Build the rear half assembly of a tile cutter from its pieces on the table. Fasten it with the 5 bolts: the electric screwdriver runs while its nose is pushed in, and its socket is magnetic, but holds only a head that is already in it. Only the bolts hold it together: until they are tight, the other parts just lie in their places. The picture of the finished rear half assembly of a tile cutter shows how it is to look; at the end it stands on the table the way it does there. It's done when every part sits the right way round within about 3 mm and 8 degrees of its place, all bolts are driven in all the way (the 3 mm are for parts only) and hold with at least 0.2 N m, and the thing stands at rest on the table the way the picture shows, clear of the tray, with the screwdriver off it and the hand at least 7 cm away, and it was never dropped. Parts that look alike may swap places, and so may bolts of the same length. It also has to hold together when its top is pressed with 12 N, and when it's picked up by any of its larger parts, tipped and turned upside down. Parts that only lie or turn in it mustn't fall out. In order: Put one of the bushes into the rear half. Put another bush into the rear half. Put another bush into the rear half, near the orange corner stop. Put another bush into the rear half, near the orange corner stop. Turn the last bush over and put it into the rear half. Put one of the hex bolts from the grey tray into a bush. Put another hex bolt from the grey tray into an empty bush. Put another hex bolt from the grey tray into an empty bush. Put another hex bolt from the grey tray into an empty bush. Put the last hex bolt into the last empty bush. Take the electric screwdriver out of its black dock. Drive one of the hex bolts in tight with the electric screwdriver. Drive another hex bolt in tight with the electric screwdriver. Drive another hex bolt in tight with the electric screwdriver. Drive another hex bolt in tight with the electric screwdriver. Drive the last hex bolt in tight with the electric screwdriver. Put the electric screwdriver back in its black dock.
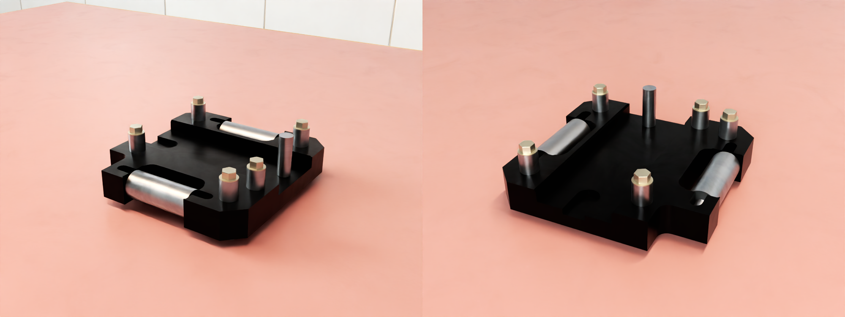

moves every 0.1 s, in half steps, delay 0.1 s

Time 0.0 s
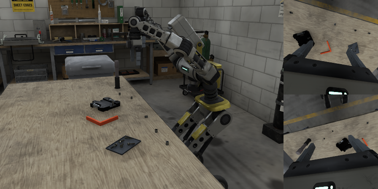C518 R500560686500600499527499404110e528539744 L492571597500600500528500404110e556549592

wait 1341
R500492500 L500492500e500492500
R500478500e500478500 L500478500e500478500
R500466500e500464500 L500466500e500464500
R500456500e500454502 L500456500e500454498
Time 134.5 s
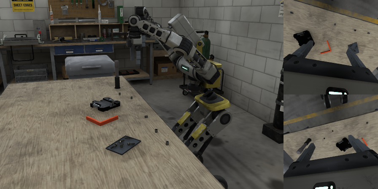C518 R500558686500600499527499404110e528537744 L492569597500600500528500404110e556547593

R500446500e500444502 L500446500e500444498
R500440500e498438502 L500438500e500438498
R500438500e496432504 L500436500e499432494
R500438498e493428507 L498438500e499428488
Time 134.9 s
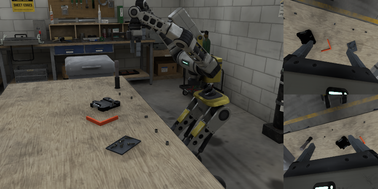C518 R500546687500600499527499404110e529526744 L492557597500600500528500404110e556536594

R500442498e489428511 L498442500e498428482
R500450500e483434514 L496450500e498432478
R500460500e478442518 L496460502e497440474
R500472500e476456518 L496472502e497454474
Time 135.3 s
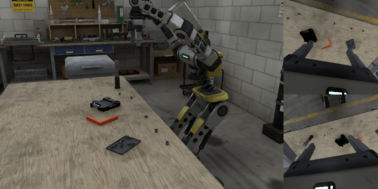C518 R500533687500600498527498404110e531515742 L492544597498600500528501404110e556525596

Re481472514 Le498470476
hold
hold
hold
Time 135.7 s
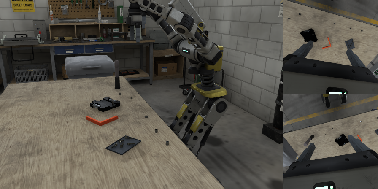C518 R500530686500600499527499404110e528509745 L492541598500600500528500404110e556519592

hold
L500498500
hold
hold
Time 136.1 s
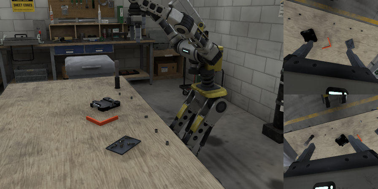C518 R500530687500600499527499404110e528509745 L492541598500600500528500404110e556519593

hold
B500500501
R498500496 L502500496 B500500506
R499500490500498500500 L509500489500498500500 B500500513
R500500482500494500500 L514498479500494500500 B500500522
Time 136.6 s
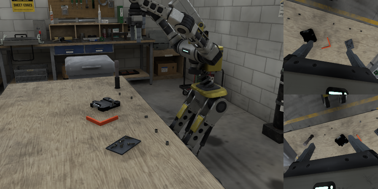C518 R500530685500600499528499404110e527509744 L493541596500600500529500404110e556519592

R501498476500492500500 L519498476500492500500 B500500530
R501500476500494500500 L522500475500494500500 B500500537
R502500478500494500500 L522500475500494500500 B500500543
R502500478500494500500 L522500480500494500500 B500500550
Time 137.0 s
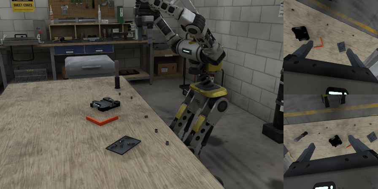C518 R501530670500600499542499409110e522509733 L507541581500600500543500410110e569519584

R503500478500494500500 L523500483500494500500 B500500556
R504500478500494500500 L524498482500494500500 B500500562
R504500480500494500500 L522498484500494500500 B500500567
R506500485 L520500488500496500500 B500500571
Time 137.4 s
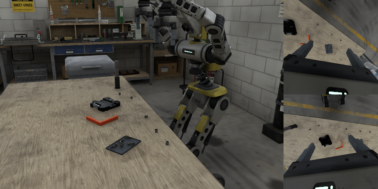C518 R505530651501600499559499419110e514509714 L528541564500600500560500420110e591519576

R506500487499496502500 L517500490500496500500 B500500574
R505500489499496502500 L516500495500496500500 B500500577
R505500491500496500500 L514500496 B500500579
R504500493 L512498496500498500500 B500500581
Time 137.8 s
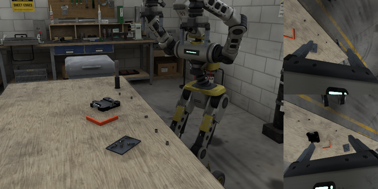C518 R517530624500600499580499440110e510509691 L565541548500600500581500441110e620519575

R504500495 L510498497 B500500581
B500500581
B500500580
L496500501 B500500578
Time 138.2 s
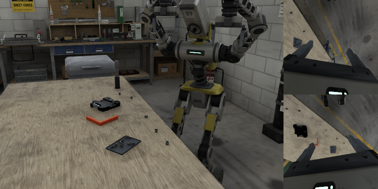C518 R533530606501600500592499460110e511509666 L597541543500600500592500461110e647519583

R498500504 L493500501 B500500575
R495500506500502500500 L490500500 B500500572
R491498505 L487500498500502500500 B500500568
R489500506500502500500 L485500497500504500500 B500500563
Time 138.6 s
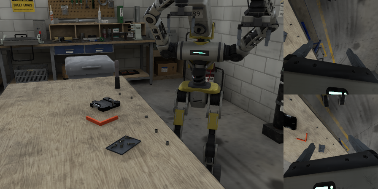C518 R554530591501600500599499484110e517509646 L631541547500600500599500486110e667519597

R487500506500504500500 L480500496502504499500 B500500557
R485500506500506500500 L479500496502504499500 B500500551
R483500506500506500500 L476500494500506500500 B500500545
R482500508500504500500e483496514 L476498491498506501500 B500500539
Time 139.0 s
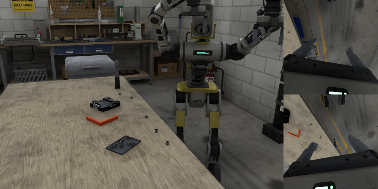C518 R567530586500600500600500498110e522509633 L650541552500600501600500499110e678519608

R481500507500506500500 L475500491500506500500 B500500531
R479500507500506500500 L473500490500506500500 B500500523
R477500507500506500500 L471500488500506500500 B500500516
R477500507500506500500 L469500486500506498500 B500500508
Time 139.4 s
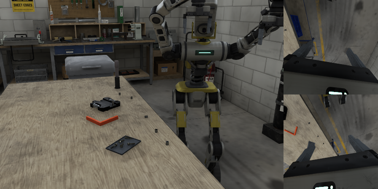C518 R571530584500600500600500503110e523509627 L655541554499600500600501504110e680519614

R477500507500508500500 L469500488500506498500 B504500502
R479500506500506500500 L474500491500506500500 B515500499
R486500503500504500500 L484502491 B530500499
R493502497 L492504489500502500500 B543500500
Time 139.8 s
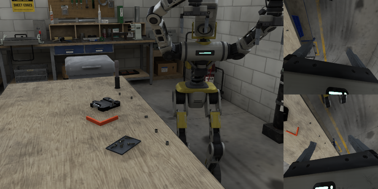C518 R567530582501600499600499499110e519509625 L650540549500600500600500500110e674519609

R499502494 B552500500
B557500500
B557500499
B552500499
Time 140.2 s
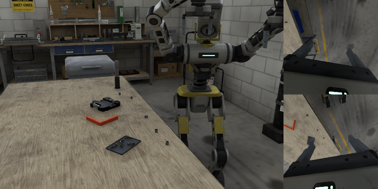C518 R566530558500600500600500498110e518509604 L649541524500600500600500499110e672519587

R498500502 L498500500 B543500500
L499498504 B532500500
R501498504 B518500500
R501498504 B505500498
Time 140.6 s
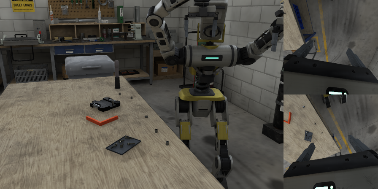C518 R565530540500600500600500498110e518509584 L648541506500600500600500499110e672519567

R497498507 L496498503500502500500 B499500494
R491498508500502498500 L487498498500504500500 B499500488
R484500503500506498500 L478500492500504500500 B501500480
R480502504500506500500e487496515 L473502489500506500500e471496496 B502500473
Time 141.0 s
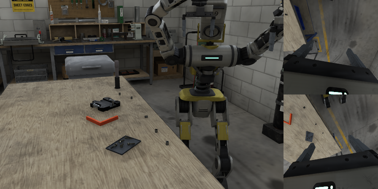C518 R562530542501600500600499494110e516509585 L643541505500600500600500495110e669520564

R480500509500506502500 L473500492500506500500 B503500467
R482500511500506500500 L474498494500506500500 B504500461
R482500509500506500500 L473502493500506500500e464500498 B504500454
R482500508500506500500 L473502494500506500500 B504500449
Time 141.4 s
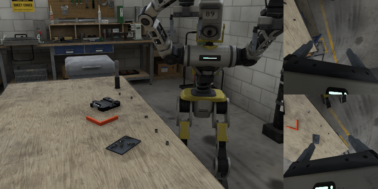C518 R548530548501600499598499479110e509509596 L622541498500600501598500479110e655520556

R483500513500504500500e491498516 L474498499e461500504 B504500444
R488500512500504500500 L476500499500504500500 B504500439
R487500510500506500500 L478498499500506500500e462502509 B505499434
R488500511 L478500501e459502513 B505499430
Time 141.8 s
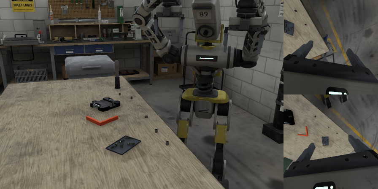C518 R530530559501600499591499458110e501509614 L592541495500600501591501458110e632520547

R490500511500504500500 L450490518498516508500 B505500426
R494498509e501498512 L459492521 B505500424
R496498508500502500500 L485498509498506501500 B506500422
R497500505500502500500 L496504501 B506499420
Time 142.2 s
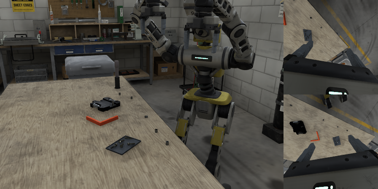C518 R513530578501600499577499436110e498509637 L553540502496600501574503432110e604520544

R496500507500502500500 L494504503 B506499418
R496500507500502500500 B506500418
L499500502 B505500418
R501500498 B505499418
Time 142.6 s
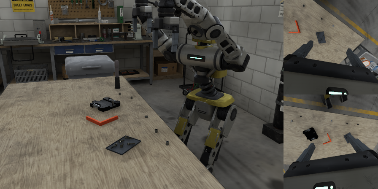C518 R500530601501600499557499418110e501509662 L520540517497600501554502416110e580521544

B506499420
R500500500 L500498500 B506500422
R502500495 L502498495 B505500424
R503498492500498500500 L505498493 B505500427
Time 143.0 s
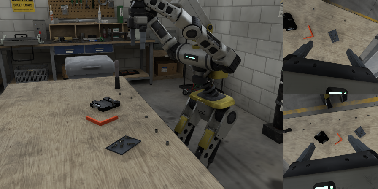C518 R494530624500600499535499406110e510509683 L493540538498600502532503405110e557521550

R500500494 L504496495 B505500430
R498500489502496500500 L504496493502498500500 B505500434
R498500487 L512508457495484495500 B504499439
R498500488500496500500 L515508452495484495500 B504499444
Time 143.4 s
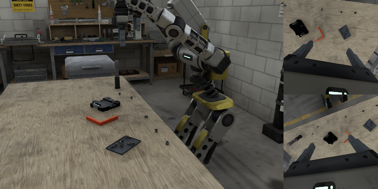C518 R494530642500600499517499401110e522509698 L475540558499600502513502401110e540521558

R497500486500496500500 L510504473e516490459 B504500449
R497500484500496500500 L511500482500496500500e512494456 B503500455
R496500482500496500500 L510500478500494500500 B503500461
R496500482500494500500 L511498478500494500500e511498462 B502500467
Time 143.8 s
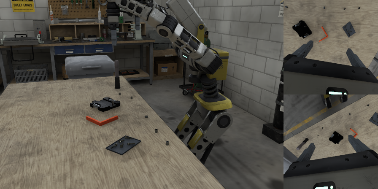C518 R495530654500600499504499400110e532509705 L466541569501600500505500400110e530519559

R495500482500494500500e487504485 L511498477500494502500 B502500474
R494500480500494500500 L512500473500494500500 B501500481
R494500479500494500500 L511500473500494500500 B501500488
R494500479500494500500 L511500473500494500500e508500463 B500500494
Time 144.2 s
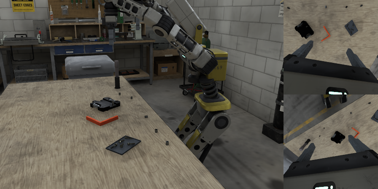C518 R495530657500600499502499400110e535509707 L464541573500600500503500400110e526519556

R496500480500494500500 L511500475500496500500
R496500484500496500500 L509502479500496500500
R497500490500498500500 L506500487
R497500494500498500500 L503500494500498500500
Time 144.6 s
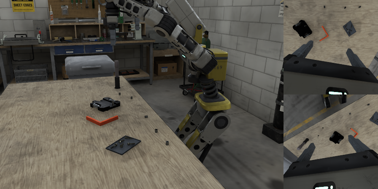C518 R494530653500600499505499400110e534509704 L466541569500600500505500400110e527518550

hold
hold
hold
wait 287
R500504500500502500496
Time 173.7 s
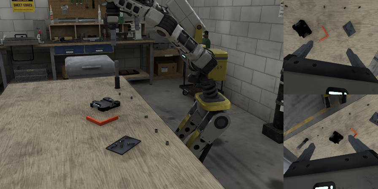C518 R494530653500600499505499400110e534508703 L466541568500600500506500400110e528518549

R500514502496508500500
R497532506492516501489
R494558515488528501500
R493578521484540502488
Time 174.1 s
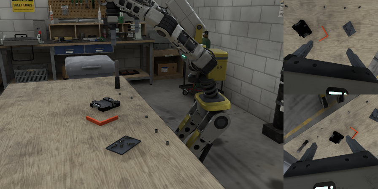C518 R494535654499600495496495400095e534510707 L466541568500600500506500400110e528518549

R491590527480546500500e517538574
R490594529480548498488
R489592528477548497500
R487592524477546495488
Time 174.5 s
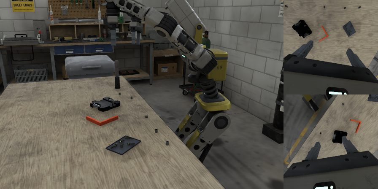C518 R492555660496598482462481410071e537518722 L466541568500600500506500400110e528518549

R487592522477546493500e517548554
R487592522477546493488
R487592526477546491500
R487594528476546489490
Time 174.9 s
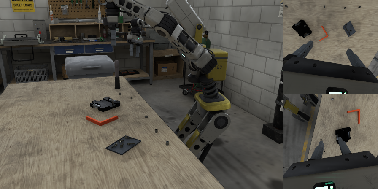C518 R489576664492594466432470433047e540530735 L466541568500600500506500400110e528518549

R489594526476544487500
R491592525476542485490e521574538
R491592527476542483500
R491594527475542481497e525568527
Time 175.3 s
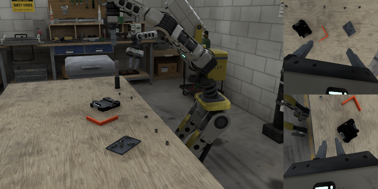C518 R486597670488587453411470466027e545546745 L466541568500600500506500400110e528518549

R491592523473542481500
R493590523473540479500
R493588525475538477500
R493590525475536477500e509540505
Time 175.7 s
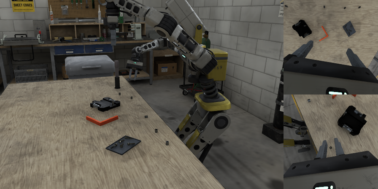C518 R485615675485580441402480497024e550558749 L466541568500600500506500400110e528518549

R494590519477532479500 Le500500498
R496584515482526482500e490528497
R499564508489514489500 Le501494494
R502544504e492516497
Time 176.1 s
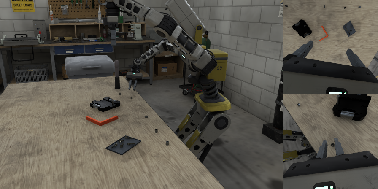C518 R483637680482571432403500525024e549565750 L466541568500600500506500400110e528519550

R500518500 Le501494494
Re502506500
Le501496496
hold
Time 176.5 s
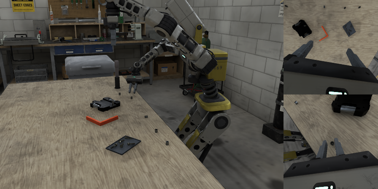C518 R483641680482571431403500525024e548567749 L466541568500600500506500400110e528519549

hold
hold
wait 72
R500502498
R498508496
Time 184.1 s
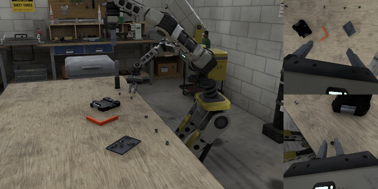C518 R483641680482571431403500525024e548566749 L466541568500600500506500400110e528518549

R497514494
R497522492
R499530492
R498528496
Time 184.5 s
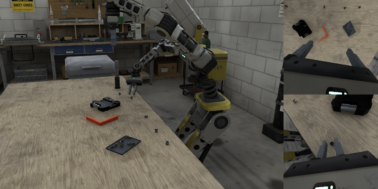C518 R483644679482571431403500525024e546567748 L466541568500600500506500400110e528518549

R498520500
R498514500
R500508500
hold
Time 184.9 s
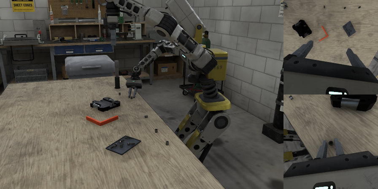C518 R483649679482571431403500525024e543569747 L466541568500600500506500400110e528518549

hold
R500500500500500500484
hold
hold
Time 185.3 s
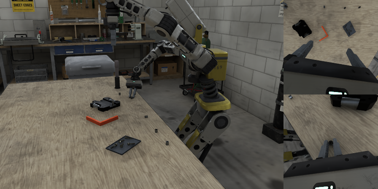C518 R483649679482571431403500525014e543569747 L466541568500600500506500400110e528518549

hold
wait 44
R500492502
R498480502
R494464499500502500500
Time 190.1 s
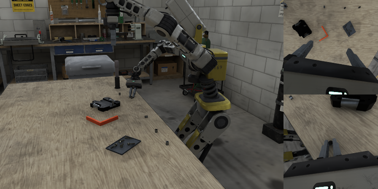C518 R483648679482571431403500525014e544569747 L466541568500600500506500400110e528518549

R487452494500504500500
R466454482502510500500
R435464466502518500500
R418472456502522500500
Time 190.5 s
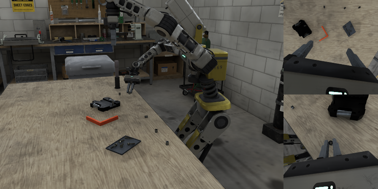C518 R477639676478571433405500531014e544566747 L466541568500600500506500400110e528518549

R418472454502524500500
R418470456502526500500
R416472460500526502500
R414474460500526502500
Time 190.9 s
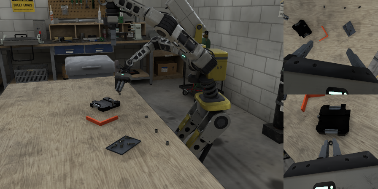C518 R458632666467572439412500548014e530561739 L466541568500600500506500400110e528518549

R415474462500526500500e442464439
R413472462498526502500 Le500500500
R413474460498524502500
R427488465498520502500
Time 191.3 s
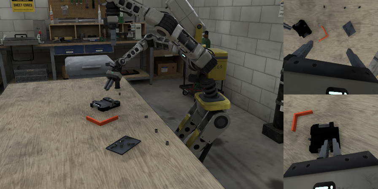C518 R441627658457571445422500562014e518555726 L466541568500600500506500400110e528518548

R450510474498514502500
R474528485
R489528493500502500500
R498518498
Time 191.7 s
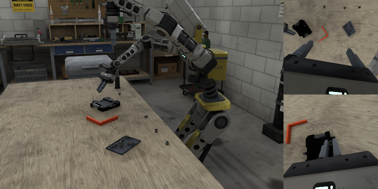C518 R429629652450570449429500570014e510556715 L466541568500600500506500400110e528518549

R502508500
hold
hold
hold
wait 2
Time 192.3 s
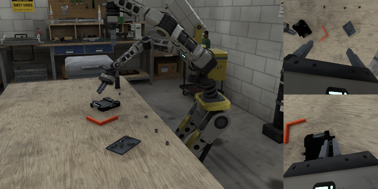C518 R429631652450570449429500570014e510557714 L466541568500600500506500400110e528518549

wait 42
R500500498
R498504496
R493510493
R488518485
R481526480
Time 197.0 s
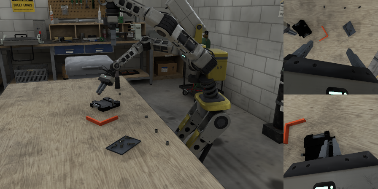C518 R428632651450570449429500570014e509558713 L466541568500600500506500400110e528518549

R479532476
R479534478
R486528486
R495520495
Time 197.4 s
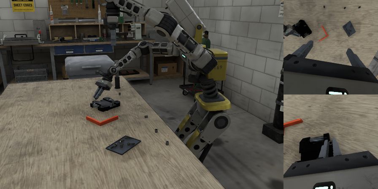C518 R424639646451571449429500570014e506566707 L466541568500600500506500400110e528518549

R500512500
R500508500
R500504500
hold
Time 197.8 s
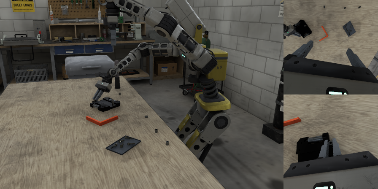C518 R424641646450570449429500570014e506569706 L466541568500600500506500400110e528518549

hold
hold
hold
hold
hold
hold
hold
hold
hold
R502502500
hold
R502502500
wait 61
R500502500500500500514
R500502500500500500507
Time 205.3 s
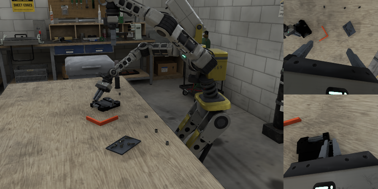C518 R424641646450570449429500570016e506568706 L466541568500600500506500400110e528518549

hold
hold
hold
R502492502
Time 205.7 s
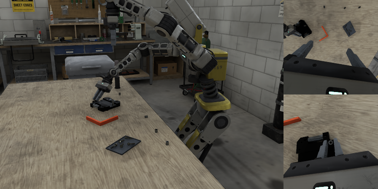C518 R424642646450570449429500570021e506569706 L466541568500600500506500400110e528518549

R504484503
R507470509
R514456512502500500500
R532442496513488508500e508420503
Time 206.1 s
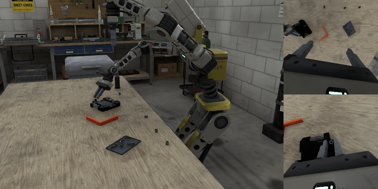C518 R425637647450570450429500570021e506565708 L466541568500600500506500400110e528518549

R551436472527472519504 Le500500500
R556442465531468522500
R549454470528470519497
R543462475524474515500e515440476
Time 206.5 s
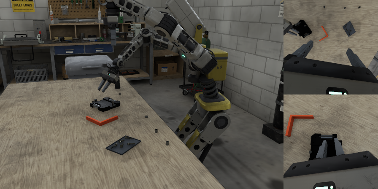C518 R436624642449572453419478554025e509544705 L466541568500600500506500400110e528518549

R545460470526472517500e519450488
R554454465533464520500e523450489
R562454460539456523500e522458495
R568462459541452525500e517476504
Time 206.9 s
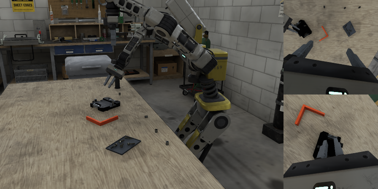C518 R447614635450576458413457524022e513530700 L466541568500600500506500400110e528518549

R568470459541452525504e511488507
R569478457543452523500e504496500
R571484455543450521500e497500492
R573494453543448521500e493498477
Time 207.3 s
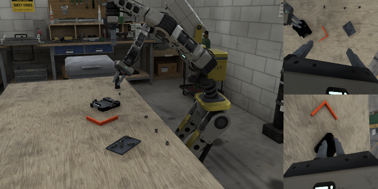C518 R462608625450579465423441476026e516526701 L466541568500600500506500400110e528519549

R573506453543448521500
R573518453543448519500
R573524451542448517500
R571532451542450515503
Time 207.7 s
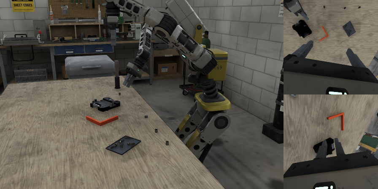C518 R479610615450582471452447431026e515523691 L466541568500600500506500400110e528518549

R569540453542450513500
R565548458540450511495e510498402
R566554462538450511500
R566560464537450510500e498534416
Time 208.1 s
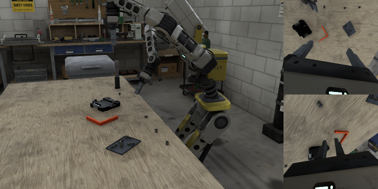C518 R494619605451585479489470405024e516521670 L466541568500600500506500400110e528518549

R566566464537452508500e478564432
R558570467531458506500e469584445
R543566475523468505500e471586461
R523552487512484503500e476574483
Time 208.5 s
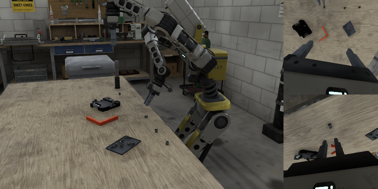C518 R507634597452587485524496403024e513534654 L466541568500600500506500400110e528518549

R507536495e482554498
R502518500500500500500
hold
hold
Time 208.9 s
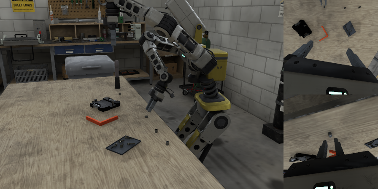C518 R509641596452587486528500404024e509545651 L466541568500600500506500400110e528518549

hold
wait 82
R498508498e495512505
R494516499500498500500
R492526499e487538510
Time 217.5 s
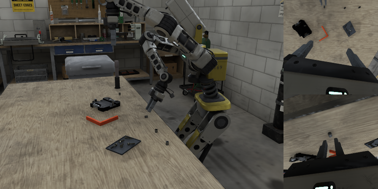C518 R509641596452587486528500404024e509546652 L466541568500600500506500400110e528519549

R494532499e482554514
R496532499e485548510
R498526498500498500500e493536505
R500518500e495530507
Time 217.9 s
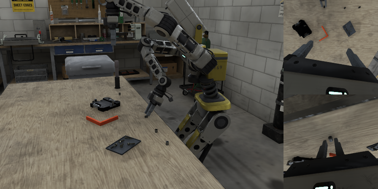C518 R508648596452587486529500404024e506556654 L466541568500600500506500400110e528518549

R500512502
Re497514504
R502502500 Le500500500
hold
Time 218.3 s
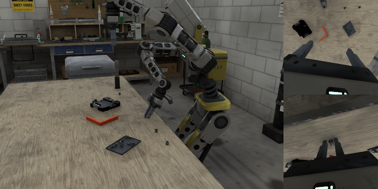C518 R508651596453587485529500404024e505560655 L466541568500600500506500400110e528518548

hold
R500500500500500500484
hold
hold
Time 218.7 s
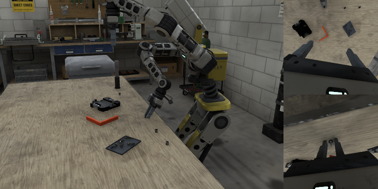C518 R508651596453587485530500404013e505561656 L466541568500600500506500400110e528518549

hold
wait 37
R502496500
R502482502e496502513
R499462504498502500500e491498527
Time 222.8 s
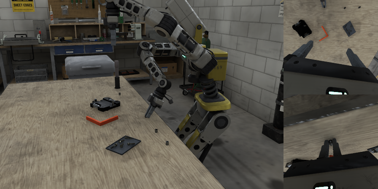C518 R508650596453587485530500404014e505561656 L466541568500600500506500400110e528518549

R493444509492508499500
R484432520486516498500
R468428536473528495500
R456430550465536492500
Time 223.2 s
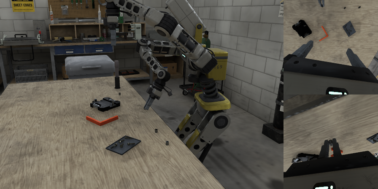C518 R505637599452586482521491403014e503557664 L466541568500600500506500400110e528518548

R452430556461538491500
R452432556460538489500
R453438558458540487500
R451448562456542485500
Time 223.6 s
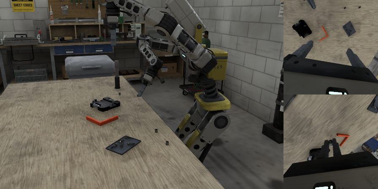C518 R496623610452583472494465407014e503552691 L466541568500600500506500400110e528518548

R446456565455542481500
R444460567453542480500
R444464567453542478500
R446470567453542476500
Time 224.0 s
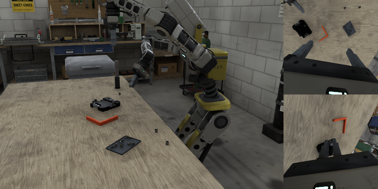C518 R483611626452577458456437436014e512556718 L466541568500600500506500400110e528518548

R446480569452542472500
R444492571452540470500
R444502569452538470500
R446510567454536467500
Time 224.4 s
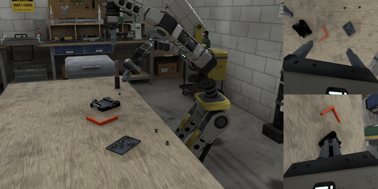C518 R471608642453569445427434480014e526562736 L466541568500600500506500400110e528518548

R448518567453534465500
R452528566455532465500
R453540564457532463500
R453546562457530463500
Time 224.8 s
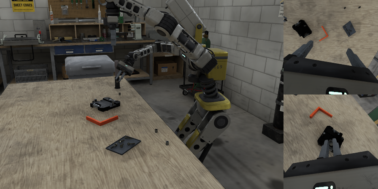C518 R459612657454560435412456521014e535568742 L466541568500600500506500400110e528518548

R451548564457526463500
R455552560461524464500
R463554541470518471500
R472552520481510480500
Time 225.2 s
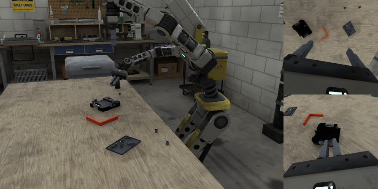C518 R449624671456552426412491546014e536577742 L466541568500600500506500400110e528518548

R484542504
R491528495498502498500
R498514496
R500504498
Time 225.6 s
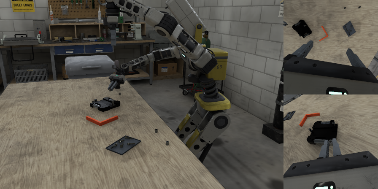C518 R446632672457550425413500549014e534584739 L466541568500600500506500400110e528518548

hold
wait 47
R500500498
R497504492
R494510483
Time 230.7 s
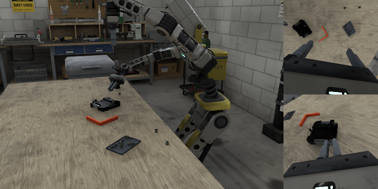C518 R446632672457550425413500550014e533584739 L466541568500600500506500400110e528518548

R489516473
R486520467
R484524466e473508475
R482526470
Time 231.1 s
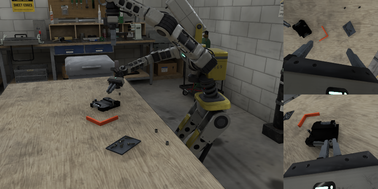C518 R444635666457550425413500549014e530586735 L466541568500600500506500400110e528518548

R488522481
R495516493
R498510500
R500506500
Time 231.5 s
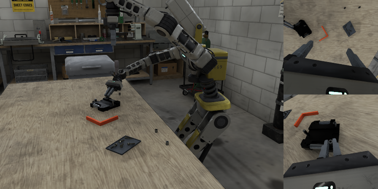C518 R441640662457550425413500549014e526588731 L466541568500600500506500400110e528518548

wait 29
R500500500500500500514
R500500500500500500508
hold
hold
hold
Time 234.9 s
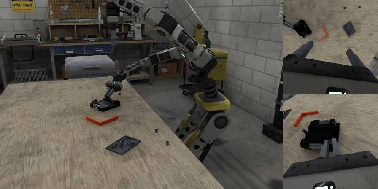C518 R441641662457550425413500549014e526589731 L466541568500600500506500400110e528518548

hold
hold
R502494504
R505484507
R510472513
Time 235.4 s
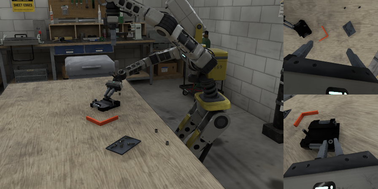C518 R441641662457550425413500550022e527589731 L466541568500600500506500400110e528518548

R513462523
R520472546505508495500
R529488571511520491505
R537500586512528486500
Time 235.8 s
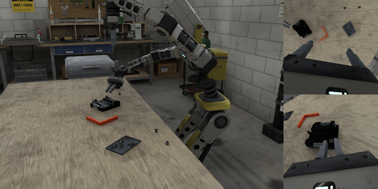C518 R444634668456552427414500552022e531583737 L466541568500600500506500400110e528518548

R539504592514530486500
R542506594514530486500
R544508595515530488500
R541512586513528490500
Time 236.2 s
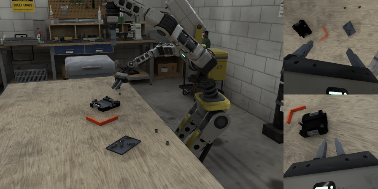C518 R453634688447563444428501570027e543573747 L466541568500600500506500400110e528518548

R535516570509524491503
R521524544505516493500
R508530515
R500522502502502500494
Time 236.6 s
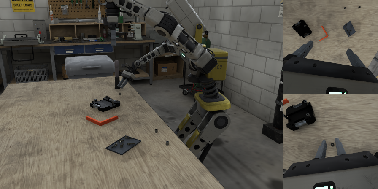C518 R460638703442570458442500581030e553569751 L466541568500600500506500400110e528518548

R500508500
R500500500500500500500
R500500500
hold
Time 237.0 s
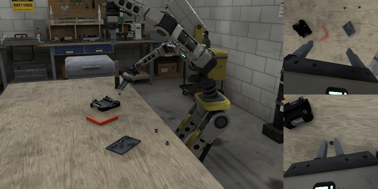C518 R461641703442570459442500582024e552570750 L466541568500600500506500400110e528518548

hold
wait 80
R498506498
R497514494
R495524493
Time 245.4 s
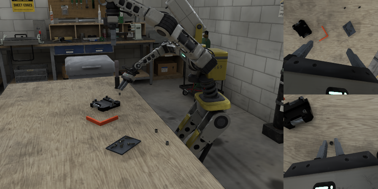C518 R460642703442570459442500582024e552570750 L466541568500600500506500400110e528518548

R491528491
R491526495
R496522499
R498516500
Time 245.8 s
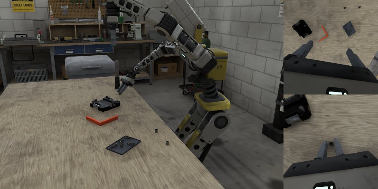C518 R459647702442571459442500582024e548572749 L466541568500600500506500400110e528518548

R502510500
hold
hold
R500500500
R500500500500498500484
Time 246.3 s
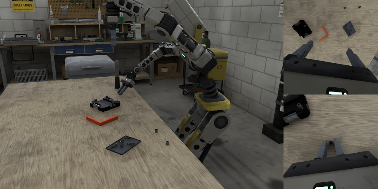C518 R459649702442571459442500582024e547573748 L466541568500600500506500400110e528518548

hold
R500500500500500500500
hold
hold
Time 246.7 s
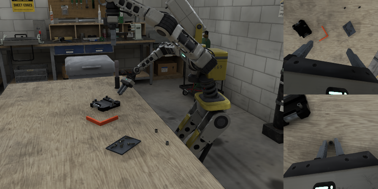C518 R459649702442571459442500581024e547573748 L466541568500600500506500400110e528518548

hold
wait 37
R500492500
R500476502
R499460494500498500500
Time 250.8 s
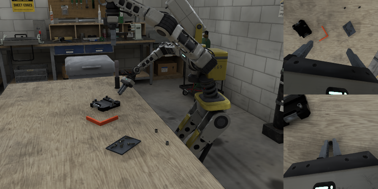C518 R459649702442570459442500581014e547573749 L466541568500600500506500400110e528518548

R495446478500496500500
R492450451500492498500e483480496
R488464421502488498500
R486476405502484500500
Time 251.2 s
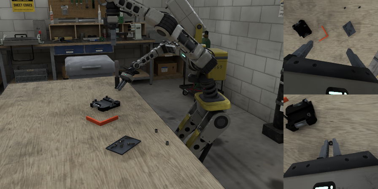C518 R458638696444571457439500579014e547569749 L466541568500600500506500400110e528518549

R486480405500482500500
R482478405500484500500
R478478400500484500500
R478478400500484500500e436490453
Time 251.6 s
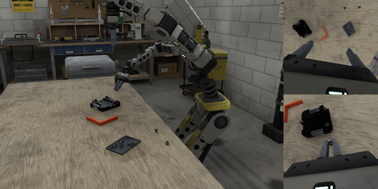C518 R455633675450571451430500571014e536568743 L466541568500600500506500400110e528518549

R476476402498482500500 Le500502502
R476476404498482500500
R478478406500484500500e445494442
R480478406500484502500
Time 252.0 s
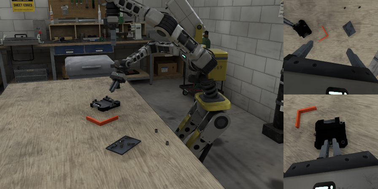C518 R449628653457571444421500561014e522568732 L466541568500600500506500400110e528518549

R484480405498484502500
R488494419498486500500
R489512441498490500500
R490524465
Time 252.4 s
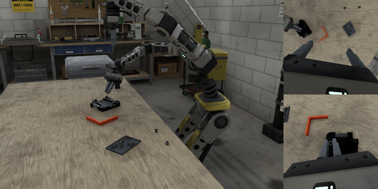C518 R445625633464571439414500551013e512568718 L466541568500600500506500400110e528518549

R492526485
R495518495
hold
R500502500
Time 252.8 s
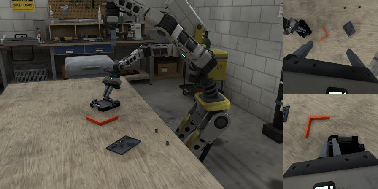C518 R444630628465570438413500550014e509571714 L466541568500600500506500400110e528518549

hold
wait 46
R498502496
R495508493
R490518485
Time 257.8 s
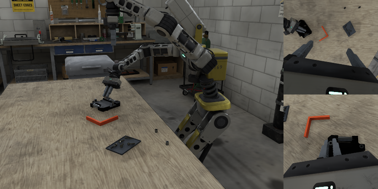C518 R443630628465570438413500550014e509572713 L466541568500600500506500400110e528518549

R487526479
R485532476
R485532478
R490528483
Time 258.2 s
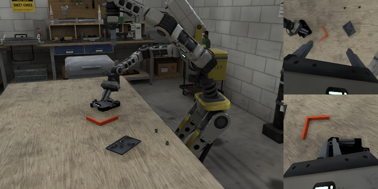C518 R441636623465570438413500549013e507575708 L466541568500600500506500400110e528518549

R493520493
R498514498
R500510500
R500506500
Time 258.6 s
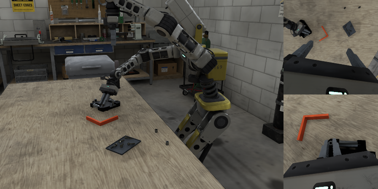C518 R439640621465570438413500550014e506579704 L466541568500600500506500400110e528518549

hold
hold
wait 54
R500500500500498500514 L502502498500500500496
R500500500500498500508 L507512493502496500500
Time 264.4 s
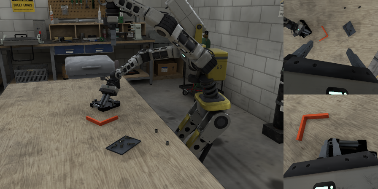C518 R439641621465570438413500550014e506579704 L466541568500600500506500400110e528518549

L516524486504490500490
R502492502 L531544474506482497500
R505480505 L544562464508476497489
R506462513 L549574460510472497500
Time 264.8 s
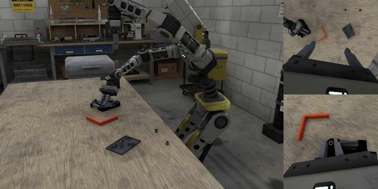C518 R439641621465570438413500549022e506579704 L470547565501600502514502401096e532519539

R509450525502502498500 L552576461509472495489
R511448553505506491500e511450543 L554576463509472495500e551536425
R514452579510510483500 L554576463509470495490
R515450591513514478500 L553574459511470493500
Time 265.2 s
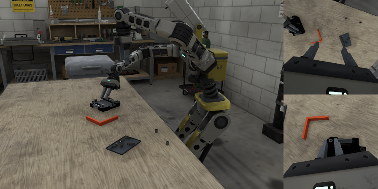C518 R441631628466572440414502551022e508571711 L481564556502600509535508407074e542527519

R513450593513516478500 L551574455511472493489
R513450591513516478500 L553574453509472491500e556550445
R515448587513516478500 L555574457507472491490
R513448587516516480500 L553574459507470491500
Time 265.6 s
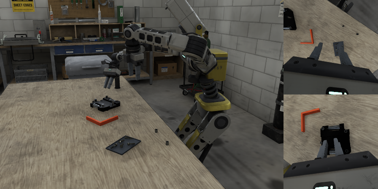C518 R444620648472582451421509561022e514561721 L493580546504598518556512418053e555538505

R511450587516516480500 L549574460509470491490
R509452586516518480500 L550574462509472491500
R510452585516518480500 L550576462509472489493
R515448589516518482500 L551576457509472489500
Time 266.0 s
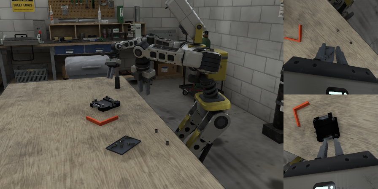C518 R447608667479591464432513572022e518554727 L505597538506597525574513434033e568552497

R519446590518518484500 L553576455507472489500
R519444590518518484500 L553574457506472487500
R515444591518518484500 L551574459506474487500
R513446591518520484500e512468499 L549572458506474487500
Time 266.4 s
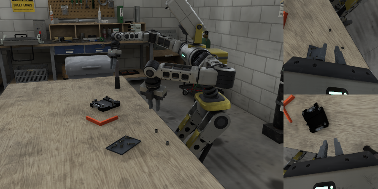C518 R451596687487597478444511582022e523548730 L516614528508594533587509452026e582566494

R515446591518520486500 L549570460506474487503e551528506
R513442591519518488500 L546572462506476487500
R511444587519516488500 L538570467505480489495
R508460566515512490500 L522558481501488494500e510492501
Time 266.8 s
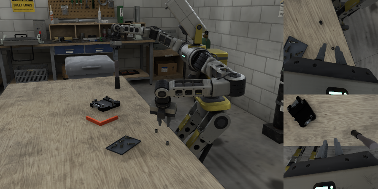C518 R454584707495600492458505590022e525542730 L527630519510591540596502471029e593573496

R505478542509508495500 L507542495
R500492520 L498522502
hold
R500500500
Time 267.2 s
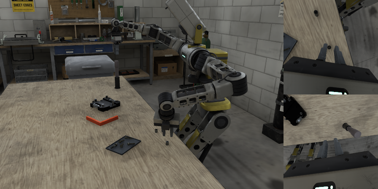C518 R455578717500600499464501593022e525539728 L530640517511591541597500476024e594572496

hold
hold
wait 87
L500506500
L500516500
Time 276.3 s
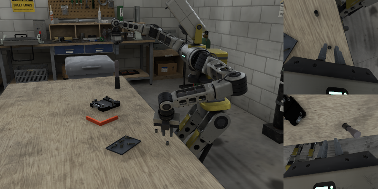C518 R455578717500600499464501593022e525539728 L530640517510591541597500476024e594572496

L500526502e488488497
L498534502
L500534500
L502528498
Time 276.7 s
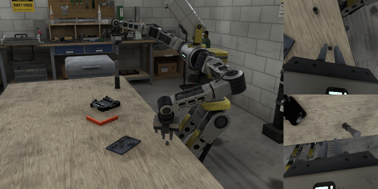C518 R456578717500600499464501593022e525539728 L530645518511591541597500476024e591570495

L500518498
L500512498
L500508500
hold
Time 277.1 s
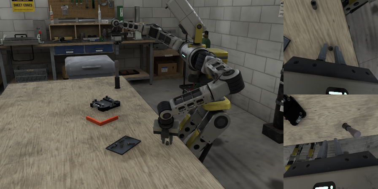C518 R455578717500600499464501593022e525539728 L530650517510591541597500476024e589569495

hold
L500498500500500500484
hold
hold
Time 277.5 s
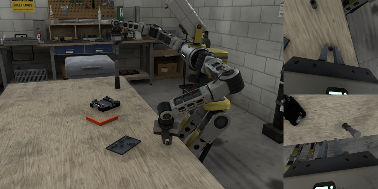C518 R455578717500600499464501593022e525539728 L530650517511591541597500476014e589569495

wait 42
L500498500
L500486500
L498472502
L493458509500496500500
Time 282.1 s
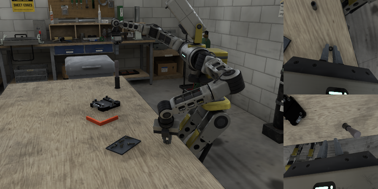C518 R455578717500600499464501593022e525539728 L530648517510591541597500476014e590569495

L485454524498490498500
L468464548494478497500
L452478570490468497500
L443484580490464497500
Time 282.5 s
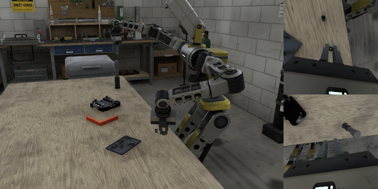C518 R456578717500600499464501593022e525539728 L525640525507592538599498488014e590569495

L441486580492462499500
L441486576494462499500
L441486574494460499500
L443486576492460501500
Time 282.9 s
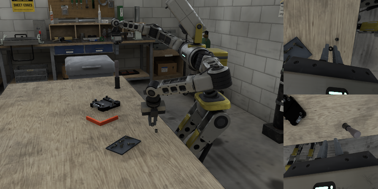C518 R456578717500600499464501593022e525539728 L512636542498595532599496516014e577566494

L447486577494462501500
L449486577496462500500
L447488577496460502500
L445490575496460502500
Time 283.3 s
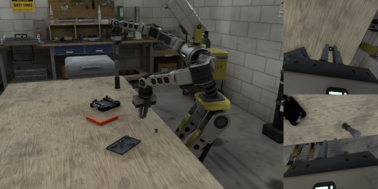C518 R455578717500600499464501593022e525539728 L499633560489596526589498545014e559561498

L443490574496460502500e411476547
L441486574499460504500
L443482576499460504500
L447484577500462504500
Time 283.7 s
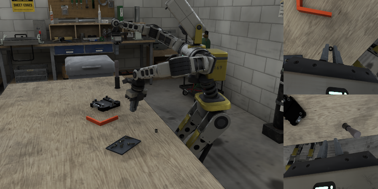C518 R455578717500600499464501593022e525540728 L486631576480596519572501569014e539557508

L447486579501462506500
L443484580501460506500
L439484580501460506500e438486584
L441486578503462508500
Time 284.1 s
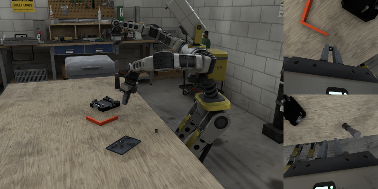C518 R455578717500600499464501593022e525539728 L476628592473595513552503586014e523554524

L443486578503462510500
L443488578503462510500
L443488580505464509500
L447488575507464509500
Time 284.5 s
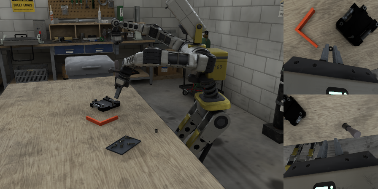C518 R455578717500600499464501593022e525539728 L461625612464593504521504598014e512553544

L452494566505466509500
L463512547503476508500e488510568
L475528527503488506500
L485530510
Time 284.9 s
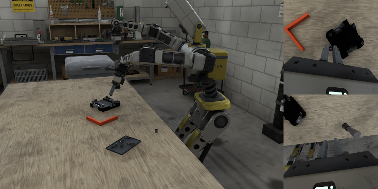C518 R455578717500600499464501593022e525539728 L452625625458591499499501600014e508556563

L494526501500498500500
L498512498
hold
L500500498
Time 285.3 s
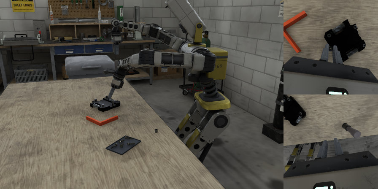C518 R455578717500600499464501593022e525538729 L450630625458591499498500600014e507559566

hold
hold
L500500500
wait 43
L496504500
L494508501
L490520501
L484530502
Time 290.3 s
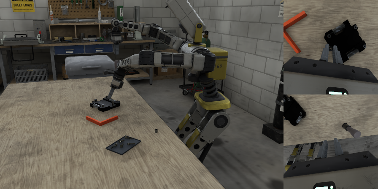C518 R455578717500600499464501593022e525538729 L450631625458591499498500600014e507560566

L480538502
L478540503500500502500
L484534502
L494526501
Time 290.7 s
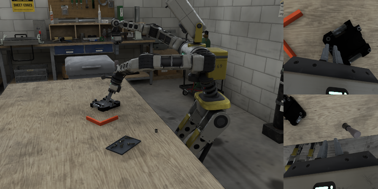C518 R455578717500600499464501593022e525538729 L446638626458591499498500600014e507566570

L498516500
L500510500
L500504500
hold
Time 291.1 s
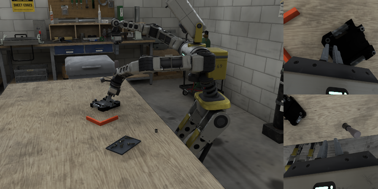C518 R455578717500600499464501593022e525538729 L445642626457590499498500600014e507568571

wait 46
L500504500500500500515
L500504500500500500507
hold
hold
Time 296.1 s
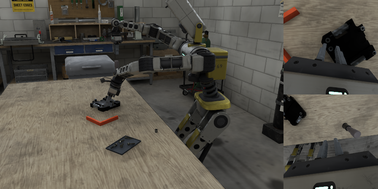C518 R455578717500600499464501593022e525538729 L445643626457590499498500600027e507568571

L500498500
L502490500
L504478500
L508462499
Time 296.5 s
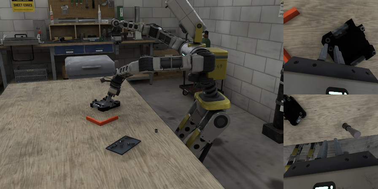C518 R455578717500600499464501593022e525538729 L445642626457590499498500600021e507568571

L519454490496504497500
L540468463485512490500
L559488438473520481504
L569502425469524476500
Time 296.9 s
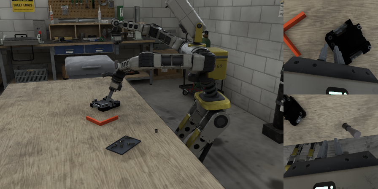C518 R455578717500600499464501593022e525538729 L450634622460592496502506600021e507561566

L575506420467526474497
L575504418468528472500
L572502417468528470500e510474465
L572502417470528467500
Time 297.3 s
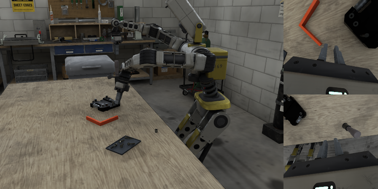C518 R455578717500600499464501593022e525538729 L466634605475595480525526593022e509556555

L575500418472528465500
L575502420474526465500
L573504423475526463505
L573504423479526460500
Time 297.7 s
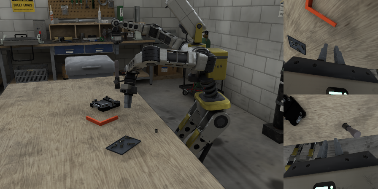C518 R456578717500600499464501593022e525539728 L482634587492593463551535579022e511552547

L573502421481526460497
L577500422481524460500
L579496424483522458500
L581494424484522456500
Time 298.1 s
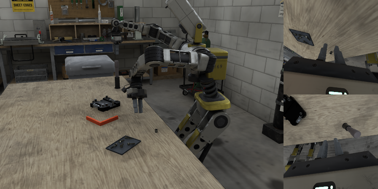C518 R455578717500600499464501593022e525539728 L496634572508587451572529563024e515552539

L580496426487522457500e516498470
L568506433489518461500
L552516445492512469500
L528528468496506482500
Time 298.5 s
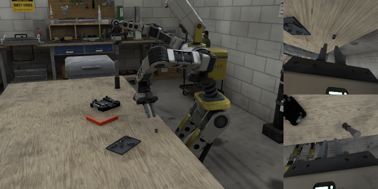C518 R456578717500600499464501593022e525538729 L515634554527574439588506546024e518552531

L509532491497502494500
L500520500
hold
L500500500
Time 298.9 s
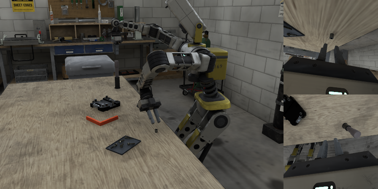C518 R455578717500600499464501593022e525539729 L519640550531571436590500544024e518556531

hold
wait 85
L500502500
L500510498
L500522496
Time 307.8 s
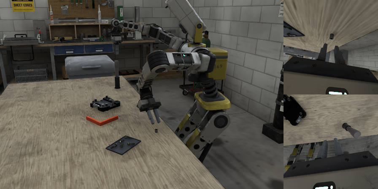C518 R455578717500600499464501593022e525539729 L519640550531571436590500544024e518556531

L499530494
L501534496
L502530498
L500524500e500524498
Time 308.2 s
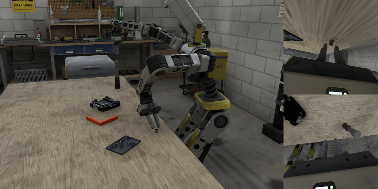C518 R455578717500600499464501593022e525539729 L519647549531571436590500544024e517560532

L500518500
L500512498e503520494
hold
hold
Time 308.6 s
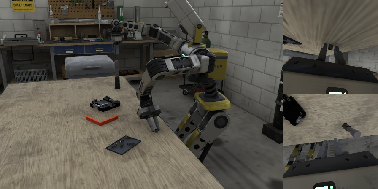C518 R456578717500600499464501593022e525539728 L519650549531571436590500544024e517565531

hold
L500500500500500500484
hold
hold
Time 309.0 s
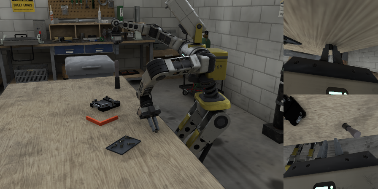C518 R455578717500600499464501593022e525539728 L519650549531571436590500544014e518565531

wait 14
L498492500
L498482500504500501500
L500484498519500510500
L502490498536500518500e562492416
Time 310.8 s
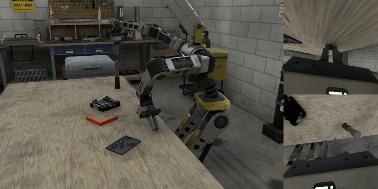C518 R455578717500600499464501593022e525539728 L519648549530572437590500544014e518563530

L502496498549500524500
L502500498556500525500
L498498502558500527500
L497498504558500529500e639518420
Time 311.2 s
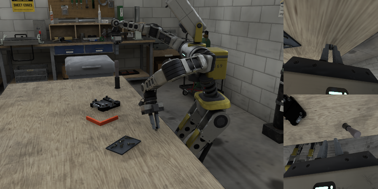C518 R455578717500600499464501593022e525538729 L519647548517593466590500544014e536561510

L498500502558500529500
L502500498558500527500
L502500500558500525500
L502502500558500527500
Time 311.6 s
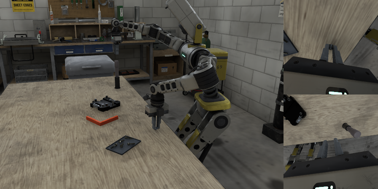C518 R455578717500600499464501593022e525539728 L519647549495599510590500543014e568566495

L500500500556500527500
L500500500554500526500
L498504498545500523500
L498506496534500518500
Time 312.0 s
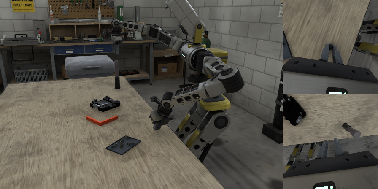C518 R456578717500600499464501593022e525539728 L519647549477583550590499543014e590568495

L500510498522500511500
L498516500
L500514502e482494498
L502508502
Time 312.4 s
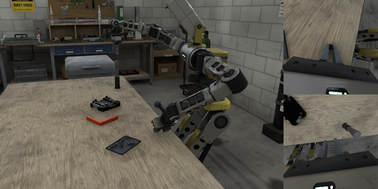C518 R456578717500600499464501593022e525539728 L518649549469571563590500544014e591569495

L502504500
L500502500500500500514
L500502500500500500507
hold
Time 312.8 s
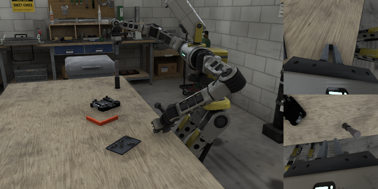C518 R456578717500600499464501593022e525539729 L519650549469571564590500544014e590568495

L500502500
hold
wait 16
L500498498
L503488494
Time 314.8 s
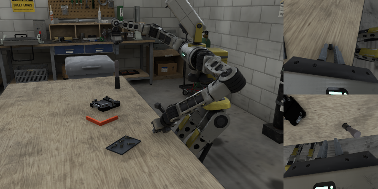C518 R456578717500600499464501593022e525539729 L519650549469571564590500544021e590568495

L505476491496500497500
L503466496483502490500
L502466502466502482505
L500472504453500478500
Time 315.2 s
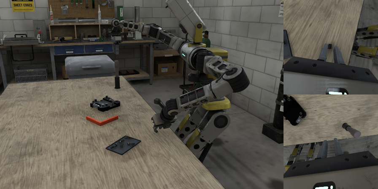C518 R456578717500600499464501593022e525539729 L519644548474578557590499543021e594567495

L499478504446500474500
L497482504442498473497
L495486505442498473500
L494490503442498473500
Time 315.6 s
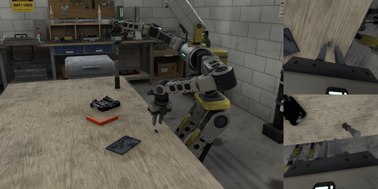C518 R456578717500600499464501593022e525538729 L519640549491598520590500543023e582566494

L496496502442500473500
L497502504444500473500
L499508504446500474500
L499514504451500476500
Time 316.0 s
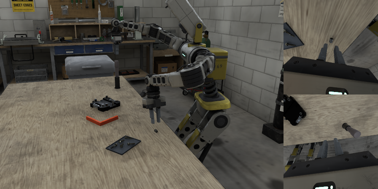C518 R455578717500600499464500593022e525538729 L518639549509598482590500543023e551566501

L499514504459500481504
L498508502479500491500
L500502500494500497500
L502500500500500500497
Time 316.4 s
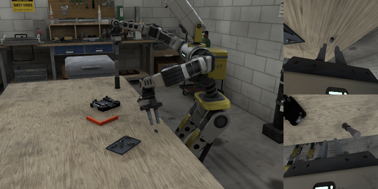C518 R455578717500600499464501593022e525538729 L518641550522587455590500544027e533568513

hold
hold
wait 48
L500504498
L500512498
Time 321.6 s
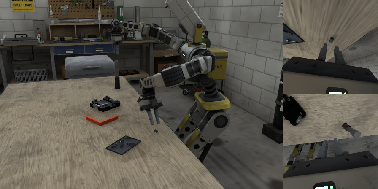C518 R455578717500600499464501593022e525539729 L518641550521587455590500544024e533568513

L500522496
L501530496e495508505
Re500500500 L504534498
L502528500e495512507
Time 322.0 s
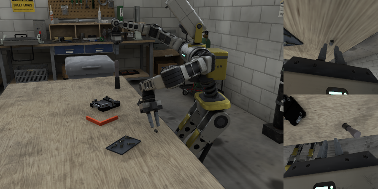C518 R456578717500600499464501593022e525539728 L518646549522587455590500544024e532570513

Re500494502 L500520502500500500500
L498514502
hold
L500504500
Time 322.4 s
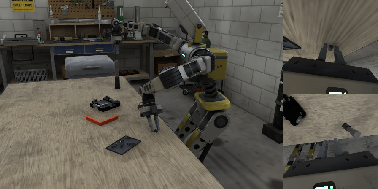C518 R455578717500600499464501593022e525538728 L518650550522586455590500543024e531571515

L500502500500500500484
hold
hold
hold
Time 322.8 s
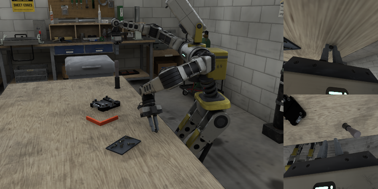C518 R456578717500600499464501593022e525539728 L518651550522586455590500543013e531571515

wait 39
L500492500
L500478500
L495462511506500501500
L487452526512500503500
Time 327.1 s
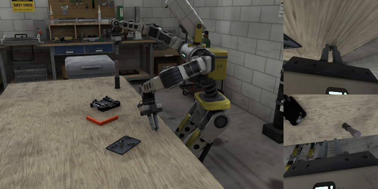C518 R455578717500600499464501593022e525539728 L518647550522587455590500543013e531570514

L468460550525502505500
L445474577540504511500
L434482589548504514500
L434484589552504514500
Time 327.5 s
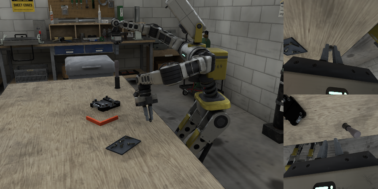C518 R455578717500600499464501593022e525539728 L509640563515596476591496541013e531567514

L435484593552504516500
L438484600551502518500
L438484600551504518500
L437484596551504518500
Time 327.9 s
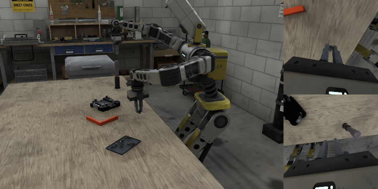C518 R455578717500600499464501593022e525539728 L495636584503599514593492536013e530569515

L435482597551502520500
L436482601551502522500
L438482600551502522500e485536524
L437482596549502522500
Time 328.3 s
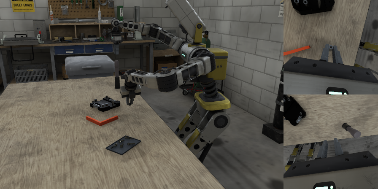C518 R455578717500600499464501593022e525539728 L481632606490586550595493531013e527576519

L439480592549502522500
L441478590549502522500
L449492577541500519500
L461510559530500514500
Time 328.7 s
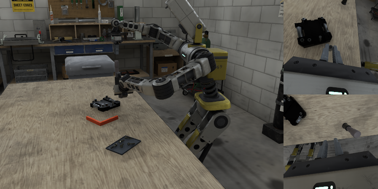C518 R455578717500600499464501593022e525539728 L467627626480561577596498527013e524586527

L477522539519500510500
L491530521
L499524510
hold
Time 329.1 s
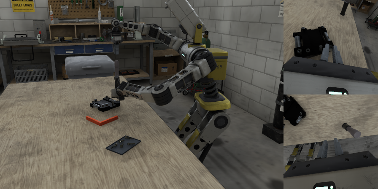C518 R455578717500600499464501593022e525539728 L463632634476550583596500527013e524596534

hold
hold
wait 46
L499502504
L495506511
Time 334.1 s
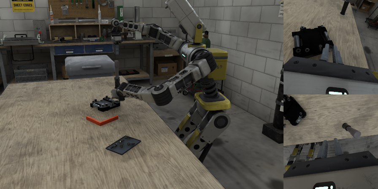C518 R455578717500600499464501593022e525539728 L463632634477550583596500527013e524596534

L494514521
L492520529
L492524535
L492524535
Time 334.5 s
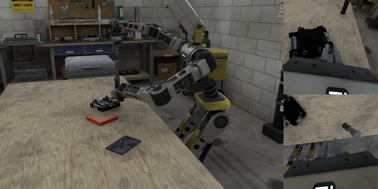C518 R455578717500600499464501593022e525539728 L462635638477550583596500527013e522598539

L495520523
L499516508
L500512502
L500508502
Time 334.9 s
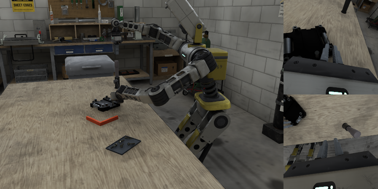C518 R455578717500600499464501593022e525539728 L461640643477550583596500527013e521601544

hold
hold
hold
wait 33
L500500500500500500514
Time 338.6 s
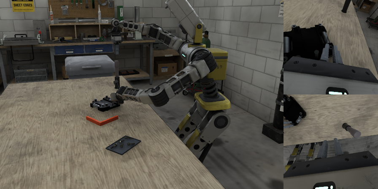C518 R455578717500600499464501593022e525539728 L461641643477550583596500527013e521601545

L500500500500500500508
hold
hold
L500498498
L501490494
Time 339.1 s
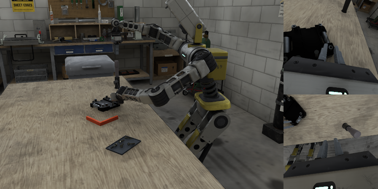C518 R455578717500600499464501593022e525539728 L461641643477550583596500527021e521601545

L504478487
L509464477
L511458460497498492500
L514472434495494474500
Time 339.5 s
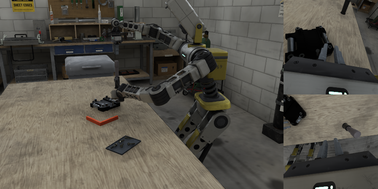C518 R455578717500600499464501593022e525539728 L462635639477551583596500527021e521598540

L517490411493488461500
L518500399490484453500
L518504397488484451500e518460451
L518506397486482451500
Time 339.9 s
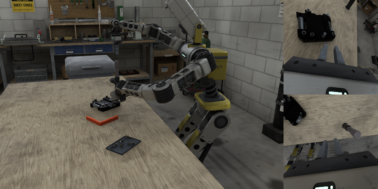C518 R455578717500600499464501593022e525539728 L466633619485562577589473538021e525591528

L517506395484480452500
L519508395482478454500
L520508399480478456500
L520506401480476456500
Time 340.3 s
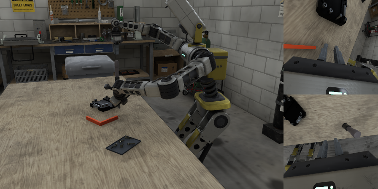C518 R455578717500600499464501593022e525539728 L470634599496572569571453553021e529583519

L520502399479474458500
L520500397477474461500
L517496395475474461500
L515498395473472461500
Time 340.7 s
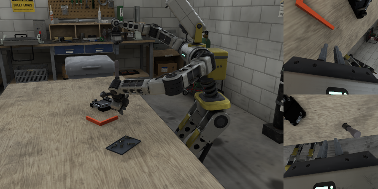C518 R456578717500600499464501593022e525539728 L474634577509581557541445572021e533578514

L514500398472472465500
L515502395470472467500
L517502393470470467500
L521502391468470470500e501478496
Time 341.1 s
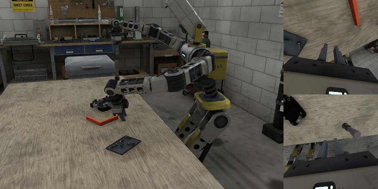C518 R455578717500600499464501593022e525539728 L478634550523588541505457590021e535573511

L521502391466470472500
L519502393465470474500
L518506399465470476500
L517510411469474480500
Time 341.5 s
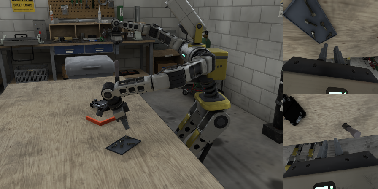C518 R456578717500600499464501593022e525539728 L483634526534591525476483596021e535570511

L514514432476480485500
L508526465485490494500
L503530490
L500518500
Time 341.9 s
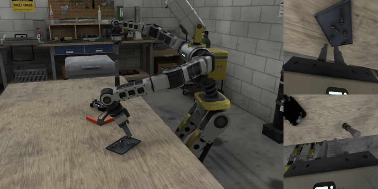C518 R455578717500600499464501593022e525539728 L485638514539591516463500593021e533570512

L498506500500500500500
hold
hold
hold
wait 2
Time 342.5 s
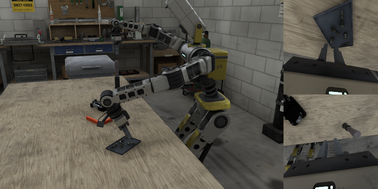C518 R455578717500600499464501593022e525539728 L485640514539591516463500593021e533572513

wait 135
L500506500
L502514502
L504526501
L504534500
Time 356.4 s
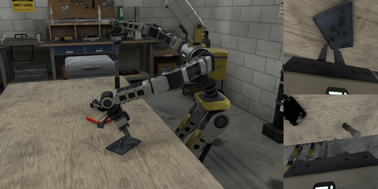C518 R455578717500600499464501593022e525539728 L486642515539591516463500593021e533572513

L502532500
L502526502
L500518502
L500510500
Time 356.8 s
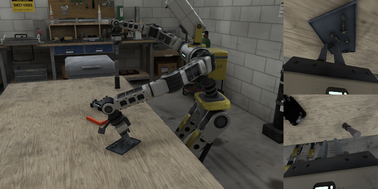C518 R455578717500600499464501593022e525539728 L486649515540590516463500593021e532575514

L500504500
L500502500
L500500500500500500487
hold
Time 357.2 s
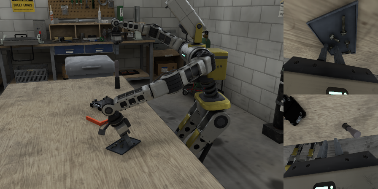C518 R455578717500600499464501593022e525539728 L486650515539591516463500593021e532576515

hold
hold
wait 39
L500488500
L498474502
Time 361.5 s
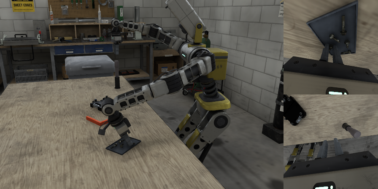C518 R455578717500600499464501593022e525539728 L486649515539591516463500593014e532576515

L493458511500502502500
L487450526503504506500
L472462554508508513500
L457480578510512519500
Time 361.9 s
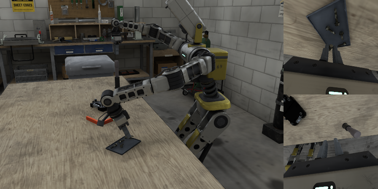C518 R456578717500600499464501593022e525539728 L484640519536592516465497594014e533572513

L455490592511514523500
L458492598509514525500e489490509
Re500498500 L459490596509514523500
L457490594509514523500e482496516
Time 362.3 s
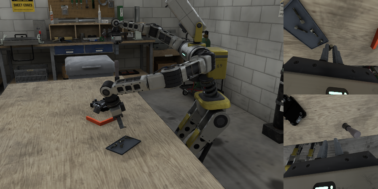C518 R455578717500600499464501593022e525538729 L474637539522596520477485596014e531570514

L459490594509516525500
L461486591507516525500
L459488592507514525500
L457490592505514526500
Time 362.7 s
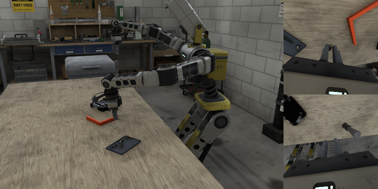C518 R456578717500600499464501593022e525539728 L465635560507597523492477597014e527570518

L457490594503514526500
L458490598503514526500
L455490596503514526500
L455488594503516526500
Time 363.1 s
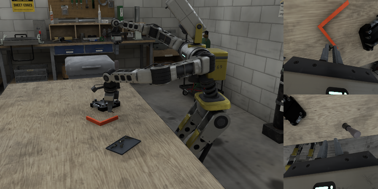C518 R456578717500600499464501593022e525539728 L456633579492596526506475597014e521570526

L455486592501516526500
L455486592499514526500
L455486590499512526500
L455488590499514526500
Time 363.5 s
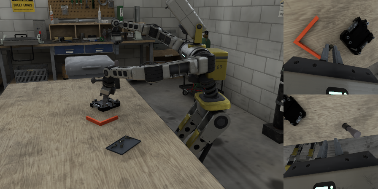C518 R455578717500600499464501593022e525539728 L445630602475593529524477594014e514570538

L455488590497514527500
L455490590497512527500
L453488590497512527500
L453488590495512527500
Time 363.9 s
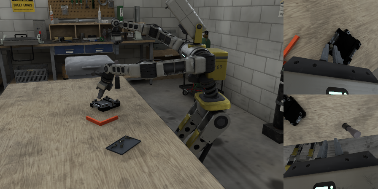C518 R455578717500600499464501593022e525539728 L435628623461587530537485592014e509571554

L453488592493512527500
L454490588495512527500
L464506569496508521500
L475524545496504515500
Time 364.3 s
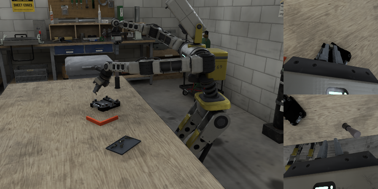C518 R455578717500600499464501593022e525539728 L425625642448579532548497588014e508572576

L484530520
L492528503
L496518499
hold
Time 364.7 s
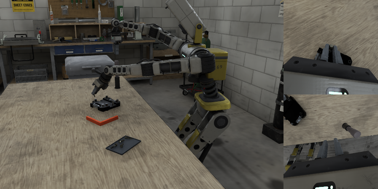C518 R455578717500600499464501593022e525539728 L422631646444577531549500587014e510577588

hold
hold
L500500498
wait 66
L502502502500500502500
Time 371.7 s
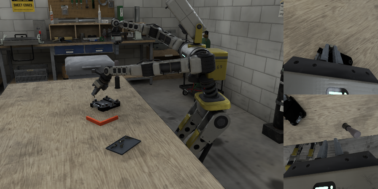C518 R455578717500600499464501593022e525539728 L422632646444577531548500587014e511577588

L504506503
L505508505500502502500
L505508505
L502508502500500502500
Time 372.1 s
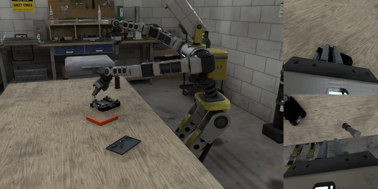C518 R455578717500600499464501593022e525539728 L423632647444577531549501587014e511578587

L498506500
L498506500
L500506500500500502500
L500506498503500506500
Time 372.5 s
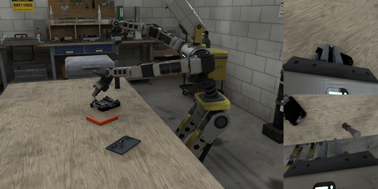C518 R455578717500600499464501593022e525539728 L423634648443576531549501587014e511578588

L500506496505498509500
L501504496508498513500
L504504498510500517500e493494463
L506504497510502517500
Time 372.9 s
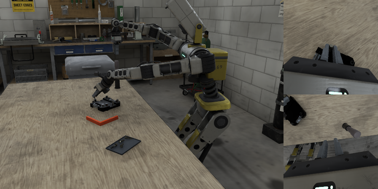C518 R455578717500600499464501593022e525539728 L423635647437571533548501588014e510579582

L506504499510502515500
L506508499510500515500
L504508498508500513500
L504504498508500513500
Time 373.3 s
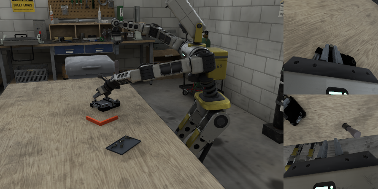C518 R455578717500600499464501593022e525538729 L424636647430561538549501587014e509580575

L502506498
L500508500
L500508500
L500506500
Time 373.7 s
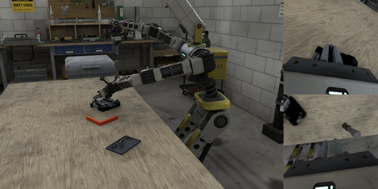C518 R455578717500600499464501593022e525538729 L425638646426554541549501587014e510584573

hold
hold
L500500500
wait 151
L500500500500500500515
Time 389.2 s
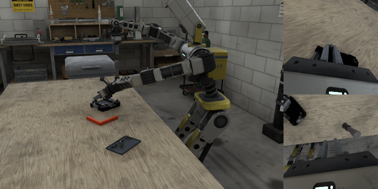C518 R455578717500600499464501593022e525538729 L425639646426554540548501587014e510584573

L500500500500500500507
hold
hold
L502498500
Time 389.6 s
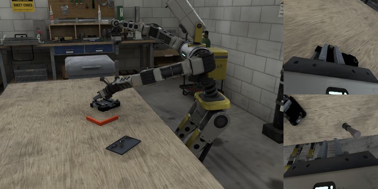C518 R455578717500600499464501593022e525538729 L425639646426554540548501587021e510584573

L506490497
L511478495
L517466492
L522454483496502500500e493464457
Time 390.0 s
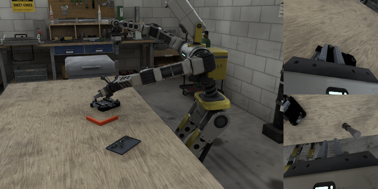C518 R455578717500600499464501593022e525538729 L427635646426554540548501587021e510583570

L522442463488504503500
L520434447478506503500
L517432438470510504500e498412450
L518432431466512504500
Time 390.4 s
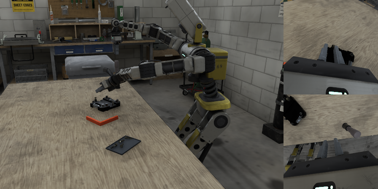C518 R455578717500600499464501593022e525538728 L431622637426557537551512585021e508573559

L519430425464512502500
L521428423464512500500
L521430425464512500500
L523436425464514500500e531422460
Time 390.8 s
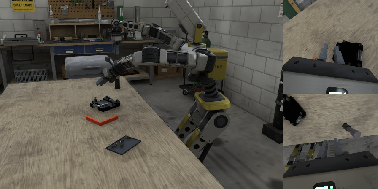C518 R455578717500600499464501593022e525538728 L436606620428563527558535574021e511553548

L524444420462516499500
L526452414459518497503
L525464406457520497500
L524472402455522495496
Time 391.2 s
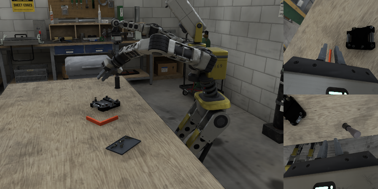C518 R455578717500600499464501593022e525538729 L441594602431570517566553552024e519538538

L526476404455522493500e544464462
L529480406455522491500
L530488404455524491500
L532502403458524489500
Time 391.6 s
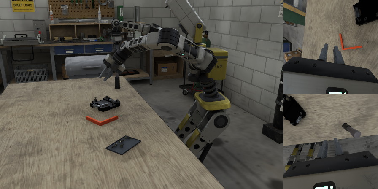C518 R456578717500600499464501593022e525538729 L448589581436577503576562520020e529531528

L534520403458524487500e535512453
L535530405460524487503
L530536404460524485500e531534454
L527538406462524485500e527544456
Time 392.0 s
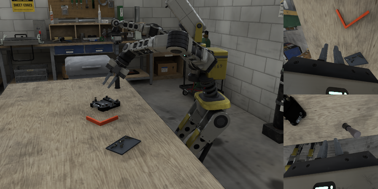C518 R455578717500600499464501593022e525538729 L455594560442581490582556486023e537533518

L527548412464524484495e525546461
L528556420468524484500
L527566426470520484500e519544472
L523570429472518483500
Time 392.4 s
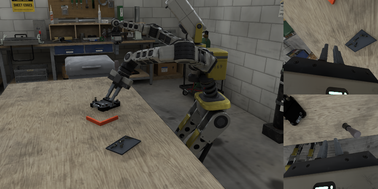C518 R456578717500600499464501593022e525539728 L461605541450584478582538458018e543542509

L519572425474520483500e515548478
L517572425476520483500
L519574429476518483500e512540486
L518574435476518483500
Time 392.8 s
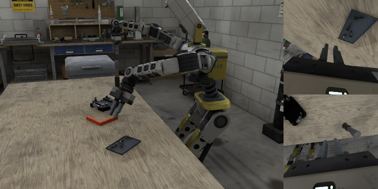C518 R455578717500600499464501593022e525538729 L465619526456584469579520442018e547552504

L517574441480516484500
L512568454484514488500e503536494
L511554472
L507536489498502498500
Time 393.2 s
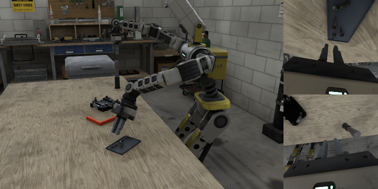C518 R455578717500600499464501593022e525538728 L469637513462584461572500430018e548560503

L502516500
hold
hold
hold
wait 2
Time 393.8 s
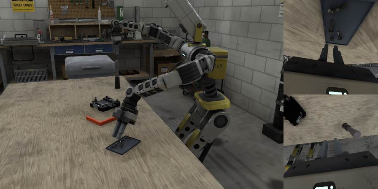C518 R455578717500600499464501593022e525538729 L470640512462584461571500430018e547562503

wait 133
L500502500
L498508496
L493518495
L494530497
L494536497
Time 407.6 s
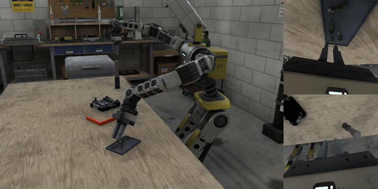C518 R456578717500600499464501593022e525538729 L469642512462584461571500430018e547563503

L496532499
L500524498500502500500
L502514498
L500506500
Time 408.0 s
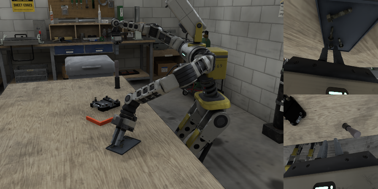C518 R455578717500600499464501593022e525538729 L468649511462584461571500430018e544565504

hold
L500502500500500500490
L500502500
hold
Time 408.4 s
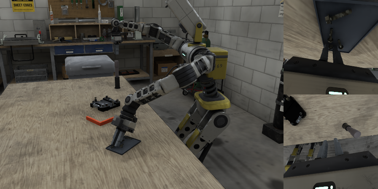C518 R455578717500600499464501593022e525538729 L468650511461584461571500429014e544566505

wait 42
L500494500
L502480500
L499462504502496502500
L496448513504492503500
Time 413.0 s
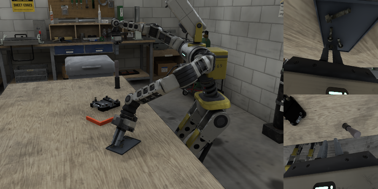C518 R455578717500600499464501593022e525538729 L469648511462584461571500429014e545565504

L490442535511482509500
L485444562522468517500
L479448579529460521500
L474452580529458521500e468486520
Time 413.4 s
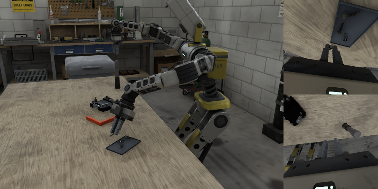C518 R455578717500600499464501593022e525538729 L467636519461585464580512441014e545562504

L472456582531458520500
L472458586533456522500
L475464590533454520500
L475470592535454520500e456494538
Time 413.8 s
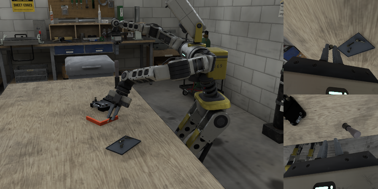C518 R455578717500600499464501593022e525538729 L461627535458586470590533471014e537560509

L473474594537452520500
L471474594536452518500
L471476594536452516500
L474484596538452515500
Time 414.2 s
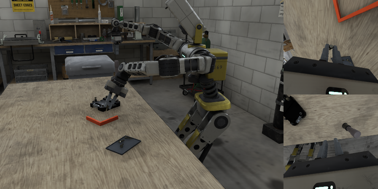C518 R456578717500600499464501593022e525539728 L455619558455586478584550520014e527559518

L474492600538450515500
L474498602538450515500
L476502602540450513500
L478504599540450511500
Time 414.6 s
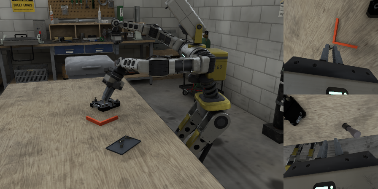C518 R455578717500600499464501593022e525539728 L449617581452586485563546563014e518562531

L476508598540452511500
L476514598539452509500
L475522594539452507500
L475526592541452507500
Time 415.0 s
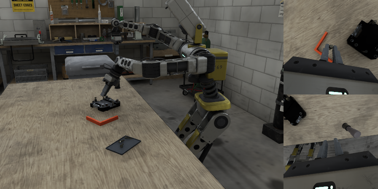C518 R455578717500600499464501593022e525539728 L444619603450586492530525592014e511568546

L475532576535460506500
L480540549523474503500
L487540526512488503500
L493534511504496503500
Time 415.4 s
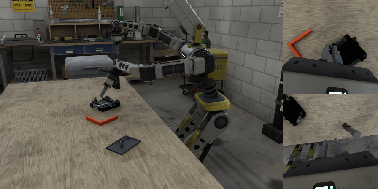C518 R455578717500600499464501593022e525539728 L438627619448586498500502600014e508576561

L498522502
L500508500
L500502500
hold
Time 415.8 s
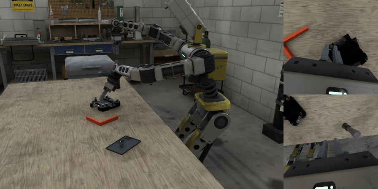C518 R455578717500600499464501593022e525539728 L438631620447585499498500600014e509578562

hold
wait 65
L502502504
L503506506
L505506507498500500500
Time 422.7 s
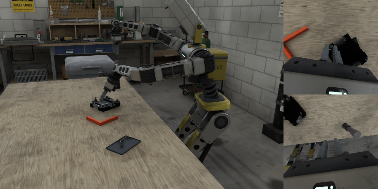C518 R455578717500600499464501593022e525539728 L438632621447585499499500600014e509579562

L503506506
L500508502
L500510498
L498508500
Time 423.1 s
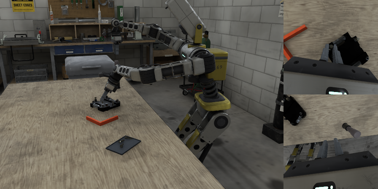C518 R455578717500600499464501593022e525539728 L438634622447585499499501600014e509579564

L498506502500500502500
L500506502501500506500
L500506500499500510500
L502504500500500516500
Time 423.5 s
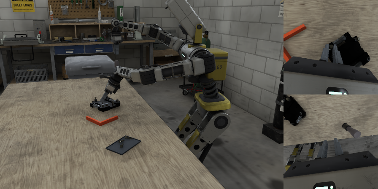C518 R455578717500600499464501593022e525539728 L438635622444583498499501600014e509580564

L504502500500500520500
L504504498498500520500
L504504498498500518500
L504506500500500518500
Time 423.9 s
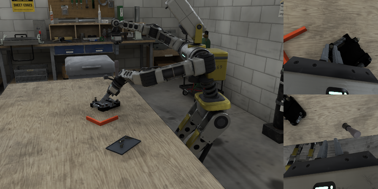C518 R455578717500600499464501593022e525539728 L439636622433574498498501600014e509582561

L504508501500500516500
L504508501500500514500
L502508500499500510500
L500508500
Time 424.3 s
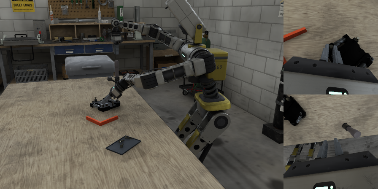C518 R455578717500600499464501593022e525539728 L440637622425566498498501600014e510585559

L500506500
L502506500
hold
hold
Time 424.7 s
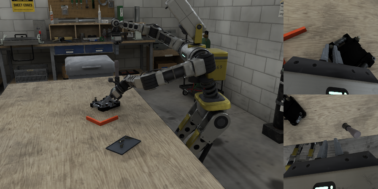C518 R455578717500600499464501593022e525539728 L440639622424565498498501600014e511586559

hold
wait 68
L500502500500500500515
L500502500500500500507
hold
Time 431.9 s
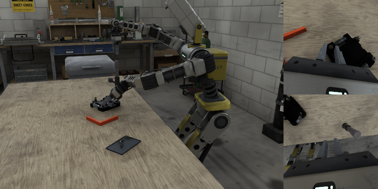C518 R455578717500600499464501593022e525539728 L440639622424565498498501600025e511586559

hold
L502496500
L504488500
L510474501
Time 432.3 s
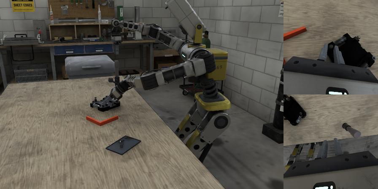C518 R455578717500600499464501593022e525539728 L440638622424565498498501600021e511586559

L518460502
L523460487506498497500
L525476459517492490500
L526490430526486483500e520492417
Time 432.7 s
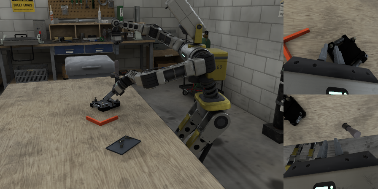C518 R456578717500600499464501593022e525539728 L445631620425567499497498600021e511583555

L526500414532484478500
L525504406534482478500
L525508404533480476500
L525508404531480474500e552494417
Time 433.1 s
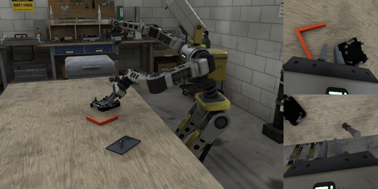C518 R455578717500600499464501593022e525539728 L450631600436577508482476595021e517583535

L525508404531478472500
L524508402529476472500
L524508400527476471500
L524506400527476471500
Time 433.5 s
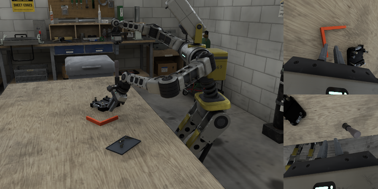C518 R455578717500600499464501593022e525539728 L456633579451586517459461583021e530582518

L524504400525476471500
L526502400522476469500
L530498400520476467500
L530498402520474467500e531482476
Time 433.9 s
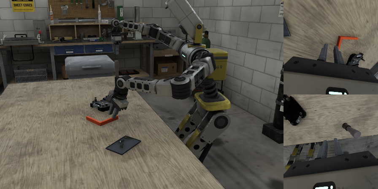C518 R455578717500600499464501593022e525539728 L462633556468591526436459565021e541580508

L527496406518474466500
L525498408516474466500
L523504407514474464500
L525508404512474464500
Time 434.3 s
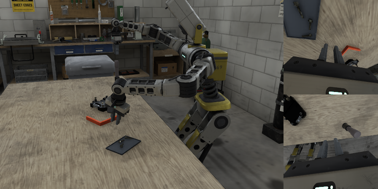C518 R455578717500600499464501593022e525539728 L468633535486593534415471545021e546577504

L529506408510474465500
L529508412508476465500
L526514420506478469500
L519522441503484477500
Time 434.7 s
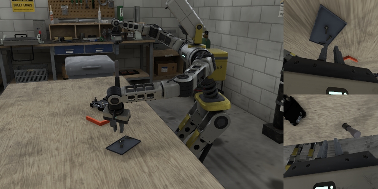C518 R456578717500600499464501593022e525539728 L474634515504591541404493526021e543577506

L509530473501492488500
L501528494
L500516498
L500504498
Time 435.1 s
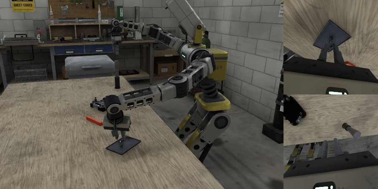C518 R455578717500600499464501593022e525539728 L476640509509590542402500520021e538579510

hold
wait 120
L500502500
L502508502
L502518504
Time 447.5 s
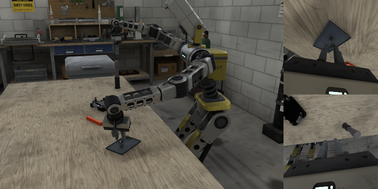C518 R455578717500600499464501593022e525539728 L476640509509590542402500520021e538579510

L502528504
L502534504
L502530502
L502526500498500500500
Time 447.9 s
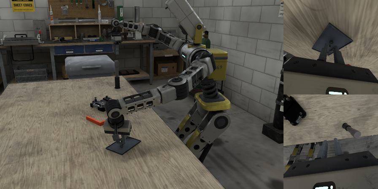C518 R455578717500600499464501593022e525539728 L476645510509590542402500520021e538581510

L500518500
L500510500
L500504500
L500502500
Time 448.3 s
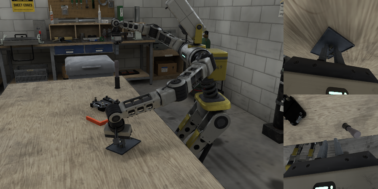C518 R455578717500600499464501593022e525539728 L477649510509591541402500520021e538583511

L500500500500500500487
L500500500
hold
hold
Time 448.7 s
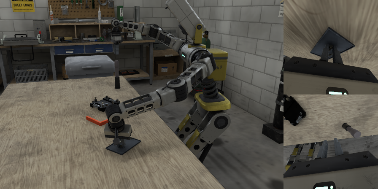C518 R455578717500600499464501593022e525539728 L477650510509591541402500520014e538583511

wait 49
L500494500
L500478502
L501462506500502502500
L498452518501506506500
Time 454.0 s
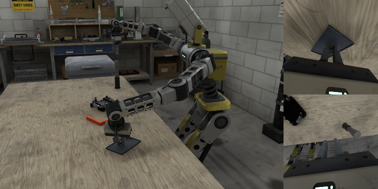C518 R455578717500600499464501593022e525539728 L477647510509591541402500521014e538582510

L491456541501512512500
L485474574502520518500
L479488595503528524500
L476494602501530526500
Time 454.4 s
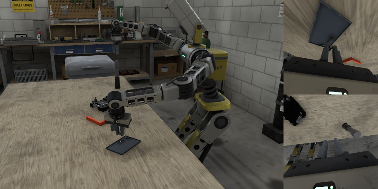C518 R456578717500600499464501593022e525539728 L474639523504591541406489532014e543579507

L474492600499530528500
L474486600499530528500
L472486598497528529500
L472488598497528527500
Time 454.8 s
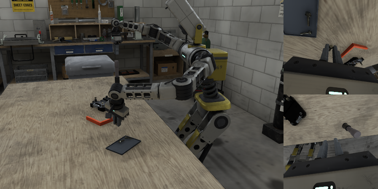C518 R455578717500600499464501593022e525539728 L469637542495591540418473551014e543580507

L472490598497530527500e470500522
L476488598495530527500
L478488599493528527500
L476492600491528527500
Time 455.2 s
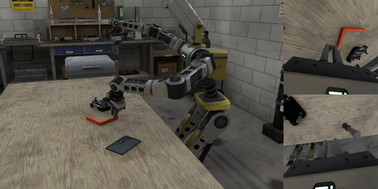C518 R455578717500600499464501593022e525539728 L463634567484590539442459570014e537581512

L474490598491530527500
L478486597491530527500
L480484597491528525500
L482484599489528526500
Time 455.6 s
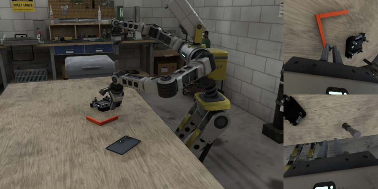C518 R455578717500600499464501593022e525539728 L457632589474589538468455584014e528582520

L480486599487528528500
L478490601487526526500
L476492602487526526500
L474492600487528526500e461488575
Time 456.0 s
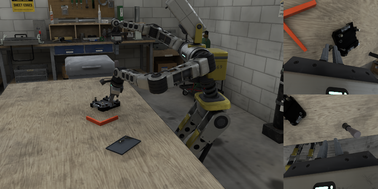C518 R455578717500600499464501593022e525539728 L453629611465586536496460592014e518582533

L476490598485528526500
L478488597483526526500
L476490598483526524500
L474492598483526524500
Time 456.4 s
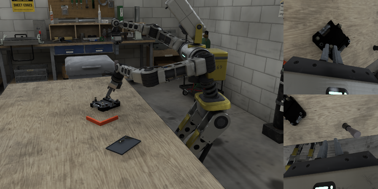C518 R455578717500600499464501593022e525539728 L447627634456583534522474594014e511579551

L474494596481524525500
L471490594481524527500
L474496584483522522500
L480514563488514516500
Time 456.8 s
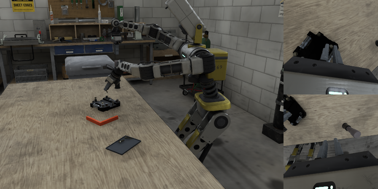C518 R455578717500600499464501593022e525539728 L441625655447579532543493590014e508577574

L485528540493508509500
L490530517
L497522504
L500512498
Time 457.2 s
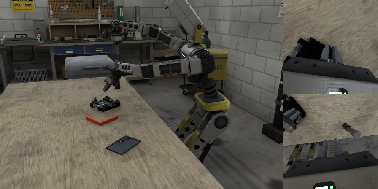C518 R455578717500600499464501593022e525539728 L438630662444577531548500587014e511579587

L500504500500500500500
hold
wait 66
L502502500
L504504501498500502500
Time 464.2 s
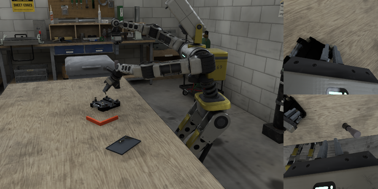C518 R455578717500600499464501593022e525539728 L438631663444577531548500587014e511579588

L506506501
L508508503498502502500
L504508501
L500508500
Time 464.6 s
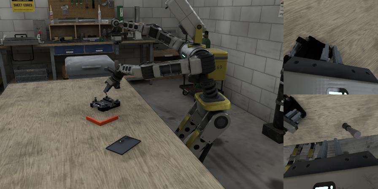C518 R455578717500600499464501593022e525539728 L440633663443577530549502587014e511580587

L498508500
L498506502
L500504502502500504500
L500504500505500507500
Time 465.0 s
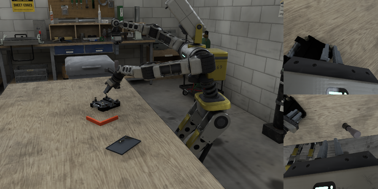C518 R455578717500600499464501593022e525539728 L439634663443577530549502587014e511581588

L502504498506500513500
L504504498508500517500
L504504498510500517500
L504504498510500517500
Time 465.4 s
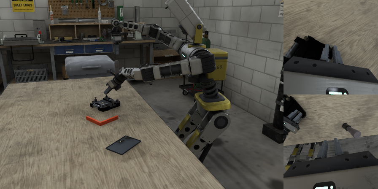C518 R455578717500600499464501593022e525539728 L440635663436569534549503587014e511583583

L504504500510500517500
L504504500508500515500
L502506498508500513500
L502506500505500509500e503510492
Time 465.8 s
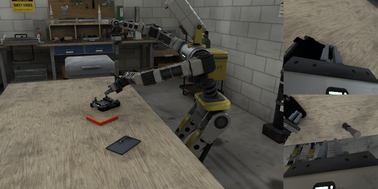C518 R455578717500600499464501593022e525539728 L441636662428558538548502587014e511587579

L500508500502500504500
L500508500
R500500500 L500508500
L500504500
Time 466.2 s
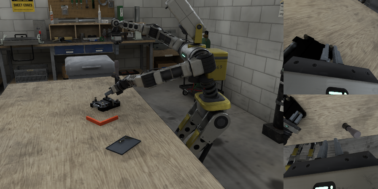C518 R455578717500600499464501593022e525539728 L441638663426554540549502587014e511589578

hold
hold
hold
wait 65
L500500500500500500514
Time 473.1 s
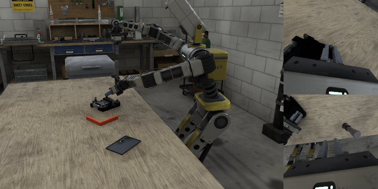C518 R455578717500600499464501593022e525539728 L441638663426554540548502587014e512589578

L500500500500500500507
hold
hold
hold
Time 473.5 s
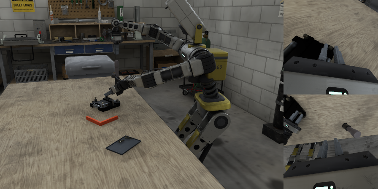C518 R455578717500600499464501593022e525539728 L441638663426554540548502587021e512589578

L504494500
L510484497
L515468490
L520458481502500498500
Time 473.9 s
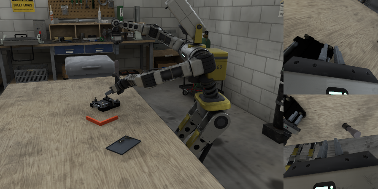C518 R455578717500600499464501593022e525539728 L442636662426554540548502587021e511588577

L521466457507496489500
L518484433511494478500e497482424
L518498413517490472500
L519504405518488466500
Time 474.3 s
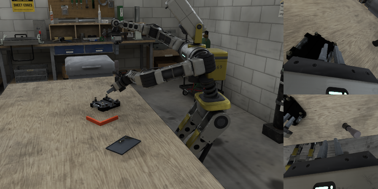C518 R455578717500600499464501593022e525539728 L447629651431559541545491589021e510585564

L520510399518488464500e517484405
L520506397516486464503
L520506397515484462500
L518502399513484462496
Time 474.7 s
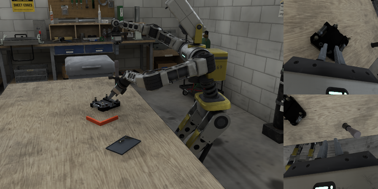C518 R455578717500600499464501593022e525539728 L451631628444571543530470590024e513582543

L520502401511484462500
L522506403511482462500e534482435
L523508405511480462500
L523508405510480463500
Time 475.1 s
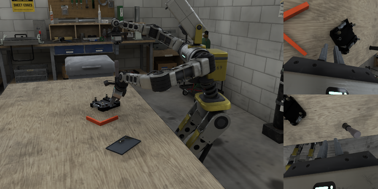C518 R455578717500600499464501593022e525539728 L456632606460580543507455589020e521578527

L524506402506480463500
L524504400504480463503
L522504401504480463500
L522506399504478463496
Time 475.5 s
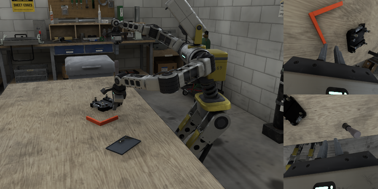C518 R455578717500600499464501593022e525540728 L461632585476587543480453586023e529577517

L522506397502478464500
L520504397500478466500e518486484
L520502397498478466500
L520502397496478464500
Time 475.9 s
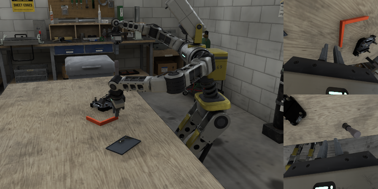C518 R455578717500600499464501593022e525539728 L466633562493591541454461580019e535575511

L521506395494478465500
L519504395492478465503
L517502395490478465500
L516502399490478467500
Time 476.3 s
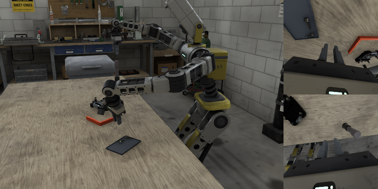C518 R456578717500600499464501593022e525539728 L471634538512592538433480571022e536573511

L515508409488480471496
L513516426489484477500
L507526457492492487500
L500534486495498495500
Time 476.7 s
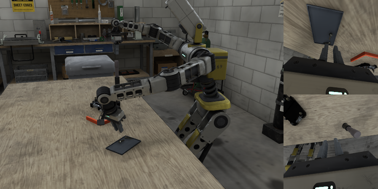C518 R456578717500600499464501593022e525539728 L474635521524591535422497562018e530574516

L498524498498500498500
hold
hold
hold
hold
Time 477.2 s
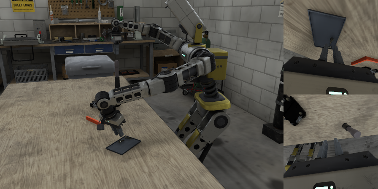C518 R456578717500600499464501593022e525539728 L474640520526591533421500561018e528576518

hold
L500500500
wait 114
L500502500
L502508502
L504518503
L504528503
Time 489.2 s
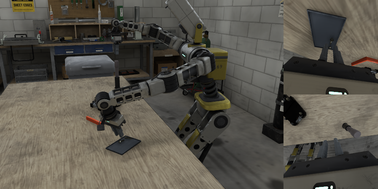C518 R455578717500600499464501593022e525539728 L474641520526591533421500561018e528576518

L505534505500502500500
L503530506
L500524502
L500516500
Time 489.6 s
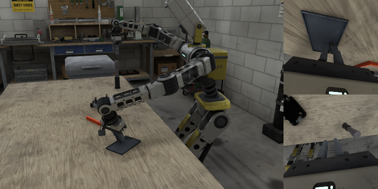C518 R455578717500600499464501593022e525539728 L475648521527591533422500562018e528579519

L500510500
hold
hold
L500500500500500500491
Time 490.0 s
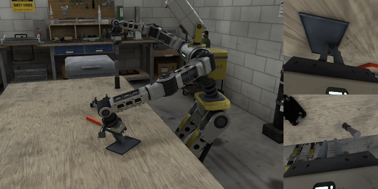C518 R455578717500600499464501593022e525539728 L475650521526591533422500562018e528581520

hold
hold
hold
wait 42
L500492498
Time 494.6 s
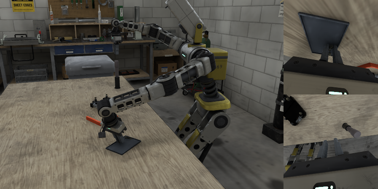C518 R455578717500600499464501593022e525539728 L475650521526591533422500562014e528581520

L498480498
L497466504500500502500
L496454519499502506500
L491456541496506513500
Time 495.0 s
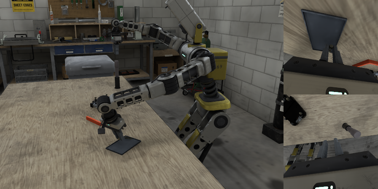C518 R455578717500600499464501593022e525539728 L474644522525591533422499562014e528579519

L481470571493510521500
L473484592491512527500
L470488598492512529500
L468486599490512529500e494484503
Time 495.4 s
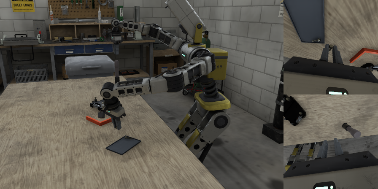C518 R455578717500600499464501593022e525539728 L470638538512596525428491568014e533574513

L470484596488514530500
L472482596488514530500
L475480594487514528500
L477482591485514528500
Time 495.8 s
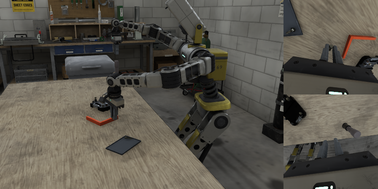C518 R456578717500600499464501593022e525539728 L463635560491598516438482577014e531571515

L473486592483514526500
L471488594483514526500
L471490594481514527500
L473490592481514527500
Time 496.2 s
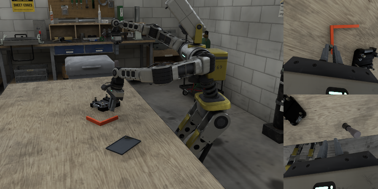C518 R455578717500600499464501593022e525539728 L457632580473596505451482585014e522569524

L475486594481512525500e457484576
L477482593479512525500
L475480594477512525500
L475482594477512523500
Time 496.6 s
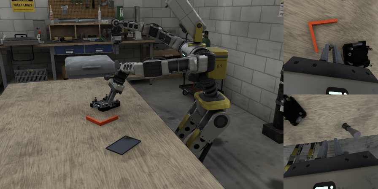C518 R455578717500600499464501593022e525538729 L452628601455589493463488592014e513566541

L474480596477512523500
L476490586480510521500
L481510561486506514500
L486524536491504507500
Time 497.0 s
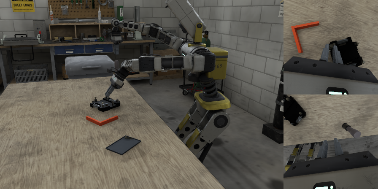C518 R456578717500600499464501593022e525538729 L446626621441579484471498596014e507566563

L490528515
L494524503
hold
L500502498
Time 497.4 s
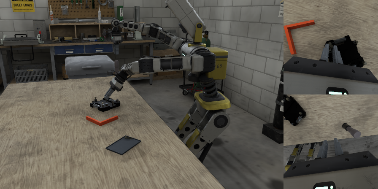C518 R455578717500600499464501593022e525538729 L444631624439577482472500596014e507569571

hold
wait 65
L500502502
L503504506498500500500
L503506508
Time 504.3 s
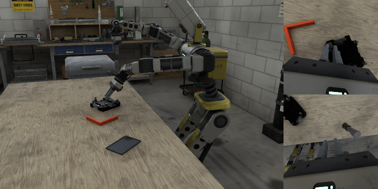C518 R455578717500600499464501593022e525538729 L444631624439577482472500596014e507569571

L501506510498502500500
L501508508498502500500
L500508504498500500500
L498508500
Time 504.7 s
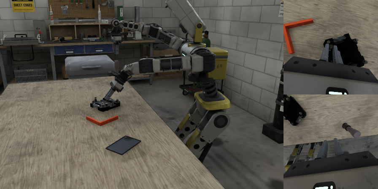C518 R455578717500600499464501593022e525538729 L445633626439577481473502596014e508570573

L498508498
L498508498
L498506500499500504500
L500506502497500510500
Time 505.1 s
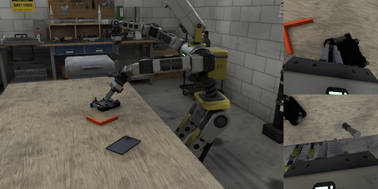C518 R455578717500600499464501593022e525538729 L444635625438576481473502596014e508571573

L504504501496500517500
L504504500494502519500
L504504500494500519500
L506504499494500519500
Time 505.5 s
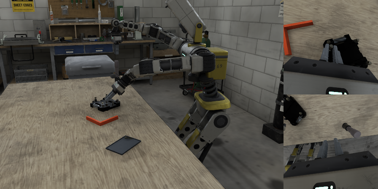C518 R455578717500600499464501593022e525538729 L445636625429567479473502596014e508572574

L504504500496500517500
L502506498496500515500
L504506498496500515500
L504508500497500510500
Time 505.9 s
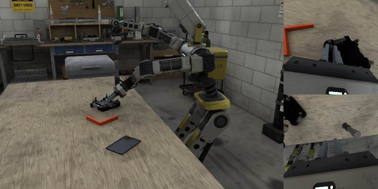C518 R455578717500600499464501593022e525538729 L445637625421557476473502596014e508574576

L502510502
L500508502
hold
L500502500
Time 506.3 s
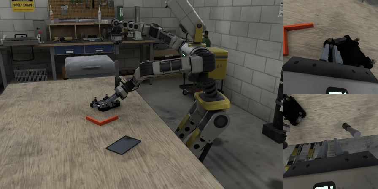C518 R455578717500600499464501593022e525538729 L446638625420554476473502596014e509576577

hold
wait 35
L498500500
hold
L500500500
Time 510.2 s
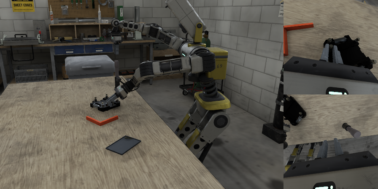C518 R455578717500600499464501593022e525538729 L446638625420554476473502596014e509576577

hold
hold
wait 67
L500500500500500500515
L500500500500500500507
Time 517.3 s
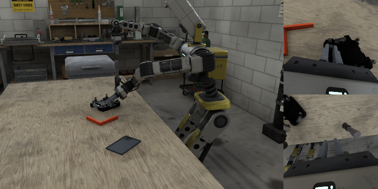C518 R455578717500600499464501593022e525538729 L446639625420554476473502596015e509576577

hold
hold
L502498500
L504492501
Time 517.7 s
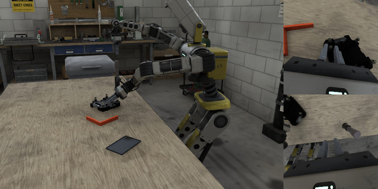C518 R455578717500600499464501593022e525538729 L446638625420554476473502596021e509576577

L508480501
L517466504
L522462497500500496500
L523472473496500484500
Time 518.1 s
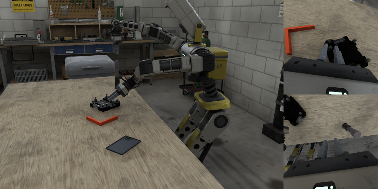C518 R455578717500600499464501593022e525538729 L449633626420555476473502596021e508574576

L523486445495500472500
L527500422495502462500e499466426
L529508410495504456503
L529508408494504454500
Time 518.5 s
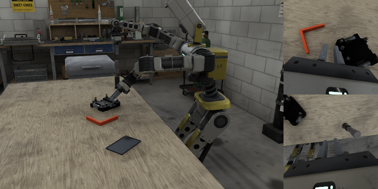C518 R456578717500600499464501593022e525538729 L454631612434570475475512596021e507567564

L527508410496504454497
L527510408496506454500
L529508406498506452500
L528506404500506454500
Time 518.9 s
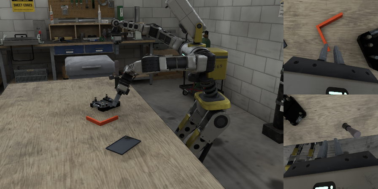C518 R455578717500600499464501593022e525538728 L461633592461588474486522597020e511563546

L528504402501508456500
L530506402502508453500
L532506403502508453500
L533506407505508455503
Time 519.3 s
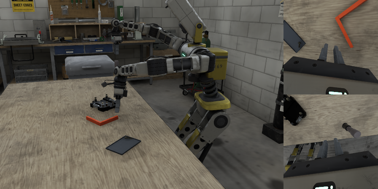C518 R456578717500600499464501593022e525538728 L467634570493597477499523597020e517562532

L533502409507508455500
L533500407509510455497
L531500408509510457500
L531500410511508456500
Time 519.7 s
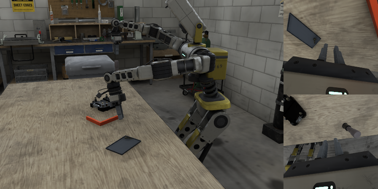C518 R455578717500600499464501593022e525538728 L475634550525595483512515598018e522564525

L530504416511506458500
L523512429510506465500
L516520450507506475500
L509528475503504488500
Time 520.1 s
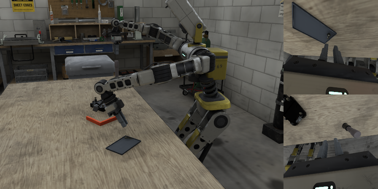C518 R455578717500600499464501593022e525538728 L481636533551585489519501598018e521568525

L503528492
L500516498
hold
hold
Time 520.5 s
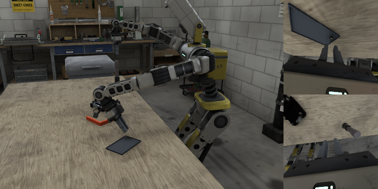C518 R455578717500600499464501593022e525538728 L482640531554584489521500598018e520572528

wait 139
L500502500
L500510498
L500520496500502500500
L501528496500504500500
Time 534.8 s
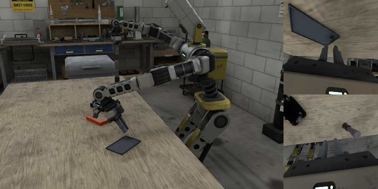C518 R456578717500600499464501593022e525538728 L481641530553584489521500598018e520573528

L503532496
L504530498500502500500
L502522500
L502514500
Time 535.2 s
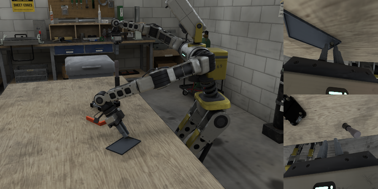C518 R455578717500600499464501593022e525538728 L482647530553584488523500597018e520576529

L502508500
hold
L500500500
L500500500500500500490
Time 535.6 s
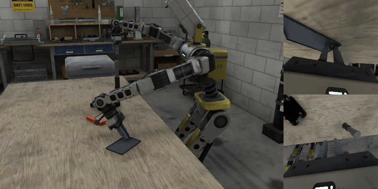C518 R455578717500600499464501593022e525538728 L482650530553584487523500597018e520577529

hold
hold
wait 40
L498492500
L498478500
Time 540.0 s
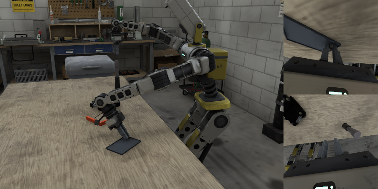C518 R455578717500600499464501593022e525538728 L482650530553584487523500597014e520577529

L499464508502500502500e503472490
L499452522506502503500
L493454545513506508500
L485472576520512514500
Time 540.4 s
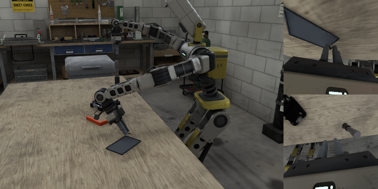C518 R455578717500600499464501593022e525537729 L482642532552585489524499597014e520572527

L480486597524514517500
L479492607527516519500
L481490607527516523500
L483484605525516523500
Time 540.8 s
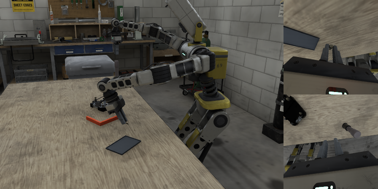C518 R455578717500600499464501593022e525538729 L478638552540592499535486593014e521569526

L482482603525516523500
L478482603523516523500
L476484604523516523500
L473486606521518526500e483496526
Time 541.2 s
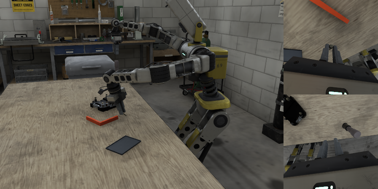C518 R455578717500600499464501593022e525538729 L474634575523596512549477584014e519569528

L475486608520518528500
L477484606518516528500
L479484605518516528500
L479486605518518528500
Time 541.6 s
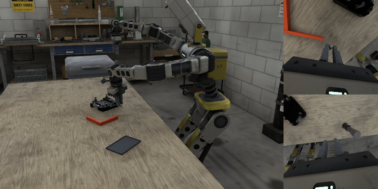C518 R456578717500600499464501593022e525538728 L468631599506597524565478573014e515569535

L477486608516518530500
L475486606514516531500
L476484602514516531500
L480482599512514533500
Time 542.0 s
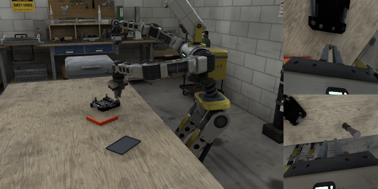C518 R455578717500600499464501593022e525538728 L463628623489593536578486561014e511570545

L485492589510512529500
L486514566506510519500
L489530540503506512500
L494532517
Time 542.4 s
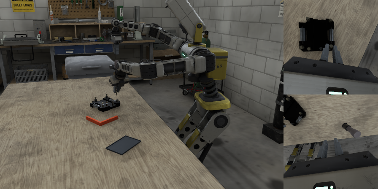C518 R456578717500600499464501593022e525538728 L459627642475586544585498552014e509572555

L499524504
hold
hold
hold
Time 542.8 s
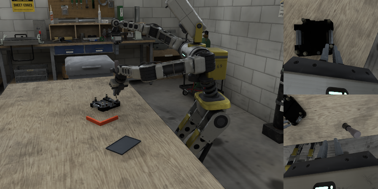C518 R455578717500600499464501593022e525538728 L459632644474585545586500551014e509575557

hold
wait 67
L502502500500500502500
L506504499
L510506499500500504500
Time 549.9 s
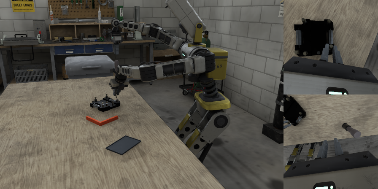C518 R455578717500600499464501593022e525538728 L459632644473585545586500551014e509575557

L508506499
L504506501
L500506502
L500506502
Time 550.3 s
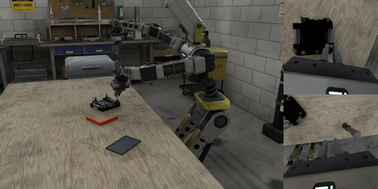C518 R455578717500600499464501593022e525538728 L460633644472585545586502551014e509575556

L500506502
L500506502504500501500
L500506500509500505500
L500506496513500508500
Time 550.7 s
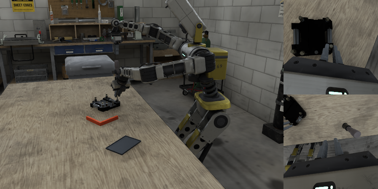C518 R455578717500600499464501593022e525538728 L460634645471584546586501551014e509576556

L501506496517500510500
L501504496517500510500e510514469
L501504496517500510500
L501504496515500508500
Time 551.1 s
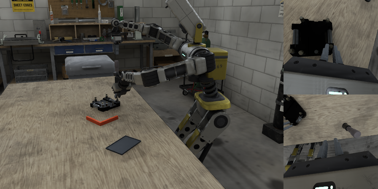C518 R455578717500600499464501593022e525538728 L461636644466577554586501551014e511580550

L501506496515500508500
L500506498513500508500
L500508500509500505500
L500506498
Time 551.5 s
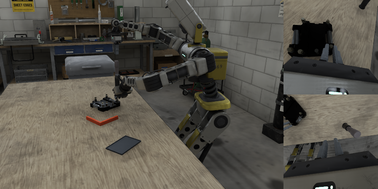C518 R455578717500600499464501593022e525538728 L461637643461567564586501551014e514584545

L500508498
L500508500
L500506500
hold
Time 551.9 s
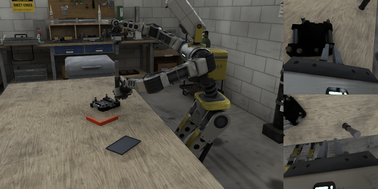C518 R455578717500600499464501593022e525538728 L461639643460565564586501552014e514586545

hold
hold
hold
L500500500
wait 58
L500500500500500500514
L500500500500500500507
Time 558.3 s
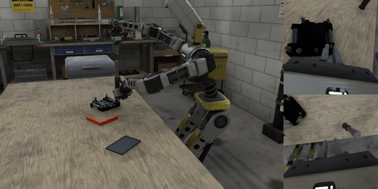C518 R455578717500600499464501593022e525538728 L461639643460565564586501552016e514586545

hold
L502492498
L505482493
L508466485
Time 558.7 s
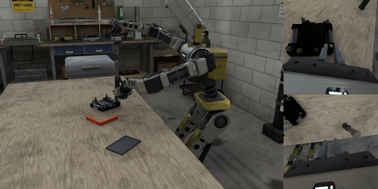C518 R455578717500600499464501593022e525538728 L461638642460565564586501552021e514586545

L511456476
L511452456500494500500e513468456
L508452437498488498500
L507452423498482498500
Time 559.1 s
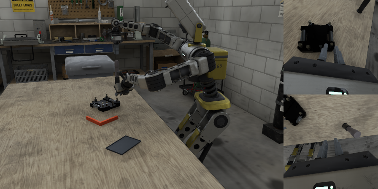C518 R455578717500600499464501593022e525538729 L463628635458566563584502554021e516581537

L506452415498480496500
L505450411498478496500
L505450409498478498500
L505450407498478498500e547466442
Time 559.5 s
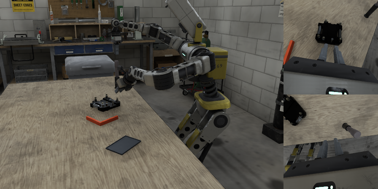C518 R455578717500600499464501593022e525538729 L465617616450567554574501567021e524575523

L505450409498480498500
L505452411500480498500
L505454411500478500500
L505452409498478500500
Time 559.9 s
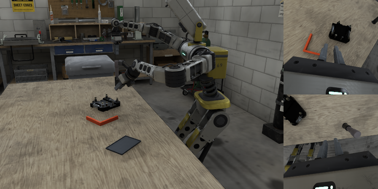C518 R455578717500600499464501593022e525537729 L466606595442568545562501578021e535568511

L505450407498478500500
L504448405500478500500
L504448403500478500500
L504452405500478502500
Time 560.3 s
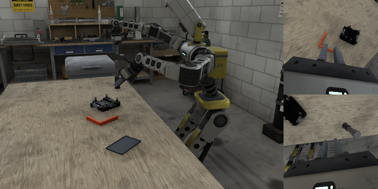C518 R455578717500600499464501593022e525537729 L467596577436568536550502587021e549564502

L505452409500478502500
L507454410500480502500
L507452410500480502500
L507452412500478502500
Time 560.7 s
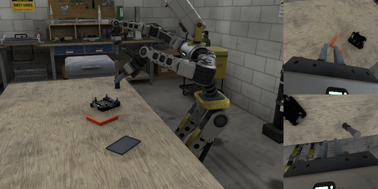C518 R455578717500600499464501593022e525537729 L469584553429567524533502594021e562562497

L506454419500480502500
L505466439500486502500
L503480461500492502500
L500490482500496502500
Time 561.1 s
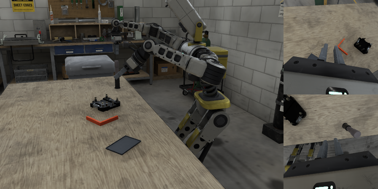C518 R456578717500600499464501593022e525537729 L470575538426566515521502598021e570561495

hold
hold
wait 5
B500500501
R497500494 L503500496500498500500 B500500508
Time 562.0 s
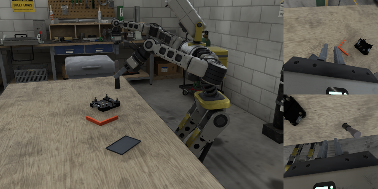C518 R455578717500600499464501593022e525537729 L470574537425565514520502598021e571561495

R488500481500496500500 L514500482500496500500 B500500521
R475500461500492500500 L526500465500492500500 B500500536
R469498445502490500500 L536500456500490500500 B500500549
R470500442502490500500 L539500458500490500500 B500500559
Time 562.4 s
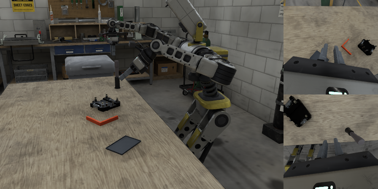C518 R447578704500600499456501590022e516537721 L479574526424565507510502599021e583561494

R477500448500490500500 L537500465500490500500 B500500566
R485500460500492500500 L531500473502492500500 B500500569
R492500471500494502500 L521502484502494500500 B500500569
R498500486 L511500493 B500500567
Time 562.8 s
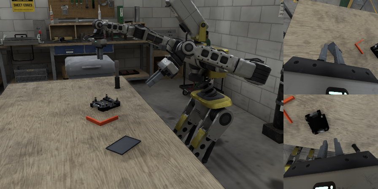C518 R431578662501600500433501575022e495537694 L510574499425565487483501599021e619561497

R499500504500500500500 L498500502 B500500561
R501500519500504500500 L484500508499504498500 B500500551
R502500536500506500500 L471500514499506498500 B500500539
R501500553500508500500 L458500519500508500500 B500500525
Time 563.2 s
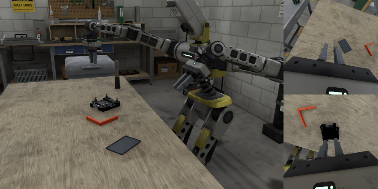C518 R427578631500600500420500560022e484537675 L535574486429565473465501594021e642561505

R502500563500512500500 L447500523500512500500 B500500511
R503500565498512499500 L444500523500512500500
R504500555498510499500 L455498521500508500500
R504500534500506500500 L473498513500506500500
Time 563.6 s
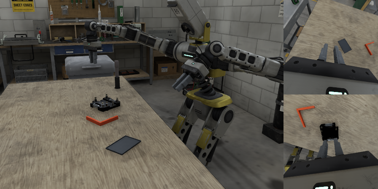C518 R427578635500600500422500562022e483538681 L532574487429565474467502594021e639561503

R503500514 L488500504
hold
R499500502 L497500501
R499500502
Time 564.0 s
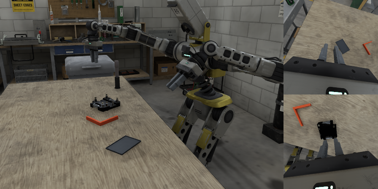C518 R428578641500600499424500565022e484538685 L527574490428566477471502596021e635561501

L500500500
hold
L500500500
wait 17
E488501
E463504
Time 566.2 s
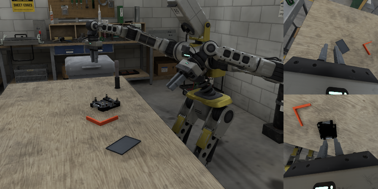C518 R428578642500600499424500565022e484538685 L527574490428565477471502596021e635561501

E429508
E399511
E381513
E380513
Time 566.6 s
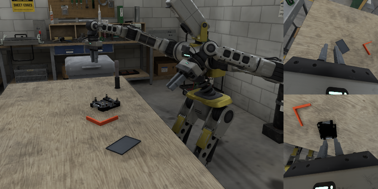C518 R428578642500600499424500565022e484538685 L527574490428565477471502596021e635561501

E396511
E427508
hold
hold
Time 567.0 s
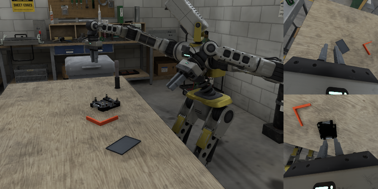C518 R428578642500600499424500565022e484538685 L527574490428565477471502596021e635561501

hold
hold
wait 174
R500500500500500500504
R503504507500502500500
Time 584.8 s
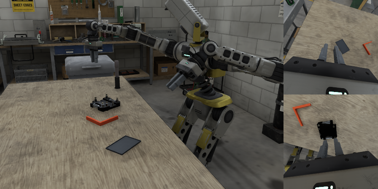C518 R428578642500600499424500565022e484538685 L527574490428565477471502596021e635561501

R507508521500504500500
R513516545500510500500
R519526568500516500506
R520534583500520500500
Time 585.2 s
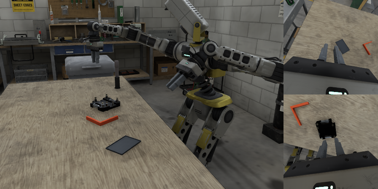C518 R430580647500600499427500568026e485539691 L527574490428565477471501596021e635561501

R522538586500520500504
R521534589500520500500
R519526594499522498505
R520522596499522498500
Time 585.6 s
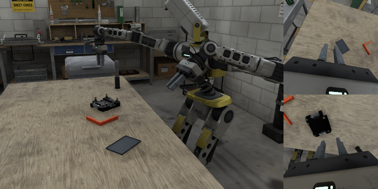C518 R434588666499600499438500578036e492546708 L527574490428565477471501596021e635561501

R523520594502522499504
R525516594502522499500
R526512596500522500505
R524506596500522500500
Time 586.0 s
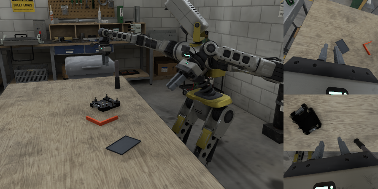C518 R439592687500600499452501588045e501555720 L527574490428565477471501596021e635561501

R521500595502522499503
R519494594502522499500
R520492596500524500500
R517490586500520500500
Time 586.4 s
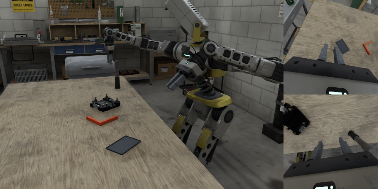C518 R444593708500600499468501595053e509562727 L527574490428565477471501596021e635561501

R515490570502516499500
R513490560502514499500
R514490557502512499505e515494509
R515488559500512500500e518484512 Le500500500
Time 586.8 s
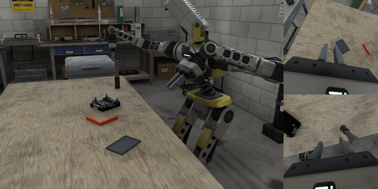C518 R448591725500600499481501598053e513565730 L527574490428565477471501596021e635561501

R518488562500514500500e520482511
R519488564502514499497 Le497506499
R517492565503514501500e511490506
R515502561500514500500 Le497504499
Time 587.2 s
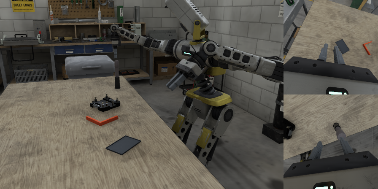C518 R452588739500600499492501600055e517562732 L527574490428565477471502596021e635560501

R510518537500508500500e514496507
R506530513 Le497508499
R502518499e514496507
Le497506499
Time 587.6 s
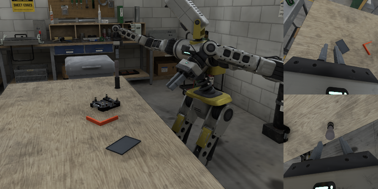C518 R454591748500600499498501600055e519563733 L527574490428565477471502596021e635560501

Re503494501
hold
hold
hold
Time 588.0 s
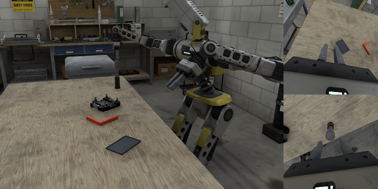C518 R454591747500600500498500600055e520562733 L526574490428565477471502596021e635560501

R500500500
hold
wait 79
R494508501
R487522499
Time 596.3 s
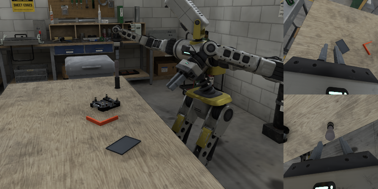C518 R454592747500600500498500600055e520562734 L527574490428565477471502596021e635560501

R486540497
R491560499
R498572501
R501574502
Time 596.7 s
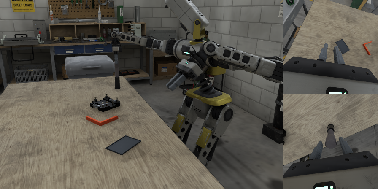C518 R452602747500600500498500600055e520562734 L527574490428565477471502596021e635560501

R503566501
R500550500
R499532498
R499518498
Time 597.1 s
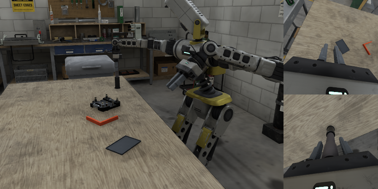C518 R452615747500600500498500600055e522562734 L527574490428565477471502596021e635560501

R500508500
hold
hold
R500500500500502500466
hold
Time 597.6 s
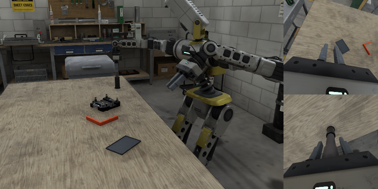C518 R452617747500600500498500600055e523562735 L527574490428565477471502596021e635560501

hold
hold
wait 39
R500490500
R500478500e500506500
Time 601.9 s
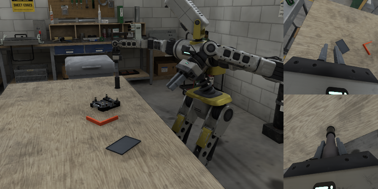C518 R452617747500600500499500600035e523562735 L527574490428565477471502596021e635560501

R502454499 Le500500500
R501434497e495500498
R501420497 Le502496499
R503414501
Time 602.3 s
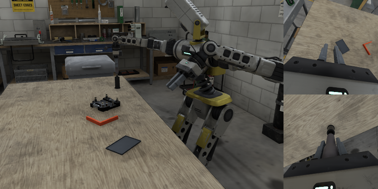C518 R452608747500600500499500600035e522562734 L527574490428565477471502596021e635561501

R499420492500496500500
R496438480500494500500
R484472452500486500500
R476510425500476500500
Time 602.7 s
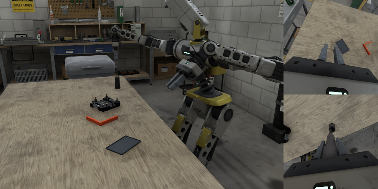C518 R452591744500600499495501600035e519560733 L527574490428565477471502596021e635560501

R471530412500470500500
R470534411500470500500
R475530406500470500500
R481522401500470500500
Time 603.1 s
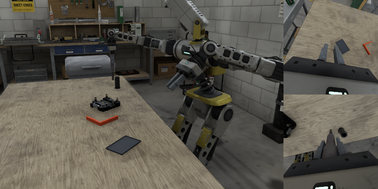C518 R445597725500600500473500596035e515560731 L527574490428565477471502596021e635560501

R490516400500470500500
R496512399498470501500
R500508400498470501500
R506502397499472498500
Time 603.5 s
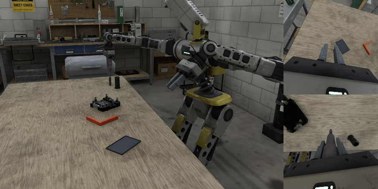C518 R443601702499600500452500588035e510559728 L527574490428565477471502596021e635560501

R512496397499472498500
R521494402500472500500
R527492406500474500500e476488480
R529486405498474501500 Le500500500
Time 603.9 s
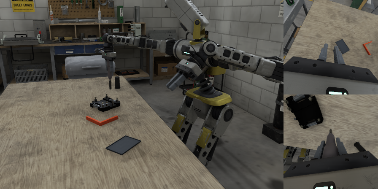C518 R446601680500600500434500575035e504558723 L526574490428565477471502596021e635560501

R533480405498474501500e471486473
R541472408500476500500 Le497504499
R542470410499476498500e470480465
R539474414499476498500 Le497508499
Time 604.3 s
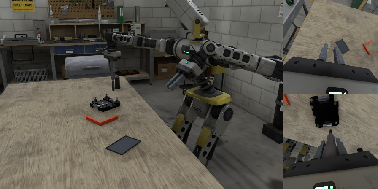C518 R455597659500600500421500561035e497556717 L527575490428566477471502596021e635559501

R530482424500480500500e471480463
R525504441500486500500
R513516464500492500500
R505526487
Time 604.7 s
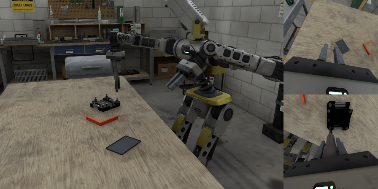C518 R461595644500600500413500549035e491553709 L527574490428565477471502596021e635559501

R501520497
hold
hold
hold
hold
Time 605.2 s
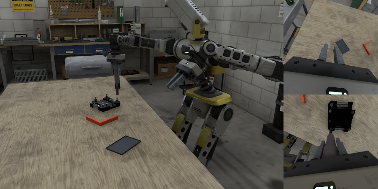C518 R461599643500600500413500549035e490554708 L527574490428565477471502596021e635560501

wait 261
R500500500
R498506501498500501500
R494514502
R497518503
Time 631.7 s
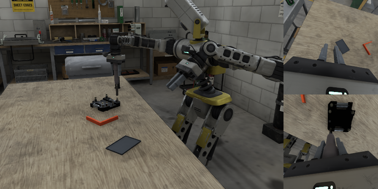C518 R461600643500600499413500549035e490554709 L527574490428565477471502596021e635560501

R501514502
R502506499498500501500
hold
hold
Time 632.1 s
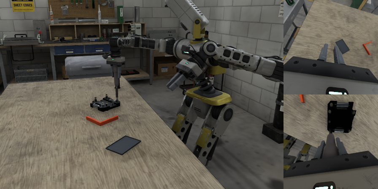C518 R460603643500600499413501549035e491555709 L527574490428565477471502596021e635560501

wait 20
R500502500
R501508502
R501512502
R500514500
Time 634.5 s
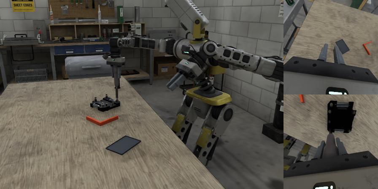C518 R461604644500600499413501549035e491555709 L527574490428565477471502596021e635559501

R498518501
R498520501
R499522503
hold
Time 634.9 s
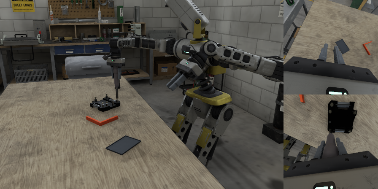C518 R461605643500600497413501549035e491556710 L527574490428565477471501596021e635559501

hold
hold
hold
hold
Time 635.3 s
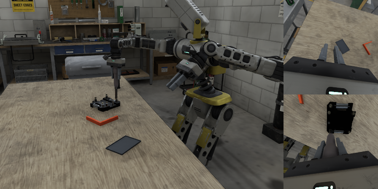C518 R460605643498600498413499549035e491556710 L527574490428565477471502596021e635559501

hold
R503520503
R503518503
hold
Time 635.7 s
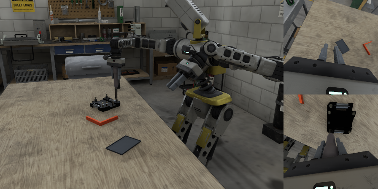C518 R460605643498600497413499549035e491556710 L527574490428565477471502596021e635559501

R503520503
R505516502
Re495540493
R503516503 Le497504499
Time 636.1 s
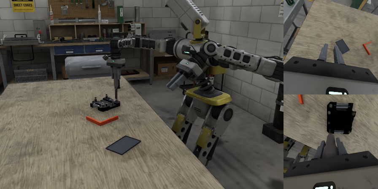C518 R460605643498600497413499549035e491556710 L527574490428565477471502596021e635560501

R503518503e499516498
R500516500 Le503492501
R499512503
R498516501
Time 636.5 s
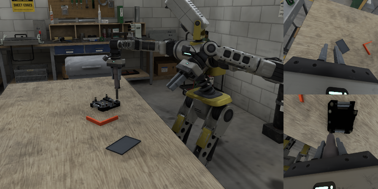C518 R461606643500600498413501549035e491560709 L527574490428565477471501596021e635561501

R498520501
R500522500
hold
hold
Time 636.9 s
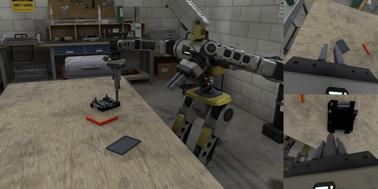C518 R461607643500600498413501549035e491560709 L527574490428565477471502596021e635560501

R498522501
hold
hold
hold
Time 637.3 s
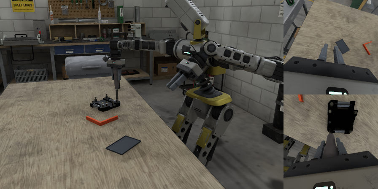C518 R461607643500600499413501549035e490560709 L527574490428565477471501596021e635560501

R500522500
hold
hold
hold
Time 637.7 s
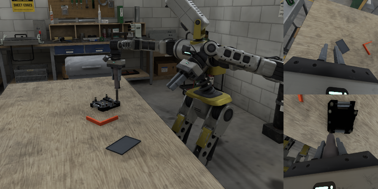C518 R461607643500600499413500549035e490560709 L527574490428565477471502596021e635560501

R498520501
R498520501
hold
R500522500
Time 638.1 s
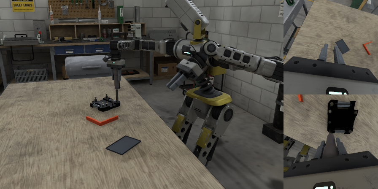C518 R461607643500600499413501549035e490560709 L527574490428565477471502596021e635560501

hold
hold
hold
R499522503
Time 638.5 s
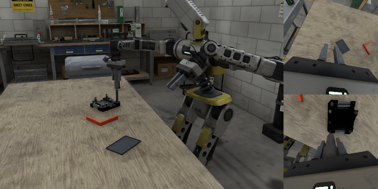C518 R461608643500600499412500548035e490560709 L527574490428565477471501596021e635560501

hold
hold
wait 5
R498520501
hold
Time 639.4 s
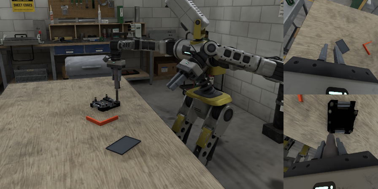C518 R461608643500600499413500549035e490560709 L527574490428565477471501596021e635560501

hold
R498522501
hold
hold
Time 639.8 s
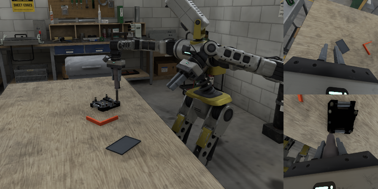C518 R461608643500600499413500549035e490560709 L527574490428565477471501596021e635560501

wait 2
Re501576493
Le500500500
Re506542499
R499520503
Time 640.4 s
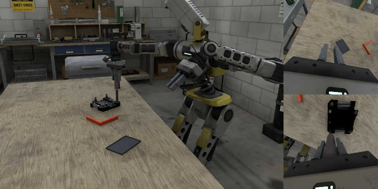C518 R461608643500600499413500549035e490567707 L527574490428565477471501596021e635561501

hold
R498522501
hold
hold
hold
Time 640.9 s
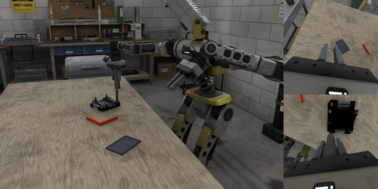C518 R461608643500600499413501549035e490569708 L527574490428565477471501596021e635559501

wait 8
R498520501
R499514503
R501502502
R501484502
R500468500
R497456497
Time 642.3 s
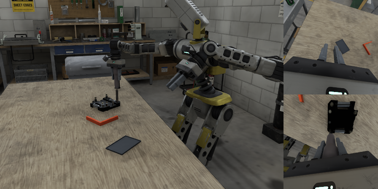C518 R461606643500600498413501549035e490568708 L527574490428565477471502596021e635560501

R488460481
R467480458e470488452
R451494441e465480439
R445498439
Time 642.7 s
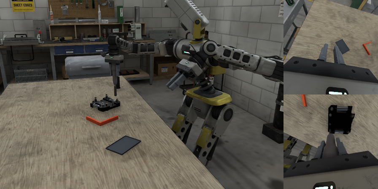C518 R457599639500600499413501549035e486567701 L527574490428565477471502596021e635559501

R451498447501498502500
R466500462e484492457
R482500477
R492498491
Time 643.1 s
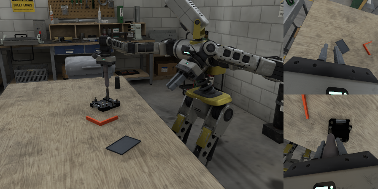C518 R447599627500600500413500548035e480564688 L526574490428565477471502596021e635560501

hold
hold
hold
hold
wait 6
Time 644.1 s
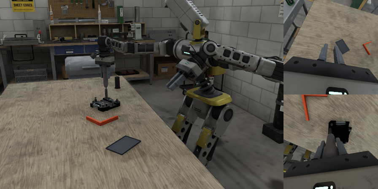C518 R446599626500600499413500548035e480564687 L527574490428565477471502596021e635560501

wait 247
R502504499500502500500
R503512497
R501514497
R501512497
R500508500
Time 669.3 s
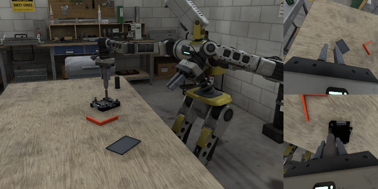C518 R446602626500600499413500549035e480565687 L527574490428565477471502596021e635560501

hold
hold
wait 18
R502500499
R502504499
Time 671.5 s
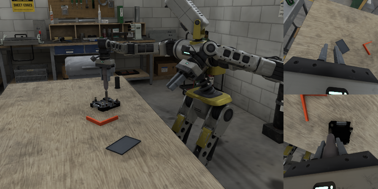C518 R446603626500600499413500549035e480565687 L527574490428565477471502596021e635560501

R502510499
R500512500
R500514500
R500512500
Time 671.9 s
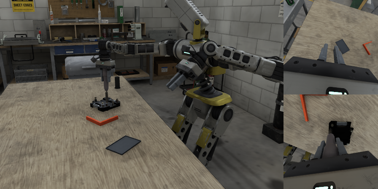C518 R446605626500600499413500549035e480566688 L527574490428565477471502596021e635560501

R500518500
R500520500
R500522500
R500524500
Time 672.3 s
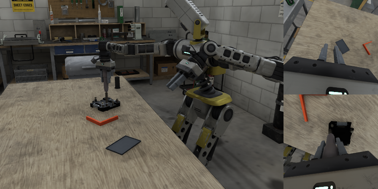C518 R446606626499600499413500549035e480567688 L527574490428565477471502596021e635560501

hold
R500522500
hold
R500520500
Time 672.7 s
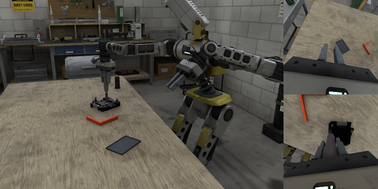C518 R446606626499600499413499549035e480567688 L527574490428565477471502596021e635560501

hold
hold
hold
hold
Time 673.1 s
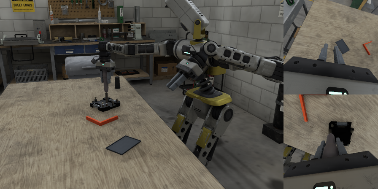C518 R446607625499600499413500549035e480567688 L527574490428565477471502596021e635560501

hold
R501516502499500498500e502518499
hold
R500516500
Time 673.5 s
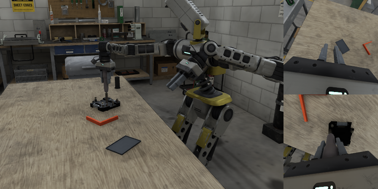C518 R446607626499600499413500549035e480568687 L527574490428565477471502596021e635560501

R500518500
R500518500
R500520500
R500522500
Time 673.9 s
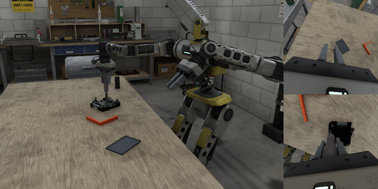C518 R446607626499600499413500549035e480569687 L527574490428565477471502596021e635560501

R500522500
R500524500
hold
R500524500
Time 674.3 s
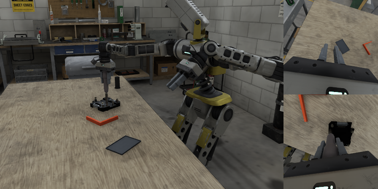C518 R446608626499600499413500549035e480569687 L527574490428565477471502596021e635560501

R500524500
hold
hold
hold
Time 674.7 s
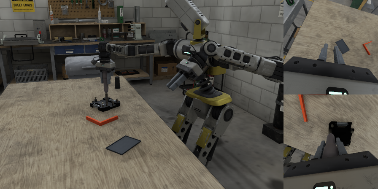C518 R446608625499600499413500549035e480569687 L527574490428565477471502596021e635560501

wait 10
R500526500
hold
R500524500
hold
hold
hold
hold
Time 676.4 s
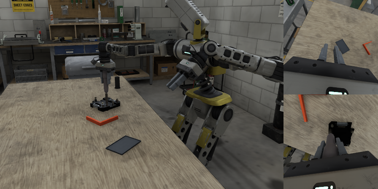C518 R446608625499600499413500549035e480569687 L527574490428565477471502596021e635560501

hold
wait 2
Re503520501
hold
hold
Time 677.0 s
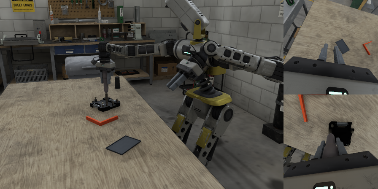C518 R446608625499600499413500549035e480570687 L527574490428565477471502596021e635560501

hold
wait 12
R500522500
R498516501
R499506503
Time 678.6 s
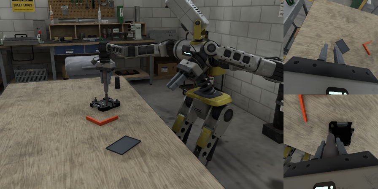C518 R446608625499600499413500549035e480571687 L527574490428565477471502596021e635560501

R499488503
R498472501e497480499
R495460498e496466495
R489456494e493462490
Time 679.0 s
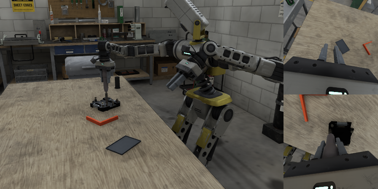C518 R446605626500600499413501549035e480569687 L526574490428565477471502596021e635560501

R475476487
R467494484e493486473
R478500490
hold
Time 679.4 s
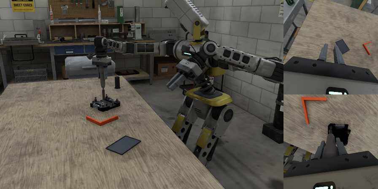C518 R441600623500600499413501549035e479563682 L526574490428565477471502596021e635561501

hold
hold
hold
hold
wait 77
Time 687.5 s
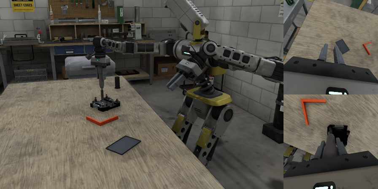C518 R440600623500600499413500549035e478563682 L527574490428565477471502596021e635560501

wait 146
R501504497
R501510493
R500512496
R500510500
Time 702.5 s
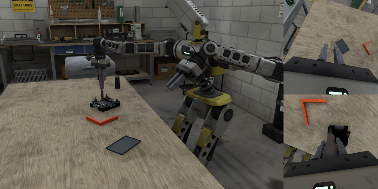C518 R440602622500600499413500549035e478563681 L527574490428565477471502596021e635560501

R500506500
hold
hold
hold
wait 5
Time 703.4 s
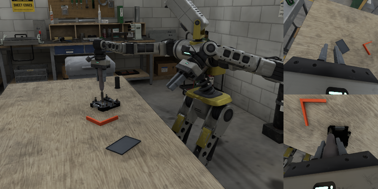C518 R440603622500600499413500549035e478564681 L527574490428565477471502596021e635560501

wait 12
R500500500
R503504501
R503510501
R500512500
R500512500
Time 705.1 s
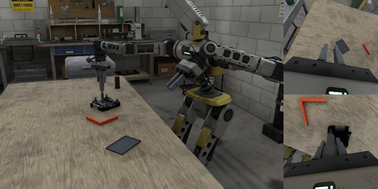C518 R440605622500600499413500549035e479565682 L527574490428565477471502596021e635560501

R500512500
R500516500
R500520500
R500522500
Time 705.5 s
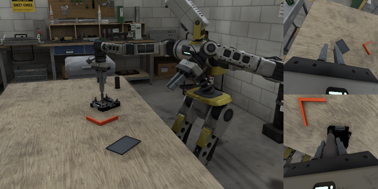C518 R440606622499600499413500549035e479565682 L527574490428565477471502596021e635560501

R500524500
hold
hold
R500522500
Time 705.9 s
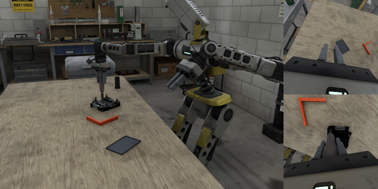C518 R440606622499600499413500549035e479565682 L527574490428565477471502596021e635560501

R500520500
hold
hold
hold
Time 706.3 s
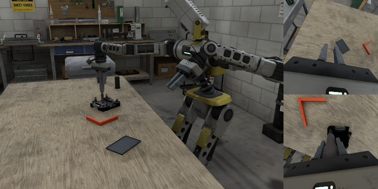C518 R440607622499600499413500549035e479566682 L527574490428565477471502596021e635560501

hold
hold
hold
hold
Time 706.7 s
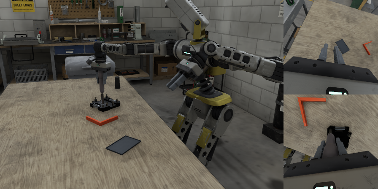C518 R440607622499600499413500549035e479566682 L527574490428565477471502596021e635560501

R500518500
hold
R500518500
R500520500
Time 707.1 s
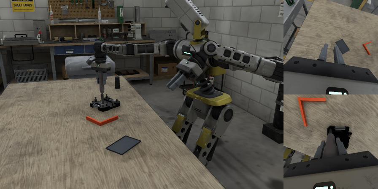C518 R440607622499600499413500549035e479566682 L527574490428565477471502596021e635560501

R500520500
R498522501
R498522501
hold
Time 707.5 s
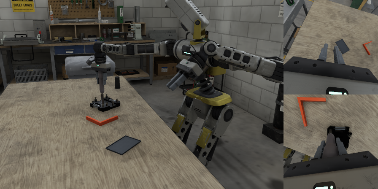C518 R440608622500600499413500549035e479566682 L527574490428565477471502596021e635560501

R500524500
R500524500500500500500
hold
hold
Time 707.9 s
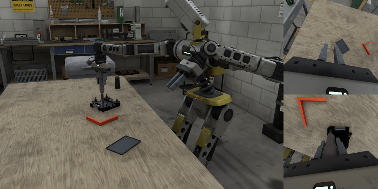C518 R440608622499600499413500549035e479566682 L527574490428565477471502596021e635560501

hold
hold
R499522503
hold
R498524501
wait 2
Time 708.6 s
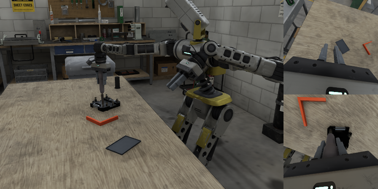C518 R440608622499600499413500549035e479566682 L527574490428565477471502596021e635560501

hold
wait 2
R499526503
hold
hold
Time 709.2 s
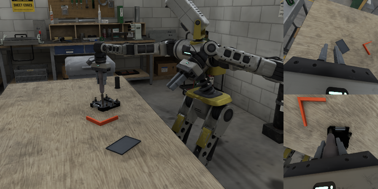C518 R440608622499600499413500549035e479566682 L527574490428565477471502596021e635560501

hold
R498524501
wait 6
Re504528498
hold
hold
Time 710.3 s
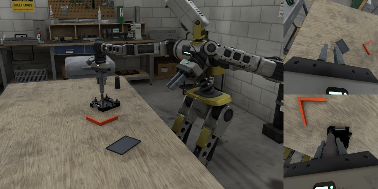C518 R440608622499600499413500549035e479568681 L527574490428565477471502596021e635560501

hold
R498526501
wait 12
R498524501
R499518503
R499510503
R501494502
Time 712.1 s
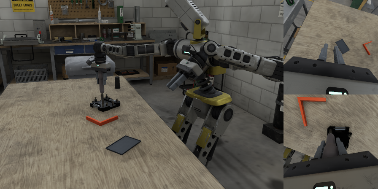C518 R440608622500600499413500549035e479568681 L527574490428565477471502596021e635560501

R501476502
R501466502
R497458512e497470503
R479476533
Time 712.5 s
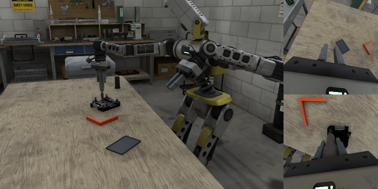C518 R440603623500600499413500549035e479567681 L526574490428566477471502596021e635560501

R464492557
R458500568
R458502570
R459498568
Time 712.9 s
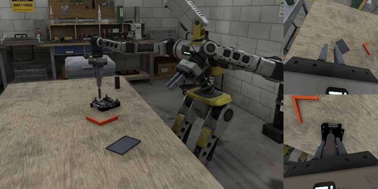C518 R433601634500600499413500549035e480563686 L526574490428565477471502596021e635560501

R465496561
R475494543
R486496523
R493498509503500501500
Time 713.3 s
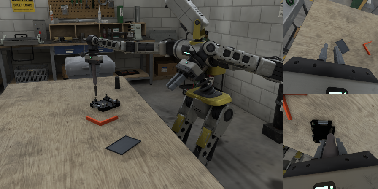C518 R426600646500600499413500549035e481563690 L526574490428565477471502596021e635560501

hold
hold
R502498499
hold
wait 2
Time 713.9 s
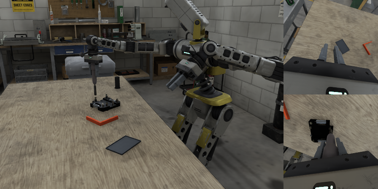C518 R425600648499600500413499549035e481562690 L527574490428565477471502596021e635560501

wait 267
R501500497
R501506493497500499500
R501510493
R500508496
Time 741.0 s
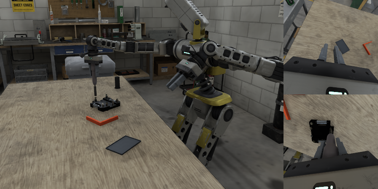C518 R425602647500600499413500549035e481563690 L527574490428565477471502596021e635560501

R499506498
R500502500
hold
hold
hold
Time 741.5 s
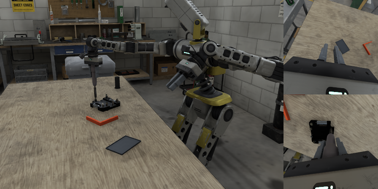C518 R425603646500600499413500549035e481563690 L527574490428565477471502596021e635560501

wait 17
R500500500
R500506500
R500510500
R501512502
R500518500
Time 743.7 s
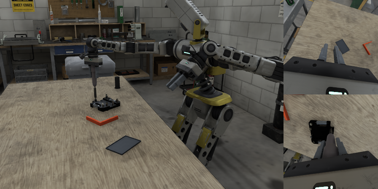C518 R425604646499600499413500549035e481564690 L527574490428565477471502596021e635560501

R500520500
R500522500
R498524501
R495518504
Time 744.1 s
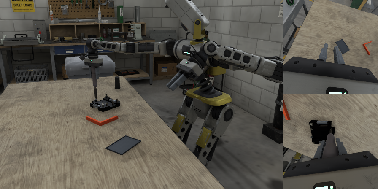C518 R426605646500600498413501549035e481564690 L527574490428565477471501596021e635560501

R498520505
hold
R497522503
R496520506
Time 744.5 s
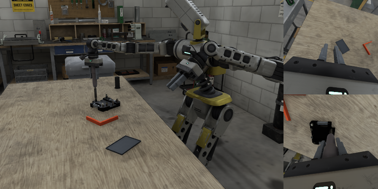C518 R426605646500600497413501549035e481565690 L527574490428565477471501596021e635560501

hold
hold
hold
R498524505
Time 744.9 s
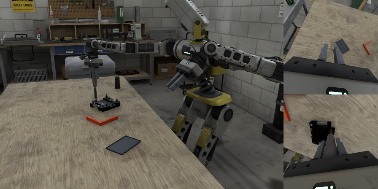C518 R425605646500600498413501549035e481564690 L527574490428565477471501596021e635560501

R498522505
R496524506
R498522505
hold
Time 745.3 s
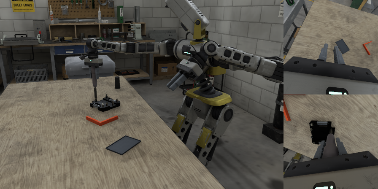C518 R425605646500600497413501549035e481564690 L527574490428565477471501596021e635560501

hold
hold
R496524506
hold
R498526505
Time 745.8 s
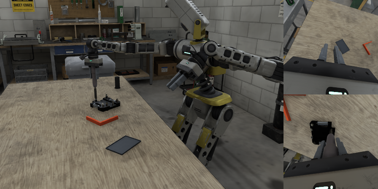C518 R425605646500600497413502549035e481565690 L527574490428565477471501596021e635560501

hold
hold
R498520501
R499522503
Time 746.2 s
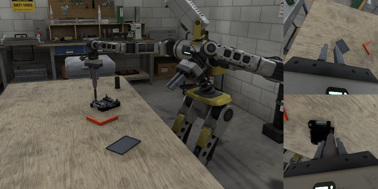C518 R425606646499600499413500549035e481565690 L527574490428565477471502596021e635560501

R500524500
R500524500
hold
R498524501
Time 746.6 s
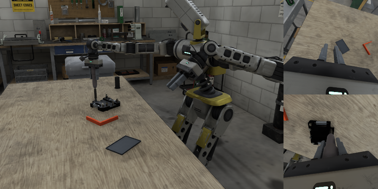C518 R425607646499600499413500549035e481565690 L527574490428565477471501596021e635560501

hold
hold
hold
R501522502
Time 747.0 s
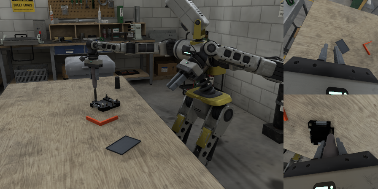C518 R425607646499600499413500549035e481565690 L527574490428565477471501596021e635560501

R501522502
R500524500
hold
R498524501
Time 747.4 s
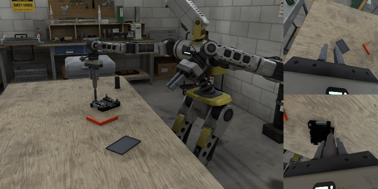C518 R425607646499600499413500549035e481565691 L527574490428565477471501596021e635560501

hold
R501524502
R500524500
R500526500
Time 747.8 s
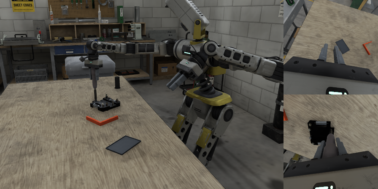C518 R425607646499600499413500549035e481565690 L527574490428565477471501596021e635560501

hold
hold
hold
hold
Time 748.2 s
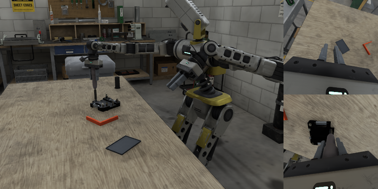C518 R425608646499600499412500548035e481565690 L527574490428565477471501596021e635560501

hold
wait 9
Re503516501
hold
hold
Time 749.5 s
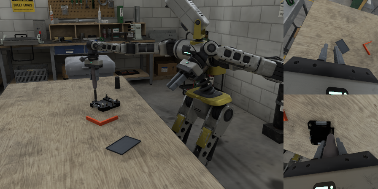C518 R425608646499600499413500549035e481566690 L527574490428565477471501596021e635560501

hold
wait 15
R498522501
R498516501
R498504501
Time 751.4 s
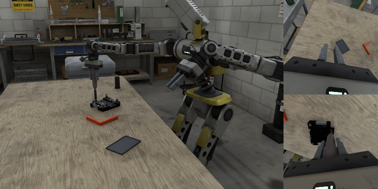C518 R425608646499600499413500549035e481566690 L527574490428565477471501596021e635560501

R498484501
R501468502
R507458506
R521462517
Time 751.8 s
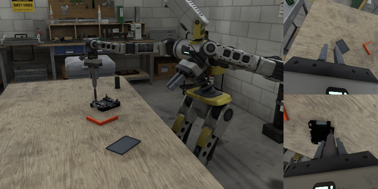C518 R425604646500600499413501549035e481565690 L526574490428566477471502596021e635560501

R541482539
R555498557
R561502565
R555500557
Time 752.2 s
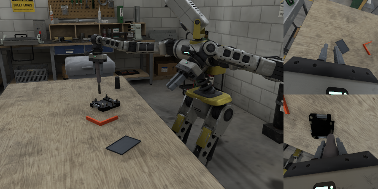C518 R433600654499600499413500549035e485564701 L526574490428565477471502596021e635560501

R540500537
R524500520
hold
R503498501
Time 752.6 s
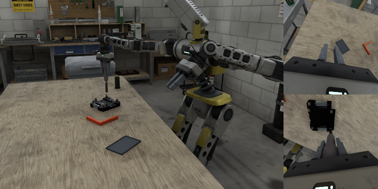C518 R442600663500600499413500549035e493563712 L527574490428565477471502596021e635560501

hold
hold
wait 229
R496502495
R489506490
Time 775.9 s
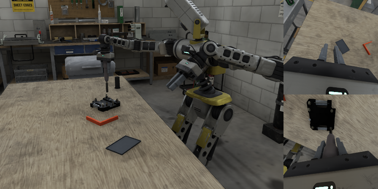C518 R442600663500600499413500549035e493563712 L527574490428565477471502596021e635560501

R492508491
R498508494
hold
R502500499
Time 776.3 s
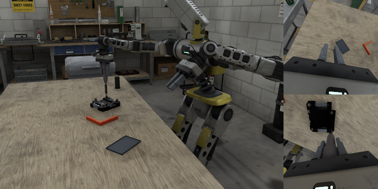C518 R441602662500600499413500549035e492564710 L527574490428565477471502596021e635560501

hold
hold
R500498500
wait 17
R500500500
R501506502
R502510504
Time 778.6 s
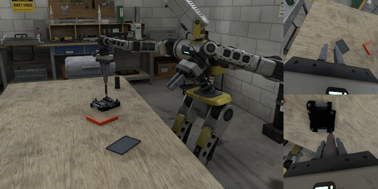C518 R441603661500600499413500549035e492564710 L527574490428565477471502596021e635560501

R501512502
R500514500
R500518500
R500520500500500500500
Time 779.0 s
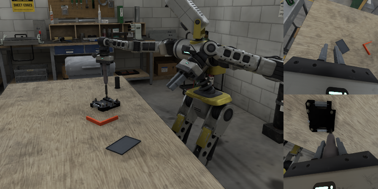C518 R441604662500600499413500549035e492564711 L527574490428565477471502596021e635559501

R502522499
R501524497499500498500
R498522501
R498520505
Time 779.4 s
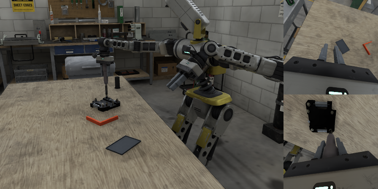C518 R441605661500600498413500549035e492565711 L527574490428565477471501596021e635559501

hold
R499514498
R497516499
hold
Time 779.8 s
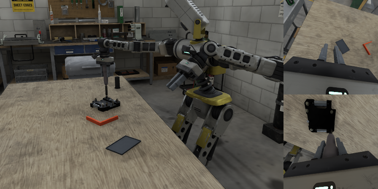C518 R441606662500600500413500549035e492565711 L527574490428565477471502596021e635560501

R498516501
hold
hold
hold
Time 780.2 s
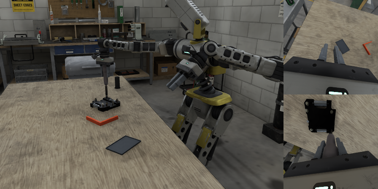C518 R441607662500600500413500549035e492565711 L527574490428565477471502596021e635560501

R499516498e502520499
hold
R500516500
R498516501
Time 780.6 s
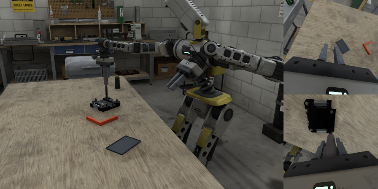C518 R441607662500600500413500549035e492567710 L527574490428565477471502596021e635560501

R498518501
R498520501
R500520500
R500520500
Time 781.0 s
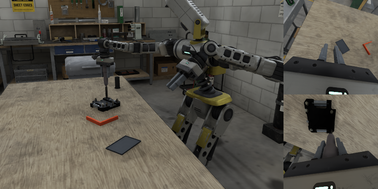C518 R441607662500600500413500549035e492567711 L527574490428565477471501596021e635560501

R498522501
hold
R500522500
R500522500
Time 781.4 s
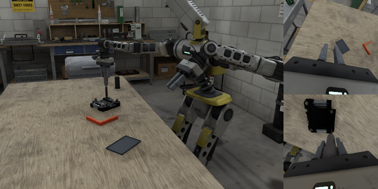C518 R441607662500600500413500549035e492567711 L527574490428565477471501596021e635560501

hold
R498522501
R498524501
hold
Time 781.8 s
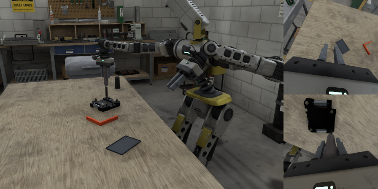C518 R441608662500600500413500549035e492567711 L527574490428565477471501596021e635560501

hold
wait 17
Re504526498
hold
hold
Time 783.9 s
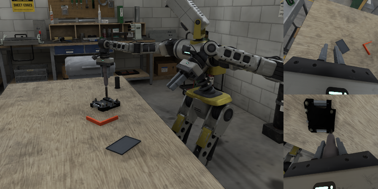C518 R441608662500600500413500549035e492569710 L527574490428565477471501596021e635560501

hold
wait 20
R500518500
R500508500
R499492498
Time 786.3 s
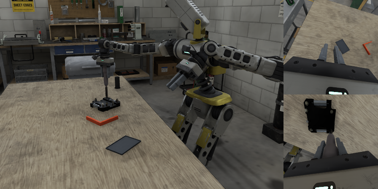C518 R441608662499600500413500549035e492570710 L527574490428565477471501596021e635560501

R499470498
R501460508500504500500
R505452522498508501500
R508464549500518500500
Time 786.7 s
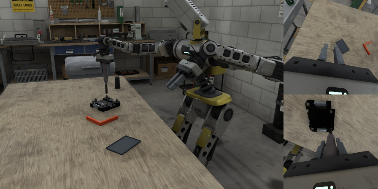C518 R441601663500600500414500551035e492569710 L527574490428565477471502596021e635560501

R512478578500528500500
R513486597500534500500
R512484604500534500500
R511482602502536499500
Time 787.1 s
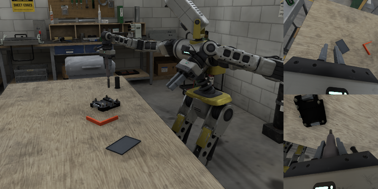C518 R444596681499600499427500568035e499564719 L527574490428565477471502596021e635560501

R510484598502536499500
R511486597500534500500
R515486600500534500500e548472530
R514486603502536499500
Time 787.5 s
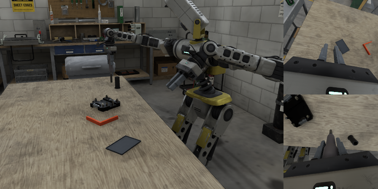C518 R446593703500600500448500585035e510556728 L527574490428565477471502596021e635560501

R511490602503536501500
R511490602501534502500
R513486601500534500500
R513486601500536500500e514496507
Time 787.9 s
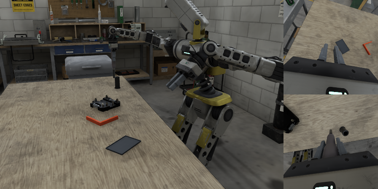C518 R449591726499600500473500596035e519551732 L527574490428565477471502596021e635560501

R512488599502536499500
R510494579502528499500
R508504549502518499500
R505504522503510501500
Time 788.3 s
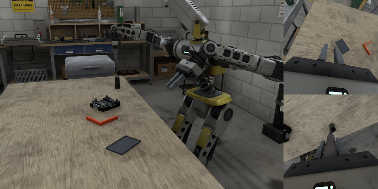C518 R451589745500600500495500600035e521550733 L527574490428565477471502596021e635559501

R503502507
R500498500500500500500
hold
hold
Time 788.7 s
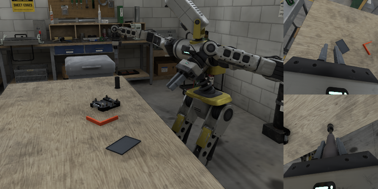C518 R452590747499600501499499600035e521550733 L527574490428565477471502596021e635559501

hold
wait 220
R502504499
R502512499
R501522497
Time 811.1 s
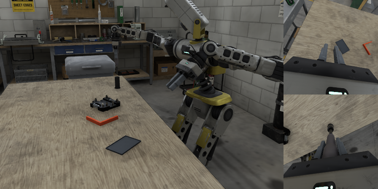C518 R452591747499600501499499600035e521550733 L527574490428565477471502596021e635559501

R501534497
R501546497
R501552497
R500550500
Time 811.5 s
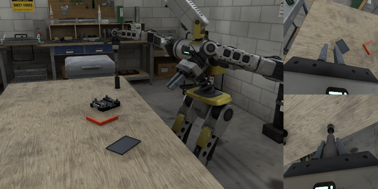C518 R452599747499600501499499600035e523549734 L527574490428565477471502596021e635559501

R499544503
R499538503
R500532500
R502526499
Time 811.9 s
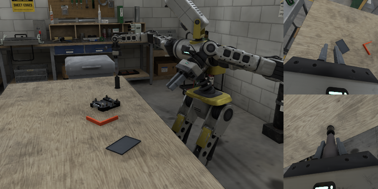C518 R452609747499600501499499600035e522550734 L527574490428565477471502596021e635559501

R501522497
R501518497
R501514497
R502510499
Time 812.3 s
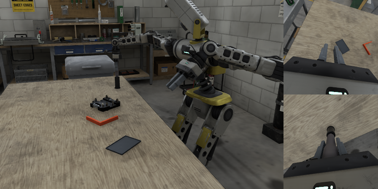C518 R452615747499600501499499600035e522550734 L527574490428565477471502596021e635559501

R500506500
R500502500
hold
hold
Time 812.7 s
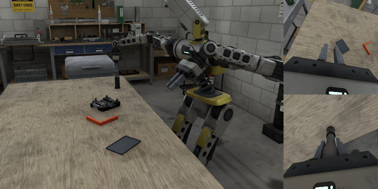C518 R452617747500600501499499600035e522551734 L527574490428565477471502596021e635559501

hold
R499498498498500501500
hold
hold
hold
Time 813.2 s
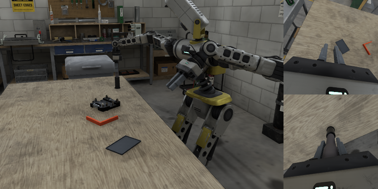C518 R452617747499600501499499600035e522551734 L527574490428565477471502596021e635559501

hold
hold
R499500498500500500523
hold
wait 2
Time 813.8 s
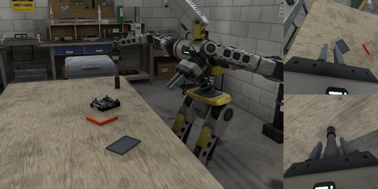C518 R452617747499600501499499600058e522551734 L527574490428565477471502596021e635559501

R503494501
R503482501
R501466502
R500444500e505502502
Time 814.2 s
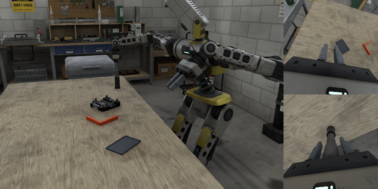C518 R452614747499600501499499600058e522550734 L527574490428565477471502596021e635559501

R500426500
R500418500
R500418500
R500422500
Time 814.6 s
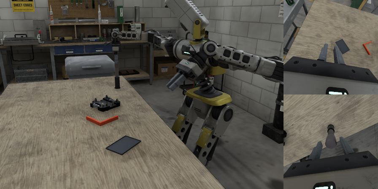C518 R452598747499600501499499600058e523550734 L527574490428565477471502596021e635560501

R503434501
R502454499
R500474500
R500490500
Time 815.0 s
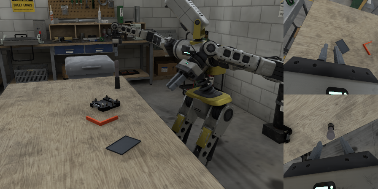C518 R452585747499600501499499600058e521549733 L527574490428565477471502596021e635560501

R500498500
hold
hold
hold
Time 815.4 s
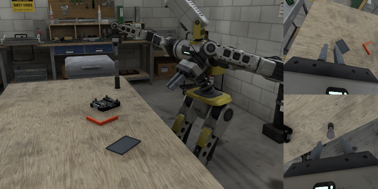C518 R452584747499600501499499600058e520550733 L527574490428565477471502596021e635560501

hold
hold
hold
hold
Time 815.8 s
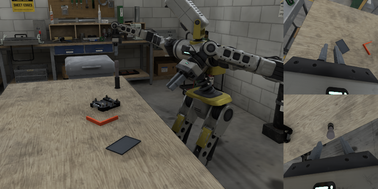C518 R452584747499600501499499600058e520550733 L527574490428565477471502596021e635560501

done
